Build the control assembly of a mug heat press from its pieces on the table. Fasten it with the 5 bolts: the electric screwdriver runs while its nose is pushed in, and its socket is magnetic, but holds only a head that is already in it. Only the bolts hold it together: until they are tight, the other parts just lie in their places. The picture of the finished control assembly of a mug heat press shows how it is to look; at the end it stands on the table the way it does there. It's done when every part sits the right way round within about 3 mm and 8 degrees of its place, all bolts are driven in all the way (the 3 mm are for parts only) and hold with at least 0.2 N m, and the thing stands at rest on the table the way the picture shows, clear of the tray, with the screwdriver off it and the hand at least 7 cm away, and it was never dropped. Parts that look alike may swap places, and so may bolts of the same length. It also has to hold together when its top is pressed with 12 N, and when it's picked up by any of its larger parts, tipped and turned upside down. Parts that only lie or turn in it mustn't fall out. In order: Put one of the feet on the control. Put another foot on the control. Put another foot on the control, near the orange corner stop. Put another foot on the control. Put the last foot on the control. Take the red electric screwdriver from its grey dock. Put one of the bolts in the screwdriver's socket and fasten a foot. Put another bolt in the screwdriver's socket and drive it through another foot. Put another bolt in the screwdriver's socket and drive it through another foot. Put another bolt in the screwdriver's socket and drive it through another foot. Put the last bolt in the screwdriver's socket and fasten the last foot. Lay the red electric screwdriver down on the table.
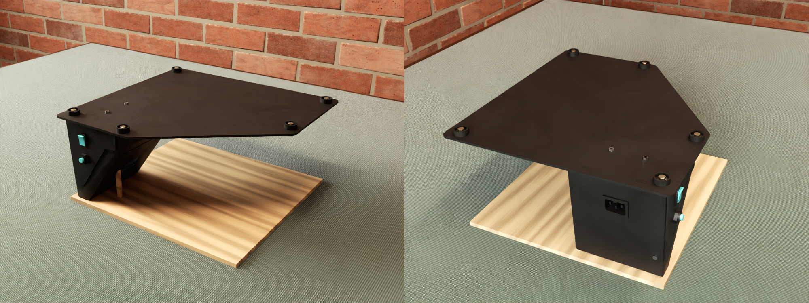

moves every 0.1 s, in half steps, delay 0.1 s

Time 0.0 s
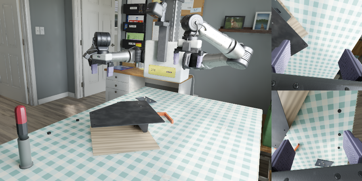C516 R459559525499600500413499549094e435546596 L561535487500600501586500449094e630525511

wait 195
R498502501500498500460
R497510504500494500460
R491522509500486500460e486500517
R485538519500474500500e472494533
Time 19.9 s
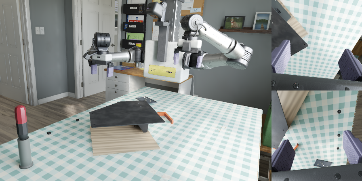C516 R458560525499600500412499547094e435547596 L560535487500600501586500449094e630525511

R477552528500462500500e464490547
R471570534500448500460e462498552
R469576535500438500465
R464590535500434500500
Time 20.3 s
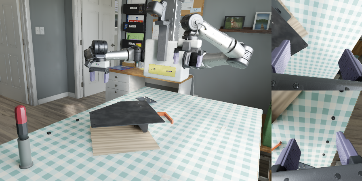C516 R453572531499600500401499517065e428545605 L560535487500600501586500449094e630524511

R463588536500432500500
R461590541500430500500e474536553
R463592545500428500500
R466592546502430499500
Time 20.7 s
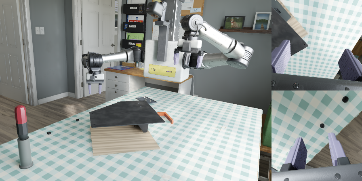C516 R445591539499600499405499468044e422553615 L561536487500600501586500449094e630525511

R471586543502436499500
R475574534500446500500
R478556527500456500500
R485538519500470500500
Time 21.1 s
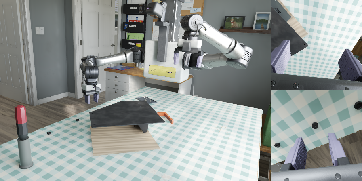C516 R439608547499600500427499431044e419561625 L561535487500600501586500449094e630525511

R491524514500480500500
R498512505
hold
R500500500
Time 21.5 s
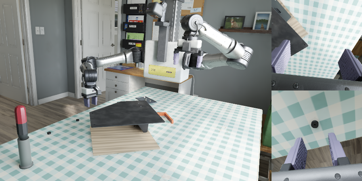C516 R437612550499600500437499423044e418563628 L561535487500600501586500449094e630525511

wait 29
R500500500500500500486
R504504498
R504510495
R510520493
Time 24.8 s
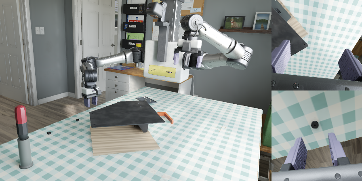C516 R437613549499600500436499423039e418563628 L560535487500600501586500449094e630525511

R513528491
R515536490
R513540491
R508538494
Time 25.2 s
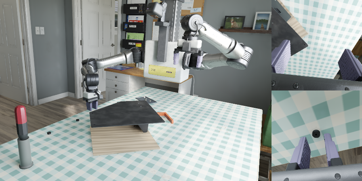C516 R440619548499600500436499423030e419566626 L561535487501600501586500449094e630525511

R504530495
R503520496
R502512499
R500506500
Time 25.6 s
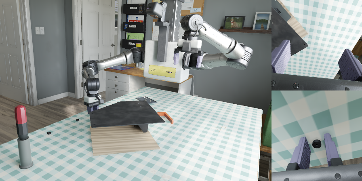C516 R441625547499600500436499423030e421569625 L561535487501600501586500449094e630525511

hold
R500500500
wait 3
R501504502
R501506502
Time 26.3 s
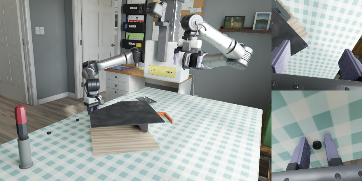C516 R441625547499600500436499423030e421570625 L561535487500600501586500449094e630525511

R500510500
R499510498
R502510499
R500500500
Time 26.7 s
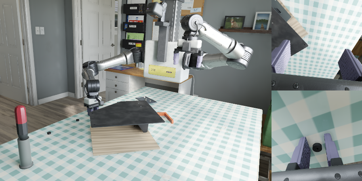C516 R441627547499600500436499423030e421570625 L560535487500600501586500449094e630525511

hold
hold
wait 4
R500498500
R501494502
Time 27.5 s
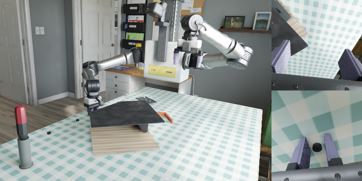C516 R441627547499600500436499423030e421570625 L561535487500600501586500449094e630525511

hold
R500496500500500500479
hold
hold
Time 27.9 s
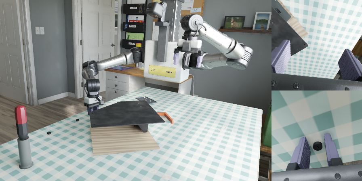C516 R441626547499600500436499423030e421570625 L560535487500600501586500449094e630525511

hold
hold
hold
hold
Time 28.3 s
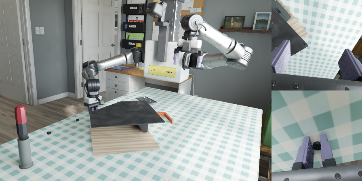C516 R441626547499600500436499423016e421570625 L560535487500600501586500449094e630525511

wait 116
L498502501499500503460
R500494500 L490504507498504505460
R503486501499500498500 L480508513497508511460e509494504
R505472502501502493500 L463512524493512522460
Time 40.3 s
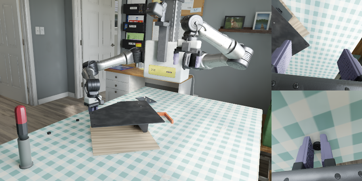C516 R441625547499600500436499423016e421570625 L559536488498600500585502447085e630526511

R513460502500506484500 L447516533492518532460e517508502
R526446502499510473500 L430524547491524543460
R537434501495512462500 L419530557492528549466
R547424502494516451500 L413534567494530556500
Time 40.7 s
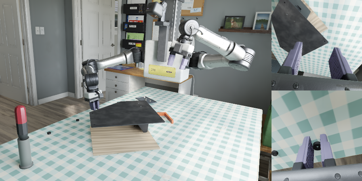C516 R445616547513599499433508426016e420568626 L547540496473596495575518436049e633527512

R552416504493520440500 L412532572497532558500
R559412505490520435500 L413530574500532559500
R562410505486522432500 L413528574503532560500
R561410504485522433500e493516542 L412526577507532560500
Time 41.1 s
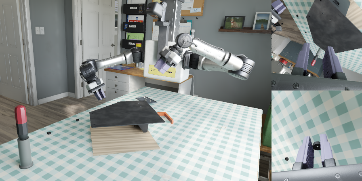C516 R456598548552585489432533434016e418568631 L529547510437578503547540421029e634539511

R557408501480522433500 L412526577509532559500
R553402497478522434500 L415526575513532559500
R550402496477522435500 L420526575517534557500
R551404498473522437500 L422526574519532556500
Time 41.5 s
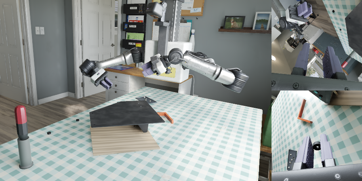C516 R468579549581551470443554439016e417572640 L511552525415546524508557418029e629555509

R549412499472522443500e510540531 L421526572521528552500
R539428502476518451500 L427522567521524543500
R528444501480514463500 L433516557516520534500
R518460499484510475500 L440510546511514526500
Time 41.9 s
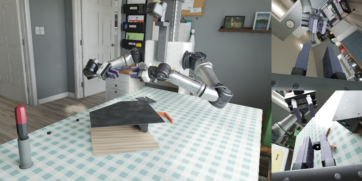C516 R477562549587512453457563436016e419580645 L495557539411511545472564429029e614577512

R512474498490506485500 L449506536509510516500
R506488499496502493500 L461502525
L472500515e470496500
L482500509
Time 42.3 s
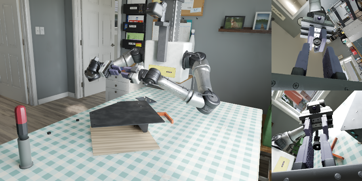C516 R479557549586501450460563433016e420584646 L485558545414500551461564434029e601589517

L489502508
hold
hold
hold
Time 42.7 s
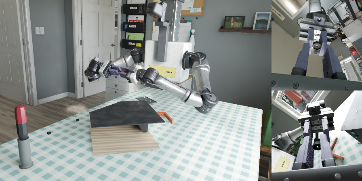C516 R479557549586501450460563433016e420584646 L483558547414501551462564433029e598587517

hold
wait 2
L496500502
L495500503
L493500504
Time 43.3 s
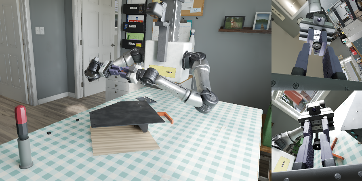C516 R479557549586501450460563433016e420584646 L483558547414501550462564433029e598587517

L491500505
L491498505
L492498506
L492498506
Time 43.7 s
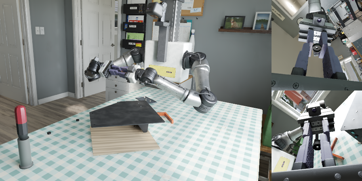C516 R479557549586501450460563433016e420584646 L481558548414501550462564433029e597587517

L491500505
L490500503
L493500504
L494500506
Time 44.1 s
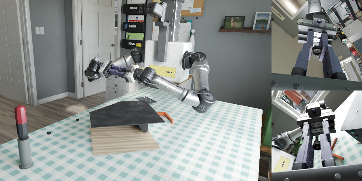C516 R479557549586501450460563433016e420584646 L479558549414501550462564433029e595587517

L502500499
hold
hold
hold
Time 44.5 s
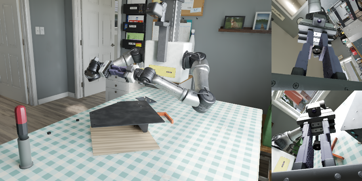C516 R479557549586501450460563433016e420584646 L479558548414501550462564433029e595587517

hold
hold
L500500500500500500480
hold
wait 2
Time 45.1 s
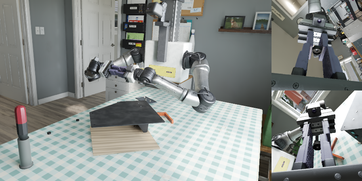C516 R479557549586501450460563433016e420584646 L479558548414501550462564433024e595587517

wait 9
R500500500500500500515
R500500500500500500514
hold
hold
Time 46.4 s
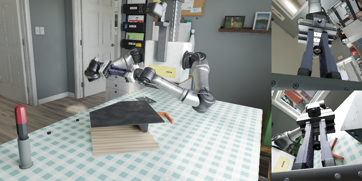C516 R479557549586501450460563434016e420584646 L479558549414501551461564434017e595587517

hold
hold
hold
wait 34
R496500502 L504500498
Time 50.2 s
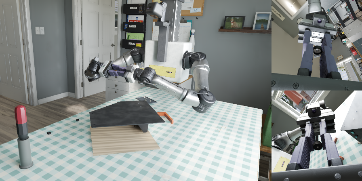C516 R479557549586501450460563434030e420584646 L479558549414501550462564433017e595587517

R490500507 L507500496
R483504514502498504500 L512502489498498496500
R476510519504496507514 L517506482495496491500
R470522525509494516500 L519514472491494482500
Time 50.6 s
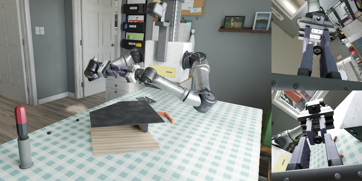C516 R476558551587504451460563434030e420583649 L482559547413504549464564432017e598585516

R468538533514490526500 L517524464485490472500
R470556541521486539500 L510530459478486459500
R474572544526482548500 L506534456475482450500
R474580545526480557500 L503538451474480443500
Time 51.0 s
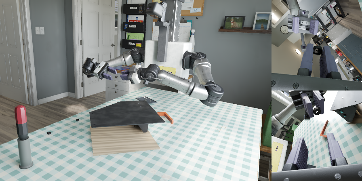C516 R470567558587527459451561437043e417578653 L484564540413528541483562423017e602575511

R475584547527478563500e485456506 L504544448473478437500
R476582549524478566500 L504544448475478436500
R475584550523478567500 L504542448478476434500
R475584547520476567500 L504540448482476433500e440424503
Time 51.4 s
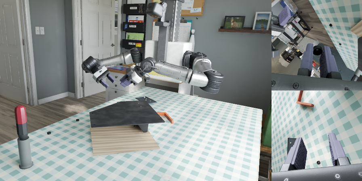C516 R465584568570568479437546438044e414570655 L485572529430568521521547414017e598557507

R474584544517476566500e497486490 L505538450484478432500
R472578540513478566500 L507536453486480435500
R471572538510478565500 L509532457489480438500
R475564534508482557500 L508532464493482445500
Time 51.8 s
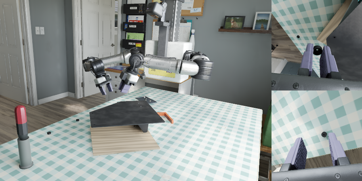C516 R459601576532594495431520430044e414567653 L487580519468595504551521417017e585543509

R484552529505484547500 L508522473495484453500
R488536520503488535500 L506516481498488467500
R493522513501492522500 L503510489499494478500
R496510505499496512500 L502506495501498488500
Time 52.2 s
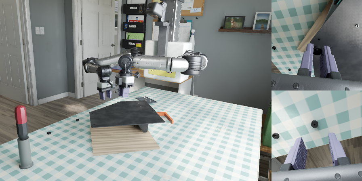C516 R455611582502600500436501423044e414568652 L488584514497600501563502422017e572539513

R499504503
hold
hold
hold
hold
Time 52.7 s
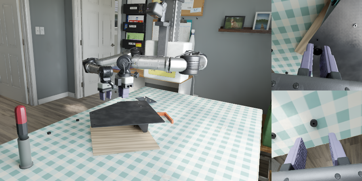C516 R455612582499600499437499423044e414569652 L488585513500600501563500423017e570539514

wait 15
L500504500
L501506502
L501510502
L501510502
L503510501
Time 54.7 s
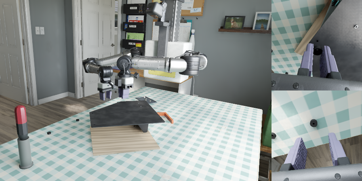C516 R455612582499600499437499423044e414569652 L488586513500600501563500423017e570539514

L503508501
L501508502
L501508502
L501510502
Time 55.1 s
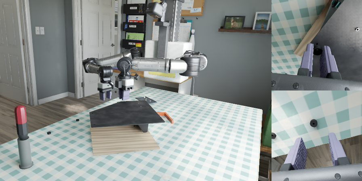C516 R455612582499600499437499423044e414569652 L489588514501600501563500423017e570540513

L501512502
L499512503
L498510501
L500510500
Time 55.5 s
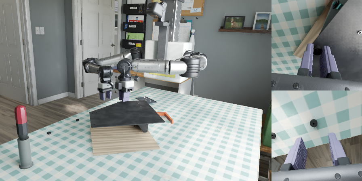C516 R455612582499600499437499423044e414569652 L489590514501600501563500423017e570542513

L500510500
L500508500
L500500500
hold
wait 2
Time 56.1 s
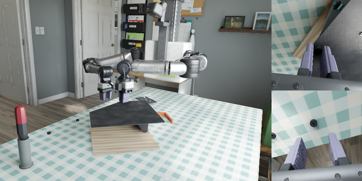C516 R455612582499600499437499423044e414569652 L489591514500600501563500423017e570542513

hold
hold
L500500500500500500515
L500500500500500500511
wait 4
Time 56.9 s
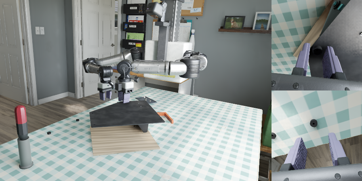C516 R455612582499600499437499423044e414569652 L489591514500600501563500423028e570542513

L500498500
L500490500
L500480500
L500470500
L500468500
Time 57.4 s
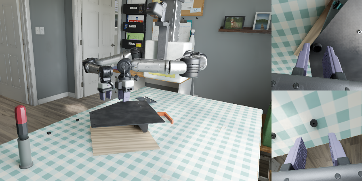C516 R455612582499600499437499423044e414569652 L489588514500600501563500423028e570541513

L500478500
hold
hold
hold
hold
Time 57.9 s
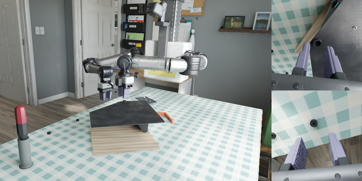C516 R455612582499600499437499423044e414569652 L489585514500600501563500423028e570539513

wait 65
R502502499500500500486
R504506498
R506512494
R511522492
R515530490
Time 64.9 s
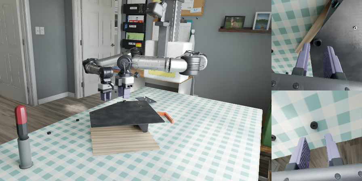C516 R456614582499600499437499423030e414569652 L489585514500600501563500423028e570539513

R517538489
R517540489
R512536493
R506528499
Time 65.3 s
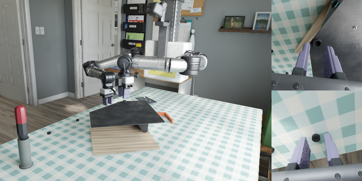C516 R459621579499600499437499423030e416574648 L489585514501600501563500423028e570539513

R503518501
R501510502
hold
hold
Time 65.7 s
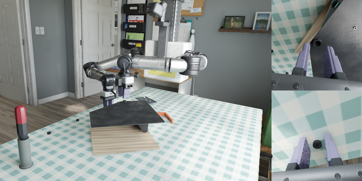C516 R460625579499600499436499423030e417576648 L489585514500600501563500423028e570539513

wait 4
R500504500
R500508500
R500510500
R498510501
R498510501
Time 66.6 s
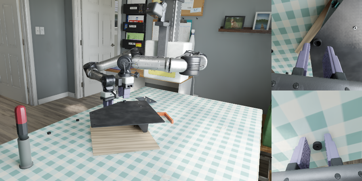C516 R460626579499600499437499423030e417576648 L489585514500600501563500423028e570539513

hold
R500500500
hold
hold
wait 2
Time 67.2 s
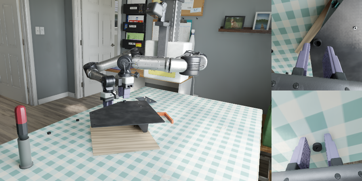C516 R460627580499600499437499423030e417577648 L489585514500600501563500423028e570539513

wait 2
R500496500
R500494500
R500494500
R500498500500500500479
hold
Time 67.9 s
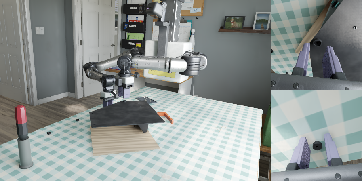C516 R460626580499600499436499423030e417576648 L489585514500600501563500423028e570539513

hold
hold
hold
hold
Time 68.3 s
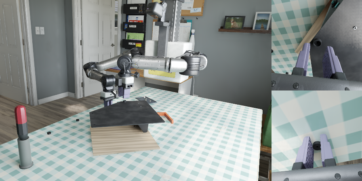C516 R460626580499600499437499423017e417576648 L489585514500600501563500423028e570539513

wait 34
R500498500 L500498500
R500492500 L501494502
R500486500499500498500 L500488504499502503500
R503474496499502494500 L501480506501504511500
R507462492499504485500 L500476509501506520504
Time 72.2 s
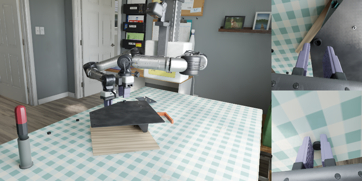C516 R460624580500600499436499423017e416575649 L489583515499600501562501422028e572539513

R515446481499508473500 L500472513503510530500
R520434473498512462500 L500470521504514541500
R526422468497516452500 L501470527507516551500
R529416464492520443500 L503472535509518559504
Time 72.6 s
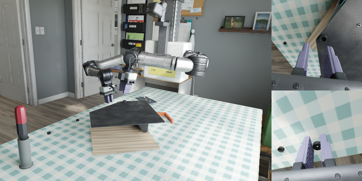C516 R462614576517599498433510426016e416573648 L489578517479598503556514418028e580540510

R530414459488522436500 L505472538511520562497e584548482
R529414457487522434500 L504470541513522563500
R529414453483522434500 L504468541518522563500
R530414450480522433500 L504470541520522562500
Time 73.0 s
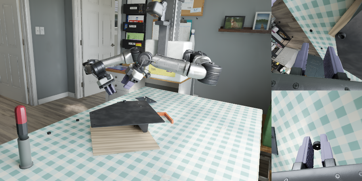C516 R469594567560579485434539436016e416573649 L489571526437576516528542414032e599553507

R529408448478522434500 L507466542522522563500
R526406447477522435500 L508466544524522562500
R522406452474522439500 L507468542527520558500
R520410457472522444500 L503470539527520554500e513592525
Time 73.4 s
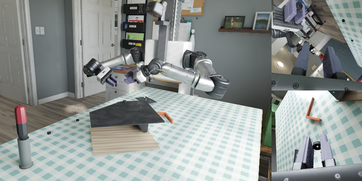C516 R475574557584541465447558438016e419580648 L491564535415539536493559419029e608570510

R515424465474518452500e513540491 L497476536525516546500
R513440473479514461500 L488480533520514537500
R508458482486510474500 L480484531514510526500
R506476490490506485500 L472490529510506515500
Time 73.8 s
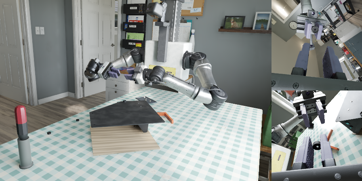C516 R478561550587509452458563435016e421585647 L490559541413509548468564430029e607583514

R502488495494504494500 L471494522506504506500
R501496497498502496500 L473498517
L482500512
L489502508
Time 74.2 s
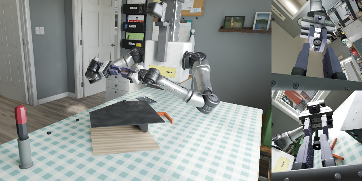C516 R479557549586501449460563433016e422588646 L485558546414500551461564434029e600588517

L495502503
hold
hold
hold
hold
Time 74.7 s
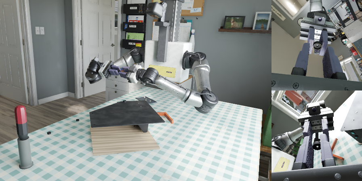C516 R479557549586500449460563433016e422588646 L483558547414501551461564434029e598587517

hold
L496502502
L495502503
L493502504
L491500505
L491500505
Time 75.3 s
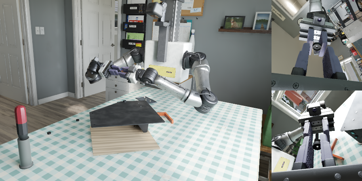C516 R479557549586500449460563433016e422588646 L482558547414501551461564434029e597588517

L492498506
L494500506
L494500506
L491500505
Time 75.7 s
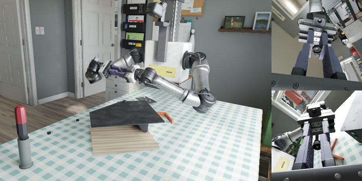C516 R479557549586500449460563433016e422588646 L480558548414501551461564434029e596587517

L491500505
L491500505
L500500500
hold
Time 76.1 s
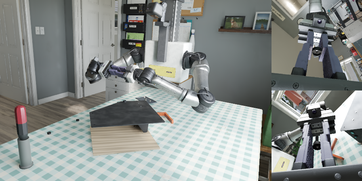C516 R479557549586501449460563434016e422588646 L479558549414501551461564434029e594587517

hold
hold
hold
hold
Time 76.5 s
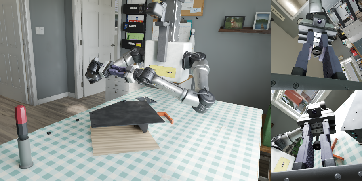C516 R479557549586500449460563433016e422588646 L479558549414501551461564434029e594587517

L500500500500500500480
hold
hold
hold
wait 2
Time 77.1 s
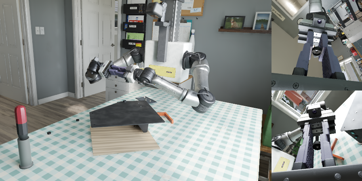C516 R479557549586500449460563433016e422588646 L479558549414501551461564434022e594587517

hold
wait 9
R500500500500500500514
hold
hold
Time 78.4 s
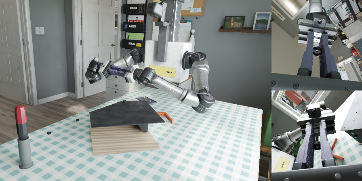C516 R479557549586500449460563434017e422588646 L479558549414501551461564434016e594587517

hold
hold
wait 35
R496500502 L505500497
R491500505 L510500493
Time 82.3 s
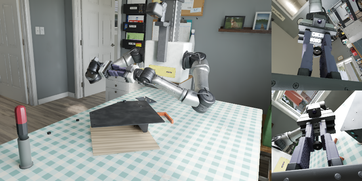C516 R479557549586500449460563433030e422588646 L479558549414501551461564434016e595587517

R485500510 L518504483499496498500
R480500513 L526508472496492493500
R478500514 L534512454491486484500
R476498515 L540518435488480477500
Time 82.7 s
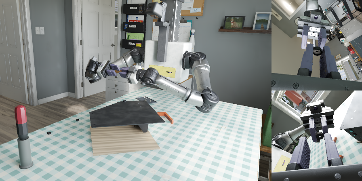C516 R475557551586500449460563434030e422588648 L483560545412504548466564431017e599586516

R479498511 L545524419485474467500
R486500508 L547530409483468459500
R493500504 L550530403484462454500
L551530400487460450500
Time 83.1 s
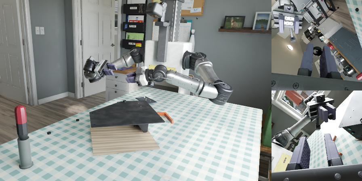C516 R472557553586500449460563433030e421587651 L493565528409531528496561421017e613572510

L549530397490460448500e532430487
L549530397493460449500
L551530396497460447500
L554530394501460447500
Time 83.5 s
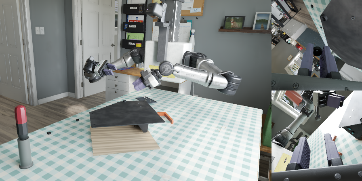C516 R471557553586500449460563434030e421588651 L504571507422563501540550423016e620559508

L552530395506460447500
L551530396508460448500
L553528399511460449500e466462496
L557526404515460451500
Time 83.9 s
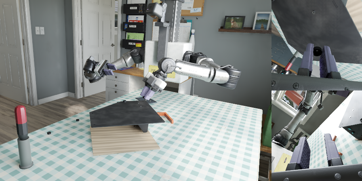C516 R472557553586500449460563434030e421587651 L517578483457589486578529445016e616549507

L556526409520462453500
L551530414521464455500
L541520428520468462500
L531516440518474470500
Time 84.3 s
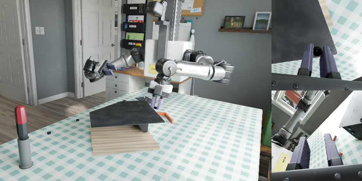C516 R472557553586500449460563434030e422587652 L529582465489599493595508471016e606545506

L520512457515482481500
L513512473510490488500
L505508488503494494500
L500504496501498497500
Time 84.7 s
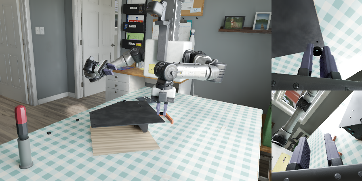C516 R472557553586500449460563433030e422586652 L532584459500600500598500482016e598544506

hold
hold
hold
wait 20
L500504500
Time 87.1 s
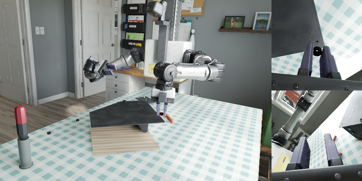C516 R471557553586500449460563433030e422586652 L532584459500600500598500481016e598544507

L500508500
L500510500
L501512502
L501512502
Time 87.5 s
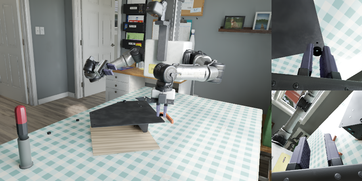C516 R471557553586500449460563433030e422586652 L532586459500600500598500481016e598545507

L503510501
L501508502
L501510502
L498512501
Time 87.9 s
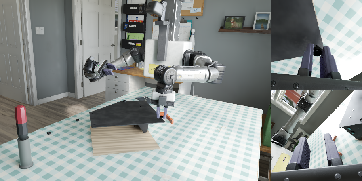C516 R472557553586500449460563433030e422586652 L532588459500600500598500481016e599546506

L497512499
L498512501
L500512500
L501512502
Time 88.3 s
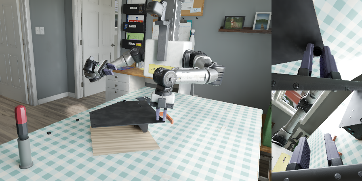C516 R471557553586500449460563433030e422586652 L532591459500600500598500481016e598547507

L501510502
hold
L501500502
hold
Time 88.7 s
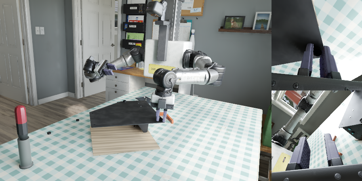C516 R471557553586500449460563433030e422586652 L532591459500600500598500481016e599548507

hold
hold
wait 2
L498500501500500500515
L498500501500500500512
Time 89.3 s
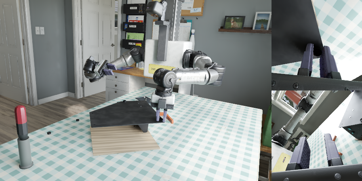C516 R471557553586500449460563433030e422586652 L532591459500600500598500481016e599548507

hold
hold
hold
hold
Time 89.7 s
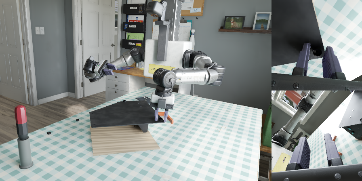C516 R471557553586500449460563433030e422586652 L532591459500600500598500481028e598548507

hold
L502496499
L502486499
L499474498
L499466498
L499474498
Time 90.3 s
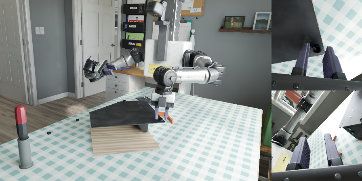C516 R472557553586500449460563433030e422586652 L532588459500600500598500481028e598546507

hold
hold
hold
L500500500
hold
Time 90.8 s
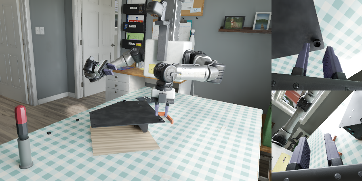C516 R471557553586500449460563433030e422586652 L532585459500600500598500481028e598545507

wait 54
L500498500
L501492502
L501488502
L500486500
L500486500
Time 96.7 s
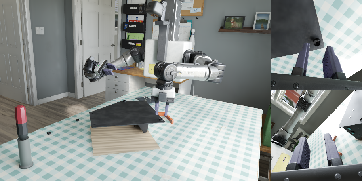C516 R471557553586500449460563433030e422586652 L532584459500600500598500481028e598544506

L498486501
L498486501
L498488501
L499492503
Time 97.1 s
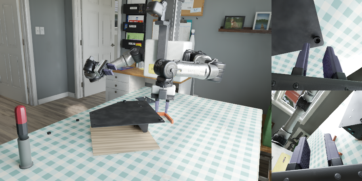C516 R472557553586500449460563433030e422586652 L532581459500600500598500481028e598543506

hold
hold
hold
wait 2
B500499504
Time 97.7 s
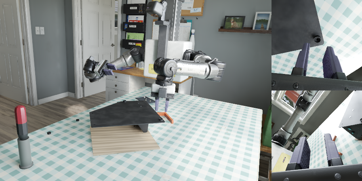C516 R471557553586500449460563433030e422586652 L532580460500600500598500481028e598543506

B500497513
B500494527
B500492541
B499489553
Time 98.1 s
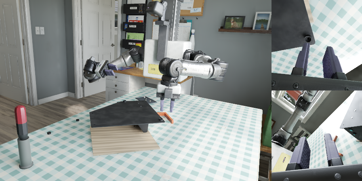C516 R476557548589500455465563431030e419586643 L542580459500600500599500488028e605543510

B499487562
B498485570
B497483576
B496483579
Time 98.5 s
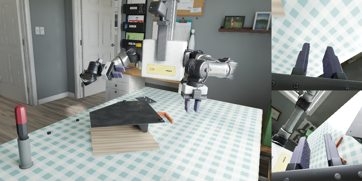C516 R488557538596500470477563426030e417587626 L568580461500600500600500505028e619543520

B495483579
B495485575
B494486571
L499500498 B494488563
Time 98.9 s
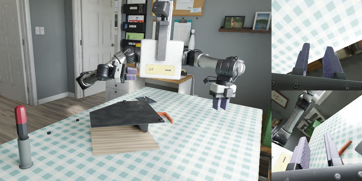C516 R506557530600500493494563423030e417587599 L602580473500600500596500527028e639543542

B495490554
B495492542
B496495529
B498497515
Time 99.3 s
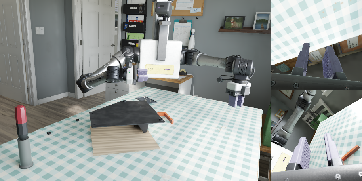C516 R520557527600500507505563423030e422587581 L623580485500600500591500541028e650543560

hold
hold
hold
hold
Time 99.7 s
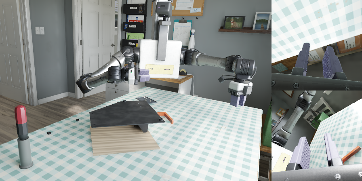C516 R521557527600500508506563423030e423586578 L625580486500600500591500542028e651543563

hold
hold
hold
hold
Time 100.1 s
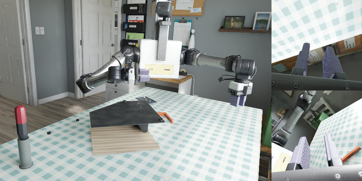C516 R521557527600500508506563423030e423586578 L625580486500600500591500542028e651543563

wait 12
R497502499500502500514
R490504498499504503500
R477510494499510507500
R459518483499516514500
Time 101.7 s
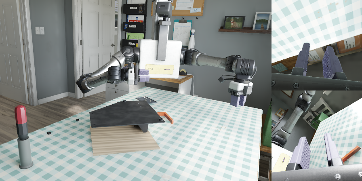C516 R520557527600502506504563422038e421585580 L625580486500600500591500542028e651543563

R441528475497522520500
R426538467499530523500
R413544465499536528500
R405546467501540531500e440436557
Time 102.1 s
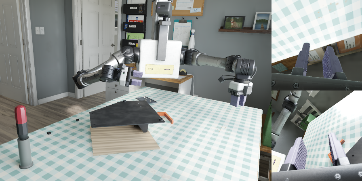C516 R510563522599514492485561422044e414580586 L625580486500600500591500542028e651543563

R400548470504540532500
R397550469505540531500
R398552466507540530500
R399552464510540531500
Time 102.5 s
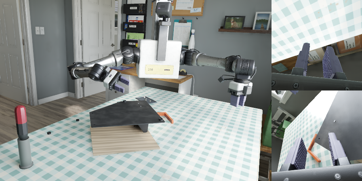C516 R489573515587535465451555432044e403568597 L625580486500600500591500542028e651543563

R400550463512540530500
R400548461512540530500
R398548462513540529500
R396546467517542527500
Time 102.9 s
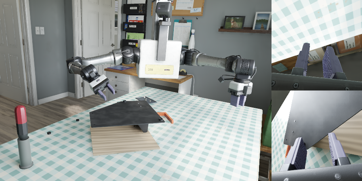C516 R469583506565554447424545454044e399560602 L625580486500600500591500542028e651543563

R397544473519542526500
R398542475520540525500
R397544473522540524500e506500486
R397546473524540523500
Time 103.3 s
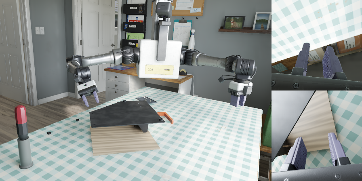C516 R447593500536571440407533484044e399559603 L625580486500600500591500542028e651543563

R398546475525540521500
R400546474527540520500
R402544473527540517500
R404542474526540515500
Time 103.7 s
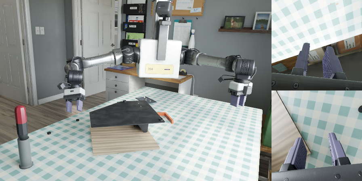C516 R426602494507584447403518516044e401561597 L625580486500600500591500542028e651543563

R413538477525536514500
R427534482524530510500
R446530488519524506500
R464520492514516504500
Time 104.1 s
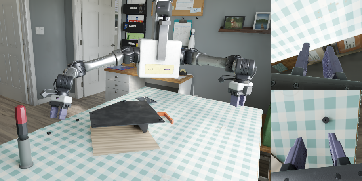C516 R408610488487592463409504542044e408565587 L625580486500600500591500542028e651542563

R480512493508510502500
R493504495
R499502498
hold
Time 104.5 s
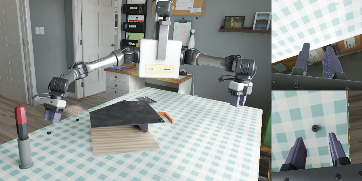C516 R402613487482594471413499550044e411567582 L625580486500600500591500542028e651542563

hold
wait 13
R499500498500500500485
R497504495
R497510490
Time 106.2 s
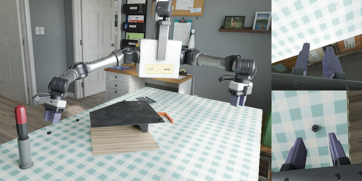C516 R402613487482594471413499550044e411567582 L625580486500600500591500542028e651542563

R494518485
R493524479
R491528475
R490530478
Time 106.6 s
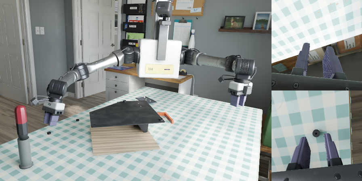C516 R401617483483594471413499550029e415569577 L625580486500600500591500542028e651542563

R491530482
R492524486
R495516491
R495510496
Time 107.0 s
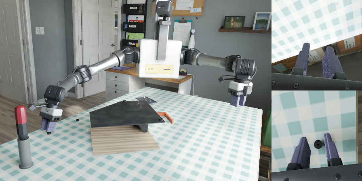C516 R399623480483594471413499550029e419571573 L625580486500600500591500542028e651542563

hold
hold
hold
hold
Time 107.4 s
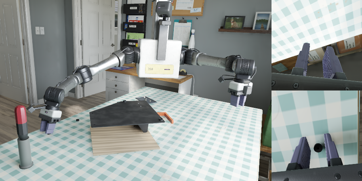C516 R399623479482594471413499550029e420571573 L625580486500600500591500542028e651542563

hold
R500502500
R500504500
R502508499
R502510499
R500510500
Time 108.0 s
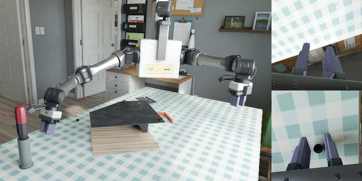C516 R399625479482594471413499550029e420571573 L625580486500600500591500542028e651542563

R500510500
R500510500
R500500500
hold
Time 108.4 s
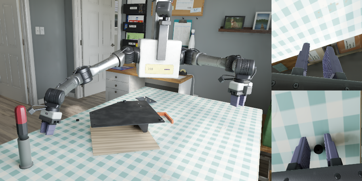C516 R399625479482594471413499550029e420572573 L625580486500600500591500542028e651542563

hold
hold
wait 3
R499496498
R499494498
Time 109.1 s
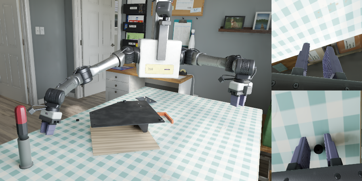C516 R399625479482594471413499550029e420572573 L625580486500600500591500542028e651542563

hold
R500498500500500500480
hold
hold
hold
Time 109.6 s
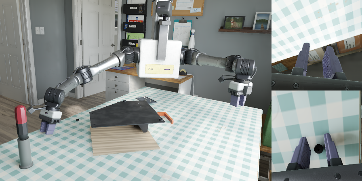C516 R399624479482594471413499550029e420572573 L625580486500600500591500542028e651542563

hold
hold
hold
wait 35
R500498500 L496500502
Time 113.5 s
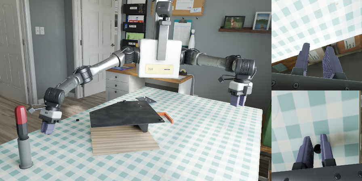C516 R399624479482594471413499550017e420572573 L625580486500600500591500542028e651542563

R501492502 L492502506502498504500
R504484503 L487502509504498507500
R509474504503500496500 L485502510505498509500
R520464507504502491500 L479500511506496511500
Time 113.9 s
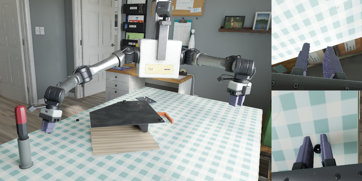C516 R399622479482594471413499550017e419571573 L623580487497600502590502543028e651543563

R532450513504504486500 L474502514505494513500
R546440518507504483500 L467502518507494517500
R564436522510504476500 L462504523509494520500
R577434525512504471500 L457502525510492522500
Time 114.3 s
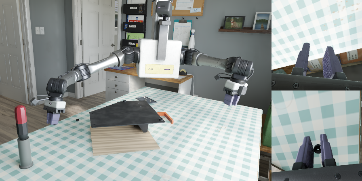C516 R407611483491597475415506552017e416568575 L617580491486599506588509547028e652545564

R583430528511506469500 L452500528511490526500
R581428529513506468500 L448500530511490528500
R580426527513506468500e494480501 L445500532510490531500
R581426525512506467500 L445502532510490531500
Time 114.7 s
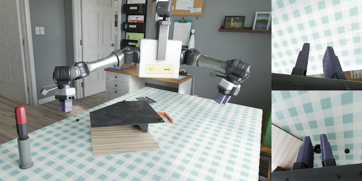C516 R423597489511598483420519556017e414565577 L607580496468594511582522554028e654550565

R583426528510506468500 L442500531510490531500e513526511
R585432532510504468500 L443500533510490531500
R587440531510504468500 L444500535510490531500
R589450531509506466500 L444502535508490532500
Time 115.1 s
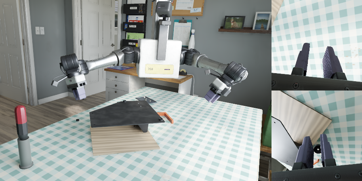C516 R440582495532594489427532561017e413562578 L595580503447584513571535561028e656555567

R594464531509506466500 L442498536508490532500
R598476531507506467500 L444496535506488533500
R604486533507506467500 L445494532506488533500
R607494534506506465500 L446494531506490533500
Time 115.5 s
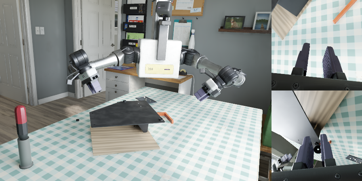C516 R459575502552585493439543566017e413565578 L583580510428569512556547568028e659564571

R606502532506506465500 L445494532506490533500
R603504531504506466500 L446496531504490532500
R602504534504506466500 L445496532504490532500e504540520
R606504536504506466500e507536512 L444496530502490533500
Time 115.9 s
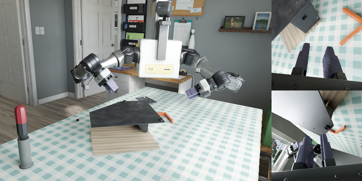C516 R480575509570571493453553570017e414572580 L571579516414550508539556573028e660573575

R607506535504506466500 L444496530502490533500
R609510534503506467500 L445498529502490533500
R609510534502506465500 L448498530501490531500
R609510534500506466500 L453498530502490529500
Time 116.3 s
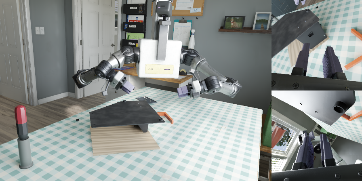C516 R505576518586551492471561574017e418583582 L558578522404526501518562576028e658585580

R602512534501506468500 L453494527501490527500
R589510530500506470500 L453494523500492525500
R571508523500504475500 L454496520498492522500
R554506516499504480500 L451498515499494519500
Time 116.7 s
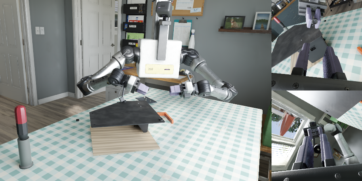C516 R522578524593534489486564575017e423591583 L550577527401511495503564577028e655591582

R538504511500502487500 L445500511501494518500
R524502507 L443502508500496513500
R510500502501500497500 L452502503499498507500
L465500498
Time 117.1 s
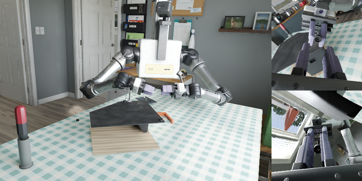C516 R529579526596527488492565575017e428597583 L539577529400500492493564576028e647598582

R500500500 L478500498
L489500497
hold
L498500501
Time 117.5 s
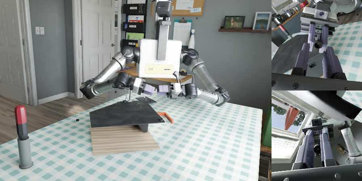C516 R529579526596526488492565576017e428597584 L535577528400499491493564576028e643599580

hold
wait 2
L499500498
L496500500
L493500499
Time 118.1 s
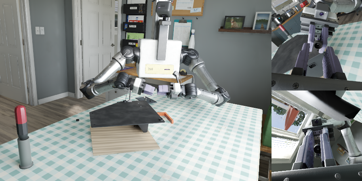C516 R529579526596526488492565576017e428597583 L534577528400500492493564576028e643599580

L489500501
L489500501
L489500501e498492492
L489500501
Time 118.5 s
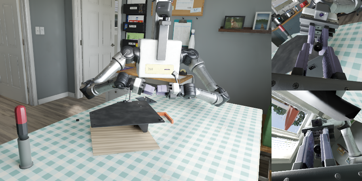C516 R529579526596526488492565576017e428597583 L533577529400499492493564576028e642599579

L491500500
L489500501
L488500499
L490500498
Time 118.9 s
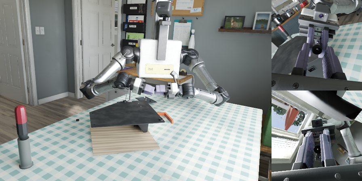C516 R529579526596526488492565576017e428597584 L530577529400499492493564576029e641598578

L490500498
R500500500 L500500500
R503500501 L503500501
hold
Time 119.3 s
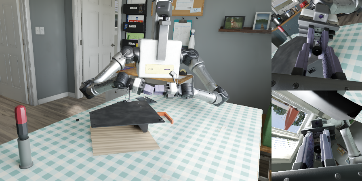C516 R528579526596526488492565575017e427597584 L530577528400499492493564576028e641598577

hold
hold
hold
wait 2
L502500499500500500481
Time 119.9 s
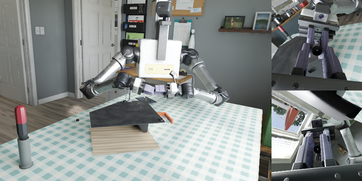C516 R529579526596526488492565576017e428597584 L530577529400499492493564576028e641598577

hold
hold
hold
hold
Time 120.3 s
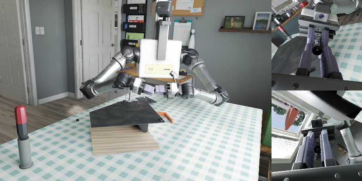C516 R529579526596526488492565576017e428597584 L530577528400499492493564576017e641598578

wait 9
R500500500500500500514
R500500500500500500513
hold
hold
hold
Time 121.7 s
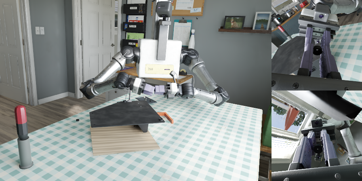C516 R529579526596526488492565576029e428597584 L530577528400499492493564576017e641598578

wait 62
R496500500 L503500501
R490500498 L510500502
R477502499501500502500 L514500501501500497500
R463502499500500504514 L513502500501498493500
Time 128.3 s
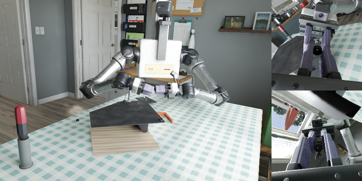C516 R526579526596526488492565576030e426597585 L532577529400500492494564576017e642598578

R444502498500500509500 L509504495501498481500
R429504495503498514500 L503506494503496471500
R413504494503498523500 L493508490505494459500
R403502497504498529500 L482510487506492447500
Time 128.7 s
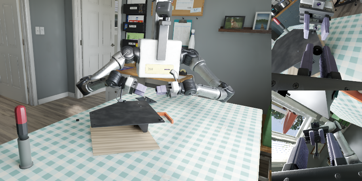C516 R512580525592536489485563576044e418590589 L532579528403519489504563578017e647584572

R396502501505498534500 L474510485507490437500
R391504504506496537500 L469510485510490434500
R391508504506496540500 L467510486511488433500
R392508501505496538500 L467512486511488433500
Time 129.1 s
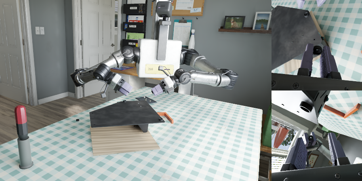C516 R491581525580559492468554578044e408577594 L526581525422561486524550583017e639560558

R394510502505496538500 L470510487513488432500
R393508503506498540500 L471508488515488431500e385406467
R394514505506498540500e479454520 L472506490516490432500
R394524505503496539500 L473508492516490437500
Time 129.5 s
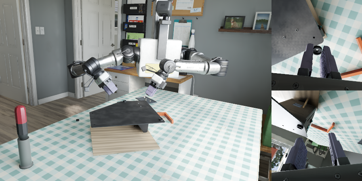C516 R468583525561579495453541578044e402565598 L520583521461591490536525590017e616541551

R400542504505496538500 L477512494515492444500e381458498
R408548502503498539500 L481502494514492454500
R416560500503498539500 L487504493509494466500
R419564501504496541500 L491502496507496478500
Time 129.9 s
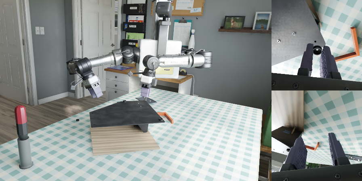C516 R451591525540592497443527578044e400563601 L516584520492600499536504593017e598536550

R421568501503496539500 L495502498505498488500
R423568500502498538500 L497500499502500495500
R431560498502498533500 L500500500
R444552496502498529500
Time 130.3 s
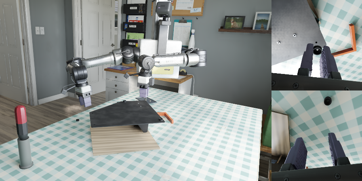C516 R434605525514599500437509577044e400563602 L515584520500600501535499594017e590535551

R460540497502498521500
R473526501501500515500
R485512501500500509500
R492504502
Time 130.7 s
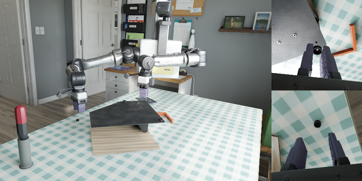C516 R426612524500600501435499576044e400564602 L515585520500600501535499594017e590534551

hold
hold
R502500499
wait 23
L500502500
L500504500
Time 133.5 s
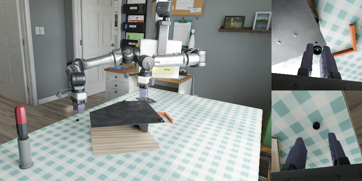C516 R426613524499600501435499576044e400564602 L515585520500600501535499594017e590535551

L502508499
L503510496
L503512496
L502510499
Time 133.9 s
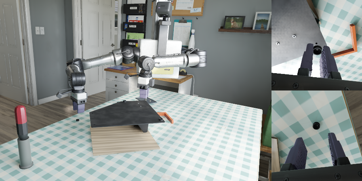C516 R426613524499600501435499576044e400564602 L515586519500600501535499594017e591535551

L500510500
L502510499
L502510499
L502510499
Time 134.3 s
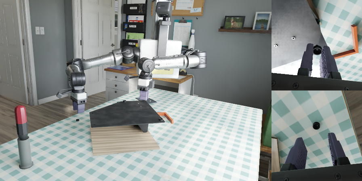C516 R426613524499600501435499576044e400564602 L515588519500600501535499594017e591537551

L501510502
L501512502
L500510500
L500510500
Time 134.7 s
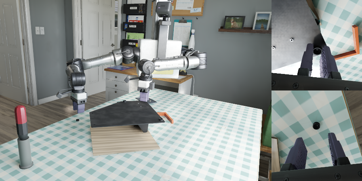C516 R426613524499600501435499576044e400564602 L516590519500600501535499594017e591538551

L500500500
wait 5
L500500500500500500515
L500500500500500500511
hold
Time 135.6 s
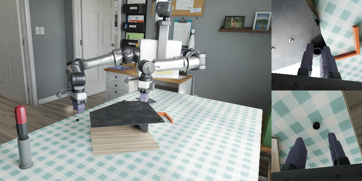C516 R426613524500600501435499576044e400564602 L516591519500600501535499594017e591538551

hold
hold
hold
hold
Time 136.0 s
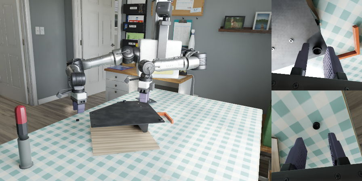C516 R426613524500600501435499576044e400564602 L516591519500600501535499594028e591538551

L500494500
L500484500
L500472500
L501466502
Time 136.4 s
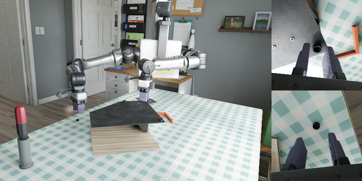C516 R426613524500600501435499576044e400564602 L516589519499600501535500594028e591538551

L501476502
hold
hold
hold
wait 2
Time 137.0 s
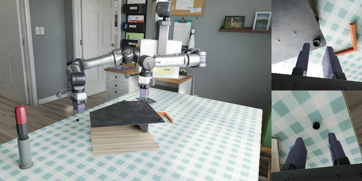C516 R426613524499600501435499576044e400564602 L516585520500600501535499594028e591535551

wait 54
R500502500500500500486
R497508499
R495516498
R490526494
R489536492
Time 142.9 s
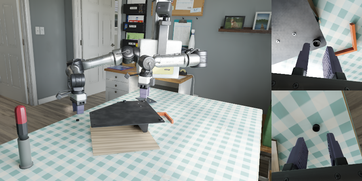C516 R425615524500600501435499576035e400564602 L516585520500600501535499594028e591535551

R489544492
R493544495
R496536497
R497526499
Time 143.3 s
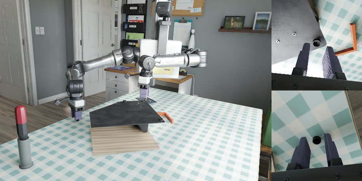C516 R423623523500600501435499576030e401568601 L516585520500600501535499594028e591535551

R497518499
R499510498
hold
hold
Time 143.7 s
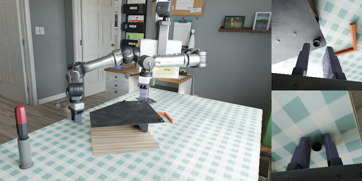C516 R423627522500600501435499576030e402570601 L516585520500600501535499594028e591535551

R500500500500500500479
hold
hold
hold
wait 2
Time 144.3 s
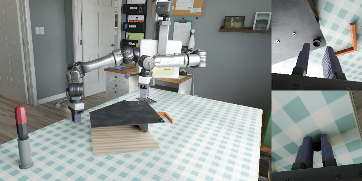C516 R423627522500600501435499576017e402570601 L516585520500600501535499594028e591535551

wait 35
R500494500 L500496500
R500488500 L499490498
R503476496500496500500 L499480498
R504466491500490500500 L497472499
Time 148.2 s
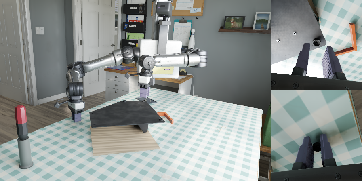C516 R423625522500600501435499576017e402569601 L516584519500600501535500594028e591535551

R509450484500478500500 L500464500
R515436476500468500500 L500458500
R521424468500456500500 L499456498
R526418459500446500500 L499460498
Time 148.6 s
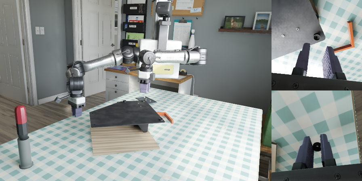C516 R425616520499600501425499566017e403568598 L515577520499600501535500594028e591531551

R529414453500440500500 L501468497
R529414448500438500500 L502476499
R532422445500436500500 L500488500
R534434441500434500500e537478430 L500496500
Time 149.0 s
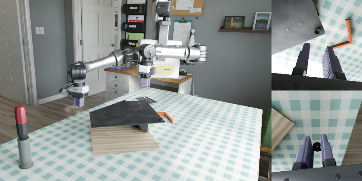C516 R432596509499600500403499525017e410566584 L516570519500600501535500594028e590528552

R540450435500434500500e541470428
R546464425500436500500
R555480416498436501500
R560490409498436501500
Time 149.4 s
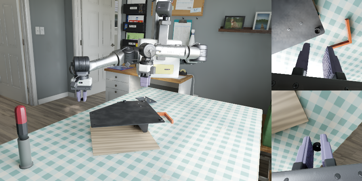C516 R439587498500600500401500484017e417562573 L515569519500600501535499594028e590527552

R558496410498436501500
R555498416498438501500
R548500429498448501500
R540502440498456501500
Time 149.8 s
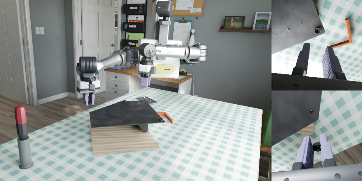C516 R451585480499600500419499442017e434559557 L516569519500600501535499594028e591527552

R526504456500470500500
R516504471500480500500
R508502485498490501500
R504500495498496501500
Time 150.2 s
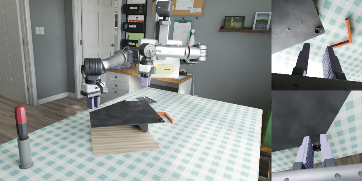C516 R457585470499600500435499424017e446555549 L516569519500600501535499594028e591527552

R500500500
hold
hold
hold
hold
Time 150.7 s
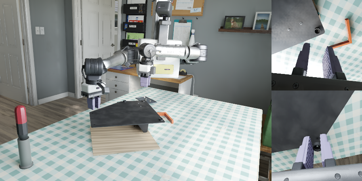C516 R458585470499600499436499423017e446554549 L516569519500600501535499594028e591527552

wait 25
R500502500
R500506500
R498508501
R498508501
R498510501
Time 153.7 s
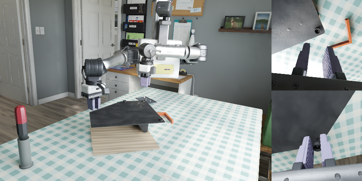C516 R458587470499600499436499423017e446555549 L516569519500600501535499594028e591527552

R498512501
R498512501
R498510501
R500510500
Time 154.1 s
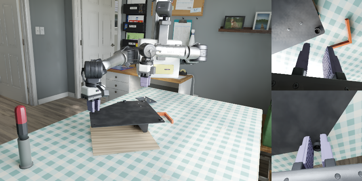C516 R457589470499600499436499423017e446556549 L516569519500600501535499594028e591527552

R501510502
R501510502
R500508500
R498508501
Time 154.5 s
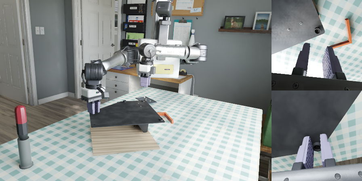C516 R457591470499600499436499423017e446557549 L516569519500600501535499594028e591527552

R498508501
R498508501
R500508500
R500508500
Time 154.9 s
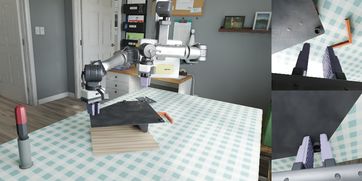C516 R457592470499600499436499423017e445558550 L516569519500600501535499594028e591527552

R500500500
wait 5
R500500500500500500515
R500500500500500500511
hold
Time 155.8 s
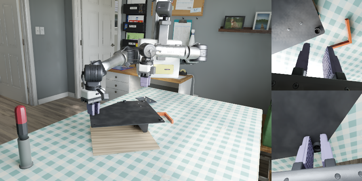C516 R457592470499600499436499423017e445558550 L516569519500600501535499594028e591527552

hold
hold
hold
R500498500
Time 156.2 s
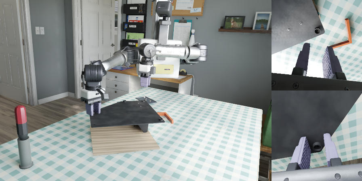C516 R457592470499600499436499423028e445558550 L516569519500600501535499594028e591527552

R500492500
R501482502
R501472502
R500468500
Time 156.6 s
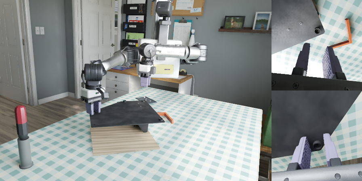C516 R457590470499600499436499423028e445557550 L516569519500600501535499594028e591527552

R500478500
R502490499
hold
hold
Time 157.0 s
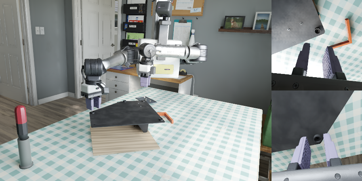C516 R457586470499600499436498423028e445555549 L516569519500600501535499594028e591527552

hold
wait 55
R500496500
R500490500
R500486500
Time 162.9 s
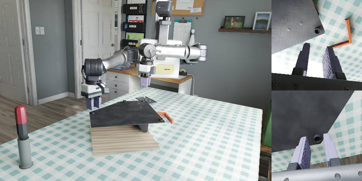C516 R457586470499600499436499423028e446555549 L516569519500600501535499594028e591527552

R500486500
R500486500
R498486501
R498488501
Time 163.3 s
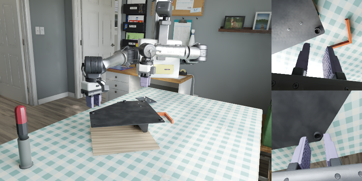C516 R457583470499600499436499423028e446554549 L516569519500600501535499594028e591527552

R499490498
hold
R500498500
hold
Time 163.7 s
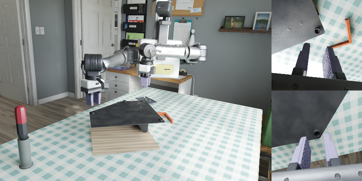C516 R457581470499600499436499423028e446553549 L516569519500600501535499594028e591527552

hold
R500500500
hold
B500500497
B500501492
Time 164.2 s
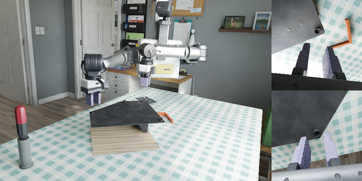C516 R457581470499600499436499423028e446553549 L516569519500600501535499594028e591527552

B501501486
B501501480
B501502475
B502502469
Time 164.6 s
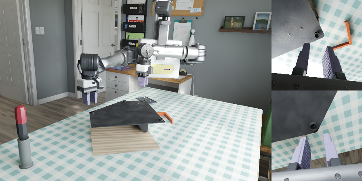C516 R451581473499600499434499425028e443553552 L511569520500600501538499592028e587527550

B502503464
B502504459
B502504454
B503504449
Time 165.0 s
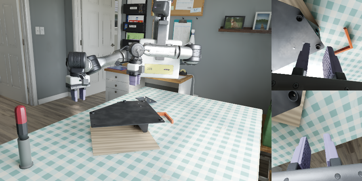C516 R433581485499600499425499434028e432553566 L498569524500600501549499587028e575527544

B503505444
B503506440
B502507435
B502508432
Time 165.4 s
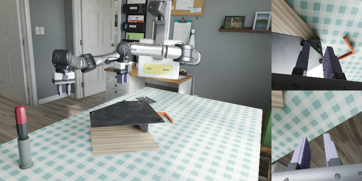C516 R413581501499600499417498445028e425553579 L483569531500600501561499579028e564527540

B503509428
B503510424
B502510421
B502511419
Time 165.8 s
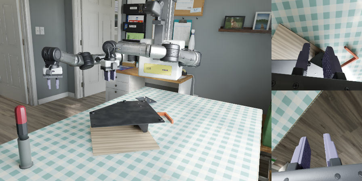C516 R389581530499600499407498463028e417553604 L464569544500600501576499565028e545527537

B501512417
B500512415
B499513413
B499513412
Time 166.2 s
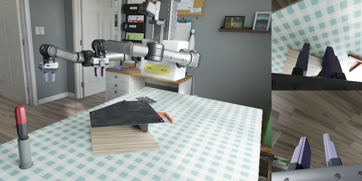C516 R371581569498600500401498486028e415553635 L447569565500600501589499545028e524527539

B498513410
B497513409
B496513409
B495513410
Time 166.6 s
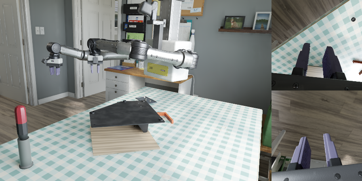C516 R363581616498600500401498512028e423553668 L435569593501600501598499521028e503527548

B494513410
B494512411
B493511412
B492510413
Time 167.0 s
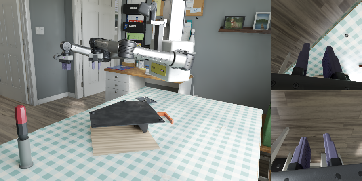C516 R369581664499600500407499537028e440553699 L433569623501600501600499495028e487527562

B492509415
B493508417
B493508420
B492507423
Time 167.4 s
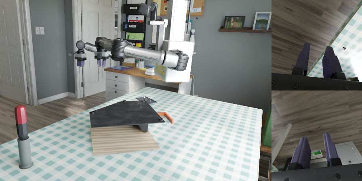C516 R386581709499600501419499559028e463553725 L438569654501600500596499471028e475527581

B492505427
B493504430
B494504433
B494503437
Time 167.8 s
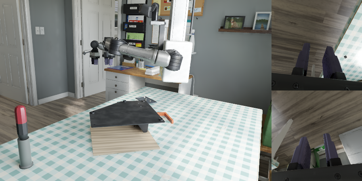C516 R413581748499600501436498576028e495553747 L451569682501600500586499449028e469527605

B494503442
B495502446
B496502450
B496501455
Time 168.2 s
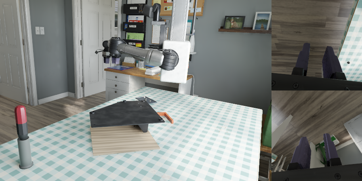C516 R437581771499600501449499586028e516553757 L463569700501600500576499435028e468527620

B497501461
B497501466
B498500471
B498500477
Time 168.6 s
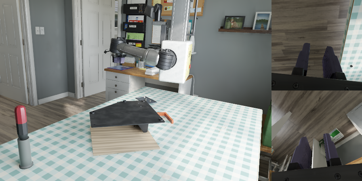C516 R454581785499600501459499591028e531553761 L472569711501600500569499427028e469527631

B499501483
B499500488
B499500494
hold
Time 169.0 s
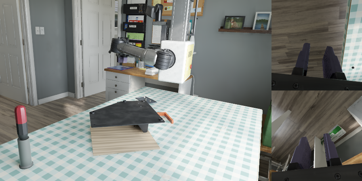C516 R461581790499600501463499593028e536553763 L476569715501600500565499424028e469527634

hold
hold
hold
hold
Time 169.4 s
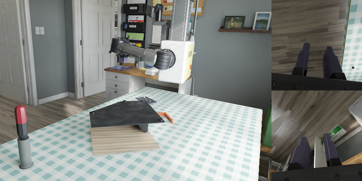C516 R462581790500600501463499593028e536553763 L476569715501600500565499424028e469527634

hold
hold
hold
hold
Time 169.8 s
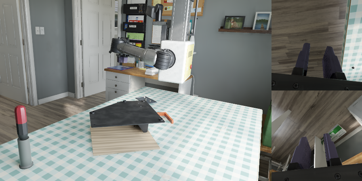C516 R462581790500600501463499593028e536553762 L476569716501600500565499424028e469527634

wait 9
L501502497500500500516
L500504491500504500500
L499510480502508499500
L498516462503512496500
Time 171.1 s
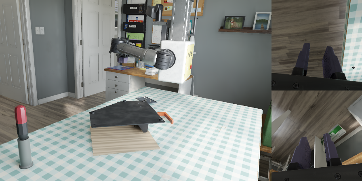C516 R462581790500600501463499593028e536553763 L477570714501600500564500423028e469528633

L498520445502518495500
L496526425503524494500
L496532412505530493500
L496536404504532491500e452526406
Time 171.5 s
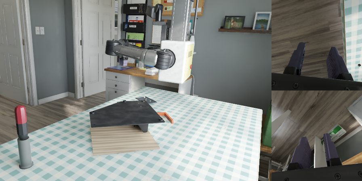C516 R462581790500600501463499593028e536553762 L476575702505600503552500415044e461531622

L499536401502532492500
L499538401502532490500
L498542399502534490500
L496540395502534490500
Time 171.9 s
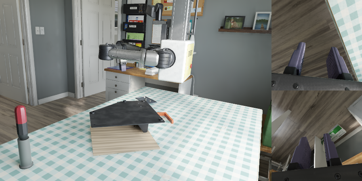C516 R462581790500600501463499593028e536552763 L476582681511599503531500405044e453537603

L498540394502534490500
L500538394500532491500
L502536394499532489500
L502536397499534489500e501520404
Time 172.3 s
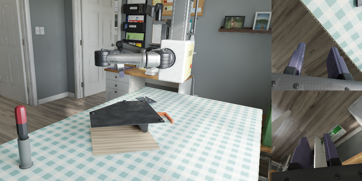C516 R462581790500600501463499593028e536552763 L477590659518598502508500400044e450544582

L500536398499534489500
L497534397497532490500
L493532397497532490500
L493536395497534490500
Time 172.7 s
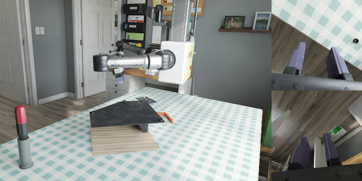C516 R462581790499600501463499593028e536553762 L477598638525597496484500401044e451549562

L494536396497534490500
L498536399496532493500e529506419
L498536408496530493500
L500530423496524493500
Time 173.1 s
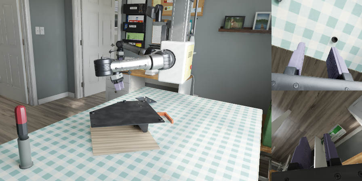C516 R462581790499600501463499593028e536553763 L477606614529595487459501409044e459552539

L499522439495520496500
L500514457496514497500
L499510473499508498500
L500504487
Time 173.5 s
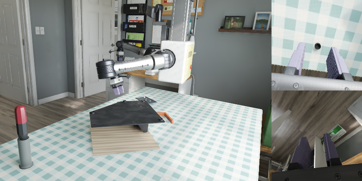C516 R462581790500600501463499593028e536553763 L477609605530594483450500414044e462553533

hold
hold
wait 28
L500500500500500500486
L500506500
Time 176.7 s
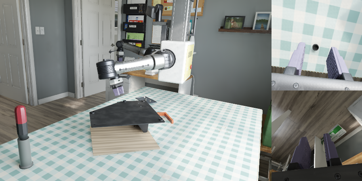C516 R462581790500600501463499593028e536553763 L477610604530594483449500414044e463553531

L498512501
L497522499
L499530498
L501538497
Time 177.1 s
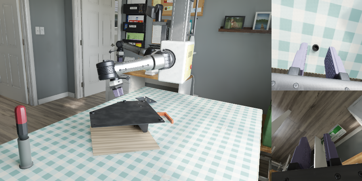C516 R462581790500600501463499593028e536553763 L476613604530594483449500414031e463554532

L501544497
L503542496
L504532495
L505522497
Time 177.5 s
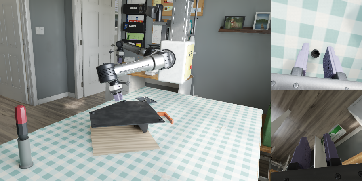C516 R462581790500600501463499593028e536553763 L477621603530594483449500414030e464558532

L504514498
L502508499
hold
hold
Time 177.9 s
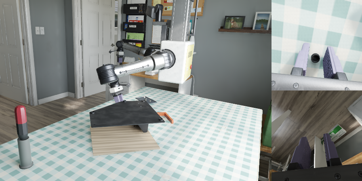C516 R462581790500600501463499593028e536553763 L477624603530594483449500414030e464560532

L500500500500500500479
hold
hold
hold
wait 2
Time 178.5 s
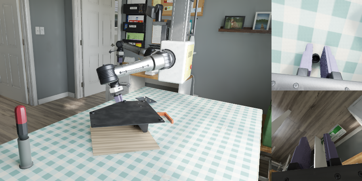C516 R462581790500600501463499593028e536553763 L477624603530594483449500414017e464560532

hold
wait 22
L500494500
L499488498e497488499
L497478490500494500500
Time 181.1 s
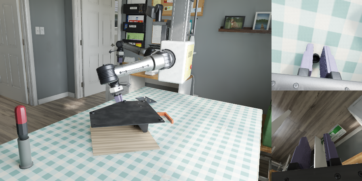C516 R462581790500600501463499593028e536553762 L477623603530594483449500414017e464559532

L497466481500488500500
L496454468500478500500
L496446454499468498500
L496436438499456498500
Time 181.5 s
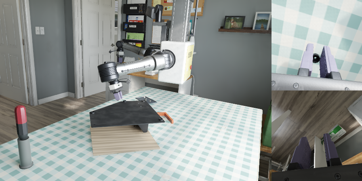C516 R462581790500600501463499593028e536553762 L477616598532594486460500409017e466555527

L497430427500450500500
L495432419498444501500
L491436416499442498500
L489438415499442498500
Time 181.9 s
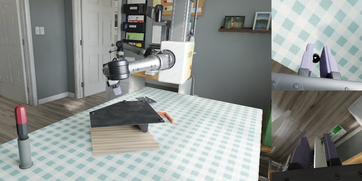C516 R462581790500600501463499593028e536553763 L476600581535594501501500400017e487547504

L489440415500442500500
L491440416500442500500
L494440417499440498500
L492442413499440498500
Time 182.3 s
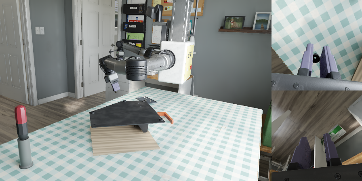C516 R462581790500600501463499593028e536553763 L474587563532594515542500409017e509543491

L490448410498442501500
L487458407498442501500
L485468404500442500500
L485480399500442500500e581504486
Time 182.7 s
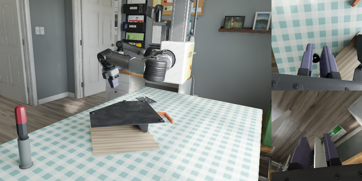C516 R462581790500600501463499593028e536553763 L472579547524594525572500431017e525542487

Re500496500 L486488394500442500500
L488496393500440500500e567506494
L485502392497440499500
L484504390497442499500
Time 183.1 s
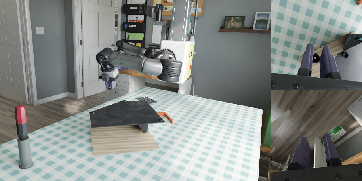C516 R462581790500600501463499593028e536553762 L470577522510593534596500472017e544543485

L482498387498442501500e538500500
L483500389498442501500
L485506392498440501500
L488508393500440500500e521500500
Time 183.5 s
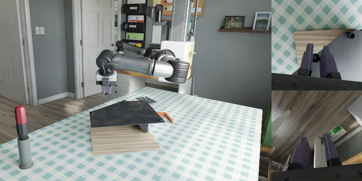C516 R462581790500600501463499593028e536553762 L467577499496594535599499515017e551542485

L490508392500442500500
L490512392498442501500
L489518390497440499500e502502499
L489518390498440501500
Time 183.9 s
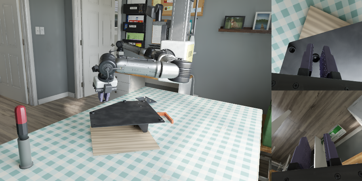C516 R462581790500600501463499593028e536553762 L466578479483593531587499550017e553542485

L486518389498442501500
L485516392497444499500
L483514400497446499500
L484510415498452501500
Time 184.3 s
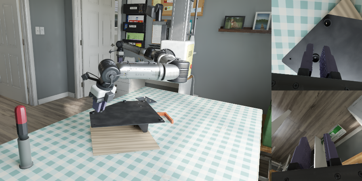C516 R462581790500600501463499593028e536553763 L464582456472594522559499580017e550542485

L488510431498462501500
L491508453498474501500
L493504470497484499500
L495502487497492499500
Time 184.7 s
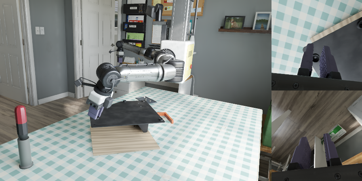C516 R462581790500600501463499593028e536553762 L462583442467594514537499593017e544541485

hold
L500500500500500500500
L500500500
hold
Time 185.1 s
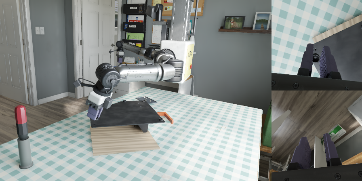C516 R462581790500600501463499593028e536553762 L462583442467594513535500594017e543541485

hold
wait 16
L498502501
L498504501
L496506502
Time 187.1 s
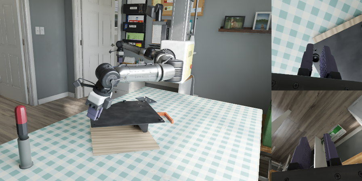C516 R462581790500600501463499593028e536553762 L462584442467594513535500593017e543541485

L496508500
L496510500
L496510500
L496508500
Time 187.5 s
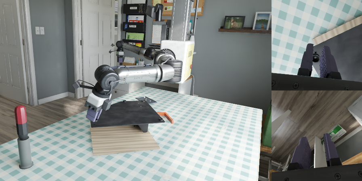C516 R462581790500600501463499593028e536553762 L461586442467594513535500593017e542542485

L496508502
L498508501
L498510501
L498510501
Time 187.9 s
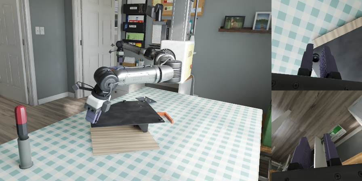C516 R462581790500600501463499593028e536553763 L460587442467594513535500594017e542542485

L498510501
L500510500
L501510502
L501508502
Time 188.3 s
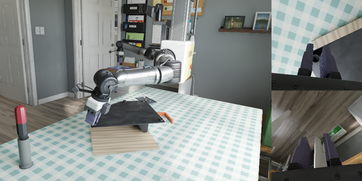C516 R462581790500600501463499593028e536553763 L460589442467594513535500594017e542543485

L502508499e500510500
L501500502
hold
hold
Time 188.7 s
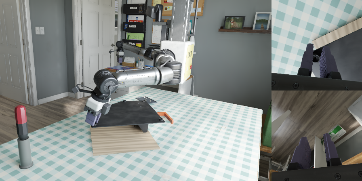C516 R462581790500600501463499593028e536553763 L460589443467594513535500593017e542544485

hold
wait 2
L500500500500500500515
L500500500500500500512
hold
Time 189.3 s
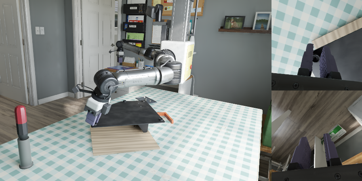C516 R462581790500600501463499593028e536553762 L460589443467594513535500594017e542544485

hold
hold
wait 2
L500496500
L499488498
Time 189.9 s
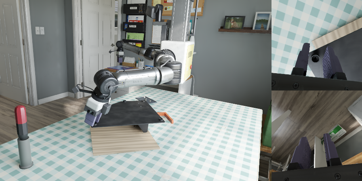C516 R462581790500600501463499593028e536553762 L460589443467594513535500594029e542544485

L504476498
L510468497
L512474496
hold
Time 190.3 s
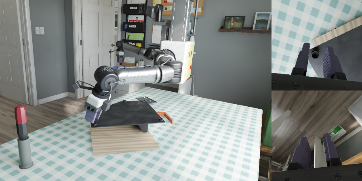C516 R462581790500600501463499593028e536553762 L461584442467594513535500594029e543542485

hold
hold
hold
hold
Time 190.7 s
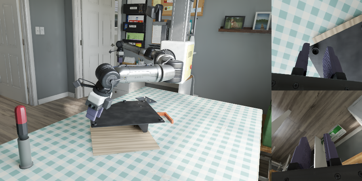C516 R462581790500600501463499593028e536553762 L462584442467594513535500593029e543542485

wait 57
L500496500
L500490500500500500540
L498486496496504500540
L498484492490510498540
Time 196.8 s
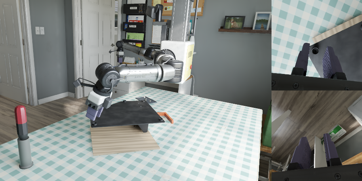C516 R462581790500600501463499593028e536553762 L462582442467594513536500593029e543542485

L495484487483520498540
L491484484476528497535
L487486480468536495500
L484490475462542493500
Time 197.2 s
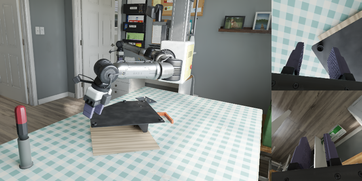C516 R462581790500600501463499593028e536553762 L461580440470595506547509588053e541540485

L484494470461546491500
L486496469460548490500
L484494470461550487500
L484490470460550485500
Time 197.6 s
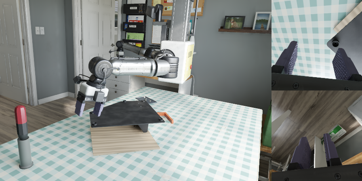C516 R462581790500600501463499593028e536553762 L458578434476596488573526563070e537537485

L485488472461548482500
L484490475462548480500
L481490478464550479500
L481488478464548476500
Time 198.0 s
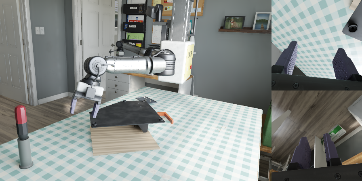C516 R462581790500600501463499593028e536553762 L455576428481593470593527525070e533535486

L481486478464548476500
L481486476465548473500
L480486479466548471500
L477488483466546471500
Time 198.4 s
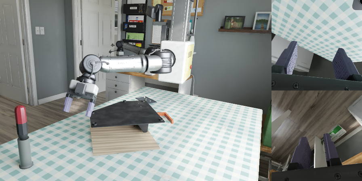C516 R462581790500600501463499593028e536553762 L451574423484587454598511486070e530533486

L476488485468544470500
L476486485467544468500
L476486485468544465500
L476486485468544465500
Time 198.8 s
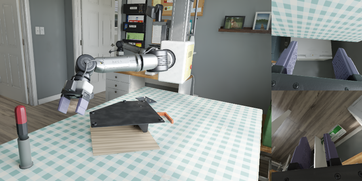C516 R462581790500600501463499593028e536553762 L447571420485578439588482455070e526532487

L476486488468542462500
L474486489468540462500
L472486490468540461500
L473486492468540461500
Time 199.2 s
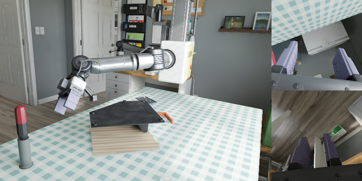C516 R462581790500600501463499593028e536553762 L441568417484566427557446439070e520531489

L474486494468540458500
L475488495468538458500
L472490499468536458500
L472490503467534456500
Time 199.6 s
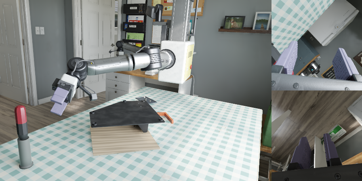C516 R462581790500600501463499593028e536553762 L437566415481555419524423441070e518531489

L471492504467534456500
L470492503467534456500
L470492503469532455500
L471494504468530453500
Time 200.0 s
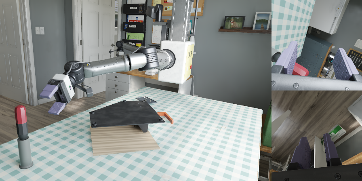C516 R462581790500600501463499593028e536553762 L430563416475542413479410463070e514531491

L469494505466530454500
L468494508466530453500
L469494510466528453500
L468498513466528453500
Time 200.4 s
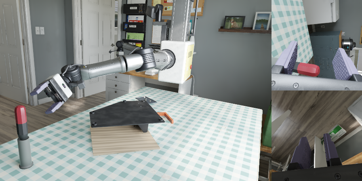C516 R462581790500600501463499593028e536553762 L424562416469532411447416488070e511532491

L471500513466526453500
L471502513466526453500
L470504516464524454500
L470508516464524454500
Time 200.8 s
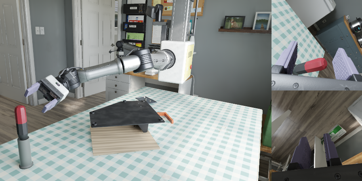C516 R462581790500600501463499593028e536553762 L418562419462523411422440518070e508534492

L469508519464522454500
L473508517465520455500
L475508516470518461500
L481508510475516470500
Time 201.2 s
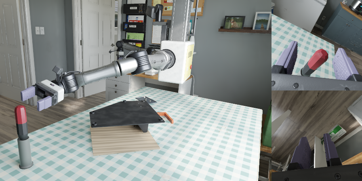C516 R462581790500600501463499593028e536553762 L410564423453514413412482545070e505537493

L488504507482512480500
L492502506488506486500
L496500505494502492500
hold
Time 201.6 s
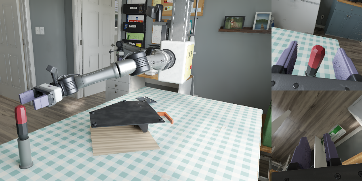C516 R462581790500600501463499593028e536553762 L408565424449512415414499552070e505537494

hold
hold
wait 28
L500500500500502500482
L499504498500504500500
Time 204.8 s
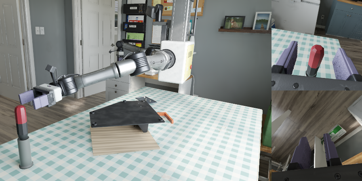C516 R462581790500600501463499593028e536553762 L408565425448512415415500552070e505537494

L497512495502506499500
L494522492502512499500
L489530492502516499500
L488534490501518497500
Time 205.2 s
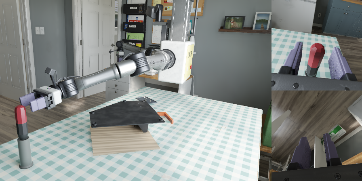C516 R462581790500600501463499593028e536553762 L407568423443512419418500557052e504538494

L486534487504518498500
L485524485502514499500
L485516485500508500500
L485508485
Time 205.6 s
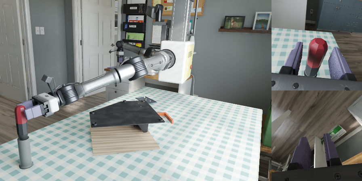C516 R462581790500600501463499593028e536553762 L404574420435514426425500566052e502543495

L485506485
L487504489
L491502491
L494500494
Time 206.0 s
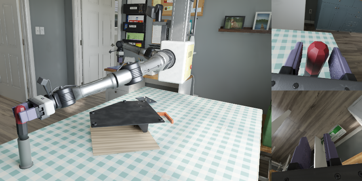C516 R462581790500600501463499593028e536553762 L401575418434514426425500566052e498550497

L495500496
hold
hold
L498500501500500500463
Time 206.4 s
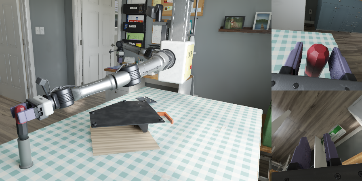C516 R462581790500600501463499593028e536553762 L401575417434514426425500566052e495552499

hold
hold
hold
hold
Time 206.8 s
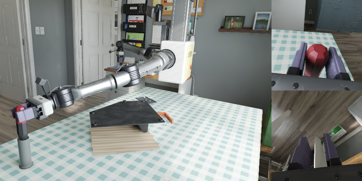C516 R462581790500600501463499593028e536553762 L400575417434514426425500566034e495552499

hold
hold
hold
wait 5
R500494500 L499496503e498488501
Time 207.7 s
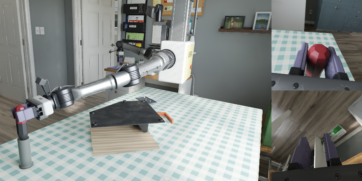C516 R462581790500600501463499593028e536553762 L401575417434514426425501566033e495552499

R500482500 L499484503
R498468501e500468500 L500468500e500462500
R498458501e500454500 L499452498e500450500
R498442501e500440500 L501436497e498438501
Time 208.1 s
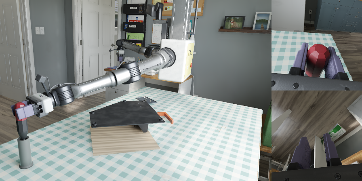C516 R462576790500600501463499593028e536550763 L400571417434514426425500567033e495549499

R499438498e500436500 L501434497e500436500
R499432498e499432498 L501430497500500500500e501432502
R500432500e499430498 L501428497e499432503
R500434500e501432497 L500432500e499434503
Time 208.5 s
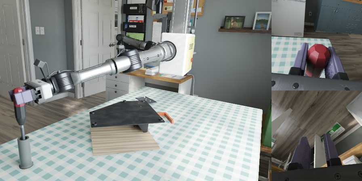C516 R462563790500600501463499593028e536537763 L400557417434514426425500567033e495535498

R500442500e501440497 L500436500e497438504
R499452498e500448496 L500446500e498448505
R499464498 L500458500e498462505
R499478498 L500476500
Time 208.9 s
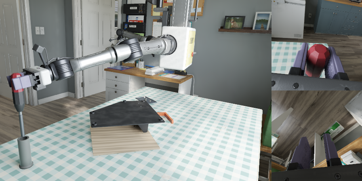C516 R462551790500600501463499593028e536524763 L400545417434514426425500566033e495523498

hold
hold
hold
hold
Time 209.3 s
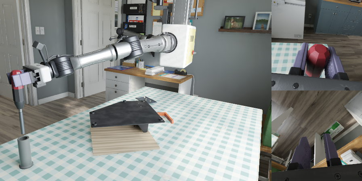C516 R462550790500600501463499593028e536521763 L401544417434514426425500567033e496520498

hold
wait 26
L501498502
L502498504
L507496505
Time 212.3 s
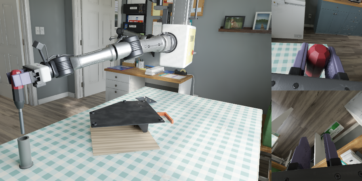C516 R462549790500600501463499593028e536521763 L401543417434514426425500567033e497520498

L512494510
L518492517
L523492526
L525492530
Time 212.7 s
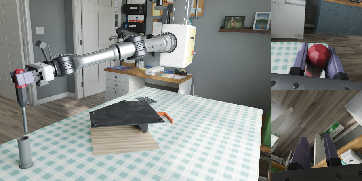C516 R462549790500600501463499593028e536521763 L403543420434514426425500566033e502519495

L522494529
L519494524
L518494520
L514496513
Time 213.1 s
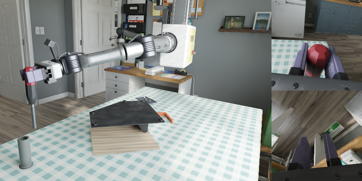C516 R462549790500600501463499593028e536521763 L408542426434514426425500566033e514518490

L509496509
L506496503
hold
hold
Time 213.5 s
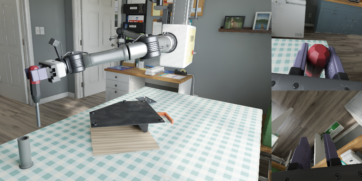C516 R462549790500600501463499593028e536521763 L410541428434514426425500567033e516518489

hold
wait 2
B499500503
B498500512
B496500526
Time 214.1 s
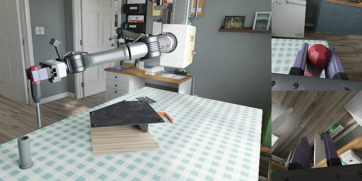C516 R460549789500600501462498592028e535521763 L413541426435514425425500566033e518518488

B494501540
B492502553
B490502563
B488502571
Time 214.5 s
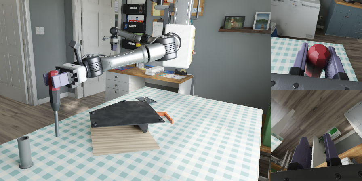C516 R444549773499600501451499587028e524521757 L440541407444514418417500556033e533518482

B488503575
B488505578
B488506579
B488506576
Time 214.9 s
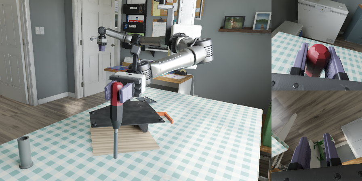C516 R420549737499600501434499575028e502521740 L496541379463514408407500537033e569518473

B490505570
B492505562
B493505552
B495504541
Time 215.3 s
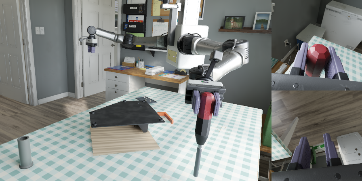C516 R406549701499600501420499560028e485521719 L550541365482514403402500518033e605518471

B497503527
L498500501 B499501513
hold
hold
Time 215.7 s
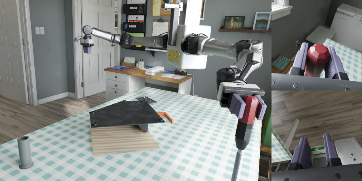C516 R402550687499600501416499555028e478521708 L568541362488514402401500512033e620518473

hold
hold
hold
hold
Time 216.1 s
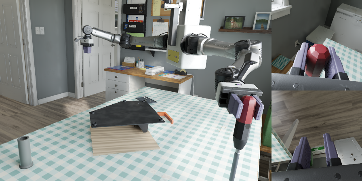C516 R402549688499600501416499555028e478521709 L568541362489514402401500512033e619518472

hold
hold
hold
hold
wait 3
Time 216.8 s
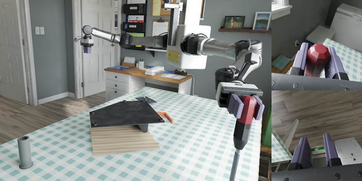C516 R402549688499600501416499555028e478521709 L568541362489514402401500512033e619518472

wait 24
R500500500500500500508
R502502499 L500492500
R505502497502504499500 L500482500
R507504496 L500464500
R507504496504504498500 L498448501
R509504495503506496500 L496426502
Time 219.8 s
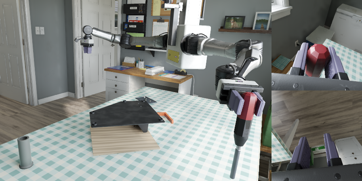C516 R403550688499600502417498556034e479522709 L568538362489514402401500512033e620517473

R511504494503508496500 L497406499
R512506493503508496500 L490402498500502500500
R517508493504510495500 L480412501498504501500
R519508492506512494500 L463432511497508499500
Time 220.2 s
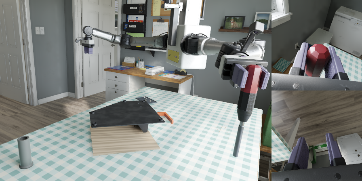C516 R405551687502600504420499560036e479523710 L567521362488515402401500512033e621515473

R517508493506512494500 L447450519497512499500
R519510490506514494500 L426472526498516496500
R523510488508516494500e504498507 L406492532498520496500
R525510484507518492500e503490510 L396506538498522496500e468510492
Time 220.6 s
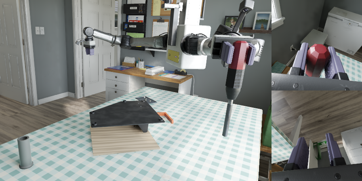C516 R410553685506599509427499568036e480525711 L554510366479514403402502522033e616514472

R527510483506518490500e502486508 L394510539498524496500
R530514484508520489500e501492506 L397510544498524496500
R531510486509520491500e504488507 L403504548498524496500e472500495
R534514487508520489500e504492507 L405508551498524496500
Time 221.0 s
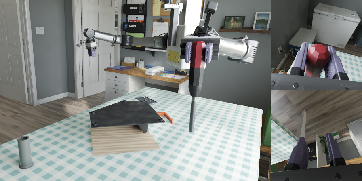C516 R415555682513598512435499576036e480522713 L534512373465513407407505536033e611516470

R535512486505520488500e504488507 L404506554499524498500e470494495
R534518484505522488500e503492505 L406512557499524498500
R533512482507522487500e502490504 L408510565498524496500e470508495
R533510482507522487500e499486503 L411508571498524496500
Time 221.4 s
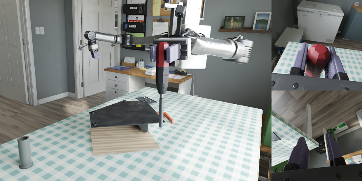C516 R422558679523596515447499585036e481521714 L514514384450514414414507551033e605515469

R533516482506522486500e502494504 L406518575498524496500e466516496
R534508484504522486500e503488505 L410508578499524498500
R535514481502522487500e503488505 L416508577499524498500
R537518480504522486500e503492505 L421510577498524496500e468502499
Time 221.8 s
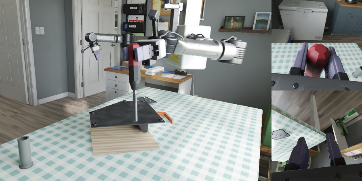C516 R429560676534593515462499592036e481518715 L495516399437514424424509565033e599516468

R535512481504522486500e502488504 L423510577498524496500
R533512482504522486500e502492504 L423518580500524496500
R533504482501522486500e503484505 L426510583499524498500e466506500
R533514480500522487500 L428514586499526498500
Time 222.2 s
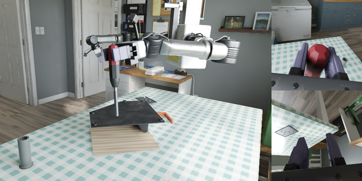C516 R437563672545589511477499597036e481516716 L479519415425515436437511576033e592516468

R533516482500522487500 L431516591499526498500
R533514482500520487500 L435512594499524498500
R534516479501522486500 L436516596499526498500
R534514479499522485500 L441512597499526498500
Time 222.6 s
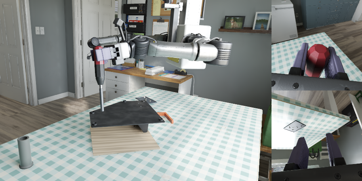C516 R444566668554584504492500600036e482517717 L464523434415516450451512586033e584518468

R533512480499522485500e507508512 L447512601501526497500
R533512482497522486500 L453510607501526497500e466500505
R531512481498522488500 L458510609499526498500
R533512480498522488500 L463506608499524498500
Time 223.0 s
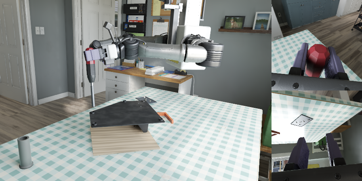C516 R451569664563578495508500600036e483520720 L452526455407518467469513594033e577520469

R534516479497522486500 L466516609501526497500
R534512479497522486500 L469512607502526499500
R532510479495522487500 L474514605500526500500
R529512478495522487500 L478514607499526498500
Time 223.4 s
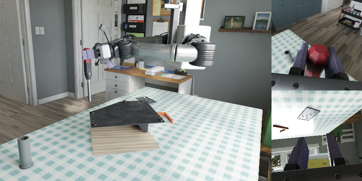C516 R458571660568571483524500597036e485522723 L445528477403519484486513598033e570520470

R529514478495522487500 L482516614499526498500
R530514479493522488500e518528520 L488514618502528499500
R531512481493522488500 L494514616502528499500
R533514480493522488500 L501512613501526497500
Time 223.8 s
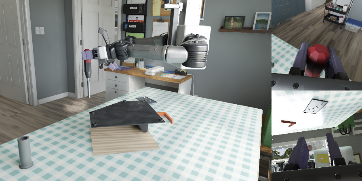C516 R464574656571564470539501592036e488527727 L440532500402519503505513599033e563522472

R532514479493522488500 L503514612501526497500
R532512479492522489500 L506512608502528499500
R529512478492522489500 L508514607502528499500
R530512479492522489500 L513516609502528499500
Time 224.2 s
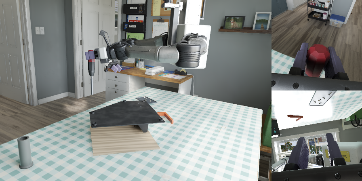C516 R471577652570556456553501585036e492531732 L440534524404520521524511596033e556523475

R531512481490522490500 L517516609502528499500
R531512481490522490500 L523512610502528499500
R530512479490522490500 L530506611502528499500
R527512479491522491500 L534504609502528499500
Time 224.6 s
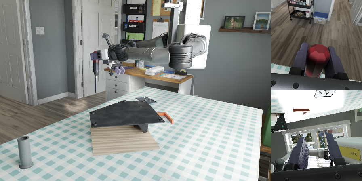C516 R477579648566547442566501575036e497534736 L443538547411521540543510590033e549525478

R527512479491522491500 L537504607502530499500
R528512480488522490500 L544506608502530499500
R528512480486522491500 L550504610504528498500
R526512481487522493500 L557506610504530498500
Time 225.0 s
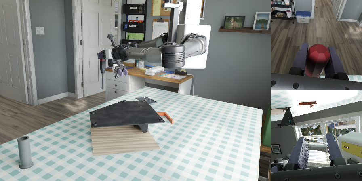C516 R483582644559538429577501564036e501538740 L451539569421520558560508579033e542525482

R526510481489522492500 L561508606504530498500
R528510480489522492500 L564508597504530498500
R529512482488520495500 L566508594504530498500
R527512483488520495500e531532515 L572502588504530500500
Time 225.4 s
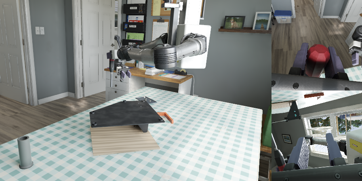C516 R489584640549529418586501551036e506542744 L462541591435520574576505565033e534527488

R525510482488518495500e533540512 L581498584504532500500
R524510481490518494500e532540508 L586494576504532498500
R523508479491518496500e530536505 L584492573504530498500
R518510479492516498500 L585498570504530498500
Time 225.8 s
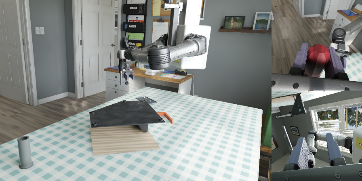C516 R494586636538520410592502539036e513549747 L479541609453518587588503547033e528529493

R517506482492514498500e526532502 L589502568506530499500
R517506484492512498500 L580512557504528500500
R518508483492510498500 L567526544504522498500
R513506482493510499500e519528497 L548536531502516499500
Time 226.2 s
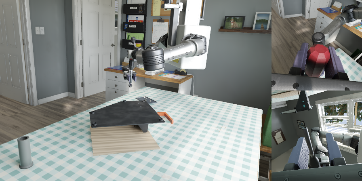C516 R498588633529514405596501529036e518555747 L496542623472515595596501528033e522532499

R513506482495510498500 L532542521502510499500
R514508475495508498500e517534489 L515538510500506500500
R513508461496506500500e511542478 L504530503
R510508456497504499500e506542474 L496518497
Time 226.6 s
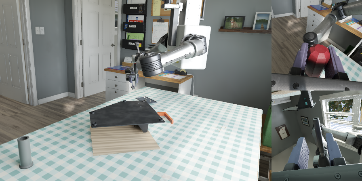C516 R501589629523510403597501523036e521561746 L503550629481514597598500520033e521540503

R506504460
R504502473
R502500483
R502502492
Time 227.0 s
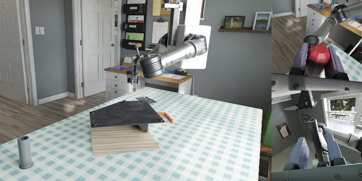C516 R503590621521508403598501521036e521568741 L503552628481514597598500519033e522541503

L500500500
hold
hold
hold
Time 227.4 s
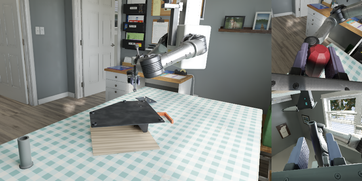C516 R504591620521508403598501521036e521568740 L503552628481514597598500519033e522541503

R499498498500500500464
hold
R500500500
hold
hold
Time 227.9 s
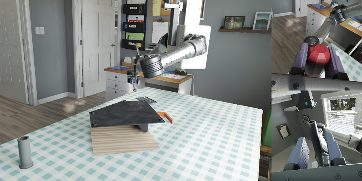C516 R504590619521508403598501521036e521568740 L503552628481514597598500519033e522541503

hold
hold
L502498499502500499500
hold
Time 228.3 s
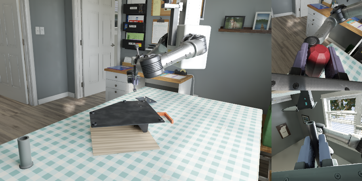C516 R504591620521508403598502521011e521568740 L503552628481514597598501519033e522541503

hold
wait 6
L500500500501500497515
L500500500501500497513
hold
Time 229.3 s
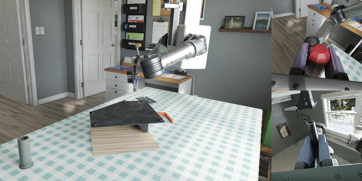C516 R504591620521508403598501521011e521568740 L503552628480514597598501520033e522542503

hold
L498500501500500500500
hold
hold
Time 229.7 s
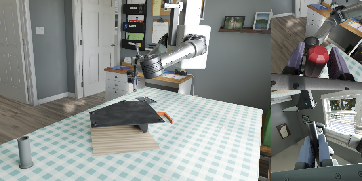C516 R504591620521509403598501521011e521568740 L503552628481514597598500519046e522542503

hold
hold
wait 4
L500500500495500498500
L500500500489498497500
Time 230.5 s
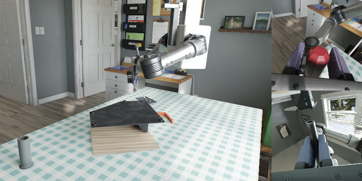C516 R504591620521509403598501521011e521568740 L503552628481514597598500520046e522542503

L499502498484498495500
L499504498478498493500e479440507
L500506500471496493500
L500506500467496493500
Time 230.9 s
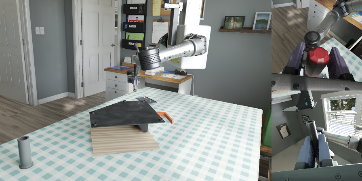C516 R504591620521508403598501521011e521568740 L503553628480527594598499521046e518532504

L500504500466496491500
L499504498465496489500
L499506498463496490500
L499506498463496490500
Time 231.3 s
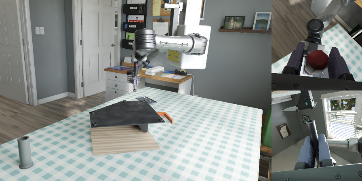C516 R504591620521509403598501521011e521568740 L503554628480551584597497525046e512511510

L501506497463496490500
L500506496464496492500
L500504496464496492500
L502504495465496489500
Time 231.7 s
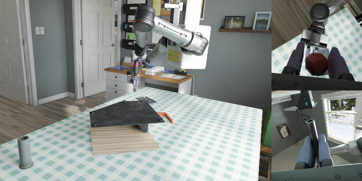C516 R504591620521509403598501521011e521568740 L503555627482572568596498528046e510486523

L502504495465496489500e532382603
L500504496464494492500e537400603
L498502496464494492500e525438580
L500502496466496491500
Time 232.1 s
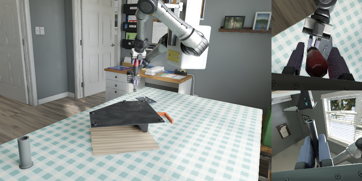C516 R504591620521509403598501521011e521568740 L503556627486587547595498532046e516463543

L502502495470496491500
L503502494476496493500
L503502496484498495500
L502502499489500497500
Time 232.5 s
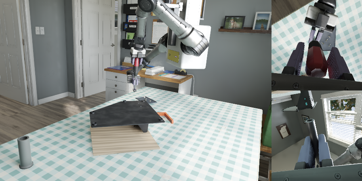C516 R504591620521509403598501521011e521568740 L503557626490595528594499535046e516460551

L500500500495500498500
hold
hold
L499500498500500500474
hold
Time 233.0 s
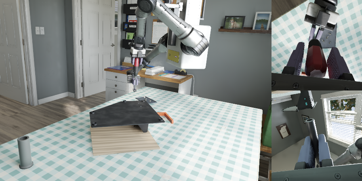C516 R504591620521509403598501521011e521568740 L503557626491596525594499535046e516460552

hold
hold
hold
hold
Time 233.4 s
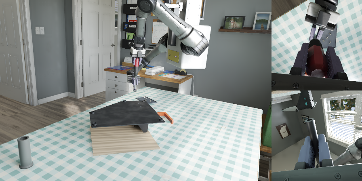C516 R504591620521509403598501521011e521568740 L503557625491596525594499535032e516460551

hold
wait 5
R500498500500500500525
hold
hold
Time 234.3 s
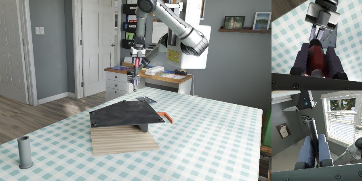C516 R504591620521509403598501521011e521568740 L503557625491596525594500535032e516460552

hold
hold
hold
hold
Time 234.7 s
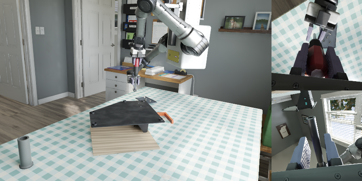C516 R504590620521508403598501521034e521568740 L503557625492596525594499535032e516460552

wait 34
R498500501
R497500506
R495500516
R495498528
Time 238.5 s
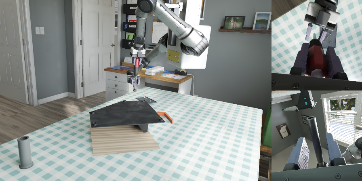C516 R503590620521508403598502521036e521568741 L503557625491596525594499535032e516460552

R496498534503498501500 L500496500500498500500
R498498538505494502500 L499494494500492500500
R506500533511486503540 L498488483500484500500
R518502525516478505540 L497482470500472500500
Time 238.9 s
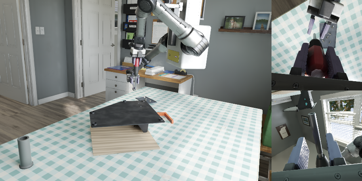C516 R503590628524511403597501524036e522563746 L503556625491596525592499538032e517459551

R530506509523470508540 L498472458500460500500e538456486
R540510494529460512540 L496466446500450500500
R548510483534454516540 L495462435500440500500e560444481
R549510478535450520540 L495460423498434501500
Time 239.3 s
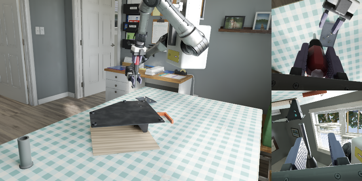C516 R508591629541526413590502543047e516557744 L503552617485596522580499560032e523452548

R549510476536448524537 L499458421498432501500
R545510478535448527500 L500458420500430500500e548478440
R541510480529448530500 L499456421500430500500e532502415
R539512484526450531500 L497454422500430500500e530510411
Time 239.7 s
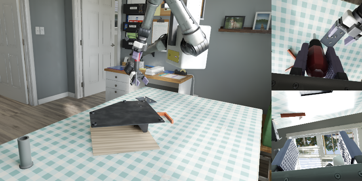C516 R519594625561554441569502572083e501554732 L502544601476596512542499591032e536443541

R535512486521454530500 L498456424500430500500e531512418
R529508487516462525500 L501462422500430500500e529520419
R520504487511472521500 L502468419500432500500e526524422
R515504490508482514500 L502476415499432498500e523536420
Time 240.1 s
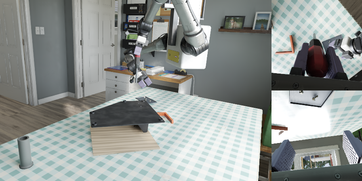C516 R527596622561573471542501591093e489552717 L503535585473596499493499600032e543445523

R509502495504490507500 L503486412499430498500e520540423
R504502498502494504500 L503496412500430500500e518546427
L502500415500430500500e520538439
R500500500500500500500 L499502419500430500500e517542443
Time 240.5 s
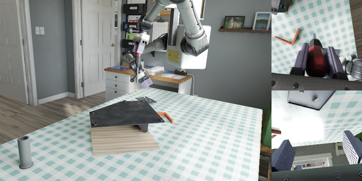C516 R529597620558579479533501594093e486551711 L504532567478596486446499584032e548453507

R500500500 L499502419499430498500e517548443
L499502414499430498500e521556439
L499502410498430501500e527562436
L502502410498430501500e527564440
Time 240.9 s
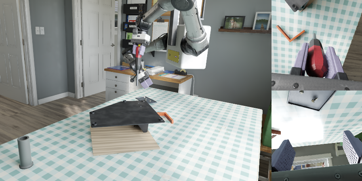C516 R529597620558579479533501594093e486551710 L505533547489597477409500542032e554466492

L505504416500430500500e528560446
L505508420500430500500
L504512418499430498500e534546461
L504512414499430498500
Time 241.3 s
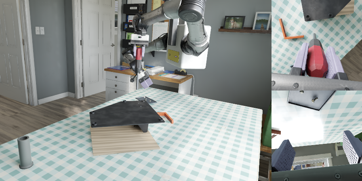C516 R529597620558579479533501594093e486551710 L506534532499597474400499500032e559474484

L504510414500430500500
L504508414500430500500
L503508417500432500500
L500508420499434498500
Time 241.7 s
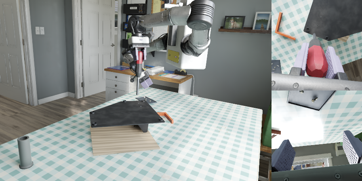C516 R529597620558579479533501594093e486551710 L507536514513597477413500451032e567483477

L501508429499440498500
L500508441500450500500
L502504458498462501500
L501502472498476501500
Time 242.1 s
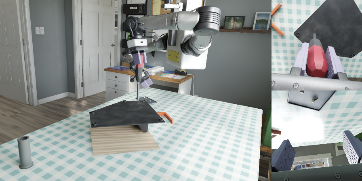C516 R529597620558579479533501594093e486551710 L508538500522596485441500419032e573489474

L499500485500486500500
hold
hold
hold
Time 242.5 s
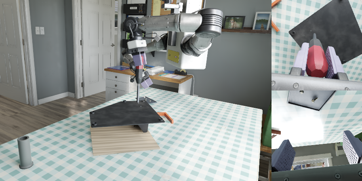C516 R529597620558579479533501594093e486551710 L509539496523596487452500412032e574490473

L500498500
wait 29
R500500500500500500460
R498504501502500504460
R497510504503498510460
R495520507506496520500
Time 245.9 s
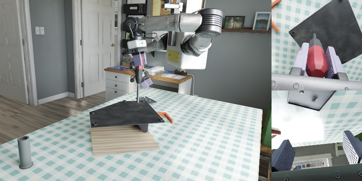C516 R529597621557580480533501594093e486551710 L509539496523596487452500412032e574490473

R491532514511494528500
R486542521514490538460
R483550527517488548460
R481554528518488554460
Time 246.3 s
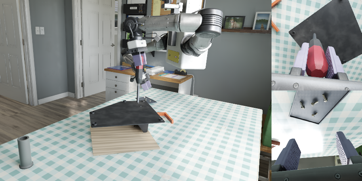C516 R527603623542590487529501596066e485550708 L509539496523596487452500412032e574490473

R483554527516488555462
R484546525513490550500
R486536521511492542500
R490526515507494530500
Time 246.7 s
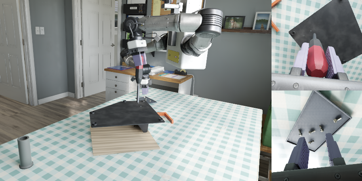C516 R523614629506600499521500598030e484553702 L509539496523596487452500412032e574490473

R493516508503496519500
R497508504503498510500
hold
hold
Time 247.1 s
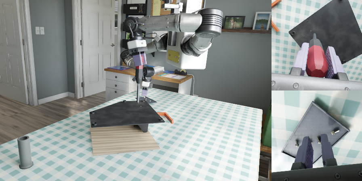C516 R522618631490600502518500598019e484556699 L509539496523596487452500412032e574490473

hold
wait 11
R499500498500500500492
R497504499
R496506502
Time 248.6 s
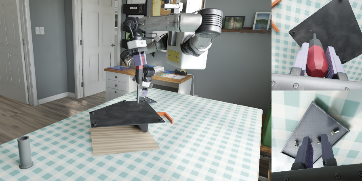C516 R522618631490599502518499598019e484556699 L509539496523596487452500412032e574490473

R496510502
R496510500
R495510498
R496508500
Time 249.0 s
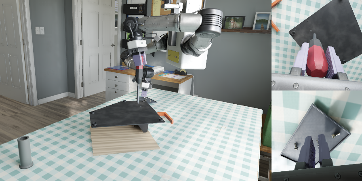C516 R521620631490599502517499598011e484556699 L509539496523596487452500412032e574490473

R496508502
R496508502
R496510500
R497512499e499498498
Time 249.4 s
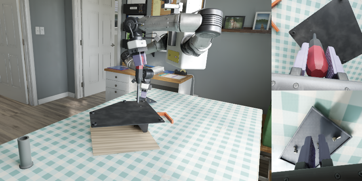C516 R520622631490599502518499598011e485557700 L509539496523596487452500412032e574490473

R499512498
R499508498
R500508500
R500510500
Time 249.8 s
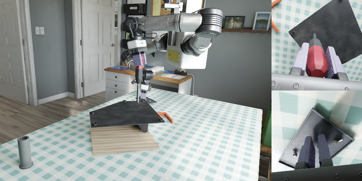C516 R520624631490599502517499598011e485557700 L509539496523596487452500412032e574490473

R500510500
R501508497
R499500498
hold
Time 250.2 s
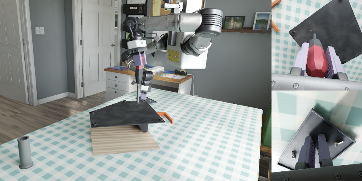C516 R520626631490599502517499598011e485558700 L509539496523596487452500412032e574490473

hold
R500500500
hold
hold
R500500500500500500496
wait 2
R500500500500500500504
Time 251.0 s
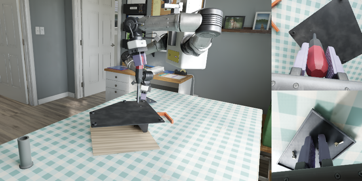C516 R520626631490599502517499598004e485558700 L509539496523596487452500412032e574490473

hold
R502500499
R504500498
R505500497
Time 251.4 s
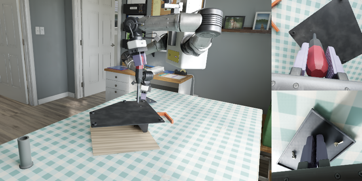C516 R520626631490599502518499598005e486558700 L509539496523596487452500412032e574490473

R505500497500500500495
R505500497
hold
R502500499
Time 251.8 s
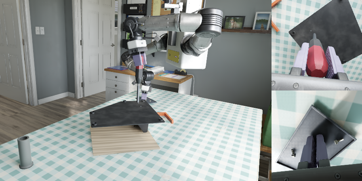C516 R521626631490599502517499598005e486559699 L509539496523596487452500412032e574490473

hold
hold
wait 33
R500498500 L498498501
R500492500 L497498504502496499500
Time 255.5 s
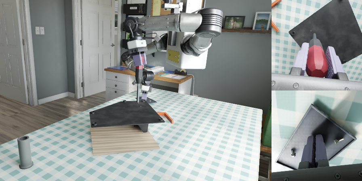C516 R521626631490599502518499598003e486559699 L509539496523596487452500412032e574490473

R498484496 L498498508504494500500
R494476489498502496500 L497498511504492500500
R488472477498506492500 L497498515506490499500
R478468464498510488500 L495496521508488498500
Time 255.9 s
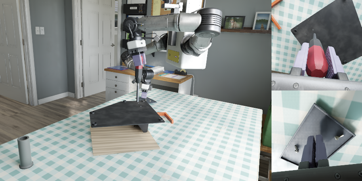C516 R521622630492600502519500598003e485558699 L508539498524597491456502410032e573490473

R466468450495516482500e483476482 L494498523511484499500
R457468437492520477500 L494500526511482499500
R451470431490522473500 L492500532513480500500e490512498
R449474425489522472500 L490498537516476500500
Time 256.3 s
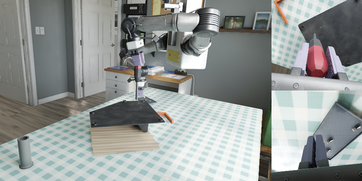C516 R513614617508600498532499595003e482553694 L507539504526597502468511406032e571490474

R446476425487524471500 L489500538518474499500
R446476425485524472500 L487500539516474500500
R445476423483524473500 L486498542517472502500
R442478422482524475500 L487498543520470503500
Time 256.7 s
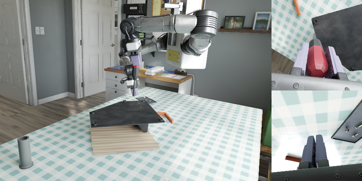C516 R503610603526596488546499589003e481553690 L504539511523596517484521403032e570492474

R442478422482526475500 L488498541520470503500
R444474421482526475500 L490500540518472504500
R445474423481524476500 L488500541517472507500
R446474420479524477500 L489500542517472507500
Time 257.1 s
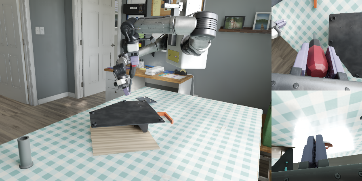C516 R492605586539587471561499579003e481556683 L502540520516593533504533406032e570493473

R446476420477524478500e504512452 L490502540517474507500
R446476420478524480500 L489504535514478506500
R448476428480522484500 L488506533513480507500
R457478441482518487500 L487506532510482506500e500500500
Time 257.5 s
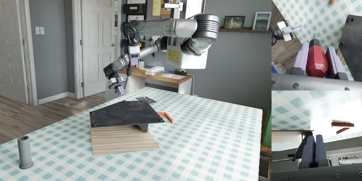C516 R479599568546573449574500567003e483559670 L499541529503589546520544413032e571496472

R467482459486514491500 L486512533510482506500
R479490473490510494500 L485518535510484506500
R490496485494506497500 L487524530507488505500
R496498493 L491524521
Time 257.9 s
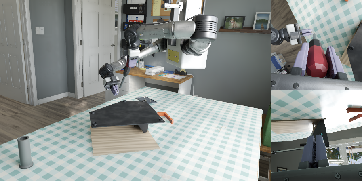C516 R474596562546566441579500561003e484560666 L496544535495586551527550418032e570496473

L494520510
L496512505
L496504502
L498502501
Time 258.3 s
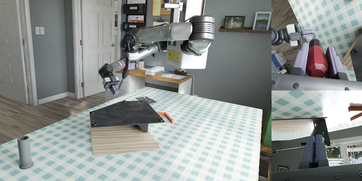C516 R474596561545566440579501561003e484560665 L495548538494586551528551418032e567497473

hold
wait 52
L498498501
L499500503
L497504504
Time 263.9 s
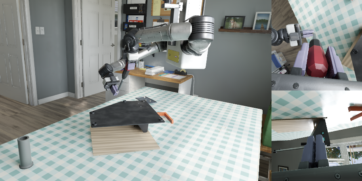C516 R474596561545566440579501561003e484560665 L494548538494586551528551418032e567497473

L498506505
L497506506
L497506506
L496506505
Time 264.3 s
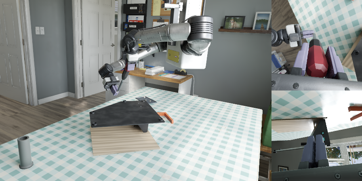C516 R474596561545566440579501561003e484560665 L494550539494586551528550418032e565497473

L496506502
L496506502e495494503
L496506502
L496504505
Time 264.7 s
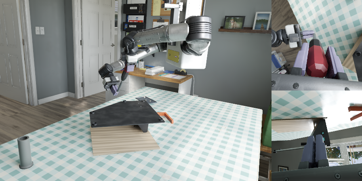C516 R474596561545566440579501561003e484560665 L494551540494586551528551418032e564497474

R500498500 L497506504
R500496500 L501498497
L501496497
hold
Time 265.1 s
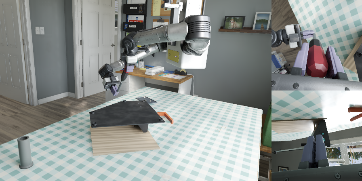C516 R474596562545566440579501561003e484560665 L493552540494586551527551418032e564496474

R499500498
hold
hold
hold
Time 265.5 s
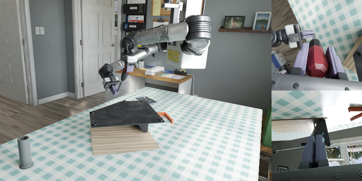C516 R474596561545566440579501561003e484560665 L493552540494586551528551418032e564496474

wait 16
L500500500
L500502500
R500498500
L498502501
L499500503
L497498504
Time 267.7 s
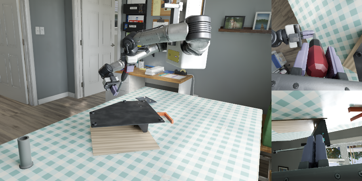C516 R474596561545566440579501561003e484560665 L493552540494586551528551418032e564497474

L498498505
L497498506
L497498504
L496496502
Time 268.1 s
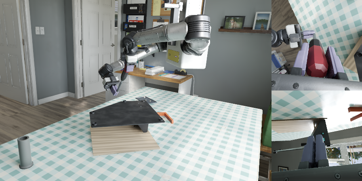C516 R474596561545566440579501561003e484560665 L493551541494586551528550418032e563496474

L496498502
hold
hold
hold
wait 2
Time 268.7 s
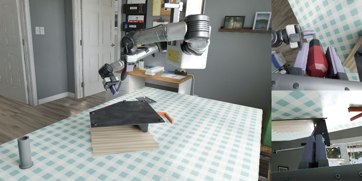C516 R474596561545566440579501561003e484560665 L493551541494586551528550418032e563496474

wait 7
L496498502
L496498505499500498500
L494496510494500497500
L490494512493500495500
L490496512492500493500
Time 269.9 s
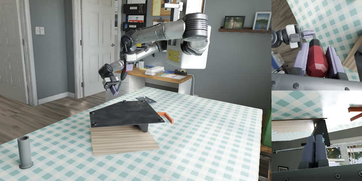C516 R474596561545566440579501561003e484560665 L492550542496588547529546416032e560494476

L493500508
L496506505497500499500
L499510503
L497510504
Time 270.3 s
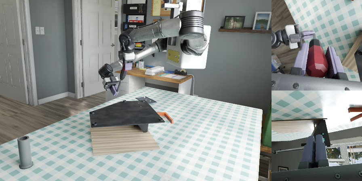C516 R474596562545567441579501561003e484560665 L491550543498589545530544415032e557492477

hold
hold
L498504501
hold
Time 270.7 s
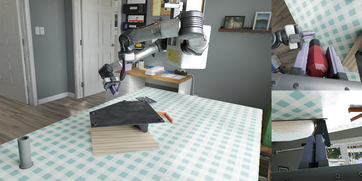C516 R474596562545567440580501561003e484560665 L490551544498589545530544415032e557493477

L498500501
L498498501
L500496500
L502496499
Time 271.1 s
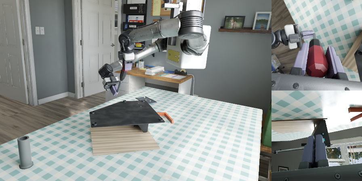C516 R474596562545566440580501561002e484560665 L490551543498589545530543415032e557492477

L502496499
L500498500
hold
hold
hold
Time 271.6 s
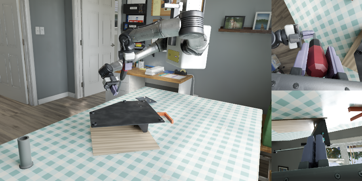C516 R474596561545566440579501561003e484560665 L491550543498589545530543415032e557492477

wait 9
R500500500500500500516
hold
R502500499
hold
hold
hold
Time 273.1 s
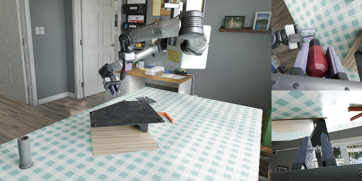C516 R474596561545566440579501561019e484560665 L491550543498589545530544415032e557492477

L499498498500500500500
R497502499
R497504499
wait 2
R498500501
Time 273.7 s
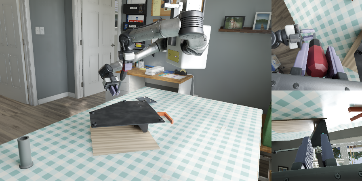C516 R474597561545566440579501561019e485560665 L491550543498589545530543415032e557492477

R498502501
R498504501
R498508501
R497516504
R495524507
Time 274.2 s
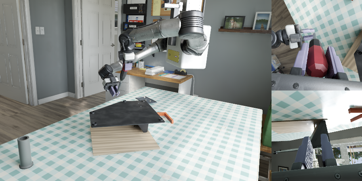C516 R474598562545566440579501561019e485561665 L491550543498589545530543415032e557492477

R495526507
R497520506
R499510503
hold
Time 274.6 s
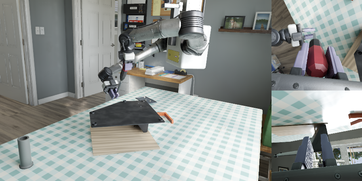C516 R473602563545566440579501561019e486563665 L491550543498589545530543415032e557492477

hold
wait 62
R498500501 L500496500
R496500505 L503492496500502500500
R494502510500496500500 L505488493497504499500
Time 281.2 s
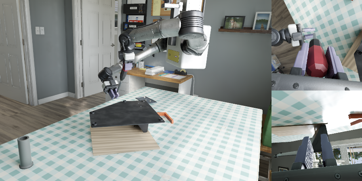C516 R473602563545566440579501561019e486563665 L491550543499589545530543415032e557492477

R495504516501488502500 L514482483495510498500
R500506521504480503500 L523478474491518496500e513486500
R507506526505468504500 L534474461486526491500
R513506529506456506500 L545470453481534490500
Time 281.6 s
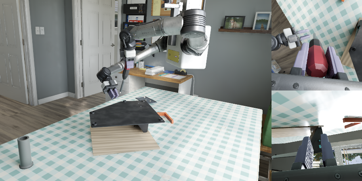C516 R472603567550568446573501569019e486563665 L494547539505592540523538410032e559491477

R519508531507442510500 L555470441474544489500e523498492
R523508531508434511500 L559470432469550489500
R526506531507430512500 L558472430468552492500
R527504533507430512500e495472466 L553472438470548495500
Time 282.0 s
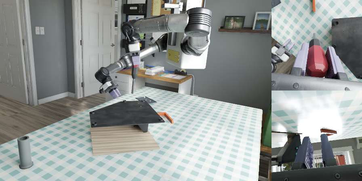C516 R477605573562574473539501592019e485559660 L506541527522596518495519402032e564490476

R528506535505430513500 L542476448474540498500
R525508534503430514500 L530480459479532500500
R524510532500428513500 L520488473486522499500
R522508529498430513500 L512494484491514500500
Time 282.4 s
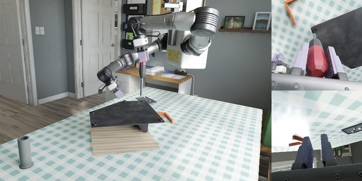C516 R483607582558581510483501598019e484554653 L515536517525597493468502405032e570489474

R521506530496430514500e494482492
R520506533496430514500
R520506533493430513500
R519506531492430511500 L500498500499500498500
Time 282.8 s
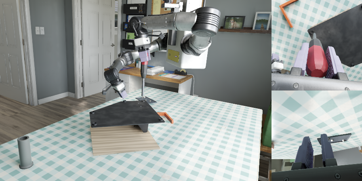C516 R487608588542586530442500581019e483552652 L515536516524597491465500406032e571489474

R520506528491430509500
R520506525490430507500e490482512
R521506523488432507500
R521506523487432505500
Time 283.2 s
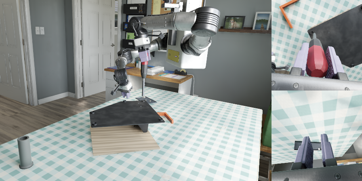C516 R491610594515591539407500537019e481548656 L515536516525596491465500406032e571489474

R521508523488430502500
R520506521488430502500
R519506519487432500500e490482524
R519506519488438499500
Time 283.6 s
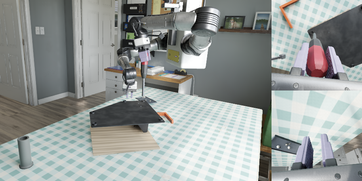C516 R496611599496595532401500488019e479545661 L515536516525596491465500406032e571489474

R511504512493462499500
R505502504497486499500
hold
L499496498
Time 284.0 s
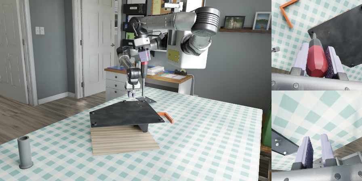C516 R497612601491596528404499471019e478544663 L515536516525596491465500406032e571489474

hold
R503500501499490498500
R511502508494464497500 L497500499
R517504514488442495500
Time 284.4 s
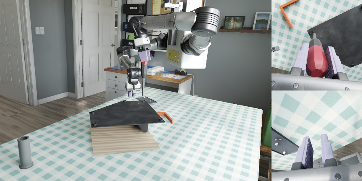C516 R498612601490596527406500466019e478544663 L515536516525596491465500406032e571489474

R522506520488432495500
R525506521489430492500 L498498501
R527506520491430491500
R525506521492430489500e493480529
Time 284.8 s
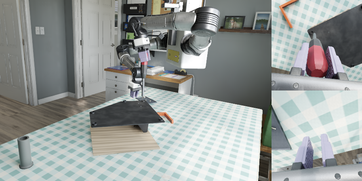C516 R502613606485598512433499426019e477542669 L515536516525596491465500406032e571489474

R526506523493430488500
R526506523495430487500
R526506523495432487500
R526506523497432486500
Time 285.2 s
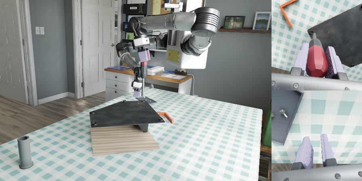C516 R507614610490600502478499403019e475538674 L515536516525596491465500406032e570489474

R527506524500430487500
R528506526501430486500
R527504524504430486500
R528502526504430486500
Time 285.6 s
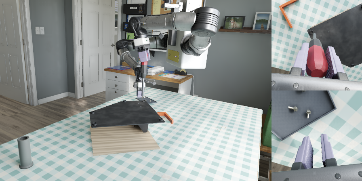C516 R512616615500600499527499404019e474534678 L515536516525596491465500406032e570489474

R528502526507430487500
R528504526508432489500e496472475
R528504526510430488500
R527504524510430490500
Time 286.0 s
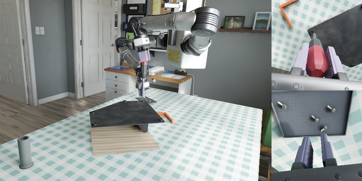C516 R518616621507600506570499429019e474529675 L515536516525596491465500406032e570489474

R524506523511432492500e502508478
R523506522511438494500
R518504520509450495500e502512483
R510502515508460498500e502514490
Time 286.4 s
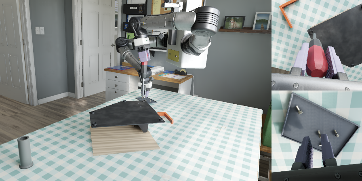C516 R523618626507598517595499468019e474528670 L515536516525596491465500406032e570489474

R508502511506472499500e504520503
R506500506504484498500
R501502502500494500500
R500502500500498500500
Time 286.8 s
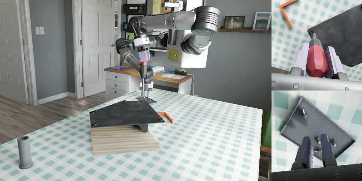C516 R524618627505598522599499485019e474531669 L515536516525596491465500406032e570488474

hold
hold
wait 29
L502500504
L505504509
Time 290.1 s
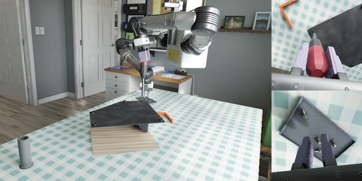C516 R524618627504598522599499486019e474531668 L515536516525596491465500406032e570488474

L507508512
L507514512
L505514509
L502510504
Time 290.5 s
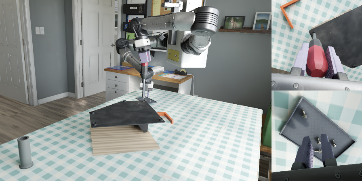C516 R524618627504598522599499486019e474531668 L516538518525596491465500406032e570489474

L500504500
hold
hold
hold
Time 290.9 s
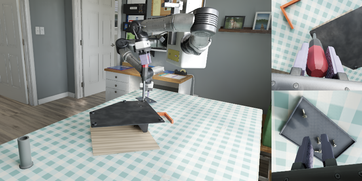C516 R524618627504598522599499486019e474531668 L516540519525596491465500406032e570489474

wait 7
L497498499
L497500499
L499502498
L500504500
hold
L498502501
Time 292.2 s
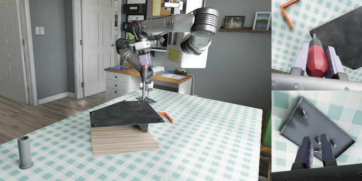C516 R524618627504598522599499486019e474531668 L516541518525596491465500406032e570490474

L500504500
L500504500
L500506500501500502500
hold
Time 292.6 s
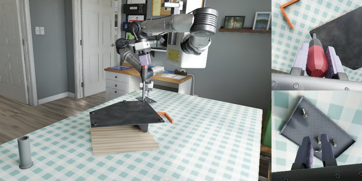C516 R524618627504598522599499486019e474531668 L516541519525596491465500406032e569490474

hold
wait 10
L498500501
L498498501
L498496501
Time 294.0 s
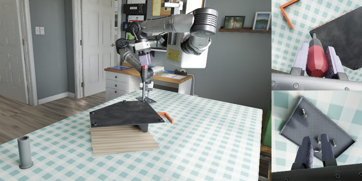C516 R524618627504598522599499486019e474531668 L516541519526596491465500406032e569490474

L500496500
hold
hold
L500500500
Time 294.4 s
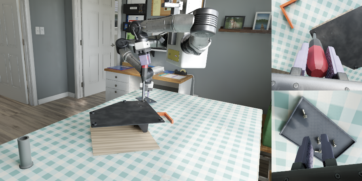C516 R524618627504598522599499486019e474531668 L516541519525596491465500406032e570490474

L501502502
L501504502
R500500500 L500504500
L502506499
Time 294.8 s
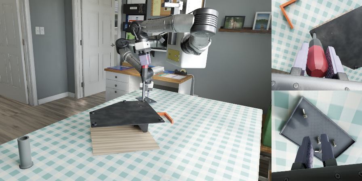C516 R524618627504598522599499486019e474531668 L516541519525596491465500406032e569490474

hold
hold
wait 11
L500500500
L500498500
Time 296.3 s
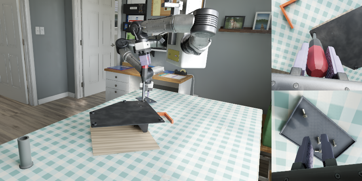C516 R524618627504598522599499486019e474531668 L516541519525597491465500406032e570490474

L501496502
L503494501
hold
L501496497
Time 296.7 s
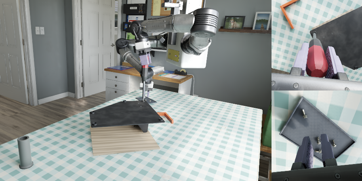C516 R524618628504598522599499486019e474531668 L516541519525596491465500406032e570490474

L501500497
L500504500
L500506500
L500506500
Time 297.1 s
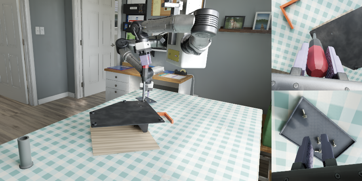C516 R524618627504598522599499486019e474531668 L517541519525596491465500406032e570490474

L500504500
hold
hold
L498498501
hold
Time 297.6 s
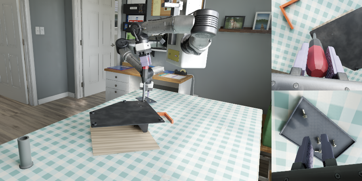C516 R524618627504598522599499486019e474531668 L517542519525596491465500406032e570491474

hold
hold
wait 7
L499496498
hold
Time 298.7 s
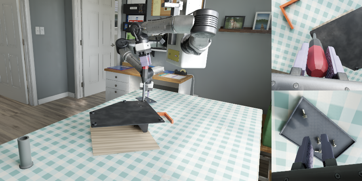C516 R524618627504598522599499486019e474531668 L517542519525596491465500406032e570491474

L499494498
L497496499
L496496497
hold
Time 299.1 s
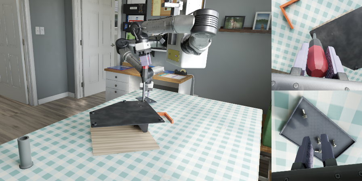C516 R524618627504598522599499486019e474531668 L516542519525596491465500406032e570491474

hold
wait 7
L499500503
hold
hold
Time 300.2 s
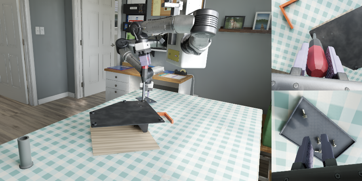C516 R524618627504598522599499486019e474531668 L516542519525596491465500406032e569491474

L500500500
L500502500
hold
hold
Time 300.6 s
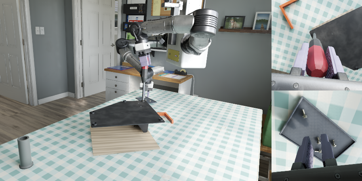C516 R524618627504598522599499486019e474531668 L516543519525596491465500406032e569491474

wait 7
L499500498
L499506498
L500508500
L500510500
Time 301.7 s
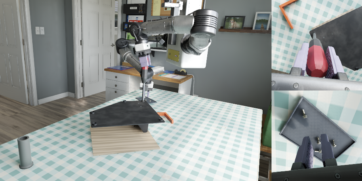C516 R524618627504598522599499486019e474531668 L516543518525596491465500406032e569491474

L500510500
hold
hold
L503508501
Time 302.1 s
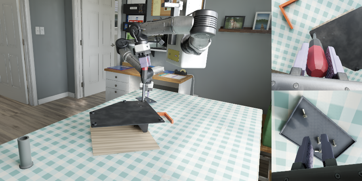C516 R524618627504598522599499486019e474531668 L516544518525596491465501406032e569491474

hold
hold
hold
hold
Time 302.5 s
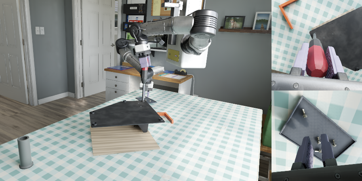C516 R524618627504598522599499486019e474531668 L516544519525596491465500406032e569491473

L502508499
hold
hold
hold
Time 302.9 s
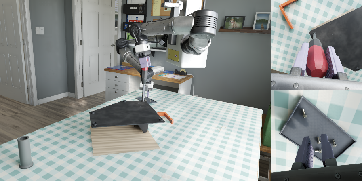C516 R524618627504598522599499486019e474531668 L516544518525596491465500406032e569492473

L501508502
hold
hold
hold
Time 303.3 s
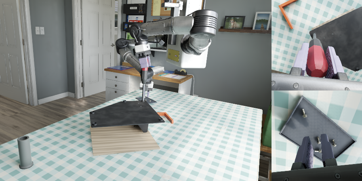C516 R524618627504598522599499486019e474531668 L516544519525596491465500406032e569491474

L502508499
hold
hold
L503508501
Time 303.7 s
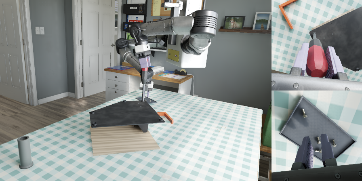C516 R524618627504598522599499486019e474531668 L516544518525596491465500406032e569492473

L503510501
hold
hold
hold
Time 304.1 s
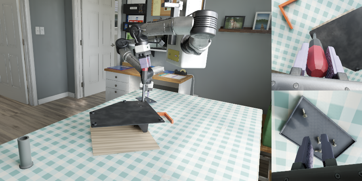C516 R524618627504598522599499486019e474531668 L516545519525596491465500406032e569492473

hold
L500510500
hold
hold
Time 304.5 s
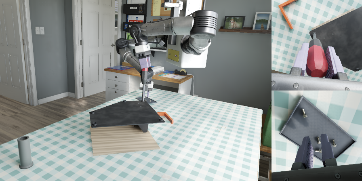C516 R524618627504598522599499486019e474531668 L516545518525596491465500406032e569492473

L503510501
hold
hold
hold
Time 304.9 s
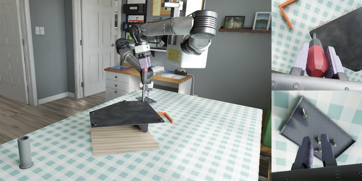C516 R524618627504598522599499486019e474531668 L516545518525596491465500406032e569492473

hold
hold
hold
hold
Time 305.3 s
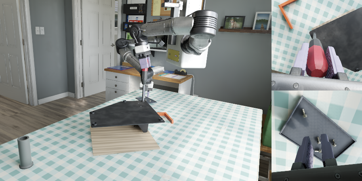C516 R524618627504598522599499486019e474531668 L516545518525596491465500406032e569492473

L503510501
hold
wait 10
Le495566487
hold
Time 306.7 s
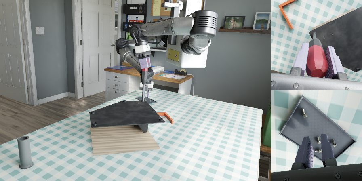C516 R524618627504598522599499486019e474531668 L516545519525596491465500406032e569492473

L502510499
L502508499
L502504499
L500500500
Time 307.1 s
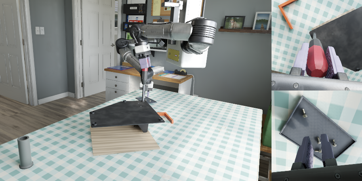C516 R524618627504598522599499486019e474531668 L516545519525596491465500406032e568500472

L500494500
L500492500
L498488501
L496478502
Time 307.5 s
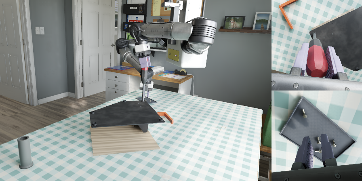C516 R524618628504598522599499486019e474531668 L516544519525596491465500406032e568499472

L492468502
L490468503
L493472504
L495480503
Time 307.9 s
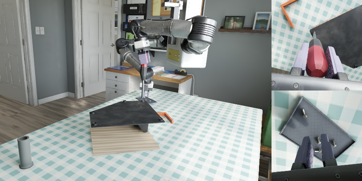C516 R524618627504598522599499486019e474531668 L515538519525596491465500406032e567497473

L496488502
hold
hold
hold
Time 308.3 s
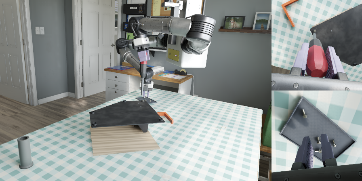C516 R524618628504598522599499486019e474531668 L514536520525596491465500406032e567496473

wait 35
R500500500500500500492
R500502500
R502504504
R501506506
R501508506
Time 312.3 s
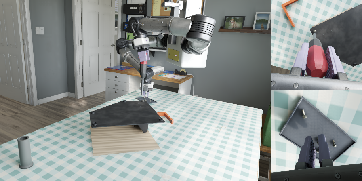C516 R524618628504598522599499486011e475531669 L514536520525596491465500406032e567496473

R498510505
R498510505500502500500e501520515
R500508504e503526523 Le501496502
R504508507e505528522
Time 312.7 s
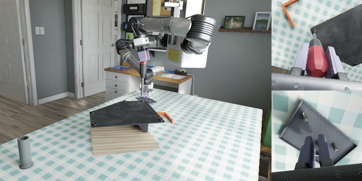C516 R524620629505598522599499485011e475533670 L514536519525596491465500406032e567497473

R503508505
R501512502
R500512500
R500514500
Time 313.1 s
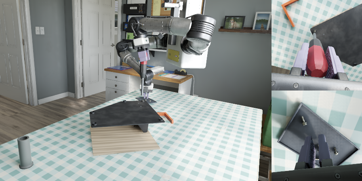C516 R525622630505598522599499485011e475537673 L514536520525596491465500406032e567496473

R500514500
R499512498
R499510498e505514504
R500508500e507520512
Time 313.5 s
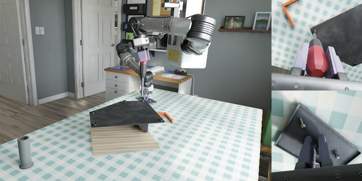C516 R525625630505597522599499485011e476540673 L514536520525596491465500406032e567496473

R500500500e499498498
hold
hold
hold
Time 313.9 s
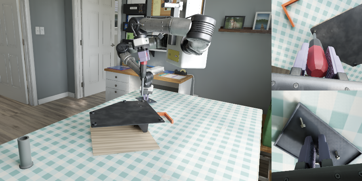C516 R525625630505598522599499485011e476539673 L514537520525596491465500406032e567496473

hold
hold
R499500498500500500497
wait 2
R500500500
hold
R500500500
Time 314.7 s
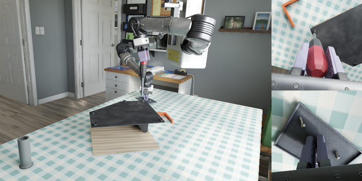C516 R525625630505598522599499485005e476539673 L514536520525596491465500406032e567496473

hold
R498500496
hold
R499500494
R499500494500500500494
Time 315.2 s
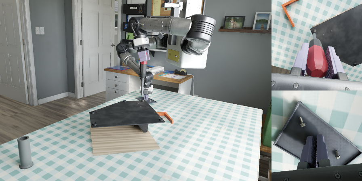C516 R525625630505598522599499485005e476539673 L514536520525596491465500406032e567496473

R499500494
hold
hold
hold
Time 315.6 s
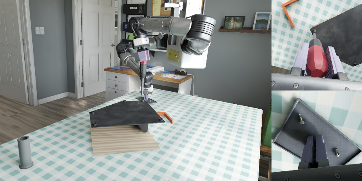C516 R525625629505598522599499485003e476539672 L514536520525596491465500406032e567496473

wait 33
R499498498
R500494500 L497500504504496498500
R499488498 L495502507506494494500
R498480496498500501500 L491504514510490493500
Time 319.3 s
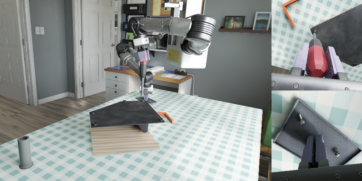C516 R525625629505598522599499485003e476539672 L514537520525596492466501406032e567496473

R493472490494498501500 L490506519513486491500
R482464480489496501500 L487510523518482491500
R471460470483494502500 L485514526521478489500
R460458460477494503500 L482518530525474487500
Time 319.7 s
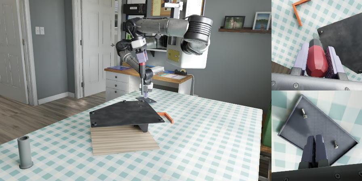C516 R522618626504599516599499487003e474533674 L512539524532594506477514404032e563498474

R453458455471492504500 L479518534528472485500
R447458447468490504500 L479518536533470485500
R442456443466490505500 L477518537535468486500
R440456439463490504500 L478520539535468488500
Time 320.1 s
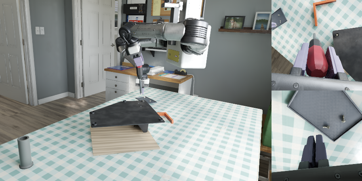C516 R513609616501600496600499493003e473525680 L508543531538586533500536407031e560502474

R440458439463490504500 L477520542536468490500
R443460444465490503500 L477518542535470493500e499520498
R447460447467490502500 L476518540533472494500
R456466456471492502500 L477518537528474497500
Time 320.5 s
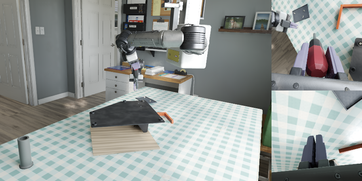C516 R502601605500597474600500500003e473522685 L503547539534574558520555419032e560506474

R465474464478494501500 L480522538525478496500
R478482476486496499500 L485524540521484498500
R486488483491498500500 L489526538515488499500
R494494492 L492522532509492500500
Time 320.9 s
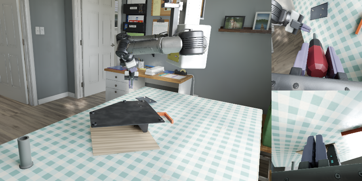C516 R495595597502591459600500505003e473520688 L499552547525561575533567434032e558511474

L496518522
L499512514
L500508509501500502500
hold
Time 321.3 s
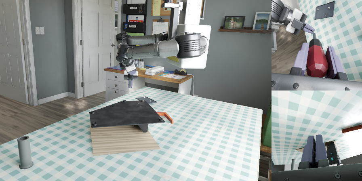C516 R494595596502590457600500505003e474520688 L498556552522558578536570438032e556514475

hold
hold
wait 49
L499500503
L501500506
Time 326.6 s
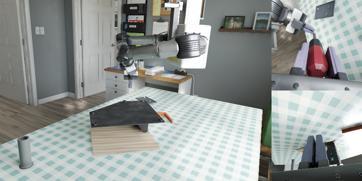C516 R494595596502590457600500505003e473520688 L498557552522559578536570438032e556514475

L502502508
L503502510
L503504510
L502504512
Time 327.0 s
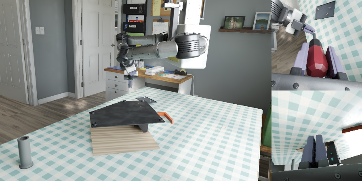C516 R494595596502590457600500505003e473520688 L498557554522559578536570438032e555514475

L501504511
R498498501 L503504510e495496503
L502504508
L501504506
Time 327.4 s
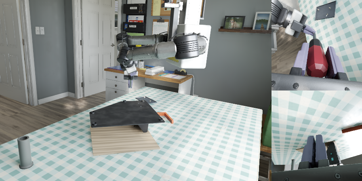C516 R494594596502590457600500505003e474520688 L499559557522559578536570438032e554513475

L501506506
R500498500500500500500 L500498500
hold
L499498498
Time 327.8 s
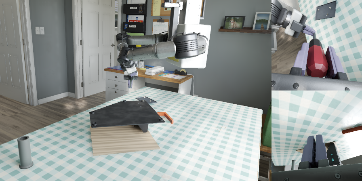C516 R494595596502591458600500505003e474520688 L499559557521559578536570438032e554514475

hold
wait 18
L500500500
L498500501
L497500504
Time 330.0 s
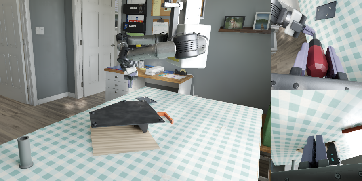C516 R494595596502591458600500505003e474520688 L499559557522558578536570438032e554514475

hold
L497498504503500501500
L497496504
hold
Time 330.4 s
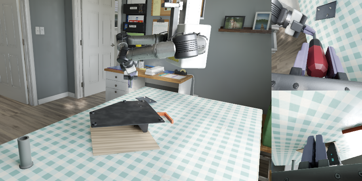C516 R494595596502591458600500505003e474520688 L498559557522558578535570438032e553514476

L500496504
L500496504
hold
L499496503
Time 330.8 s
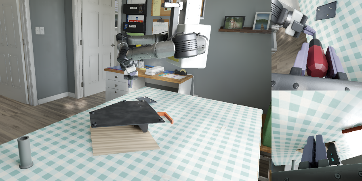C516 R494595596502591458600500505003e474520688 L498558558522559578535570438032e553514476

hold
L499496503
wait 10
L500494504500500500500
L501490511496500500500
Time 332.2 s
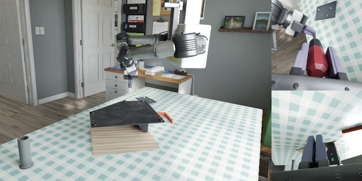C516 R494595596502591458600500505003e474520688 L498558558522559578535569437032e553513476

L500490513493500499500
L500490516491500500500
L500494513
L501500511497500499500
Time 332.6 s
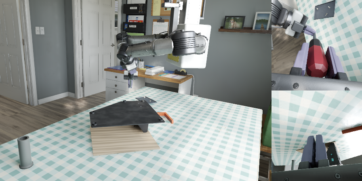C516 R494595597502591458600500505003e474520688 L498556560522564574536565433032e551511477

L502506508
L503508510
hold
L501504506
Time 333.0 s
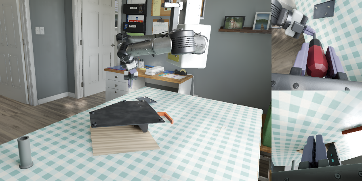C516 R494595597502591459600500505003e474520688 L498557561522565573536564432032e550510477

hold
hold
L501500502
L500498500
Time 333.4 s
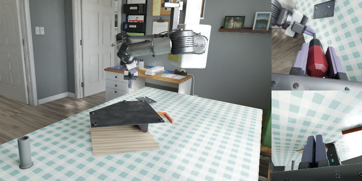C516 R494595597502591459600500505003e474520688 L498557562522565573536564432032e550510477

L499496498
L498496496
L497496499
hold
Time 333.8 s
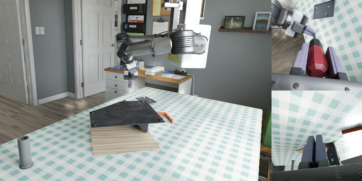C516 R494595596502591458600500505003e474520688 L498556561522565573536564432032e550510477

hold
L500498500
hold
hold
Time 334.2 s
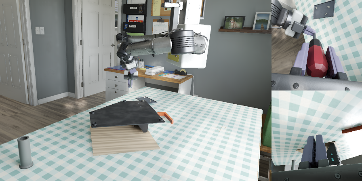C516 R494595596502591458600500505003e474520688 L498556561522565573536564432032e550510477

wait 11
R500502500500500500516
hold
L500498500503500501500
hold
hold
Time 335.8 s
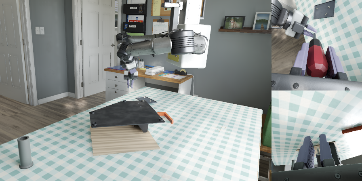C516 R494595596502591458600500505018e474520688 L498556561522564573536564432032e550510477

hold
R498500501
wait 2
R498500501
R498502501
R500502500
hold
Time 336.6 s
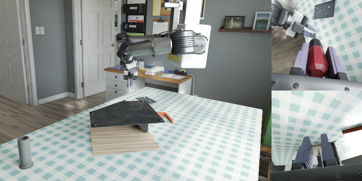C516 R494595597502591458600500505019e474520688 L498556561522564573536564432032e550510477

R501502502
R500504504
R499512512
R499520519
R500522521
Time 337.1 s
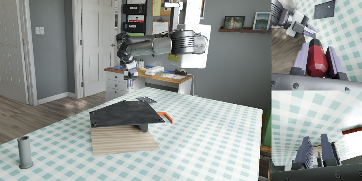C516 R494596598502591458600500505019e474521689 L498556561522565573536564432032e550510477

R502516517
R502508508
hold
hold
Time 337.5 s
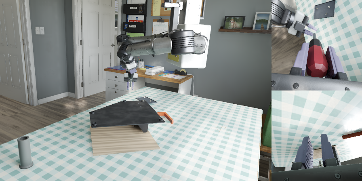C516 R494600601502591458600500505019e474523692 L498556561522564573536565432032e550510477

hold
hold
hold
hold
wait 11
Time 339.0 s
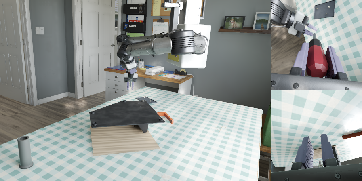C516 R494600601502591458600500505019e474523692 L498556561522564573536564432032e550510477

hold
hold
hold
hold
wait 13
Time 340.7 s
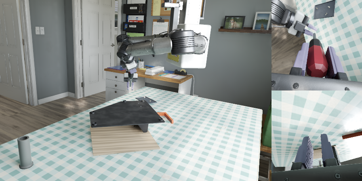C516 R494600601502591458600500505019e474523692 L498556561522564573536564432032e550510477

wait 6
R499500503 L500494496500500500500
R502500508 L500490491498498501500
R510502515504500500500 L497478481494490501500
R519508522511502499500 L495466473488482499500
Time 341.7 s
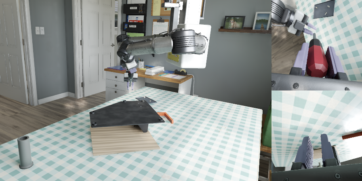C516 R494600602502591458600500505019e474523693 L498555560521566573536564432032e551510477

R533516528518502499500 L492452456480472497500
R545524533523502501500 L491444446475462495500e545452487
R559528534530504500500 L488440436468454492500
R570532533534504500500 L486440428464448488500
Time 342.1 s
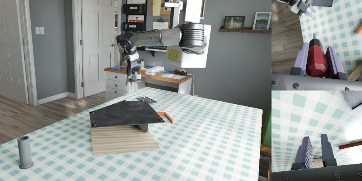C516 R502603608501596471600500503019e474523691 L497545551507576564554551433032e558503474

R575536535538504498500 L488452418464444483500
R575536535538504500500 L489464413465444480500
R575534535538504498500 L492480409469446476500
R577532534538504498500 L489486408471446475500e513478502
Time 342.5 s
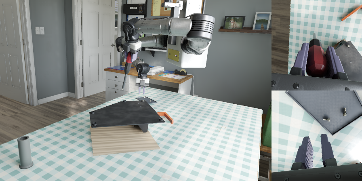C516 R517611616500600496600500500019e474528679 L495536534498590543582526449032e566495473

R568528529533504498500 L490494417476452477500
R557522522526504497500 L493500431481462478500
R539516518518502499500 L494504451489474483500
R524512512512500501500 L495502469493482488500
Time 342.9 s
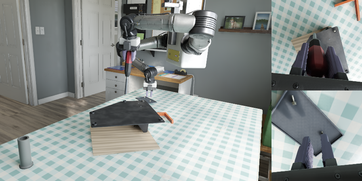C516 R531617622501598519600499497019e476537664 L494536517503596528597503477032e568492474

R512508505506500499500 L498500483
hold
L499498498500500500500
L498498501
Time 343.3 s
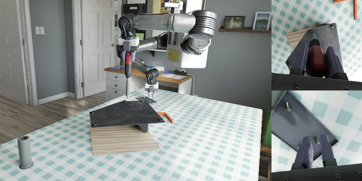C516 R533618623502598522600499497019e477538662 L493536515505596527598500481032e568492474

hold
hold
hold
hold
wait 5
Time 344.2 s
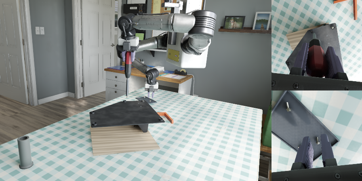C516 R532618623502598521600499497019e477538662 L493536515505596527598500481032e568492474

hold
hold
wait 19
L496500500
L490506503
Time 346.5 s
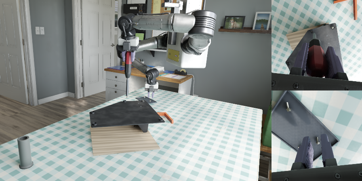C516 R532618623502598521600499497019e477538662 L493536515505596527598500481032e568492474

L487512505
L485516506
L488514504
L494512501
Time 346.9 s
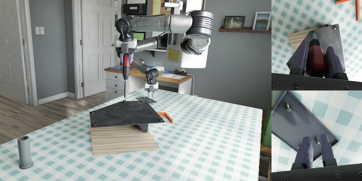C516 R532618623502598521600499497019e477538662 L490539516505596527598500481032e565492474

L498506501
hold
hold
hold
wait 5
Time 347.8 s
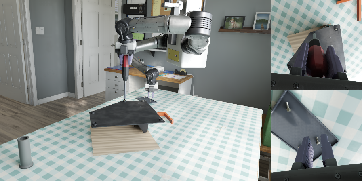C516 R532618623502598521600499497019e477538662 L490540516505596527598500481032e564493475

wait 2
L499498498
hold
L496498497
hold
L499502498
L502504499
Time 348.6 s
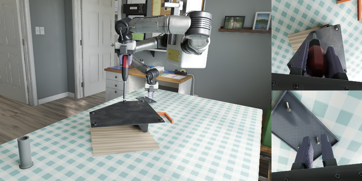C516 R532618623502598521600499497019e477538662 L490540516505596527598500481032e564493475

L503504501
L501502502
hold
L500504500
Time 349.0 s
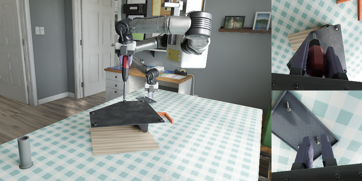C516 R532618623502598521600499497019e477538662 L490541516505596526598500481032e564493474

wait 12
L500500500
L500496500e499492503
L501494502
hold
L500494500
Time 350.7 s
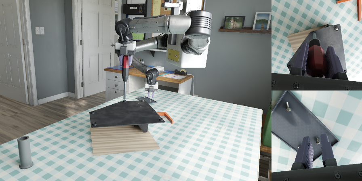C516 R532618623502598521600499497019e477538662 L490541516505596527598500481032e564492475

hold
hold
L502500499
L502502499
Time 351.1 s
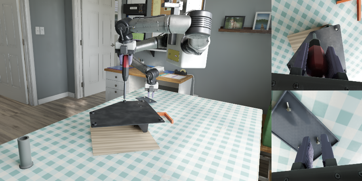C516 R532618623502598521600499497019e477538662 L490540516505596527598500481032e564492475

L499504498
L499502498
L499502498
hold
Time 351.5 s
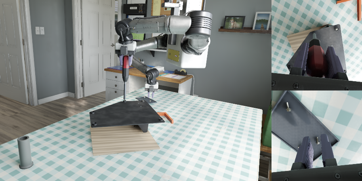C516 R532618623502598521600499497019e477538662 L490541516505596527598500481032e564492475

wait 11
L500498500
L500500500
L500502500
hold
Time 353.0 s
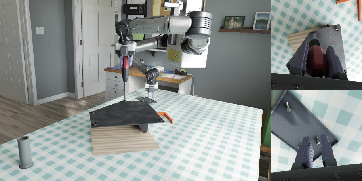C516 R532618623502598521600499497019e477538662 L490542516505596527598500481032e564493474

hold
hold
L499498498
hold
hold
L500498500
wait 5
L502498499
hold
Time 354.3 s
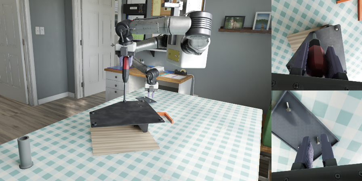C516 R532618623502598521600499497019e477538662 L490542516505596527598500481032e564493474

hold
hold
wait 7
L499498498
hold
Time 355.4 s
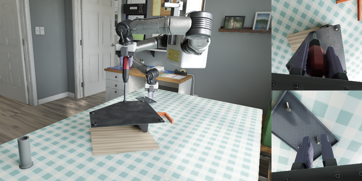C516 R532618623502598521600499497019e477538662 L491542516505596527598500481032e565493474

L497498499
L497498499
hold
hold
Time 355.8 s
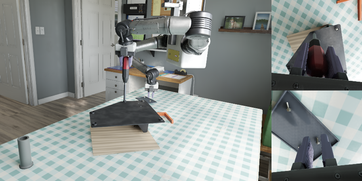C516 R532618623502598521600499497019e477538662 L490542516505596527598500481032e564493474

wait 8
L499502498
L499504498
L500504500
L500506500498500501500
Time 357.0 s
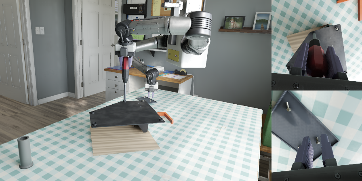C516 R532618623502598521600499497019e477538662 L490543516505596527598500481032e564493474

hold
hold
L502504499
L502506499
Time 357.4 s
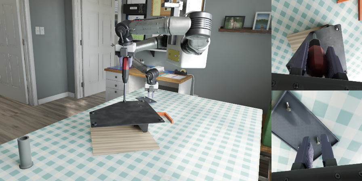C516 R532618623502598521600499497019e477538662 L490543516505596527598500481032e564493474

hold
hold
hold
L502506499
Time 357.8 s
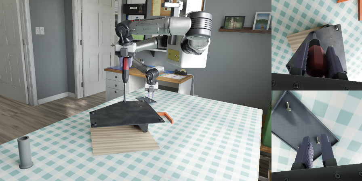C516 R532618623502598521600499497019e477538662 L490543516505596527598500481032e564493474

hold
hold
hold
hold
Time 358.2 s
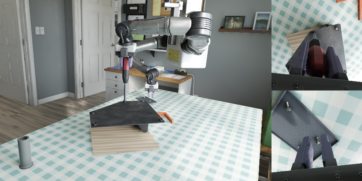C516 R532618623502598521600499497019e477538662 L490543516505596526598500481032e565493474

L500506500
hold
L501508502
hold
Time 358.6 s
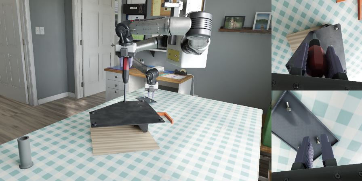C516 R532618623502598521600499497019e477538662 L490543516505596526598500481032e565493474

L501506502
hold
L500506500
hold
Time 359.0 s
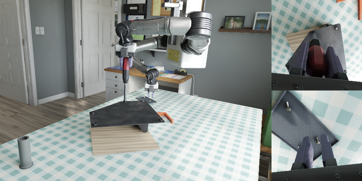C516 R532618623502598521600499497019e477538662 L491543516505596526598500481032e565493474

hold
L501508502500500500500
hold
hold
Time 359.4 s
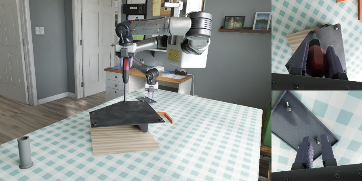C516 R532618623502598521600499497019e477538662 L491544516505596526598500481032e565493474

hold
hold
hold
hold
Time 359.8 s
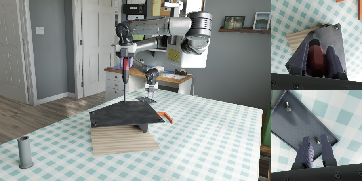C516 R532618623502598521600499497019e477538662 L490544516505596526598500481032e565493474

hold
hold
hold
hold
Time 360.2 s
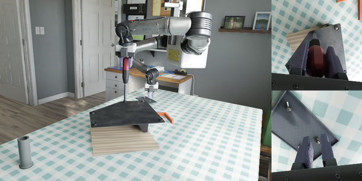C516 R532618623502598521600499497019e477538662 L491543516505596526598500481032e564493474

Le486666483
hold
L503506494
hold
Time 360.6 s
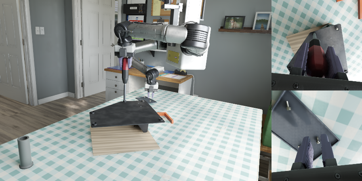C516 R532618623502598521600499497019e476539662 L490544517507597524598499479032e562504473

hold
L503508496
hold
hold
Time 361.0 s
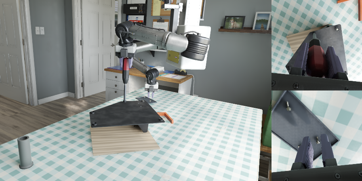C516 R532618623502598521600499497019e476539662 L490544516505596527598501481032e563514472

hold
hold
hold
L502508499
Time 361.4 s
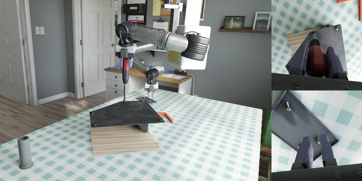C516 R532618623502598521600499497019e476539662 L490544516505596527598501481032e563514472

hold
hold
hold
hold
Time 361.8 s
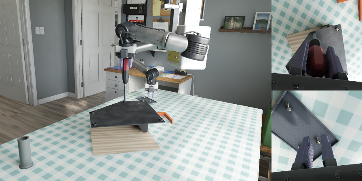C516 R532618623502598521600499497019e476539662 L490544516505596527598501481032e563514472

Le492538502
hold
hold
hold
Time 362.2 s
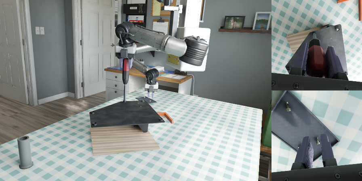C516 R532618623502598521600499497019e476539662 L490544516504596527598501481032e562519472

hold
hold
hold
hold
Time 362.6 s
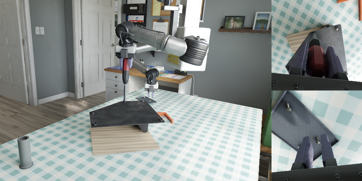C516 R532618623502598521600499497019e476540662 L490544516504596527598501481032e562519472

hold
hold
hold
hold
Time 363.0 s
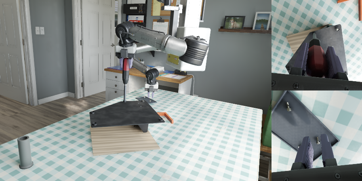C516 R532618623502598521600499497019e476540662 L490544516504596527598501481032e562519472

hold
hold
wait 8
L500506500
L500508500
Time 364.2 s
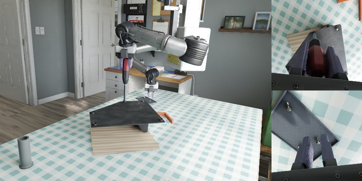C516 R532618623502598521600499497019e476540662 L490544516504596527598501481032e562519472

hold
L502508499
hold
hold
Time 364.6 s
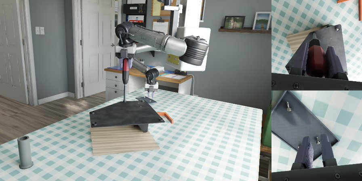C516 R532618623502598521600499497019e476540662 L490545516505596527598501481032e562519472

hold
L502508499
L502510499
hold
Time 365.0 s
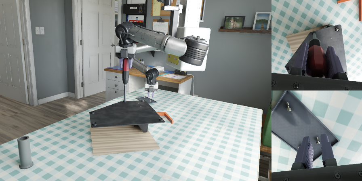C516 R532618623502598521600499497019e476540662 L490545516504596527598501482032e562519472

hold
hold
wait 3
Le493534504
hold
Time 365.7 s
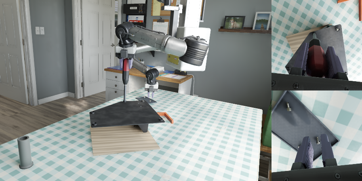C516 R532618623502598521600499497019e476540662 L490545516504596527598501481032e562519472

L500506500
L500502500
L500500500
L500496500
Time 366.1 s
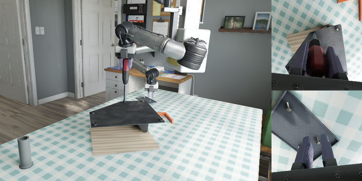C516 R532618623502598521600499497019e476540662 L490544516505596527598500481032e561523473

L498492501
L497488499
L498478496
L499472494
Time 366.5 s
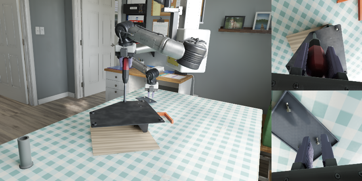C516 R533618623502598522600499497019e476540662 L490543516505596526598500481032e560523473

L498470492
L498470492
L499472494
L499480494
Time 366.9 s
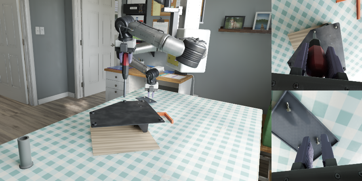C516 R532618623502598521600499497019e476540662 L490537514505596526598500481032e559520473

hold
L499496498
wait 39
R500500500500500500492
R498502501
R497506504
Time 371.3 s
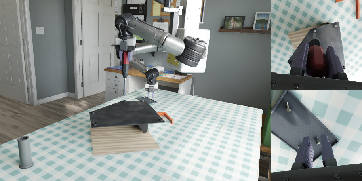C516 R533618623502598521600499497019e476540662 L490536514505596526598500481032e559520473

R498508505500502500500
R500508504
R500510504
R501510506
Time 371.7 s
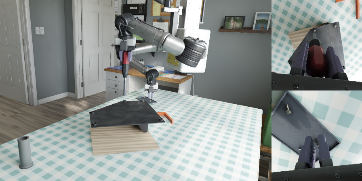C516 R532619624502598521600499496011e476541663 L490536514505596526598500481032e559520473

R499510507
R499510507
R499510503
R500510500
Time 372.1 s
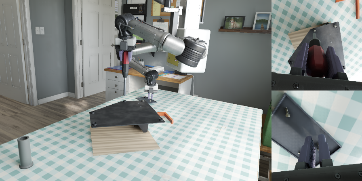C516 R532622626502598522600499496011e476543664 L490536514505596526598500481032e559520473

R499510498
R497512499
R497512499
R498512501
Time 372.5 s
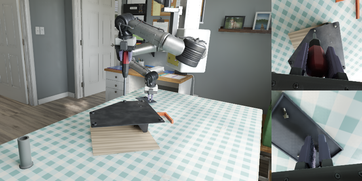C516 R532624625502598521600499496011e476544664 L490536514505596526598500481032e559520473

R500510500
R500508500
R500500500
hold
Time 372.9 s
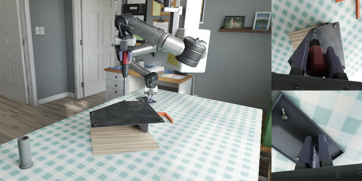C516 R532625626502598521600499496011e476545664 L490536514505596526598500481032e559520473

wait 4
R499500498500500500497
hold
hold
R500500500
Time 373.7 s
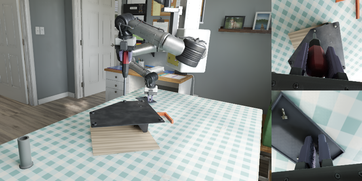C516 R532625625502598521600499496006e476545664 L490536514505596526598500481032e559520473

R500500500
R499500498
R500500496
R499500494
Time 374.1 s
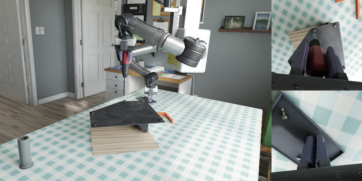C516 R532625625502598521600499496005e476545664 L490536514505596526598500481032e559520473

R501500493500500500495
R499498494
hold
R499500498
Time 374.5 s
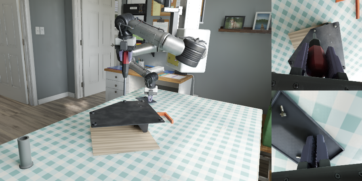C516 R532625624502598521600499496005e476545663 L490536514505596526598500481032e559520473

hold
hold
hold
hold
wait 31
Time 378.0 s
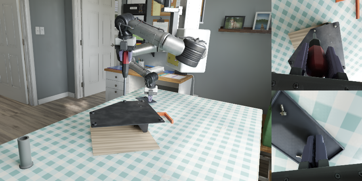C516 R532625624502598521600499496003e476545663 L490536514505596526598500481032e559520473

hold
R500498500
R500494500 L503500501504500500500
R499486498 L505504502507500501500
R495480491497500499500 L505504502509500500500
R488472482494500501500 L505506502512502501500
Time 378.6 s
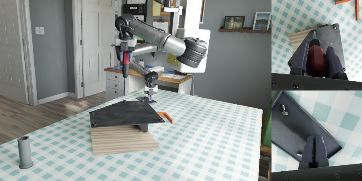C516 R532623624502598521600499496003e476544663 L491536514504595529598501481032e560520473

R479466470489498501500 L508508502514502501500
R472462456485498501500 L509510504519500501500
R463464440480498501500 L509510504523500501500
R457466428476496502500 L511510503526502502500
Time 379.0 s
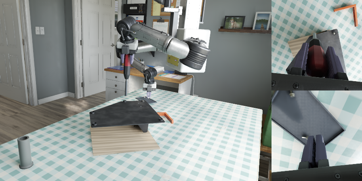C516 R527615615501599511600499497003e475537664 L492539515504590543598505481032e565523472

R450468420471496502500 L512512505528502501500
R448466416469496501500 L515516508530502502500
R446462416469496501500 L516518509532502501500
R446460413470496503500 L518518508534502500500
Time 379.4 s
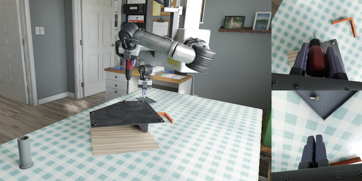C516 R518609600501600493600499500003e474533665 L495542517503581559598510481032e569526470

R446464411470496503500 L518518508534502500500
R449468414469496501500 L518518508532502501500
R451468422470496500500 L517518511530502500500
R454470432473496501500 L516518512525502500500
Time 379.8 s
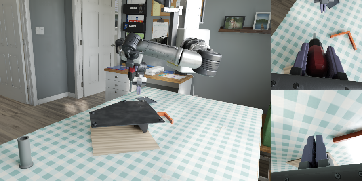C516 R507601582501596472600500503003e474531665 L499546519503565576597515483032e576529469

R460474442478498501500 L513518511523502501500
R470480453482498501500 L509520513522502499500
R482486467487498500500 L509524518521502500500
R490492481 L508524523516502500500
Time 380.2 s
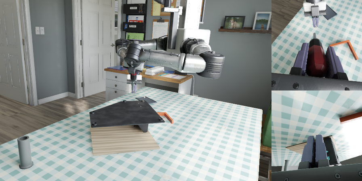C516 R500596570502591458600500505003e474531664 L501550521504551586597518484032e580531469

R495496491 L503520523
L501516520
L500510513502500499500
L500506509
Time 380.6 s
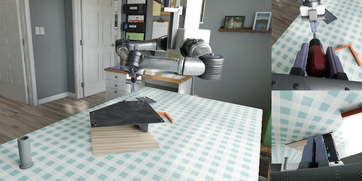C516 R499595568502590456600500505003e474531663 L502554526505547588597519485032e580533469

hold
L500500500
hold
hold
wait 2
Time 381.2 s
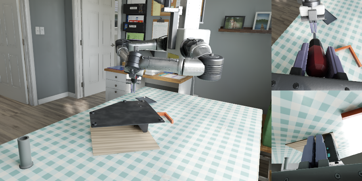C516 R499595569502590457600500505003e474531663 L502555527505547588597519485032e580533469

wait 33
L499502503
L498504505
L499506507
L499506507
L499508507
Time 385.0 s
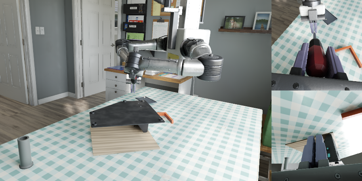C516 R499595569502590457600500505003e474531663 L502557528505547588597519485032e579534469

L499508507
R500498500 L499506507
L499506507
L499506507
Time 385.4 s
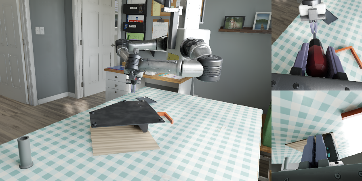C516 R500595569502590457600500505003e474531663 L502558530505547588597519485032e579535469

L499506507
L501506506
R500498500 L499498498
hold
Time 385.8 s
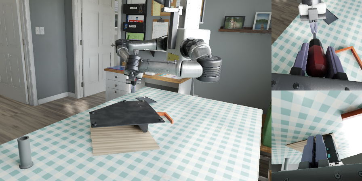C516 R500595569502590457600500505003e474531663 L502559530505547588597519485032e579535470

hold
R499502498
hold
hold
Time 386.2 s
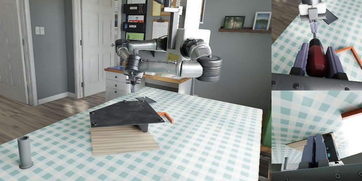C516 R499595569502590457600500505003e474531664 L501559530505547588597519485032e579535470

R500498500 L500498500
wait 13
L500500500
L501502502
hold
L501502502
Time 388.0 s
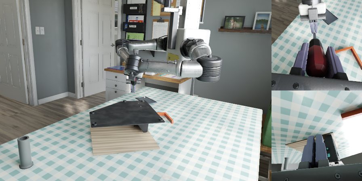C516 R500595569502590457600500505003e474531664 L502559530505547588597519485032e579535470

L501500502
R499496498 L502498504
hold
L500498504
L500496504
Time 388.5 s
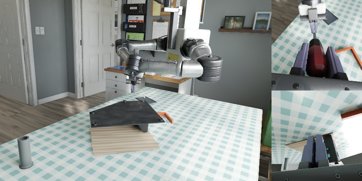C516 R500595569502590457600500505003e474531664 L502559531504547588597519485032e579535469

L499496507
hold
R499498498 L498498505
hold
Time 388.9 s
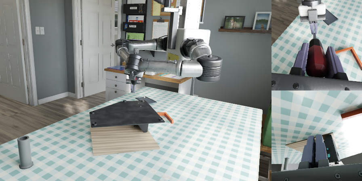C516 R500595569502590457600500505003e474531664 L502558531504547588597519485032e579535470

hold
hold
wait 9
L499496507497500499500
L498492513493500499500
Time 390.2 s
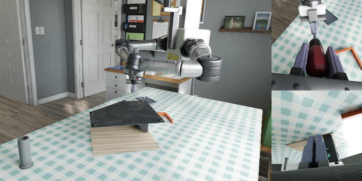C516 R499595569502590457600500505003e474531664 L502558531505547588597519485032e579535470

L497490515489500501500
L498492517489500501500
L500496513
L501502511
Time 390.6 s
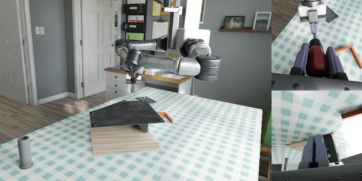C516 R499595569502590457600500505003e474531664 L501556534505554584597518483032e577534470

L500506509500500500500
L500508509
hold
hold
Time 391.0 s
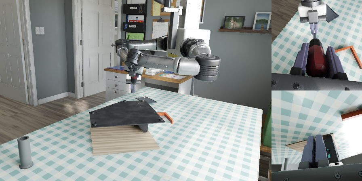C516 R499596569502590457600500505000e474531664 L502557535505554584597517483032e577534470

L502502504
hold
L499500503
L498498501
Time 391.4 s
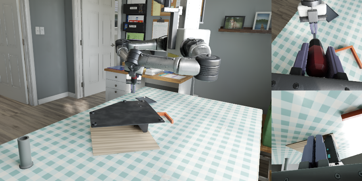C516 R500596569502590457600500505002e474531664 L502557535504555584597517483032e577534470

L499498498
L498496496
hold
hold
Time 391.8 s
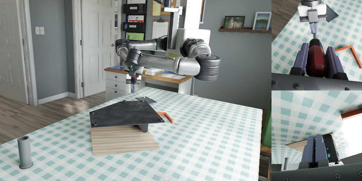C516 R500595569502590457600500505002e474531664 L502556535505554584597517483032e577534470

L500500500
hold
hold
hold
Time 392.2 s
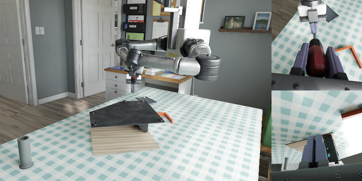C516 R499595569502590457600500505002e474531664 L502557534505554584597517483032e577534470

hold
hold
hold
hold
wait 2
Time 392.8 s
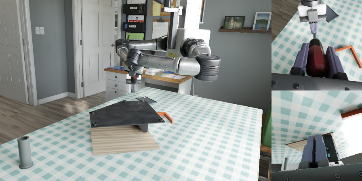C516 R500595569502590457600500505003e474531664 L502557534505554584597517483032e577534470

hold
hold
hold
R499500498500500500516
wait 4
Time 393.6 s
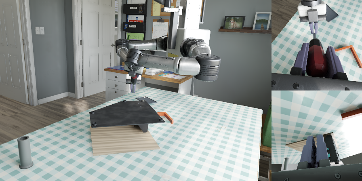C516 R499595569502590457600500505010e474531663 L502557534505555584597517483032e577534470

hold
hold
R499500503
hold
R499502503
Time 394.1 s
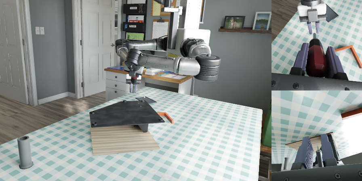C516 R499595569502590457600500505019e474531664 L502557535505554584597517483032e577534470

R498502501
hold
R500502500
R501504502
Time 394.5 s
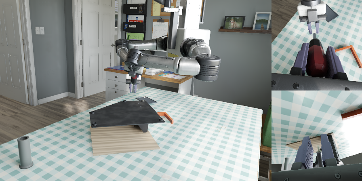C516 R499595569502590457600500505019e474531664 L502557535505554584597517483032e577534470

R501508506
R499516512
R500522516
R500520516
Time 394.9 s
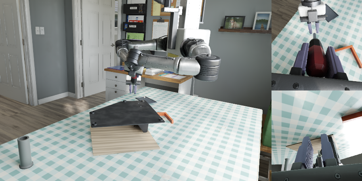C516 R499598571502590457600500505019e474532665 L502557535505554584597517483032e577534470

R499512512
R501506506
hold
R500500500
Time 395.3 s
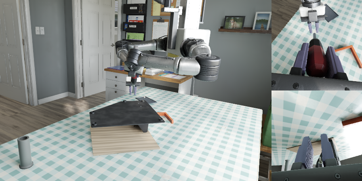C516 R499600573502590457600500505019e474534667 L502557535505554584597517483032e577534470

hold
hold
hold
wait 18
R499498503 L500494496
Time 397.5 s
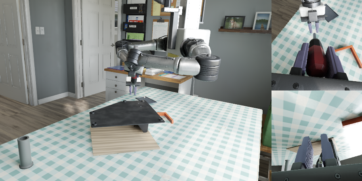C516 R499600573502590457600500505019e474534667 L502557535505554584597517483032e577534470

R500498509 L500490491500498500500
R503500519504500500500 L501480481497492499500
R507504530509500500500 L505470472493484499500
R514508547513502500500 L510456460488476499500
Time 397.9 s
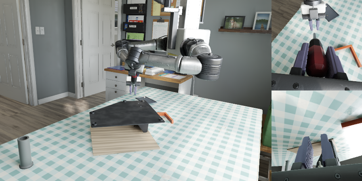C516 R500600576502591459600500505019e474533668 L502554532502556583598517486032e578533469

R520512562519502501500 L516444449486468499500
R528518578525502500500 L521434441482460496500
R534524589531502499500 L524430435478454493500
R536528597534502500500 L526432429477452492500
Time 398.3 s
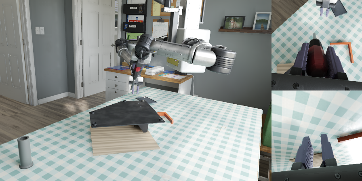C516 R504603590501596472600500504019e473531673 L506543521484566573599514509032e590526468

R534526597537502501500 L530436425478450489500
R534526597538502500500 L532446419479450486500
R534524597538502498500 L533458414479450486500
R536524597538502498500 L535476409482450483500
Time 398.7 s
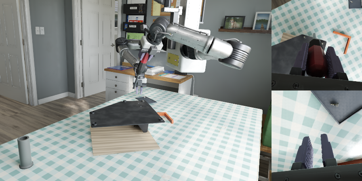C516 R512609613500600500600500502019e473529676 L513530503467580549589509545032e606519469

R534524597538502498500 L537492403483448482500
R534524593536502499500 L537506400484448479500
R532520585534502500500 L539516400486450478500e539494509
R528516573530502500500 L540520401488450477500
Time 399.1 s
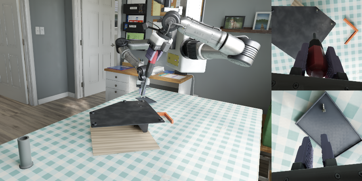C516 R518614632500597525600499501019e473531677 L522530484465590527567504574032e615516471

R523514560524502498500 L542522405490452478500
R516512543518502499500 L538522418493460479500
R511510528512500498500 L533522435495466482500
R505504513 L523516454498476488500
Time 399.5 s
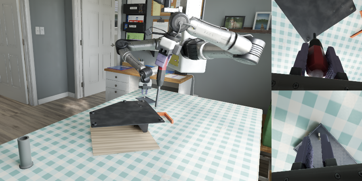C516 R522617641501593537600499499019e473533677 L529534468472595514545500589032e619515473

R500502504503500501500 L514510472500484491500
R500500500 L506504486500492496500
L502500495
hold
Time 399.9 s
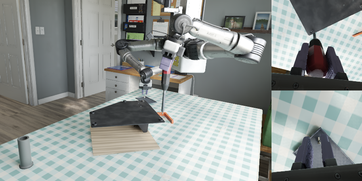C516 R522617643501592539600499500019e473534676 L532536463476597510536499593032e620514473

L500498500499500498500
hold
hold
hold
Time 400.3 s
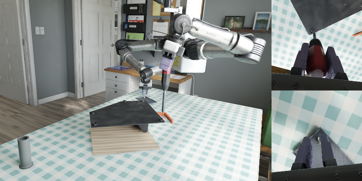C516 R522617643501592539600499500019e473534676 L532536463477597510535499593032e620514473

hold
hold
hold
hold
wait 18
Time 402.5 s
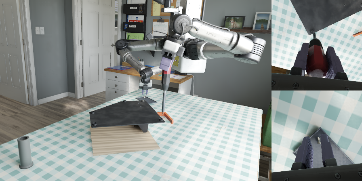C516 R522617643501592539600499500019e473534676 L532536463477597510536499593032e620514473

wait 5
L498500496
L495504491
L493508488
L491512487
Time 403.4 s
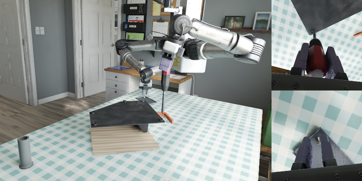C516 R522617643501592539600499500019e473534676 L531537462477597510536499593032e620514473

L491514487
L494512492
L496506497
hold
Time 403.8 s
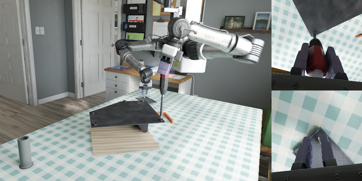C516 R522617642501592539600499500019e473534676 L530540460477597510536499593032e618515473

hold
L500498500
hold
hold
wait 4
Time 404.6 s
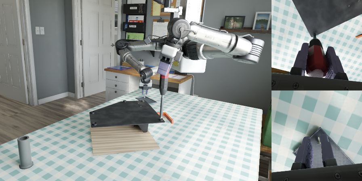C516 R522617643501592539600499500019e473534676 L529540460477597510536499593032e618515473

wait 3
L499500498
hold
L499502498
L499504498
L499504498
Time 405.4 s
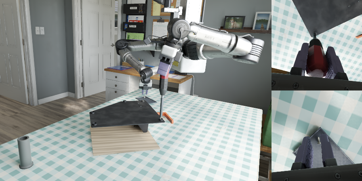C516 R522617642501592539600499500019e473534676 L529541460477597510536499593032e618515473

L500504500
L500504500498500501500
L501504502
L500504500
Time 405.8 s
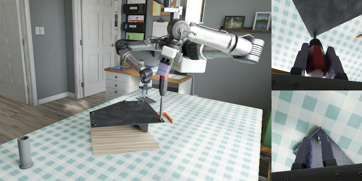C516 R522617642501592539600499500019e473534676 L529541460477597510535499594032e619515473

hold
hold
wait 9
L498502501
L499498503
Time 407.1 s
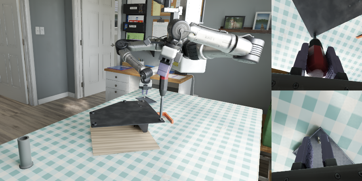C516 R522617642501592539600499500019e473534676 L529542460477597510535499594032e618515473

L501496502
L500496500
L502494499
hold
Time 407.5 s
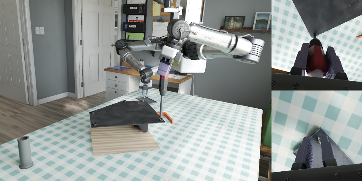C516 R522617643501592539600499500019e473534676 L529541460476597510535499594032e619515473

L502498499
L500502500
L500504500
L499504498
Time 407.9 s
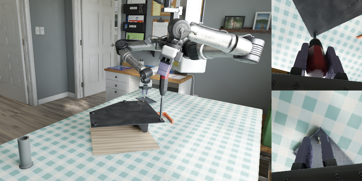C516 R522617643501592539600499500019e473534676 L530541460476597510535500594032e619514473

L499506498
L500506500
hold
hold
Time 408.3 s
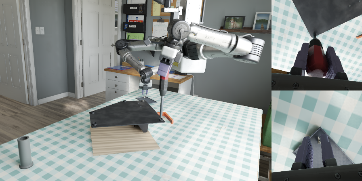C516 R522617642501592539600499500019e473534676 L529542460476597510535499594032e619514473

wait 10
L500500500
L500498500
L500496500
L500496500
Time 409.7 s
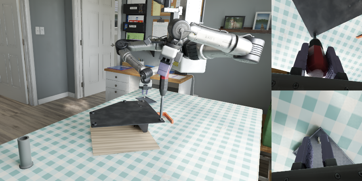C516 R522617642501592539600499500019e473534676 L530541460476597510535499594032e619514473

hold
hold
L502500499
L503502501
L503504501
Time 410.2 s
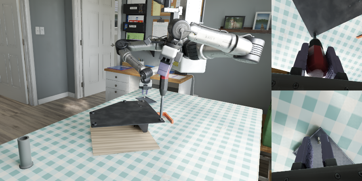C516 R522617642501592539600499500019e473534676 L530541460476597509535500594032e619514473

hold
L500506500
hold
hold
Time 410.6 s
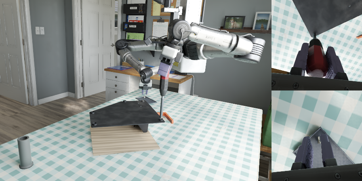C516 R522617642501592539600499500019e473534676 L530542460476597509535500594032e619514473

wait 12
L500500500
L501498502
L501496502
L500494500
L501496497e497508499
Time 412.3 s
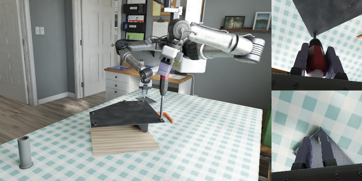C516 R522617642501592539600499500019e473534676 L530541460476597509536500593032e619514473

hold
L502500499
L500500500
L500504500
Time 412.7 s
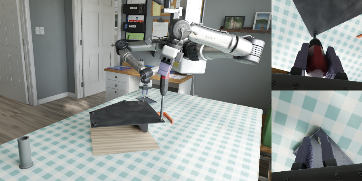C516 R522617643501592539600499500019e473534676 L530541460476597509535500594032e619515473

L500504500
hold
hold
hold
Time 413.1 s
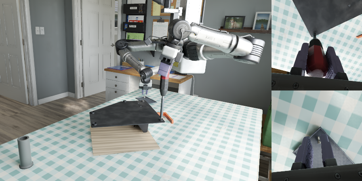C516 R522617642501592539600499500019e473534676 L530541460476597510535499594032e619515473

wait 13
L498504501
hold
L498502501
L498498501
L498494501
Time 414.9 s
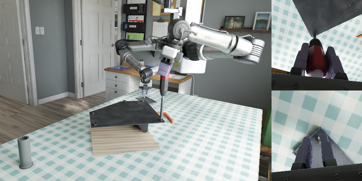C516 R522617642501592539600499500019e473534676 L530541460477597509535499594032e619515473

L500490500
L501484502
L504480503
L504482507
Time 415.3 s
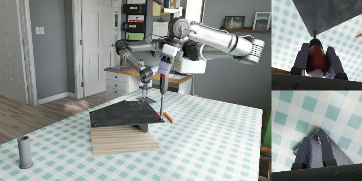C516 R522617642501592539600499500019e473534676 L530539461476597509535500593032e619515473

L506486508
L504488507
L506490506
L503492505
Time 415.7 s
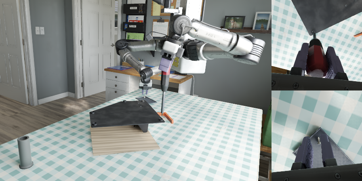C516 R522617643501592539600499500019e473534676 L531537462476597509535500594032e619515473

hold
hold
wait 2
L502498499
hold
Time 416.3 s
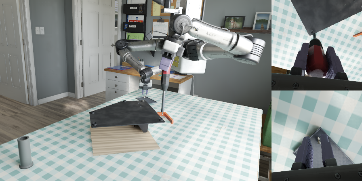C516 R522617643501592539600499500019e473534676 L531536463476597510535500593032e620515473

hold
hold
hold
hold
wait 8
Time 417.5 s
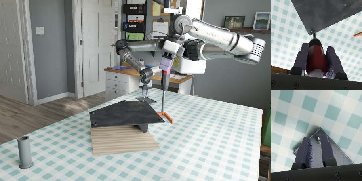C516 R522617642501592539600499500019e473534676 L531536463476597509535500593032e620515473

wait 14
L499498498
L497502495
L493506490
L492510489
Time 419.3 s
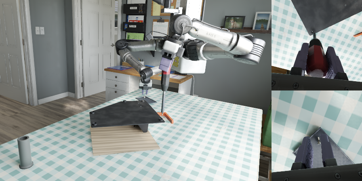C516 R522617643501592539600499500019e473534676 L531537462476597509535500593032e620515473

L492512489
L496512493
L499510498
hold
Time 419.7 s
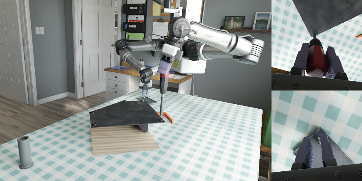C516 R522617642501592539600499500019e473534676 L530540460476597510535500593032e619515473

hold
hold
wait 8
L499500498
L499502498
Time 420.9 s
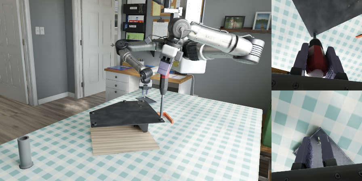C516 R522617643501592539600499500019e473534676 L530540460476597509535500593032e619515473

L502504499
L502502499
L502500499
L499500498
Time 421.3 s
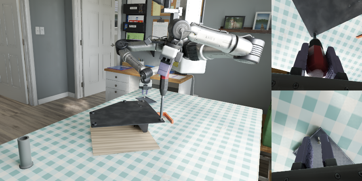C516 R522617643501592539600499500019e473534676 L530541460476597510535500594032e619515473

L499502498
hold
L500500500
hold
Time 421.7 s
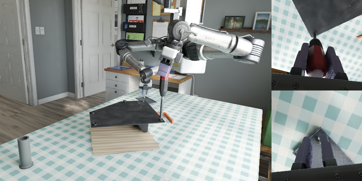C516 R522617643501592539600499500019e473534676 L530542460476597510535499594032e619515473

hold
L499498498
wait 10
L502500499
hold
L501500497
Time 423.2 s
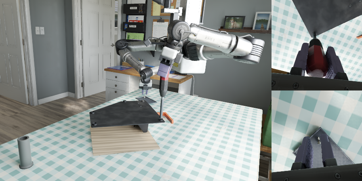C516 R522617643501592539600499500019e473534676 L530543460476597509535500594032e619515473

hold
hold
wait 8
L500500500
L500504500
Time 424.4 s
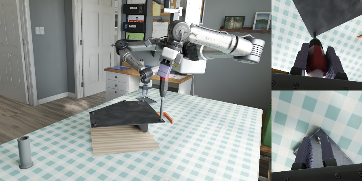C516 R522617643501592539600499500019e473534676 L530543460476597510535500594032e619515473

L502504499
L502506499
hold
L500506500
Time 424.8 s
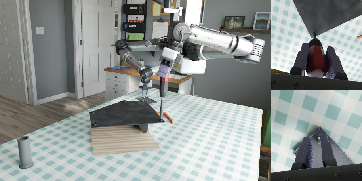C516 R522617642501592539600499500019e473534676 L530543460476597510535499594032e620515473

L500506500
L501508502
hold
hold
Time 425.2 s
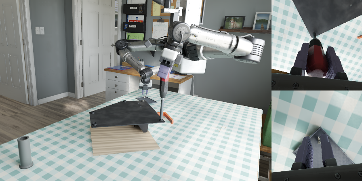C516 R522617642501592539600499500019e473534676 L530543460476597510535499594032e620515473

hold
L499506503501500502500
L501508502
hold
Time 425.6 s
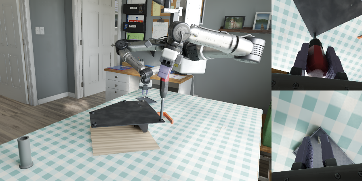C516 R522617642501592539600499500019e473534676 L530544460476597509535500594032e620515473

hold
hold
hold
hold
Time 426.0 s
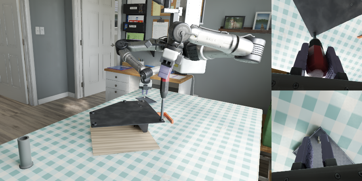C516 R522617642501592539600499500019e473534676 L530544460476597509535500594032e620514473

hold
L498508501
hold
hold
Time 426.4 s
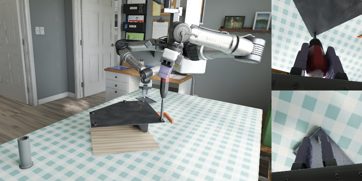C516 R522617642501592539600499500019e473534676 L531544460476597510535499594032e620514473

hold
L497508504
hold
hold
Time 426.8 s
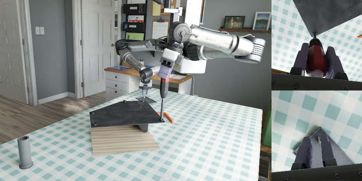C516 R522617642501592539600499500019e473534676 L531544460476597510535499594032e620514473

L496508502
hold
L498510501
hold
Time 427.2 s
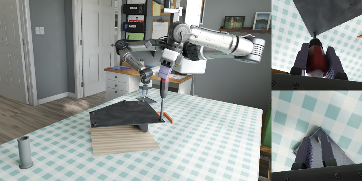C516 R522617642501592539600499500019e473534676 L530544460476597510535499594032e620514473

hold
hold
L497508504
hold
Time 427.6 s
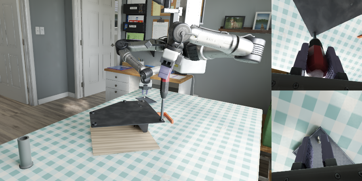C516 R522617642501592539600499500019e473534676 L531544460477597510535499594032e620514473

hold
hold
hold
hold
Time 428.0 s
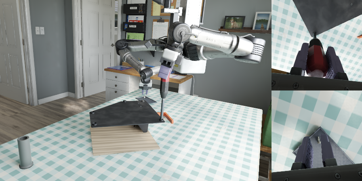C516 R522617642501592539600499500019e473534676 L531544460476597510535499594032e620514473

hold
L496510502
hold
hold
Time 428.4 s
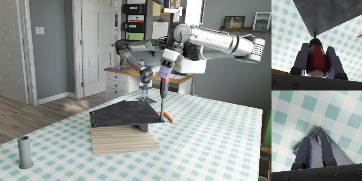C516 R522617642501592539600499500019e473534676 L530544460477597510535499594032e620514473

hold
hold
hold
hold
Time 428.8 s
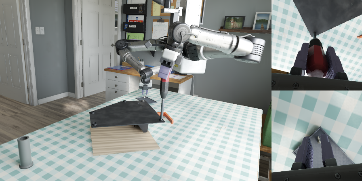C516 R522617642501592539600499500019e473534676 L530544460477597510535499594032e620514473

hold
hold
hold
hold
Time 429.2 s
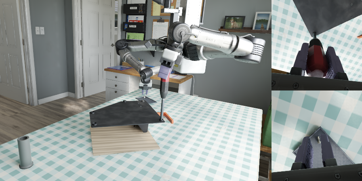C516 R522617642501592539600499500019e473534676 L530544460477597510535499594032e620514473

hold
hold
hold
hold
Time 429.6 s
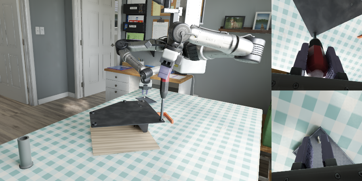C516 R522617642501592539600499500019e473534676 L530544460477597510535499594032e620514473

hold
hold
hold
hold
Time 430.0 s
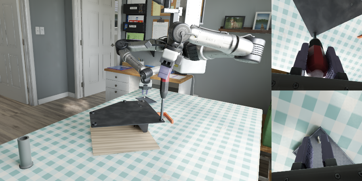C516 R522617642501592539600499500019e473534676 L530544460477597510535499594032e620514473

hold
hold
hold
hold
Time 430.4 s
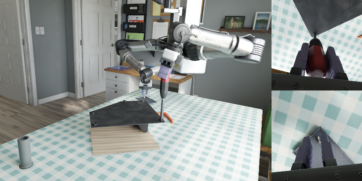C516 R522617642501592539600499500019e473534676 L530544460477597510535499594032e620514473

hold
hold
hold
hold
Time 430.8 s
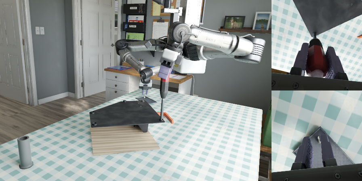C516 R522617642501592539600499500019e473534676 L530544460477597510535499594032e620514473

hold
hold
hold
hold
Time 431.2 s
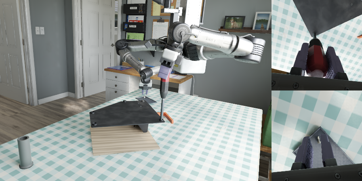C516 R522617642501592539600499500019e473534676 L530544460477597510535499594032e620514473

hold
hold
hold
hold
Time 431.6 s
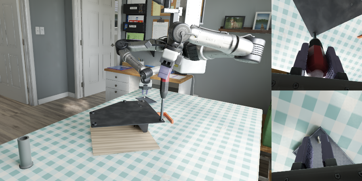C516 R522617642501592539600499500019e473534676 L530544460477597510535499594032e620514473

hold
hold
hold
hold
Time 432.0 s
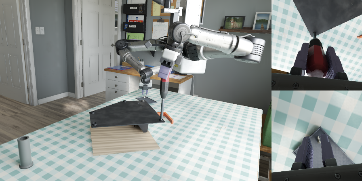C516 R522617642501592539600499500019e473534676 L530544460477597510535499594032e620514473

hold
hold
hold
L499508503
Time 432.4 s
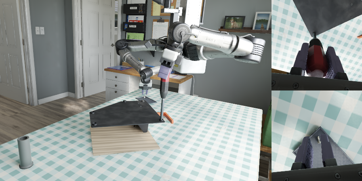C516 R522617642501592539600499500019e473534676 L530544460477597510535499594032e620514473

L497506504
L496502502
L496498502
L496498502
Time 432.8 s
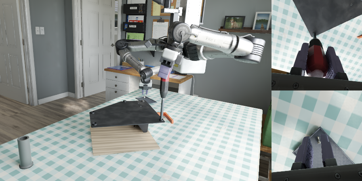C516 R522617642501592539600499500019e473534676 L530543460476597510535499594032e620515473

L496496502
L498494501
hold
hold
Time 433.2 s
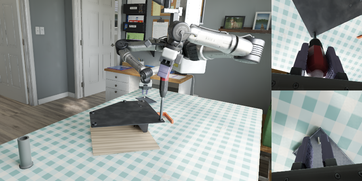C516 R522617643501592539600499500019e473534676 L530543460476597510535499594032e619515473

hold
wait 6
L500500500
L500506500
L500510500
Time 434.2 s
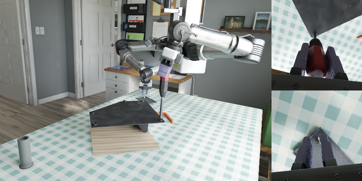C516 R522617642501592539600499500019e473534676 L530543460476597510535500594032e620514473

L500514500
hold
hold
hold
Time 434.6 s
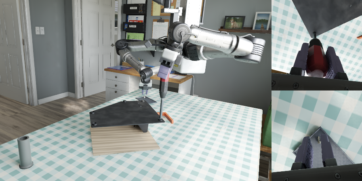C516 R522617642501592539600499500019e473534676 L530544460476597510535499594032e620514473

L499508503
L498508501
L499510503
hold
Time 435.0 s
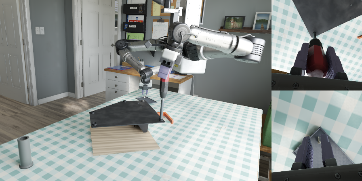C516 R522617642501592539600499500019e473534676 L530544460476597510535499594032e620514473

hold
L500508500
L500510500
hold
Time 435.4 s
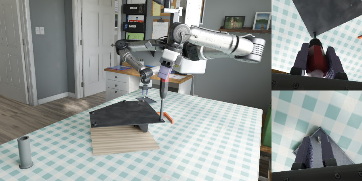C516 R522617642501592539600499500019e473534676 L530544460476597510535499594032e620514473

hold
hold
hold
hold
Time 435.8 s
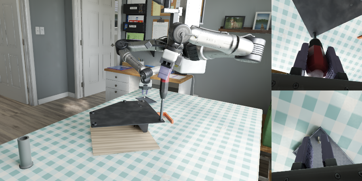C516 R522617642501592539600499500019e473534676 L530545460476597510535499594032e620514473

L499510503
hold
L499508503
hold
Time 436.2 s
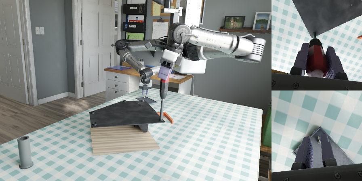C516 R522617642501592539600499500019e473534676 L530545460476597510535500594032e621514473

hold
L498508501
L498510501
hold
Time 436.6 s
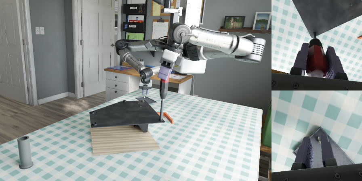C516 R522617642501592539600499500019e473534676 L530545460476597510535499594032e620514473

hold
hold
hold
hold
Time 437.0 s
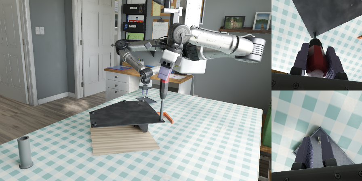C516 R522617642501592539600499500019e473534676 L530545460476597510535499594032e620514473

L499510503
hold
hold
hold
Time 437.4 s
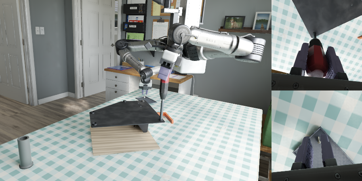C516 R522617642501592539600499500019e473534676 L530545460476597509535500594032e621514473

hold
hold
Le504412516
hold
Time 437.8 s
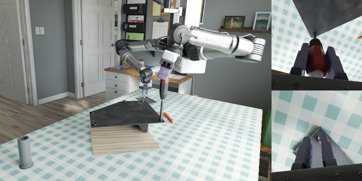C516 R522617642501592539600499500019e473534676 L530545460476597509535500594032e621512474

hold
L496510502
hold
L499512503
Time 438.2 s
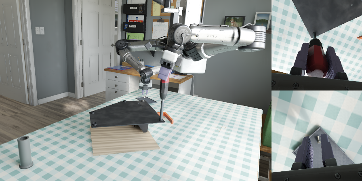C516 R522617642501592539600499500019e473534676 L530545460476597510535499594032e621503475

hold
hold
hold
hold
hold
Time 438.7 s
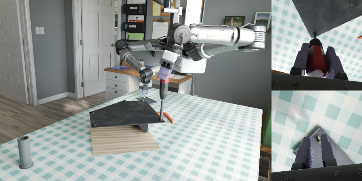C516 R522617642501592539600499500019e473534676 L530545460476597510535500594032e621503476

hold
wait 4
Le498480505
hold
L498510501
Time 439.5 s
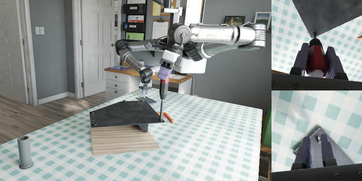C516 R522617642501592539600499500019e473534676 L530545460476596510535499594032e621502476

L498506501
L498502501
L497496499
L497492499
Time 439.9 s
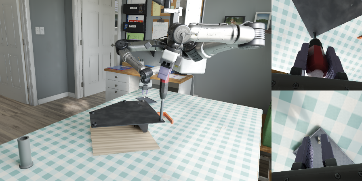C516 R522617642501592539600499500019e473534676 L530545460476597510535499594032e621500476

L497488499
L501482497
L504472495
L506468494
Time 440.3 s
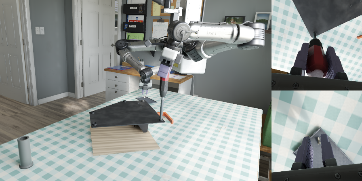C516 R522617643501592539600499500019e473534676 L530542460476597510535499594032e620501476

L507470496
L508478498
L506486499
hold
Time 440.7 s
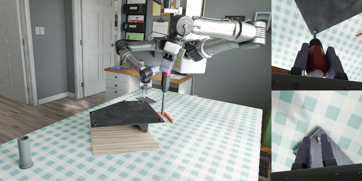C516 R522617643501592539600499500019e473534676 L532537459476597510535500594032e621499477

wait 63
R500500500
hold
hold
R502502499
hold
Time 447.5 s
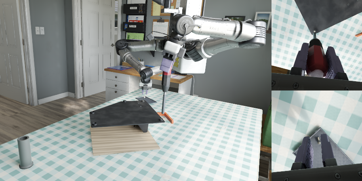C516 R522617643501592539600499500019e473534676 L532537459476597510535499594032e622499477

R502502499
hold
R500500500499500498500
hold
hold
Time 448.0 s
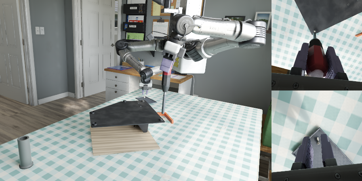C516 R522617643501592538600499500019e473534676 L532537459476597510535500594032e622499477

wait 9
R500500500500500500492
R500502500
R499506503
R500508504
R501508506
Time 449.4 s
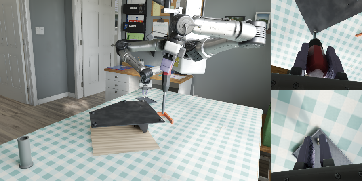C516 R522618643502592538600499500011e473535677 L532537459476597510535500594032e622499477

R501506506500502500500
R501506506
R499508507
R499508507e504518516
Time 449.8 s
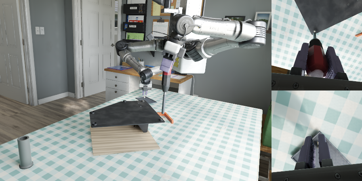C516 R523619645502592538600498499011e473536678 L532537459476597510535499594032e622499477

R498508505e505524522
R498508505e505524522
R500508504
R501510502
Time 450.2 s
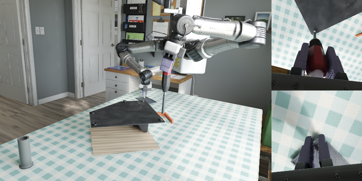C516 R522621646502592538600499499011e474540682 L532537459476597510535500594032e622499477

R500510500 L499496498
R500512500
R498510501
R497510499
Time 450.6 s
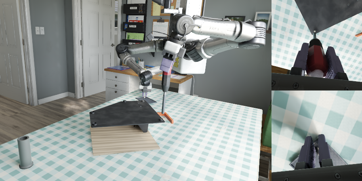C516 R522623646502592538600498499011e474541682 L532537459476597510535499594032e622499477

R497508499
R500508500
R499498498
hold
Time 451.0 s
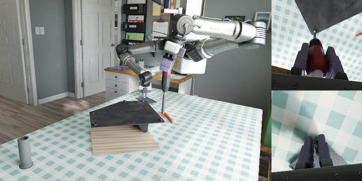C516 R522624646502592538600499499011e475542682 L532537459476597510535499594032e622499477

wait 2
R500500500
hold
R500500500500500500497
hold
R500500500500500500504
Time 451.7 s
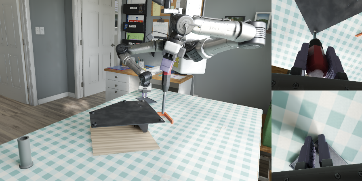C516 R522624646502592538600499499011e475542682 L532537459476597510535500594032e622499477

hold
R501500497
R502502495
R501502493
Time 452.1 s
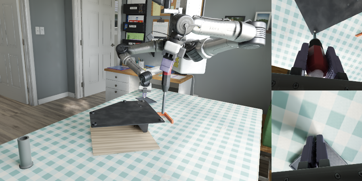C516 R522624646502592538600499499005e475542682 L532537459476597510535499594032e622499477

R498500492
R498498492500500500495
hold
hold
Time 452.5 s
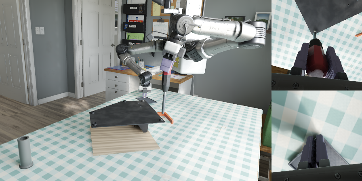C516 R522624645502592538600499499005e474542681 L532537459476597510535499594032e622499477

hold
hold
R499498498
hold
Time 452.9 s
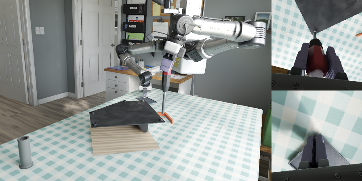C516 R522624645502592538600499499003e474542681 L532537459476597510535499594032e622499477

hold
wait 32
R500498500 L497496504501504502500
R500492500 L492496511500508504500
R497482495 L486496521502514508500
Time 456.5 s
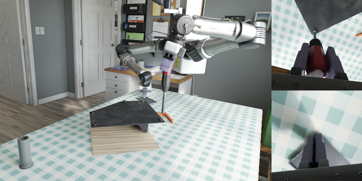C516 R522624645502592538600499499003e474542681 L532537459475596510536499593032e622500477

R496474488497500499500 L482498530501520511500
R490468473493500499500 L478498539503526514500
R484464458489498501500 L473498546505532518500
R479464439485498501500 L467498556509538520500
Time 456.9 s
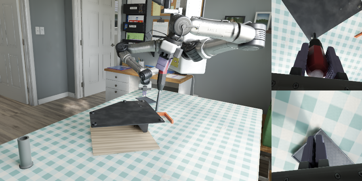C516 R521618641502593535600498499003e474537680 L527537467469594516551502586032e621503476

R475466425480498501500 L464496565510542522500
R471468411476498502500 L462494573512546523500
R468470402473498501500 L460492578515548524500
R466472398473498501500 L462496577519548522500
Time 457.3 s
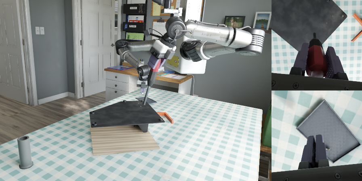C516 R516611625501598521600499501003e473532675 L519536481462586534574507567032e617509473

R465470396473498501500 L465502575520548521500
R466468398473498501500 L469510573521548518500
R467466400473498501500 L469514573523548517500
R471468400473498501500 L467520570524548515500
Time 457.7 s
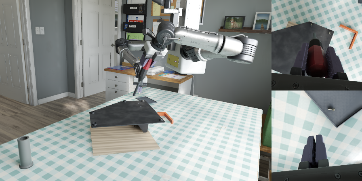C516 R510605606501600505600499502003e473531671 L513537494465576555590511543032e610516470

R476472400473498501500 L468526567524546512500
R478474403475498500500 L472530563524544510500
R474474409475498500500 L478534560524544507500
R475478423478498501500 L479536554522540507500
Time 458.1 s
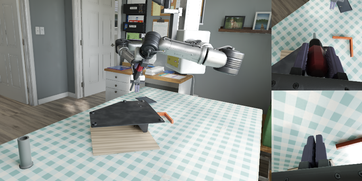C516 R505599585501599487600499504003e474531663 L506542508480562576598515513032e596528468

R476484438482498501500 L480536552521534505500
R483488455487500500500 L485534549517526502500
R488492470491500500500 L492534548514522501500
R494494485 L496530539507514501500
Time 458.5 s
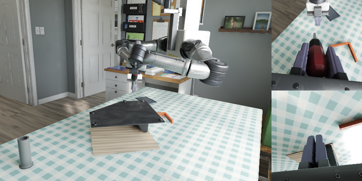C516 R501595572502597475600499505003e475532659 L502550519499550587598519491032e583540470

R497498495 L497526529504506500500
L499516519
L500508513
L501502506
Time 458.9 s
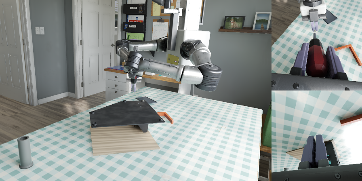C516 R500594570502596473600500505003e475532658 L502556526504547588597520485032e580544471

hold
hold
hold
hold
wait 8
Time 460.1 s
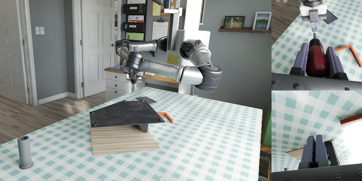C516 R500594570502596473600500505003e475532658 L502556527504547588597519485032e580544471

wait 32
L500498500
L500500504
L502502508
L505504509
L505502509
L505502509
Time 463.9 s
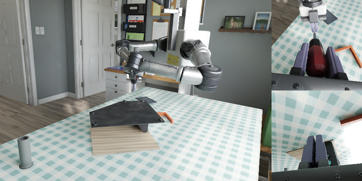C516 R500594570502596473600500505003e475532658 L502556528504547588597519485032e580545471

L502504508
R500498500 L502504508
L502504508e499496498
L499504507
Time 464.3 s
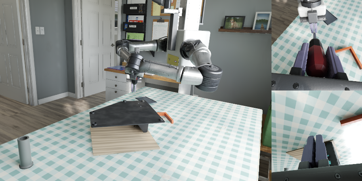C516 R500594570502596473600500505003e475532658 L503557530504547588597519485032e580545471

L498504505
L499504507
L499506507
R500498500500500500500 L499498498
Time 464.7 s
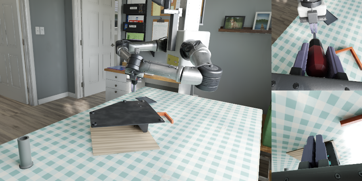C516 R500594570502596474600500505003e475532658 L503558531504547588597520485032e580545471

hold
R499496498
hold
hold
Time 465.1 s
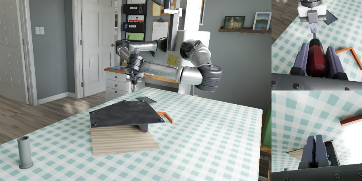C516 R500594570502596474600500505003e475532658 L503558531504547588597520485032e580545471

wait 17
L498500501
L498502501
L499502503
hold
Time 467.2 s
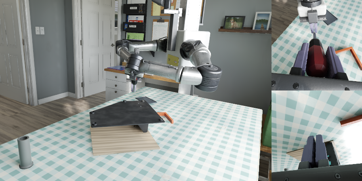C516 R500594570502597474600500505003e475532658 L502558531504546588597519485032e580545471

L500498504
hold
L498498505
L498498505
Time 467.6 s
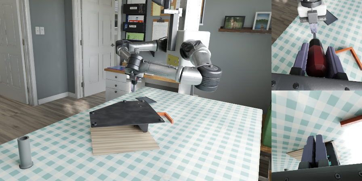C516 R500594570502597474600500505003e475532658 L502558531504547588597519485032e580545471

L498496505
L500496504
hold
L499498503
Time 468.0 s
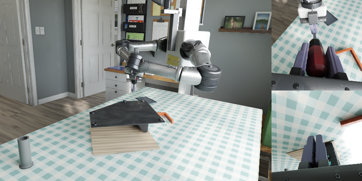C516 R500594570502597474600500505003e475532658 L502558532504547588597519485032e579545471

L499498503
hold
hold
hold
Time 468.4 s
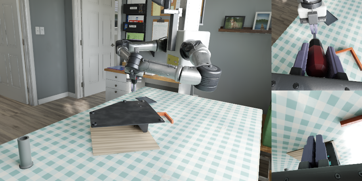C516 R500594570502597474600500505003e475532658 L502557532504547588597519485032e579545471

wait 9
L500496504500500500500
L499494507496500500500
L499490512491500500500
L500490516489500501500
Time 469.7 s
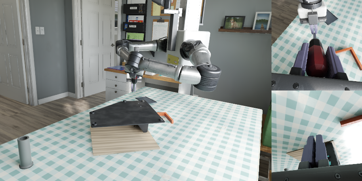C516 R500594570502597474600500505003e475532658 L502557533504550587597519484032e579545471

L501494515491498500500
L501502511
L502506508500500500500
L502508508
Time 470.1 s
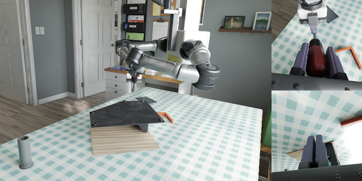C516 R500594570502597474600500505003e475532658 L502556535504554584597518484032e577544471

hold
L500504504
hold
hold
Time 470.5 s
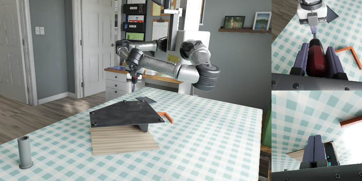C516 R500594570502597475600499505000e475532658 L503556536504554584597518484031e578544471

L499500503
L498500501
L499498498
L499496498
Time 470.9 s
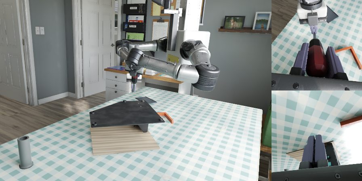C516 R500594570502597474600500505001e475532658 L502556535504554584597518484032e577544471

L499496498
L500496500
hold
hold
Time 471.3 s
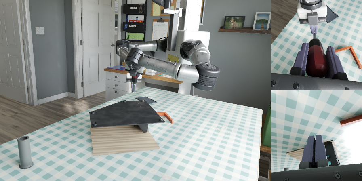C516 R500594570502596474600500505002e475532658 L502556535504554584597518484032e577544471

hold
hold
hold
hold
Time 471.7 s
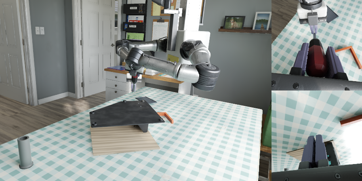C516 R500594570502596474600500505002e475532658 L503556535504554584597518484032e577544471

hold
hold
hold
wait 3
R499502498500500500517
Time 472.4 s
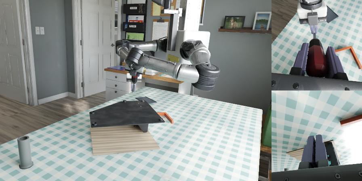C516 R500594570502596474600500505002e475532658 L502556535504554584597518484032e577544471

hold
hold
R500500500
hold
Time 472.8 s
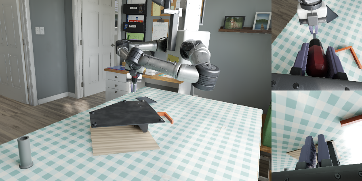C516 R500594570502596474600500505014e475532658 L503556535504554584597518484032e577544471

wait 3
R500502500
hold
hold
R501500502
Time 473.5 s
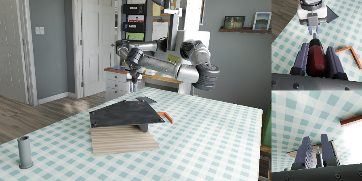C516 R500594570502596474600500505019e475532658 L503556535504554584597518484032e577544471

hold
R499502503
R500504504
R499510512
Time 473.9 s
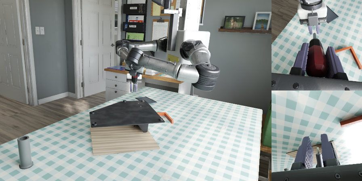C516 R500595571502596474600500505019e475533659 L502556535504554584597518484032e577544471

R499516519
R498518522
R498514517
R500508509
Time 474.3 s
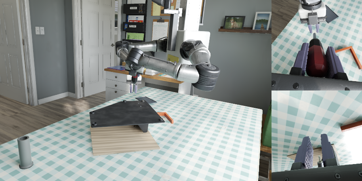C516 R500598574502596474600500505019e474534661 L503556535504554584597518484032e577544471

hold
R500500500
hold
hold
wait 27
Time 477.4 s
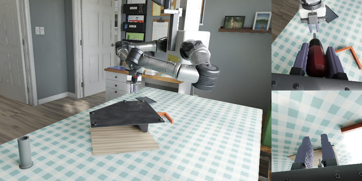C516 R500598575502596474600500505019e474534662 L503556535504554584597518484032e577544471

hold
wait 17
R499500503 L498494496
R499498507500502500500 L495490491500498500500
R500500513499508498500 L488480482496490500500
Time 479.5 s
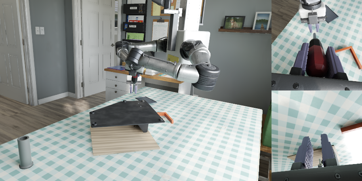C516 R500598575502596474600500505019e474534663 L502555535504554584597518484032e577544471

R503502519501518497500 L479472470491482500500
R505508522504530495500 L467460456486472499500
R507510526505540493500 L456450444482464496500
R507514526505550493500 L446444434479454495500
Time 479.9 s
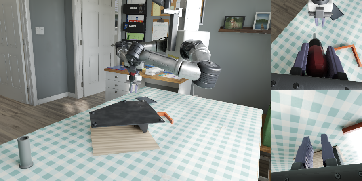C516 R501599579500597475600498493019e474535665 L499550529495560580598517494032e578541470

R510516527507558492500 L440444430476448493500
R511518524506564490500 L435454426474442489500
R511520521504566491500 L432464421475442486500
R510520522503566494500 L428476416477442483500
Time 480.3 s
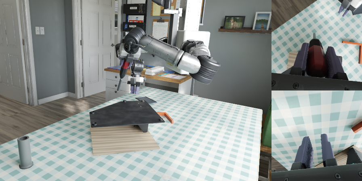C516 R502603585497598480585492449019e474541668 L485539513471575559594512532032e572535470

R510518522503566494500 L427482414479442482500
R510516522502566495500 L429490413480442479500
R510518522503566496500 L432496412483440477500
R510516522501566497500 L436500414487442475500
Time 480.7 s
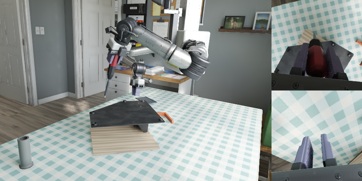C516 R505606590492598484552490415019e476548670 L471536495465588533575506566032e559531473

R511514521501566497500 L439500419489446474500
R510514522499568498500 L445500432489452476500
R509514520497568499500 L455500445492460481500
R511512521496566500500 L468500461495470487500
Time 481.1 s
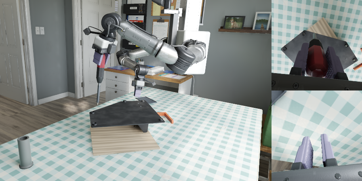C516 R506609595488599489513490401019e477553672 L461536480471594516550501587032e548527478

R513510520496566500500 L477500474497480490500
R510510519496566500500 L486500487499490494500
R509512520494566501500
R509512520492566502500 L499498498
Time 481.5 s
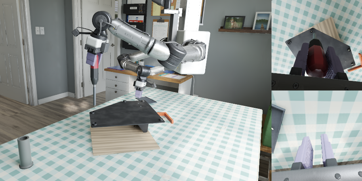C516 R509612600483598492460486409019e481563676 L455536474477597510535499594032e541524482

R510510519492566502500 L500498500
R509508518490566503500
R511508517490566503500 L498498501498500501500
R511510517490566503500
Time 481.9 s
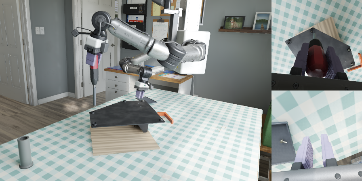C516 R511614603479598495427481434019e484569678 L455537474477597510536499593032e540524482

R511508517488566504500e518530508
R511508517487564505500e507512505 Le504494498
R509504516487564505500e496496502
R509504516487564505500e496494502
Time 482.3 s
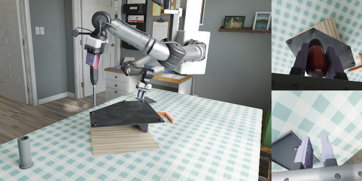C516 R514616607475597497405475482019e487575680 L455537474476597509535500593032e541524482

R509504516485566506500e497494504
R509506518483564507500e497492504
R509506516482564505500e497494504
R509504516482564505500e498498501
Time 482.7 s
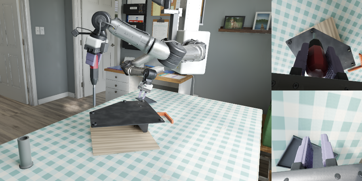C516 R516616610471596499407472524019e487574681 L455537474476597509535500593032e541523482

R509502516482564505500e496494500
R509500513480562506500e490484494
R511500512479562507500e485476490
R511502512478564505500e492486493
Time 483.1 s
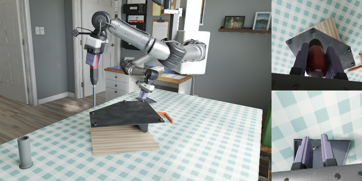C516 R518617613467595500429475565019e486573681 L455537474476597509535500594032e541524482

R510502515478564505500e493488495
R509502516478562505500e494490497
R508498514478558505500e493486495
R508498511480550506500e494486492
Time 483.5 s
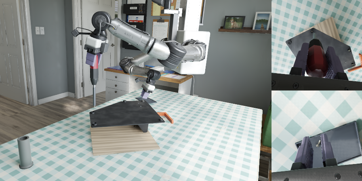C516 R520618616464593501466486593019e484570679 L455537474476597509535500594032e541524482

R507498510484542504500e494488492
R506500506488530502500
R503500505492520502500e501504502
hold
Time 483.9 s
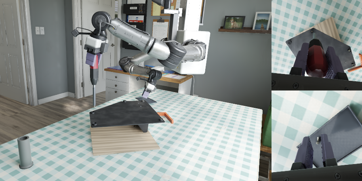C516 R521617618462592500496498600019e483568678 L455537474476597509535500594032e541524482

hold
hold
hold
hold
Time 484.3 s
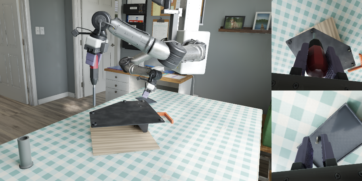C516 R521617618461592501500499600019e483568678 L455537474476597509535500594032e541524482

hold
hold
hold
hold
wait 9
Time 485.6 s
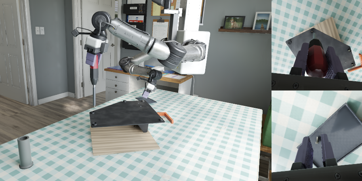C516 R521617618461592501500499600019e483568678 L455537474476597509535500594032e541524482

hold
hold
hold
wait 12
L499498498
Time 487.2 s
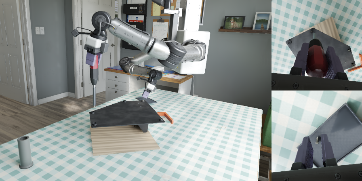C516 R521617618461592501500499600019e483568678 L455537474476597509535500594032e541524482

L496500493
L493504488
L493510488
L494514489
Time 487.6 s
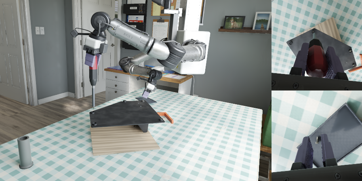C516 R521617618461592501500499600019e483568678 L454537472476597509535500593032e540524482

L497514495
L497508499
hold
hold
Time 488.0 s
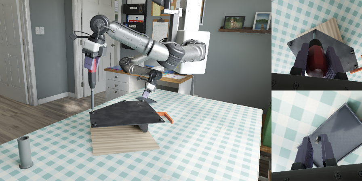C516 R521617618461592501500499600019e483568678 L454540471476597509535500594032e540525483

L499498498
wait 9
L501502497
L501504497
L502504499
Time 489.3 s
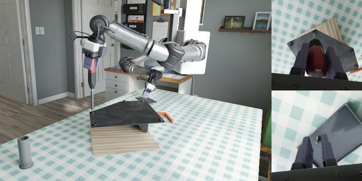C516 R521617618461592501500499600019e483568678 L454541471476597509535500594032e540525483

L500502500
L500502500
hold
L500504500
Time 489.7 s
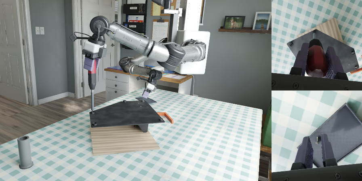C516 R521617618461592501500499600019e483568678 L454541471476597509535500594032e540525482

hold
hold
L498504501
hold
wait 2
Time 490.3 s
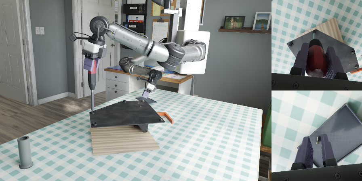C516 R521617618461592501500499600019e483568678 L454541471477597509535500594032e540525483

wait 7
L500502500
L500500500
L501498502
L501498502
hold
hold
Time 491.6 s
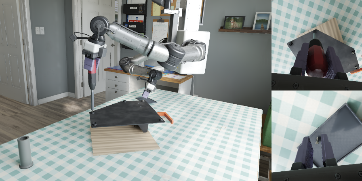C516 R521617618461592501500499600019e483568678 L454541471476597509535500594032e540525482

hold
L499500503
hold
L501504502
L500506500
hold
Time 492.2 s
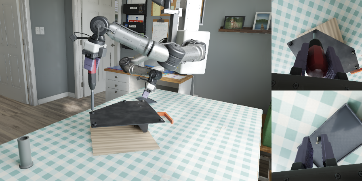C516 R521617618461592501500499600019e483568678 L454541471476597509536500593032e540526482

L499506503
hold
hold
hold
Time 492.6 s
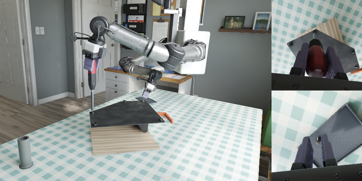C516 R521617618461592501500499600019e483568678 L454542472477597508535500593032e540526482

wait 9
L500504500
L500502500
L500500500
L501498502
L501496502
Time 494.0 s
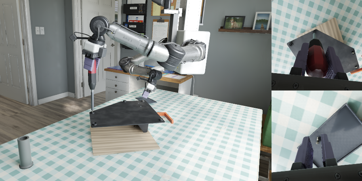C516 R521617618461592501500499600019e483568678 L454541471476597509535500594032e540525482

L499496503
hold
L498498501
L497500499
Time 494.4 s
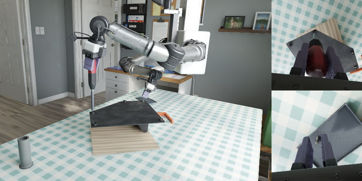C516 R521617618461592501500499600019e483568678 L454541472476597509535500594032e540525483

L499504498
L499504498
L499506498
hold
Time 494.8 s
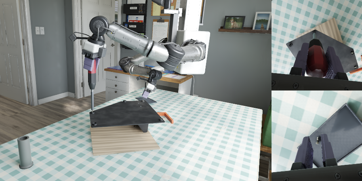C516 R521617618461592501500499600019e483568678 L453541472477597510535499594032e540525483

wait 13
L500500500
L500498500
L500498500
L502496499
hold
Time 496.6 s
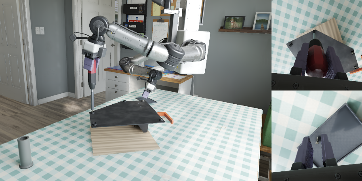C516 R521617618461592501500499600019e483568678 L454541472477597509535500594032e540525483

L503498496
L501500497
L501502497
L500504500
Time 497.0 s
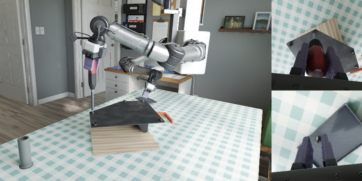C516 R521617618461592501500499600019e483568678 L454541471476597509535500594032e540526482

L500506500
hold
L499506498
hold
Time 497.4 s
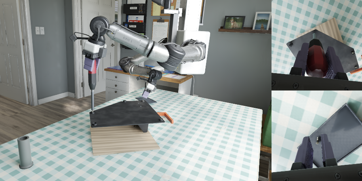C516 R521617618461592501500499600019e483568678 L454542471476597510535499594032e540526482

hold
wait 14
L500504500
L501502502
L501500502
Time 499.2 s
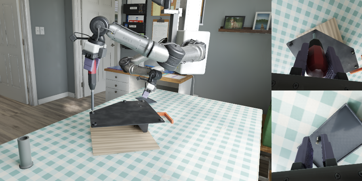C516 R521617618461592501500499600019e483568678 L454541471476597510535499594032e540526482

L500496500
L500492500
L500486500
L500480500
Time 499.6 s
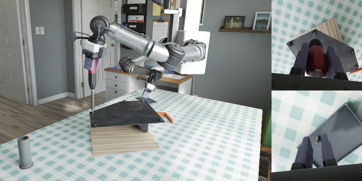C516 R522617618461592501500499600019e483568678 L454541472476597509535500594032e540525483

L502480504
L504482507
L506486508
L506486508
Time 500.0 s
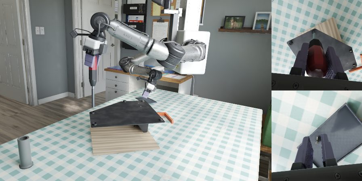C516 R521617618461592501500499600019e483568678 L455537473476597509535500593032e540524483

L506488506502500499500
L503490505
R500500500500502500500
hold
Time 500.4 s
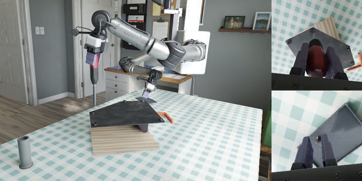C516 R521617618461592501500499600019e483568678 L456536474477597510535499593032e540524482

L500498500
hold
hold
hold
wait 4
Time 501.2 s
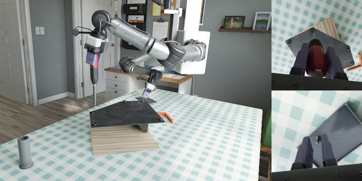C516 R522617618461592501501499600019e483569678 L456536474477597510535499593032e540524482

hold
hold
hold
hold
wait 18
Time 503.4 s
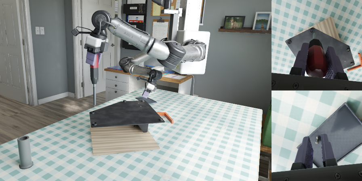C516 R522617618461592501501499600019e483569678 L456536474477597510535499593032e540524482

L499500498
L494504494
L492510489
L490516485
L492518486
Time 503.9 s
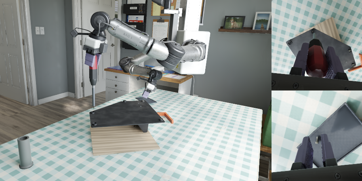C516 R522617618461592501501499600019e483569678 L454538472477597510536499593032e539524483

L494514494
L496508497
hold
L500500500
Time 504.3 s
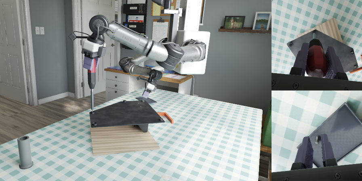C516 R522617618461592501501499600019e483569678 L453541471477597510535499593032e539525483

hold
hold
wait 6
L501498497
hold
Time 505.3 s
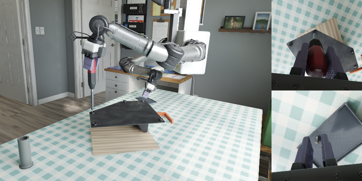C516 R522617618461592501501499600019e483569678 L453541471477597510535499593032e539525483

hold
L501500497
L502502499
L500502500
L500502500
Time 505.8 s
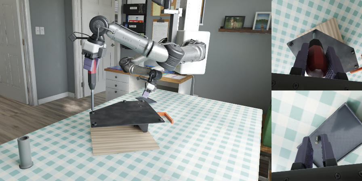C516 R522617618461592501501499600019e483569678 L454541471477597510535499593032e540526483

hold
L502504499
L500506500
R500500500
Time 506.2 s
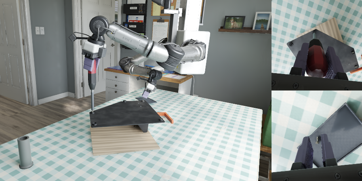C516 R521617618461592501501499600019e483569678 L454541471477597510536499593032e540526483

L500504500
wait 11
L500502500
L500498500
L498496501
L498496501
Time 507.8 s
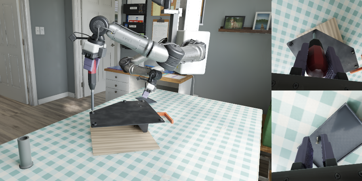C516 R521617618461592501501499600019e483569678 L454541471477597510535499593032e540526483

hold
hold
L500498500
L500500500
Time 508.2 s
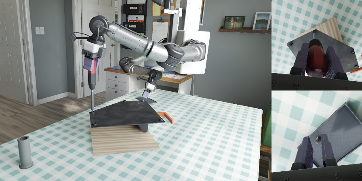C516 R522617618461592501501499600019e483568678 L454541471477597510535499593032e539526483

L500502500
L500502500
L500502500
hold
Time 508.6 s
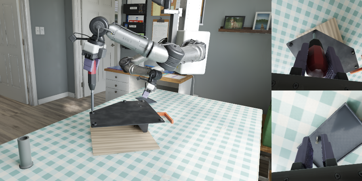C516 R522617618461592501501499600019e483568678 L454542471477597510535499593032e540526483

hold
hold
hold
hold
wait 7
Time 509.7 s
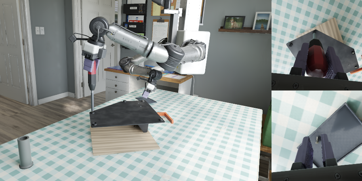C516 R522617618461592501501499600019e483568678 L454542471477597510535499593032e540526483

L499500498
L499504498
L500506500
L500508500
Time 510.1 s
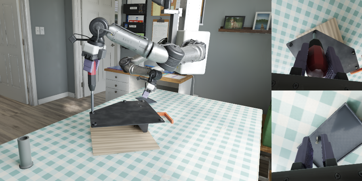C516 R521617618461592501501499600019e483568678 L454543471477597510535499593032e540527483

L500510500
L502510499
hold
hold
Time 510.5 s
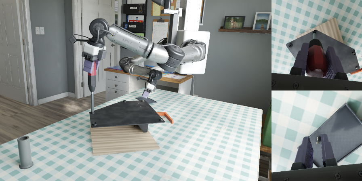C516 R521617618461592501501499600019e483568678 L454544471477597510535499593032e540527483

hold
L503510501
hold
hold
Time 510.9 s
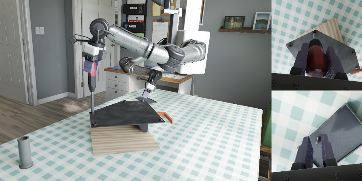C516 R521617618461592501501499600019e483569678 L454544471476597510535499594032e540527482

hold
hold
hold
L502510499
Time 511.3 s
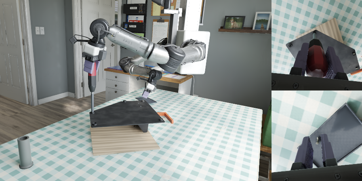C516 R521617618461592501501499600019e483569678 L454544471476597510535499594032e541527482

hold
hold
L501510502
hold
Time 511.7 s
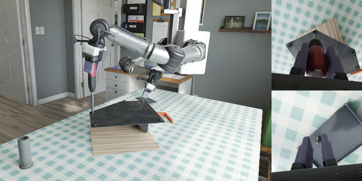C516 R521617618461592501501499600019e483568678 L454544471476597511535499594032e541528482

hold
L501510502
L503512501
hold
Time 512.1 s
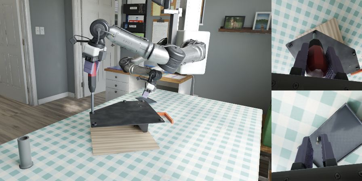C516 R521617618461592501501499600019e483568678 L454544471476597510535499594032e541528482

hold
hold
L500512500
hold
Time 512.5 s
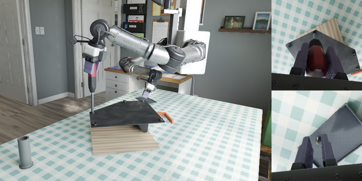C516 R521617618461592501501499600019e483568678 L454545471476597510535499594032e541528482

hold
hold
hold
L501512502
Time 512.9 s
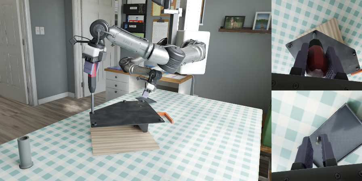C516 R521617618461592501501499600019e483568678 L454545471476597511535499594032e541528482

hold
hold
hold
hold
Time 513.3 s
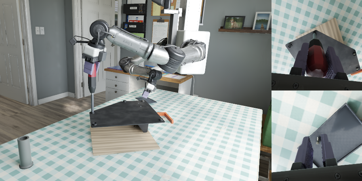C516 R521617618461592501501499600019e483568678 L454545471476597510535499594032e541528482

hold
Le453592543
L503512501
hold
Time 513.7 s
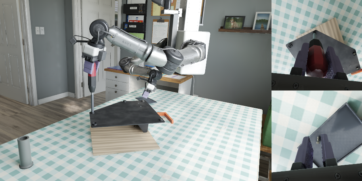C516 R522617618462592501501499600019e483569678 L453545472477597509537500593032e539531484

hold
hold
hold
hold
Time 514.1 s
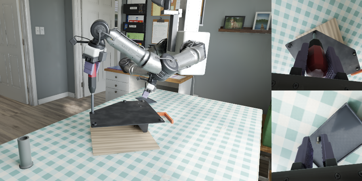C516 R521617618461592501501499600019e483569678 L454545471476596511535499594032e535539487

L501512502
hold
hold
hold
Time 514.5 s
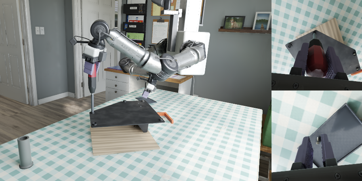C516 R521617618461592501501499600019e483569678 L454545471476597510535499593032e535539487

hold
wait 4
Le484528517
hold
L499512503
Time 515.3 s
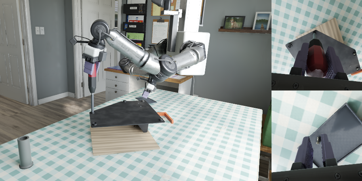C516 R521617618461592501501499600019e483570678 L454545471476597510536499593031e533541488

L500506500
L500500500
L498496501
L499494503
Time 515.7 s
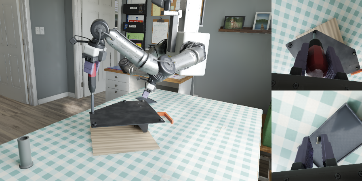C516 R521617618461592501501499600019e483570678 L454544471477597510536499593032e532541490

L501490502
L504478500
L505468497
L507466496
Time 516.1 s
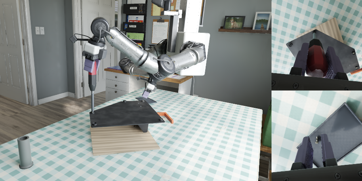C516 R522617618462592501501499600019e483570678 L454542471477597510536499593032e531540490

L506470494
L506476494
L503484496
hold
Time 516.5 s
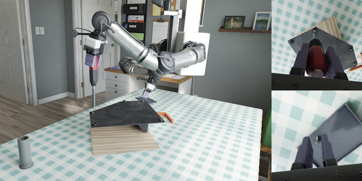C516 R522617618461592501501499600019e483570678 L456536470477597510536499593032e531536490

hold
hold
L500498500
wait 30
R499500498499502498500e495492496
R501500497501506497500e494488492
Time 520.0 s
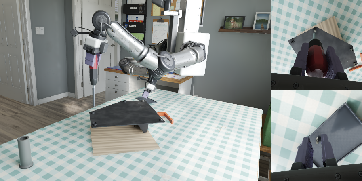C516 R522617618462592501501499600019e483570678 L455536470477597510536499593032e531536490

R502500499500510496500e494488489
R504500498499514494500
R504502500499516494500e502502499
R504500500499516494500
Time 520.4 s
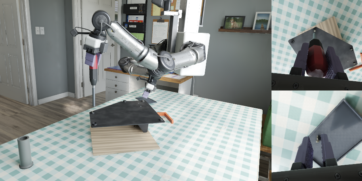C516 R522617618465594504509499600019e482568677 L455536470477597510536499593032e531536490

R504500498499516494500
R501500497499514494500
R502500499500510496500
R502500499499506498500
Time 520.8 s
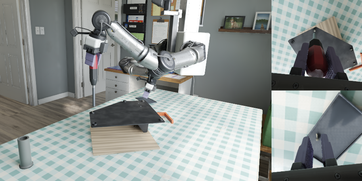C516 R523617618470595507519499598019e483570677 L455536470477597510536499593032e531536490

hold
hold
R499500498
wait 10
R497502499500502500496
R497504499
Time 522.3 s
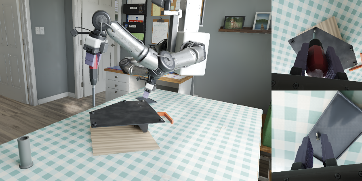C516 R523617618470595507521499598019e483570677 L455536470477597510536499593032e531536490

R496508500
R494510501500500500506
R493510499500500500515
R491508500
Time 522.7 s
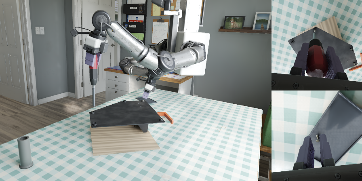C516 R522619618470595507522499598015e483571678 L455536470477597510536499593032e531536490

R492506502
R494506501
R496508500500500500490
R497510499
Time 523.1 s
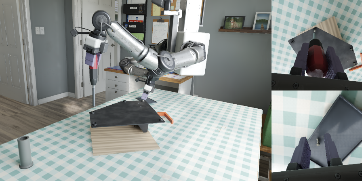C516 R521620618470595507522499598030e483571680 L455536470477597510536499593032e531536490

R497512499
R499512498
R499510498
R500510500
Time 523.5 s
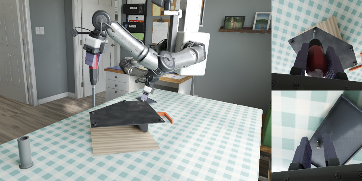C516 R520623618470595507522499598020e484572680 L455536470477597510536499593032e531536490

R500510500
R500508500
R500506500
hold
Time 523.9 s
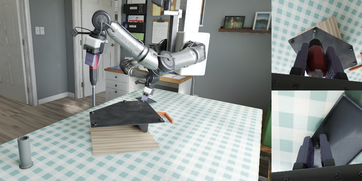C516 R520625618470595507522499598015e485573680 L455536470477597510536499593032e531536490

hold
hold
R500502500500500500485
hold
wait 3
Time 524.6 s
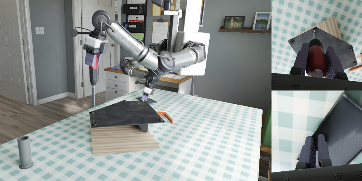C516 R520625618470595507521499598009e485573680 L455536470477597510536499593032e531536490

hold
R499500498
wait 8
R500498500
R500496500
R503490501
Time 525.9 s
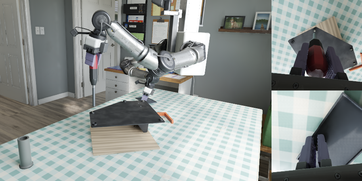C516 R521624618470595507522499598008e485573680 L455536470477597510536499593032e531536490

R506486503
R512484505
R517490511
R521494514
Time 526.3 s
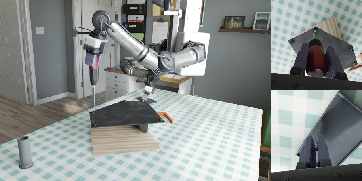C516 R523622620470595507522499598008e485573680 L455536470477597510536499593032e531536490

R518498513
R513498507
hold
hold
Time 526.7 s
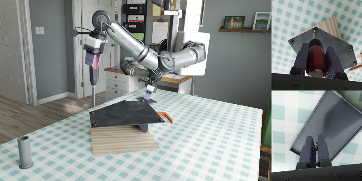C516 R526621622470595507522499598008e485574681 L456536470477597510536499593032e531536490

hold
R500500500
hold
R500502500
R499506498
R499508498
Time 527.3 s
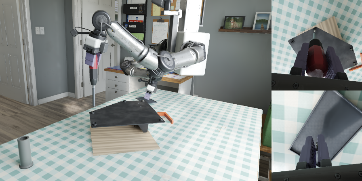C516 R526621622470595507522499598008e486574681 L455536470477597510536499593032e531536490

R500508500
R498510501
R498510501
R500510500
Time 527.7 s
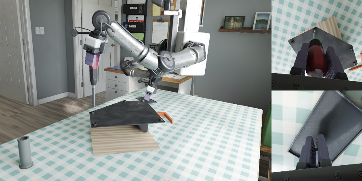C516 R526623622470595507522499598008e486575681 L455536470477597510536499593032e531536490

R499510498
R497510499e499498498
R497508499
R499500498
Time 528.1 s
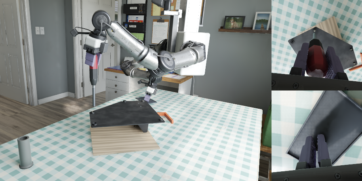C516 R526625622471595507522499598008e486575681 L456536470477597510536499593032e531536490

hold
hold
R498500501
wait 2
R500500500500500500514
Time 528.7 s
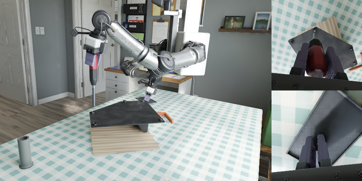C516 R526625622470595507522499598008e486575681 L455536470477597510536499593032e531536490

R500500500500500500507
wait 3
R499500498
hold
hold
R499494498
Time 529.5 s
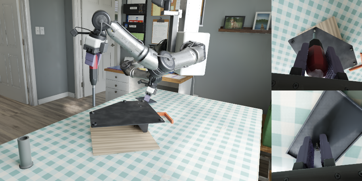C516 R526625622470595507522499598015e486575681 L455536470477597510536499593032e531536490

R500482500
R500480500
hold
hold
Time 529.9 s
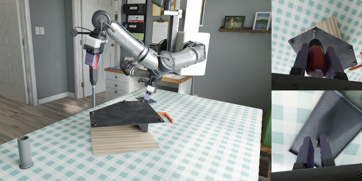C516 R526622622470595507522499598015e486574681 L455536470477597510536499593032e531536490

hold
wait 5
R499498498
R500496500
R498492501499500498504
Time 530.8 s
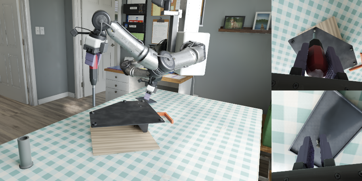C516 R526622622470595507522499598015e486574681 L455536470477597510536499593032e531536490

R498490501499500494500
R497488499498500488500
R499488498496500484500
R499488498496500484500
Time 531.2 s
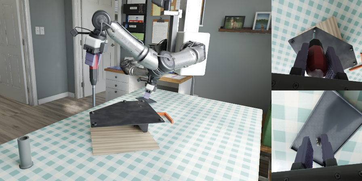C516 R525619622478597506522499598019e485573684 L455536470477597510536499593032e531536490

R497490499496500484500
R497494499496500484500
R498496501495500487500
R500500500497500490500
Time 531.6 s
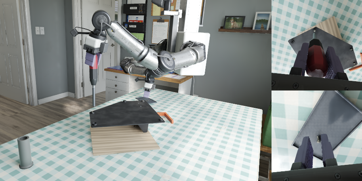C516 R525618622487599504521499598019e485572688 L455536470477597510536499593032e531536490

hold
hold
hold
hold
hold
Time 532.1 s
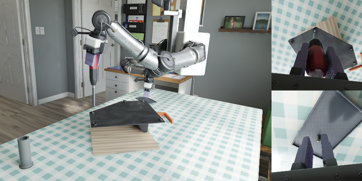C516 R525618622490600503521499598019e485572690 L455536470477597510536499593032e531536490

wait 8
R500500500500500500492
R498502501
R498504501
R496508500
R495510498
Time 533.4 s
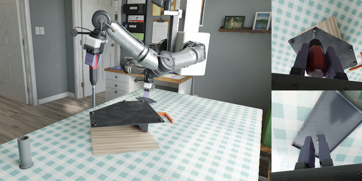C516 R525618622490600503521499598011e485572690 L455536470477597510536499593032e531536490

R493510499
R494508501500498500500
R495508503
R495510503
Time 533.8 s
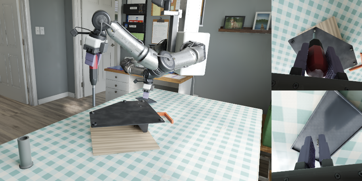C516 R524620622491600503521499598011e485572691 L455536470477597510536499593032e531536490

R496510502
R498510501
R500510500
R499512498
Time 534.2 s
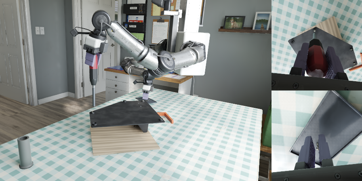C516 R523623622491600503521499598011e486573692 L455536470477597510536499593032e531536490

R499512498
R499510498
R500510500
R500508500
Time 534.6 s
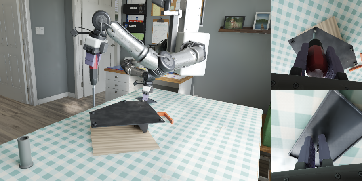C516 R523625622490600503521499598011e486574692 L455536470477597510536499593032e531536490

R500506500
hold
hold
R499500498500500500496
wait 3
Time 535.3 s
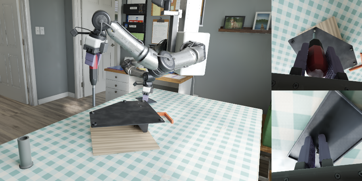C516 R523626622491600503521499598011e487574692 L455536470477597510536499593032e531536490

hold
R500500500
R503500501
R506500499
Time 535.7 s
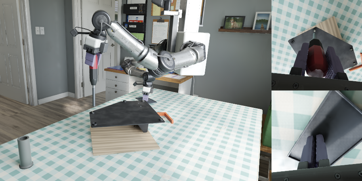C516 R523626622491600503521499598004e487574692 L455536470477597510536499593032e531536490

R505502497
hold
R499500498
hold
hold
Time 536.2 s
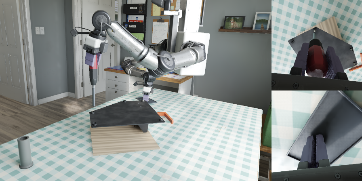C516 R524626622491600503521499598004e487575692 L455536470477597510536499593032e531536490

R500500500
hold
hold
R500500500500500500495
hold
R499500498
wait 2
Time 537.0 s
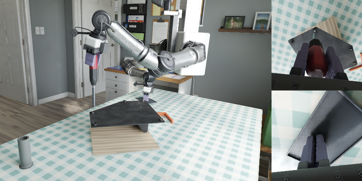C516 R524626622491600503521499598003e487575692 L455536470477597510536499593032e531536490

hold
hold
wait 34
R500498500 L504496503498502501500
R499492498 L508496507497508504500
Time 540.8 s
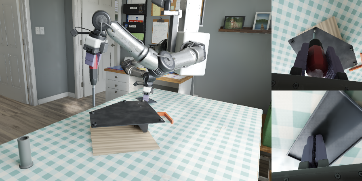C516 R524626622491600503521499598003e487575692 L456536470477597510536499593032e531536490

R495482496500502500500 L517496514497514506500
R491474491499504498500 L525496521497520511500e536522474
R482468480497506495500 L532496530494526514500e554520462
R474464469496510488500 L539498536493532517500e568516457
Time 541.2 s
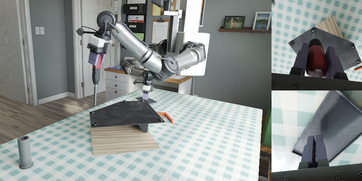C516 R523622621492600503522499597003e486574691 L459536474472595510546504589032e535540487

R463464452496516484500 L544498544495538521500e577510454
R451466438494522480500 L548502551496542522500e583510456
R442468426491524480500 L554502559497546524500
R438466422489526479500 L558494566498548526500
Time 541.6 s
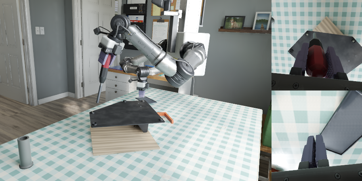C516 R515614610504600500534499594003e484570688 L469536484461591515566517573032e551543478

R433468422487526480500 L559494568501548527500
R430470424486528478500 L559498568503550528500
R427472423486528478500 L557506565508550528500
R430476424485526481500e495494462 L558512562510548527500
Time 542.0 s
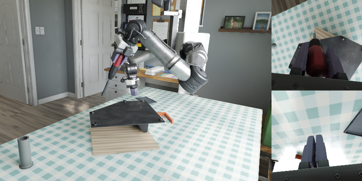C516 R501607594519598489552499586003e482569681 L481536499452582530583531547032e565548474

R431474421483526482500 L559518559511548526500
R432470421482526483500 L558522557513548525500
R434468420482526483500 L554528555515548524500
R434468424483526484500 L549534553516544521500
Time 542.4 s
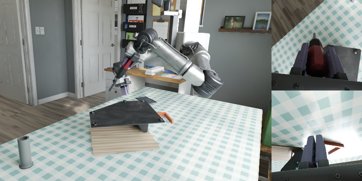C516 R487601577529592474567500575003e482568672 L493541511452570553587544521032e581552472

R440472435484524488500 L541538551517540518500
R449478448486520491500 L534540546516536517500
R464486463490514494500 L525540543514530513500
R477492474493508495500 L518540542511524508500
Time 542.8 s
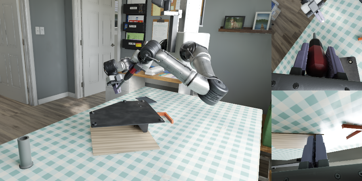C516 R476596564533586460577500563003e483567663 L501549522461557572584554502032e588560474

R488496486496504497500 L505532536507516505500
L495524528
L490516519
L493510513
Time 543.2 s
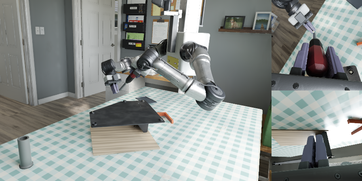C516 R474595562533584457579500561003e483567660 L501555529467553578582557496032e588568477

L497504506
hold
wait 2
L499498498503500501500
hold
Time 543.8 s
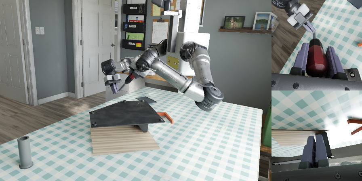C516 R474595562533584457579500561003e483567660 L501556530467553578582557496032e587569478

hold
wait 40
L498498501
L497500504
L496500505
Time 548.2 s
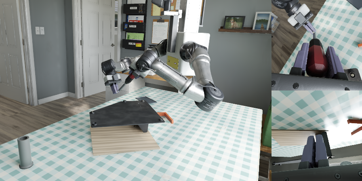C516 R474595562533584457579500561003e483567660 L500556530467553578582557497032e587570478

L493502504
L493502504
L496502505
R500498500 L496502505
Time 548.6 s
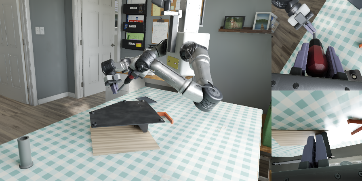C516 R474595562533584457579500561003e483567660 L499557531467553578582557497032e586570478

L494504506
L494504506
L494504506
L496504505
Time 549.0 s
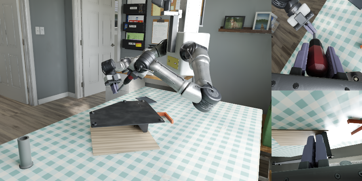C516 R474595562533584457579500561003e483567660 L498558532467553578582557497032e584571479

L496504505
R500498500500500500500 L500498500
hold
hold
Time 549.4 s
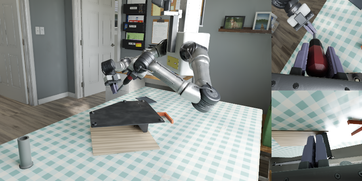C516 R474595562533584458579500561003e483567660 L498558533467553578582557497032e584571479

hold
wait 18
L498500501
L496500502
hold
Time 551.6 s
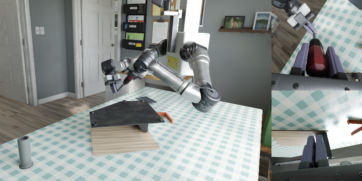C516 R474595562533584458579500561003e483567660 L498558533467553578582557497032e584571479

L497498504
L497496504
L497496504
L497496504
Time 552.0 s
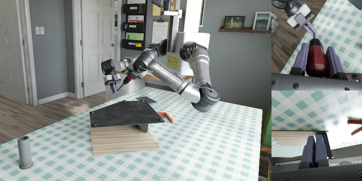C516 R473595562533584458579500561003e483567660 L498558533467553578583556497032e583571479

L497496504
hold
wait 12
L496496502
L496494505499500498500
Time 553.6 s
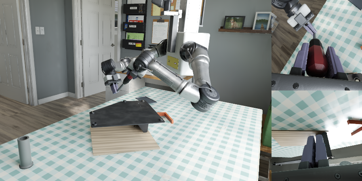C516 R473595562533584458579500561003e483567660 L497558533467553578583556496032e583571479

L493492508496500497500
L490490512494500497500
L491492514491500496500
L492498511
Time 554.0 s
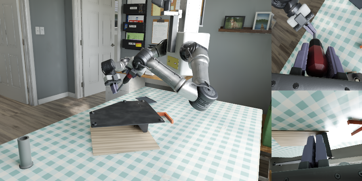C516 R473595562533585458579500561003e483567660 L496556535469557576584554494032e580569478

L495504507
L497508506
L498508508
hold
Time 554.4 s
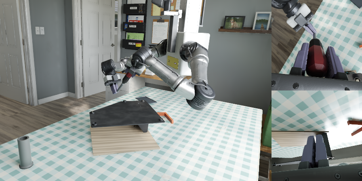C516 R473595563532585458579500561003e483567660 L496556536470560574585552493032e577568478

hold
hold
hold
L501500502
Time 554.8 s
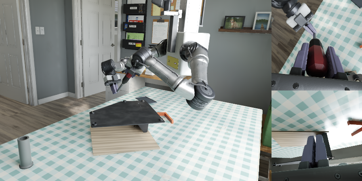C516 R473595563532585458579500561002e483567660 L495557536469560574585552493032e577569478

L500498500
L501496497
L500496496
hold
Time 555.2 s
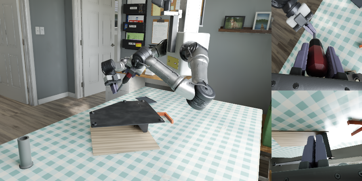C516 R473595562533584458579500561002e483567660 L496556536470560574585552493032e578568478

hold
hold
hold
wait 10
R499500498500500500517
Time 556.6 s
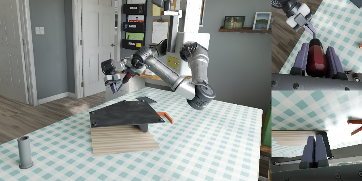C516 R474595562533584458579500561002e483567660 L496556536470560574585552493032e578568478

hold
R500500500
hold
hold
hold
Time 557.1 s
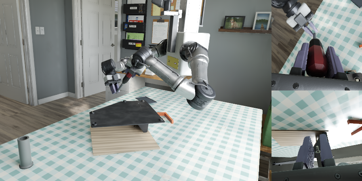C516 R474595562533584458579500561019e483567660 L496556536469560574585552493032e578568478

hold
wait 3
R498502501
hold
hold
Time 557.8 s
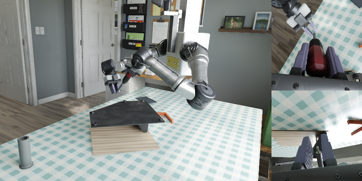C516 R473595562533584458579500561019e483567660 L496556536469560574585552493032e578568478

R500502500
R498506501
R495514507 L500498500
R493522513
R493522513
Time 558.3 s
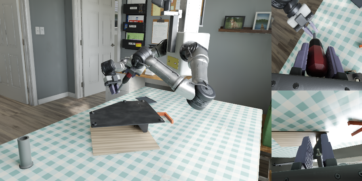C516 R473596563533584458579500561019e483567661 L496556536469560574585552493032e578568478

R494518510
R496510505
hold
hold
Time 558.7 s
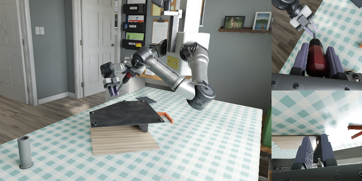C516 R472600565533584458579500561019e484569662 L496556536469560574585552493032e578568478

hold
hold
hold
hold
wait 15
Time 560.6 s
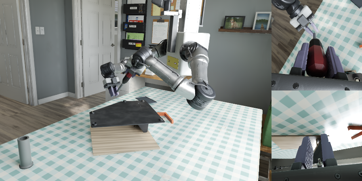C516 R472600565533584458579500561019e484569662 L496556536469560574585552493032e578568478

hold
hold
hold
hold
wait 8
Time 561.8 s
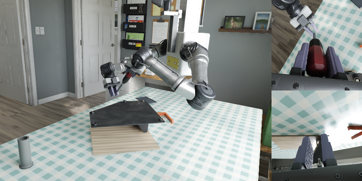C516 R472600565533584458579500561019e484569662 L496556536469560574585552493032e578568478

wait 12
R496500502 L500496496
R494498506 L502492492500498500500
R492488511 L499482480498492496500
R491472514 L494472467495484496500
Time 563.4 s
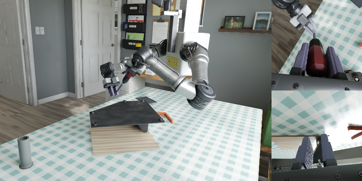C516 R471600566533584458579500561019e484569663 L496555535469560574585552494032e578568478

R490452515 L485460451492474493500
R490436510 L482448437489464492500
R492422506 L475438427489456488500
R493406499 L467432422488450486500
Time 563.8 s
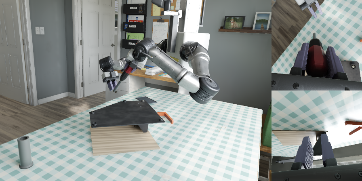C516 R469589569533584458579500561019e481565665 L493547524459567562588547508032e579560474

R496408497 L461430419489446483500
R500420500e485456497 L459432415490444481500
R503446501 L459444411493444479500
R499464503 L459458406495444478500
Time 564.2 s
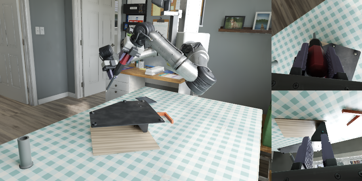C516 R469571569533584458579500561019e478555664 L485532504450579535584534543032e570546472

R498482501 L459472402496444480500
R498492501 L460482399498446479500
L460494399502446478500
R500500500 L457506398504444478500
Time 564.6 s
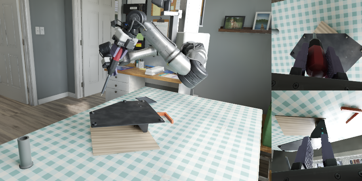C516 R469568569533584458579500561019e477554664 L478528486453587517568524569032e564542473

L457512398504444478500
L457514398507444478500
L459516402509446479500
L462522407510448481500
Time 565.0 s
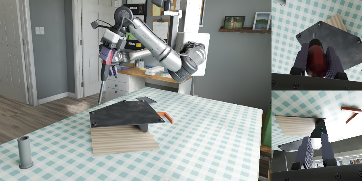C516 R469568569533584458579500561019e477554664 L470530465463593504538511592032e553537476

L467522418510454485500
L471518429510460488500
L478514446507470492500
L486508465504482495500
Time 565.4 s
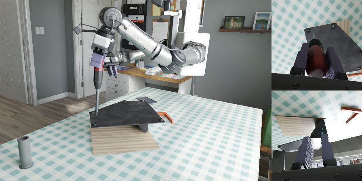C516 R469568569533584458579500561019e477554664 L463535447473596502506500600032e539527483

L492506481503490496500
hold
hold
hold
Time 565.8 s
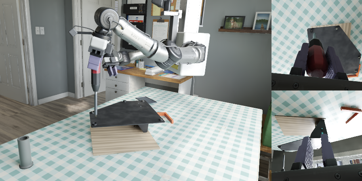C516 R469569569533584458579500561019e477554664 L462535444474597502501499600032e537525485

hold
hold
hold
hold
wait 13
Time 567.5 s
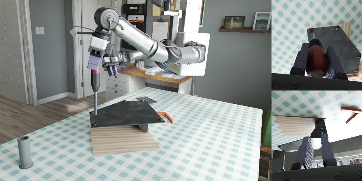C516 R469568569533584458579500561019e477554664 L462536444474597502501499600032e537525485

hold
hold
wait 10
L499498498
L498504492
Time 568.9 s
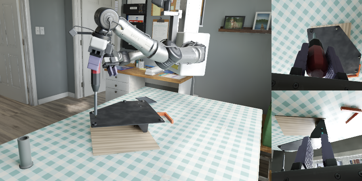C516 R469568569533584458579500561019e477554664 L462536444474597502501499600032e537525485

L497508486
L498514483
L498516483
L499518489
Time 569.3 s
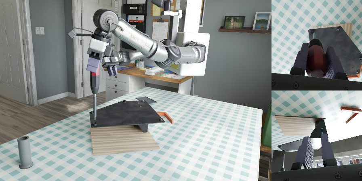C516 R469568569533584458579500561019e477554664 L462538442474597502501499600032e536524486

L497512495
hold
hold
hold
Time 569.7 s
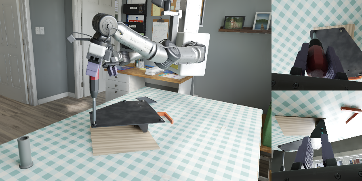C516 R469569569533584458579500561019e477554664 L462541441474597502501499600032e535525486

hold
L500498500
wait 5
L500496500
hold
L501498502
L500500500
L500504500
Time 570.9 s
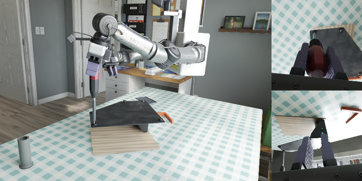C516 R469568569533584458579500561019e477554664 L462541441474597502501499600032e535525486

hold
L498504501
hold
hold
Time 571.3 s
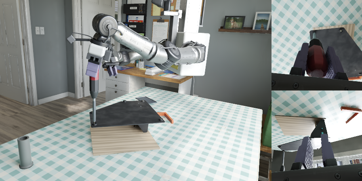C516 R469568569533584458579500561019e477554664 L462541441475597502501499600032e536526486

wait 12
L497502499
L497500499
L497498499
L500496500
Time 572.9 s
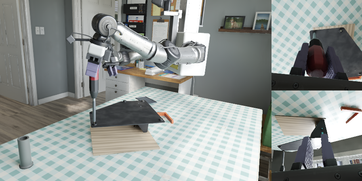C516 R469568569533584458579500561019e477554664 L461541441475597502501498600032e535525486

L500494500
hold
hold
L499500498
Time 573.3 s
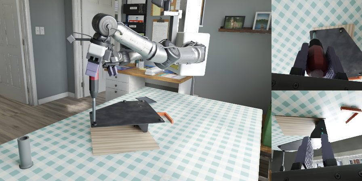C516 R469568569533584458579500561019e477554664 L461541441474597502501499600032e535525486

L499502498
L502504499
hold
hold
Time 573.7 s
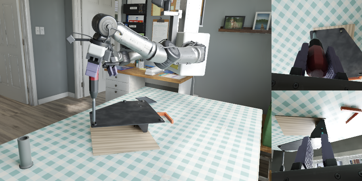C516 R469568569533584458579500561019e477554664 L461541441474597502501499600032e535525486

L500504500
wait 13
L501502502
L501498502
L501496502
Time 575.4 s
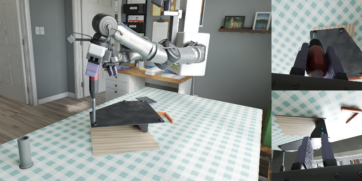C516 R469568569533584458579500561019e477554664 L461541441474597501501499600032e535525486

L502494499
L503494501
hold
L501498502
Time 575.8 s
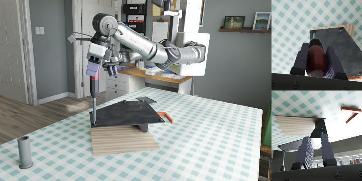C516 R469568569533584458579500561019e477554664 L462541441474597502501499600032e536525486

L500500500
L499502498
L499504498
hold
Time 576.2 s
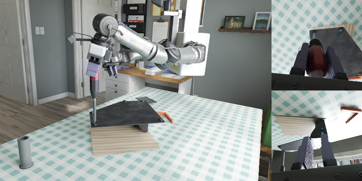C516 R469568569533584458579500561019e477554664 L462541441474597502501498600032e536526485

L502504499
hold
hold
hold
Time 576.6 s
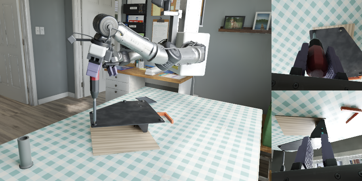C516 R469568569533584458579500561019e477554664 L462541441474597502501498600032e536526485

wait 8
L500502500
L500500500
L499496498
L499494498
L499492498
hold
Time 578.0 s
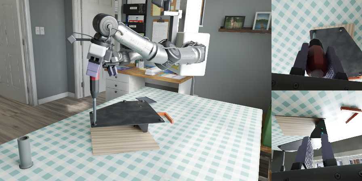C516 R469569569533584458579500561019e477554664 L462541441474597502501499600032e536526486

L499496498
L499500498
L499502498
L500506500
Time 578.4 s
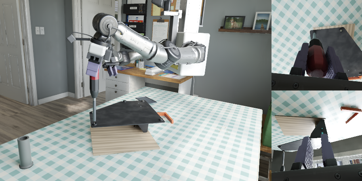C516 R469568569533584458579500561019e477554664 L462541441474597502501499600032e535525486

L500506500
hold
hold
L499498498
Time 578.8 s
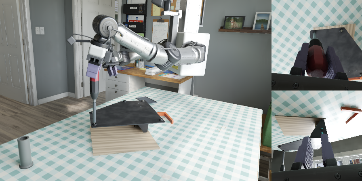C516 R469568569533584458579500561019e477554664 L462542441474597502501499600032e536526485

hold
hold
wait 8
L500498500
L500502500
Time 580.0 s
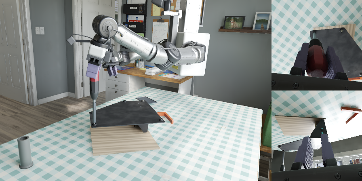C516 R469568569533584458579500561019e477554664 L462542441474597502501499600032e536526486

L500504500
L500504500
L500504500
L502506499
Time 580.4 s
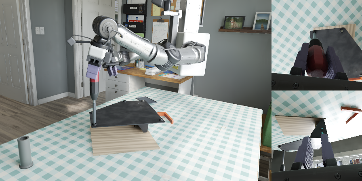C516 R469568569533584458579500561019e477554664 L462543441474597502501499600032e536527485

hold
hold
L500508500
hold
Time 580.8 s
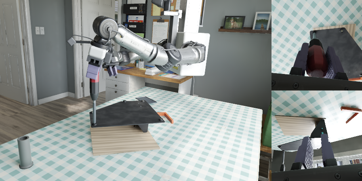C516 R469568569533584458579500561019e477554664 L462543441474597502501499600032e536527485

L502508499
hold
L503508501
hold
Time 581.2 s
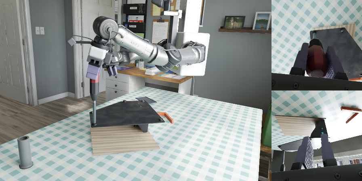C516 R469568569533584458579500561019e477554664 L462543441474596502501498600032e537528485

L502510499
L502510499499500498500
hold
hold
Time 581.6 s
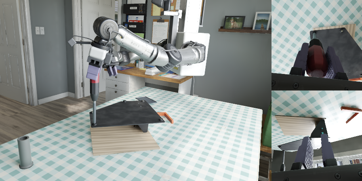C516 R469568569533584457579500561019e477554664 L462544441474596502501498600032e537528485

hold
hold
L500510500
hold
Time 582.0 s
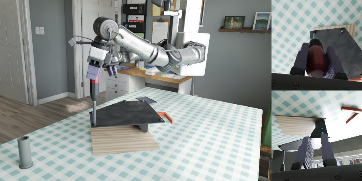C516 R469568569533584457579500561019e477554664 L462544441474596502501498600032e537528485

hold
hold
hold
hold
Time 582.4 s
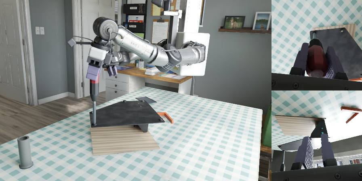C516 R469568569533584457579500561019e477554664 L462544441474597502501498600032e537528485

hold
hold
hold
hold
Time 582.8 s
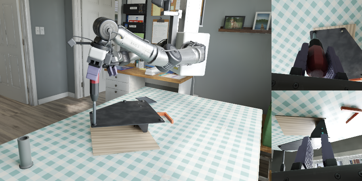C516 R469568569533584457579500561019e477554664 L462544441474597502501498600032e537528485

hold
hold
hold
hold
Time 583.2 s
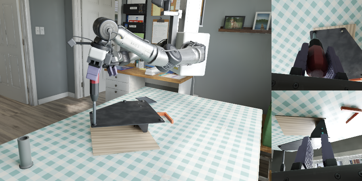C516 R469568569533584458579500561019e477554664 L462544441474597502501498600032e537528485

hold
hold
hold
hold
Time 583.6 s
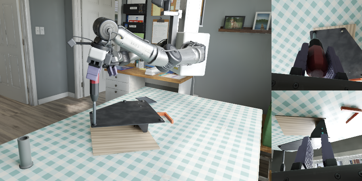C516 R469568569533584458579500561019e477554664 L462544441474597502501499600032e537528485

hold
hold
L502508499
hold
hold
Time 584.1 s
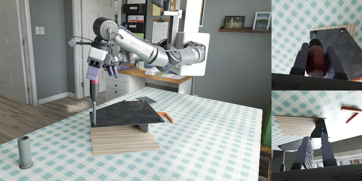C516 R469568569533584458579500561019e477554664 L462544441474597502501498600032e537528485

hold
hold
hold
L501508502
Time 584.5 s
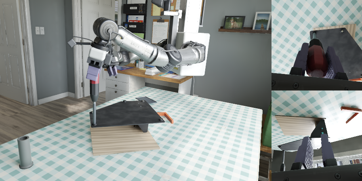C516 R469568569533584458579500561019e477554664 L462544441474596502501498600032e537528485

hold
L502508499
L502508499
hold
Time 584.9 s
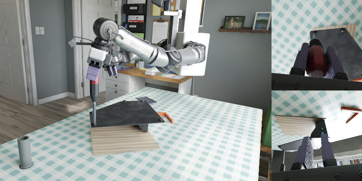C516 R469568569533584458579500561019e477554664 L462545441474596502501498600032e537529485

hold
hold
hold
L502506499
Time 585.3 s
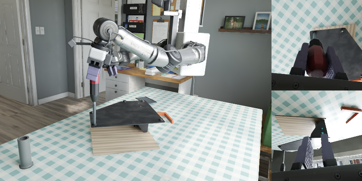C516 R469568569533584458579500561019e477554664 L462545441474596502501499600032e537529485

L500504500
L500502500
L500498500
L500494500
L500488500
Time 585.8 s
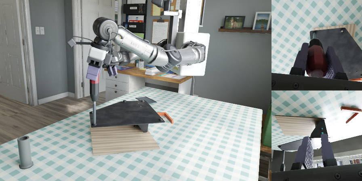C516 R469568569533584458579500561019e477554664 L462544441474597502501499600032e537528485

L500480500
L503472501
L506472499
L508470498
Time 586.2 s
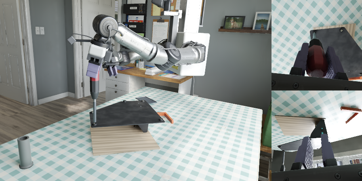C516 R469568569533584458579500561019e477554664 L462541441475597501501499600032e536526485

L508474498
L506478499
L504484498
hold
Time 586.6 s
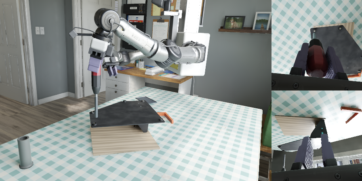C516 R469568569533584458579500561019e477554664 L464536441475597501501499600032e536524485

hold
hold
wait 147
L500498500500502500500
L506496499500506500500
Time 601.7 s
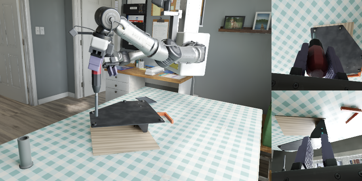C516 R469568569533584458579500561019e477554664 L464536441474597501501499600032e536523485

L518496499500514500500
L531496499500526500500
L545498499500536500500
L561500499500548500500
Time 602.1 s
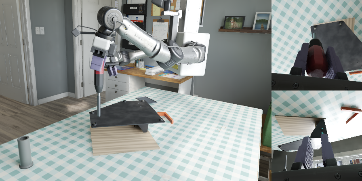C516 R469568569533584458579500561019e477554664 L468535441475597505515499599032e541526482

L572500500500558500500e563522464
L583498499500566500500e577508461
Re500502500 L588498496500570500500e586494461
L588500496500570500500e586486465
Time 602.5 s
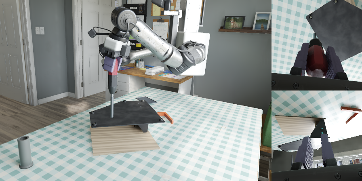C516 R469568569533584458579500561019e477553664 L481536441478597513549500587032e552529476

Re499506498 L585506498502570499500e578488472
L575512501502570499500
L569530497500570500500
L565536499500570500500e555506489
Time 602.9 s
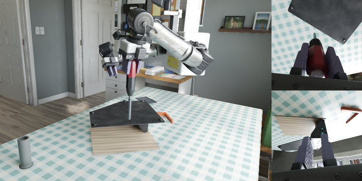C516 R469569569533584458579500561019e477554664 L499538441487597522585500553032e568528471

L562548496500570500500
L554560496500568500500
L549568494500568500500
L548566497499566498500
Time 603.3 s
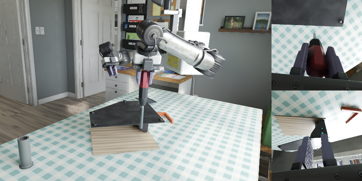C516 R469569569533584458579500561019e478553664 L511548441498597525600501506032e580530469

L546558496499562498500
L539546497500554500500
L530534497500542500500
L521524498500528500500
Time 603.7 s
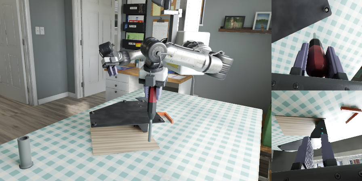C516 R469568569533584458579500561019e478553664 L522561441510597523591501459032e589531468

L512514498500518500500
L505506497500508500500
hold
hold
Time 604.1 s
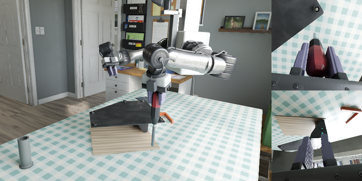C516 R469568569533584458579500561019e478553664 L524565441513597522586500449032e591531468

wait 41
L501496497
L505496493498500501500
L513498486495500503500
L523498476491500505500
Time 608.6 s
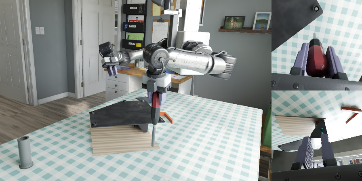C516 R469568569533584458579500561019e478553664 L525564440512597521586500449032e592530468

L536496465489500506500
L551496452485500510500
L562498442482500512500
L571498434480500513500
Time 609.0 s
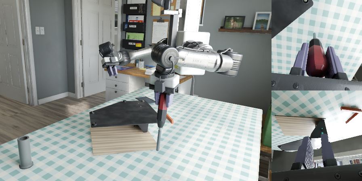C516 R469568569533584458579500561019e478553664 L532565434508599514586500449032e599527468

L575498433477500512500
L574498431477500512500
L573504433478500514500
L570512435478500514500
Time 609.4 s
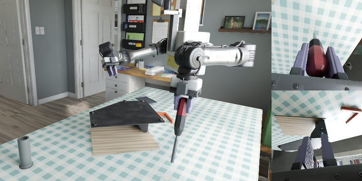C516 R469568569533584458579500561019e478553664 L547565421499600498586500449032e613519471

L567520439475500513500
L563534439475500513500
L559542441478500514500
L556548443478500514500
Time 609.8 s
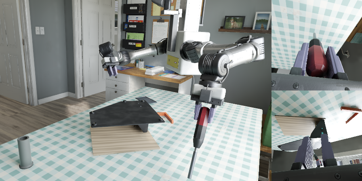C516 R469568569533584458579500561019e478553664 L561570408489598481586500449032e623513475

L551548448480498513500
L547544457482498509500
L537536467486500508500
L524524478489500506500
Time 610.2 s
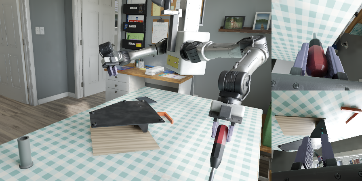C516 R469568569533584458579500561019e478553664 L574581397481592467586500449032e627514476

L517516484493500504500
hold
L503500496498500501500
hold
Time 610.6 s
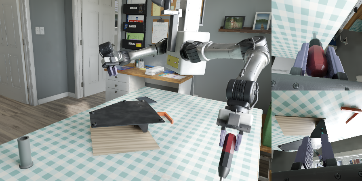C516 R469568569533584458579500561019e478553664 L577584394479591463586499449032e627515476

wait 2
L500498500498500501505
L500500500
L502504499
L502508499
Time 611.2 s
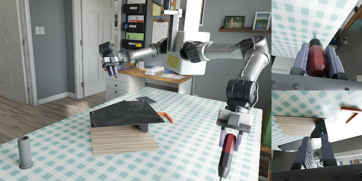C516 R469568569533584458579500561019e478553664 L577584394479590463586499449032e627514476

L500512500
L500516500
L502518499
L505522502503500501500
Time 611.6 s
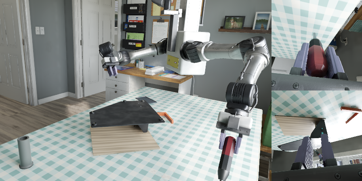C516 R469568569533584458579500561019e478553664 L577588394479590463586499449032e626516476

L509524509504500498500
L516530517507500496500
L521538527511500492500
L525546534518500488500e499512498
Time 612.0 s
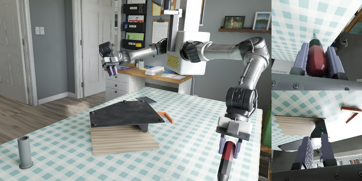C516 R469568569533584457579500561019e478553664 L579593396479591465586500449032e627516476

L525548539520498487500
L520550537520500487500
L518552533520500487500
L516550530518500488500
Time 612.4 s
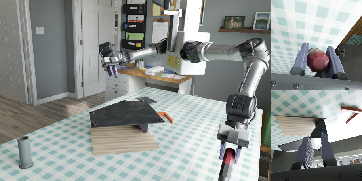C516 R469568569533584458579500561019e477553664 L583602403485595474586500449031e627517476

L518552529519500490500
L518552529521502489500
L513550525519500490500
L511546521517500489500
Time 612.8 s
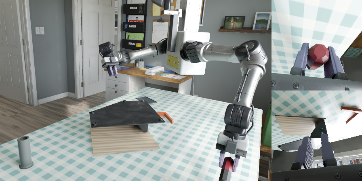C516 R469568569533584458579500561019e477553664 L587614409492599487586500449032e622521473

L512546518517500489500
L509536516513500491500
L506524511511500494500
L505512504
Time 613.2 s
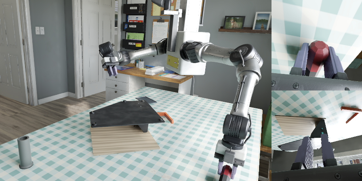C516 R469568569533584458579500561019e477553664 L588621412497600495586500449032e618524472

hold
L501502502503500496500
hold
hold
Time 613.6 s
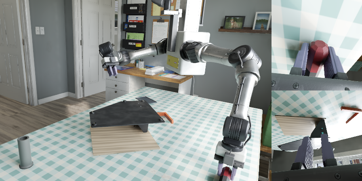C516 R469568569533584458579500561019e477553664 L589623413498600497586500449032e616525472

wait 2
L501506502
L500508504
L500510504
L501512502
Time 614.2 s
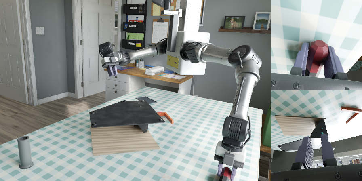C516 R469568569533584458579500561019e477553664 L589623413498600497586500449032e616525472

L501514502
L500496500500500500500
hold
L500496500500500500500
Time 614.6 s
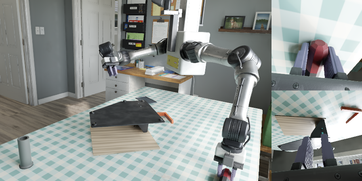C516 R469568569533584458579500561019e477553664 L589624413499600498586500449032e616526471

hold
hold
hold
L499500498500500500520
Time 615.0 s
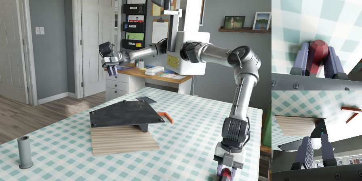C516 R469568569533584458579500561019e477553664 L589624413499600498586500449032e616526471

hold
hold
hold
hold
hold
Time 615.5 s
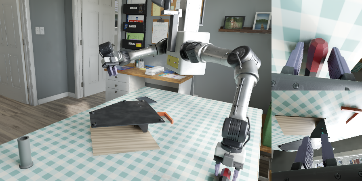C516 R469568569533584458579500561019e477553664 L589624413499600498586500449052e615526471

hold
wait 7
L500498500500500500508
L500494500
L500488500
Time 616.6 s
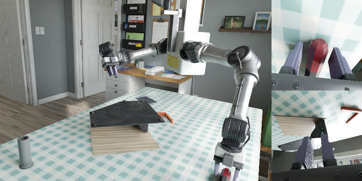C516 R469568569533584458579500561019e477553664 L588623413499600498586500449052e616526471

L500476500
L500464500
L500450500
L498438501
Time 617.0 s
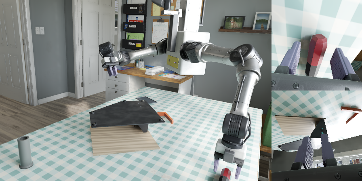C516 R469568569533584458579500561019e477553664 L588619413499600498586500449060e618523472

L496432502
L496430500
L498436496
L497446495
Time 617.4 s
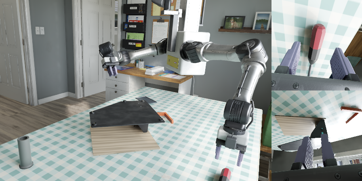C516 R469568569533584458579500561019e477553664 L588605413499600498586500449060e625518475

L500462496
L501476497
L500488500
hold
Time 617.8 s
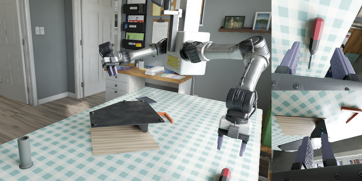C516 R469568569533584458579500561019e477553664 L588597412499600498586500449060e627515476

hold
hold
hold
hold
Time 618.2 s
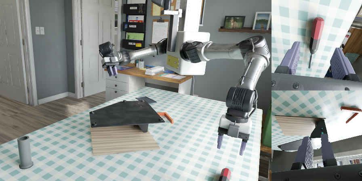C516 R469568569533584458579500561019e477553664 L588596413499600498586500449060e627515476

hold
hold
hold
hold
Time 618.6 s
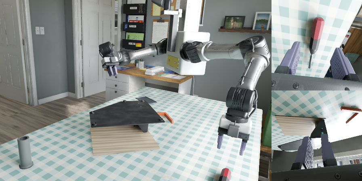C516 R469568569533584458579500561019e477553664 L588596413499600498586500449060e627515476

done
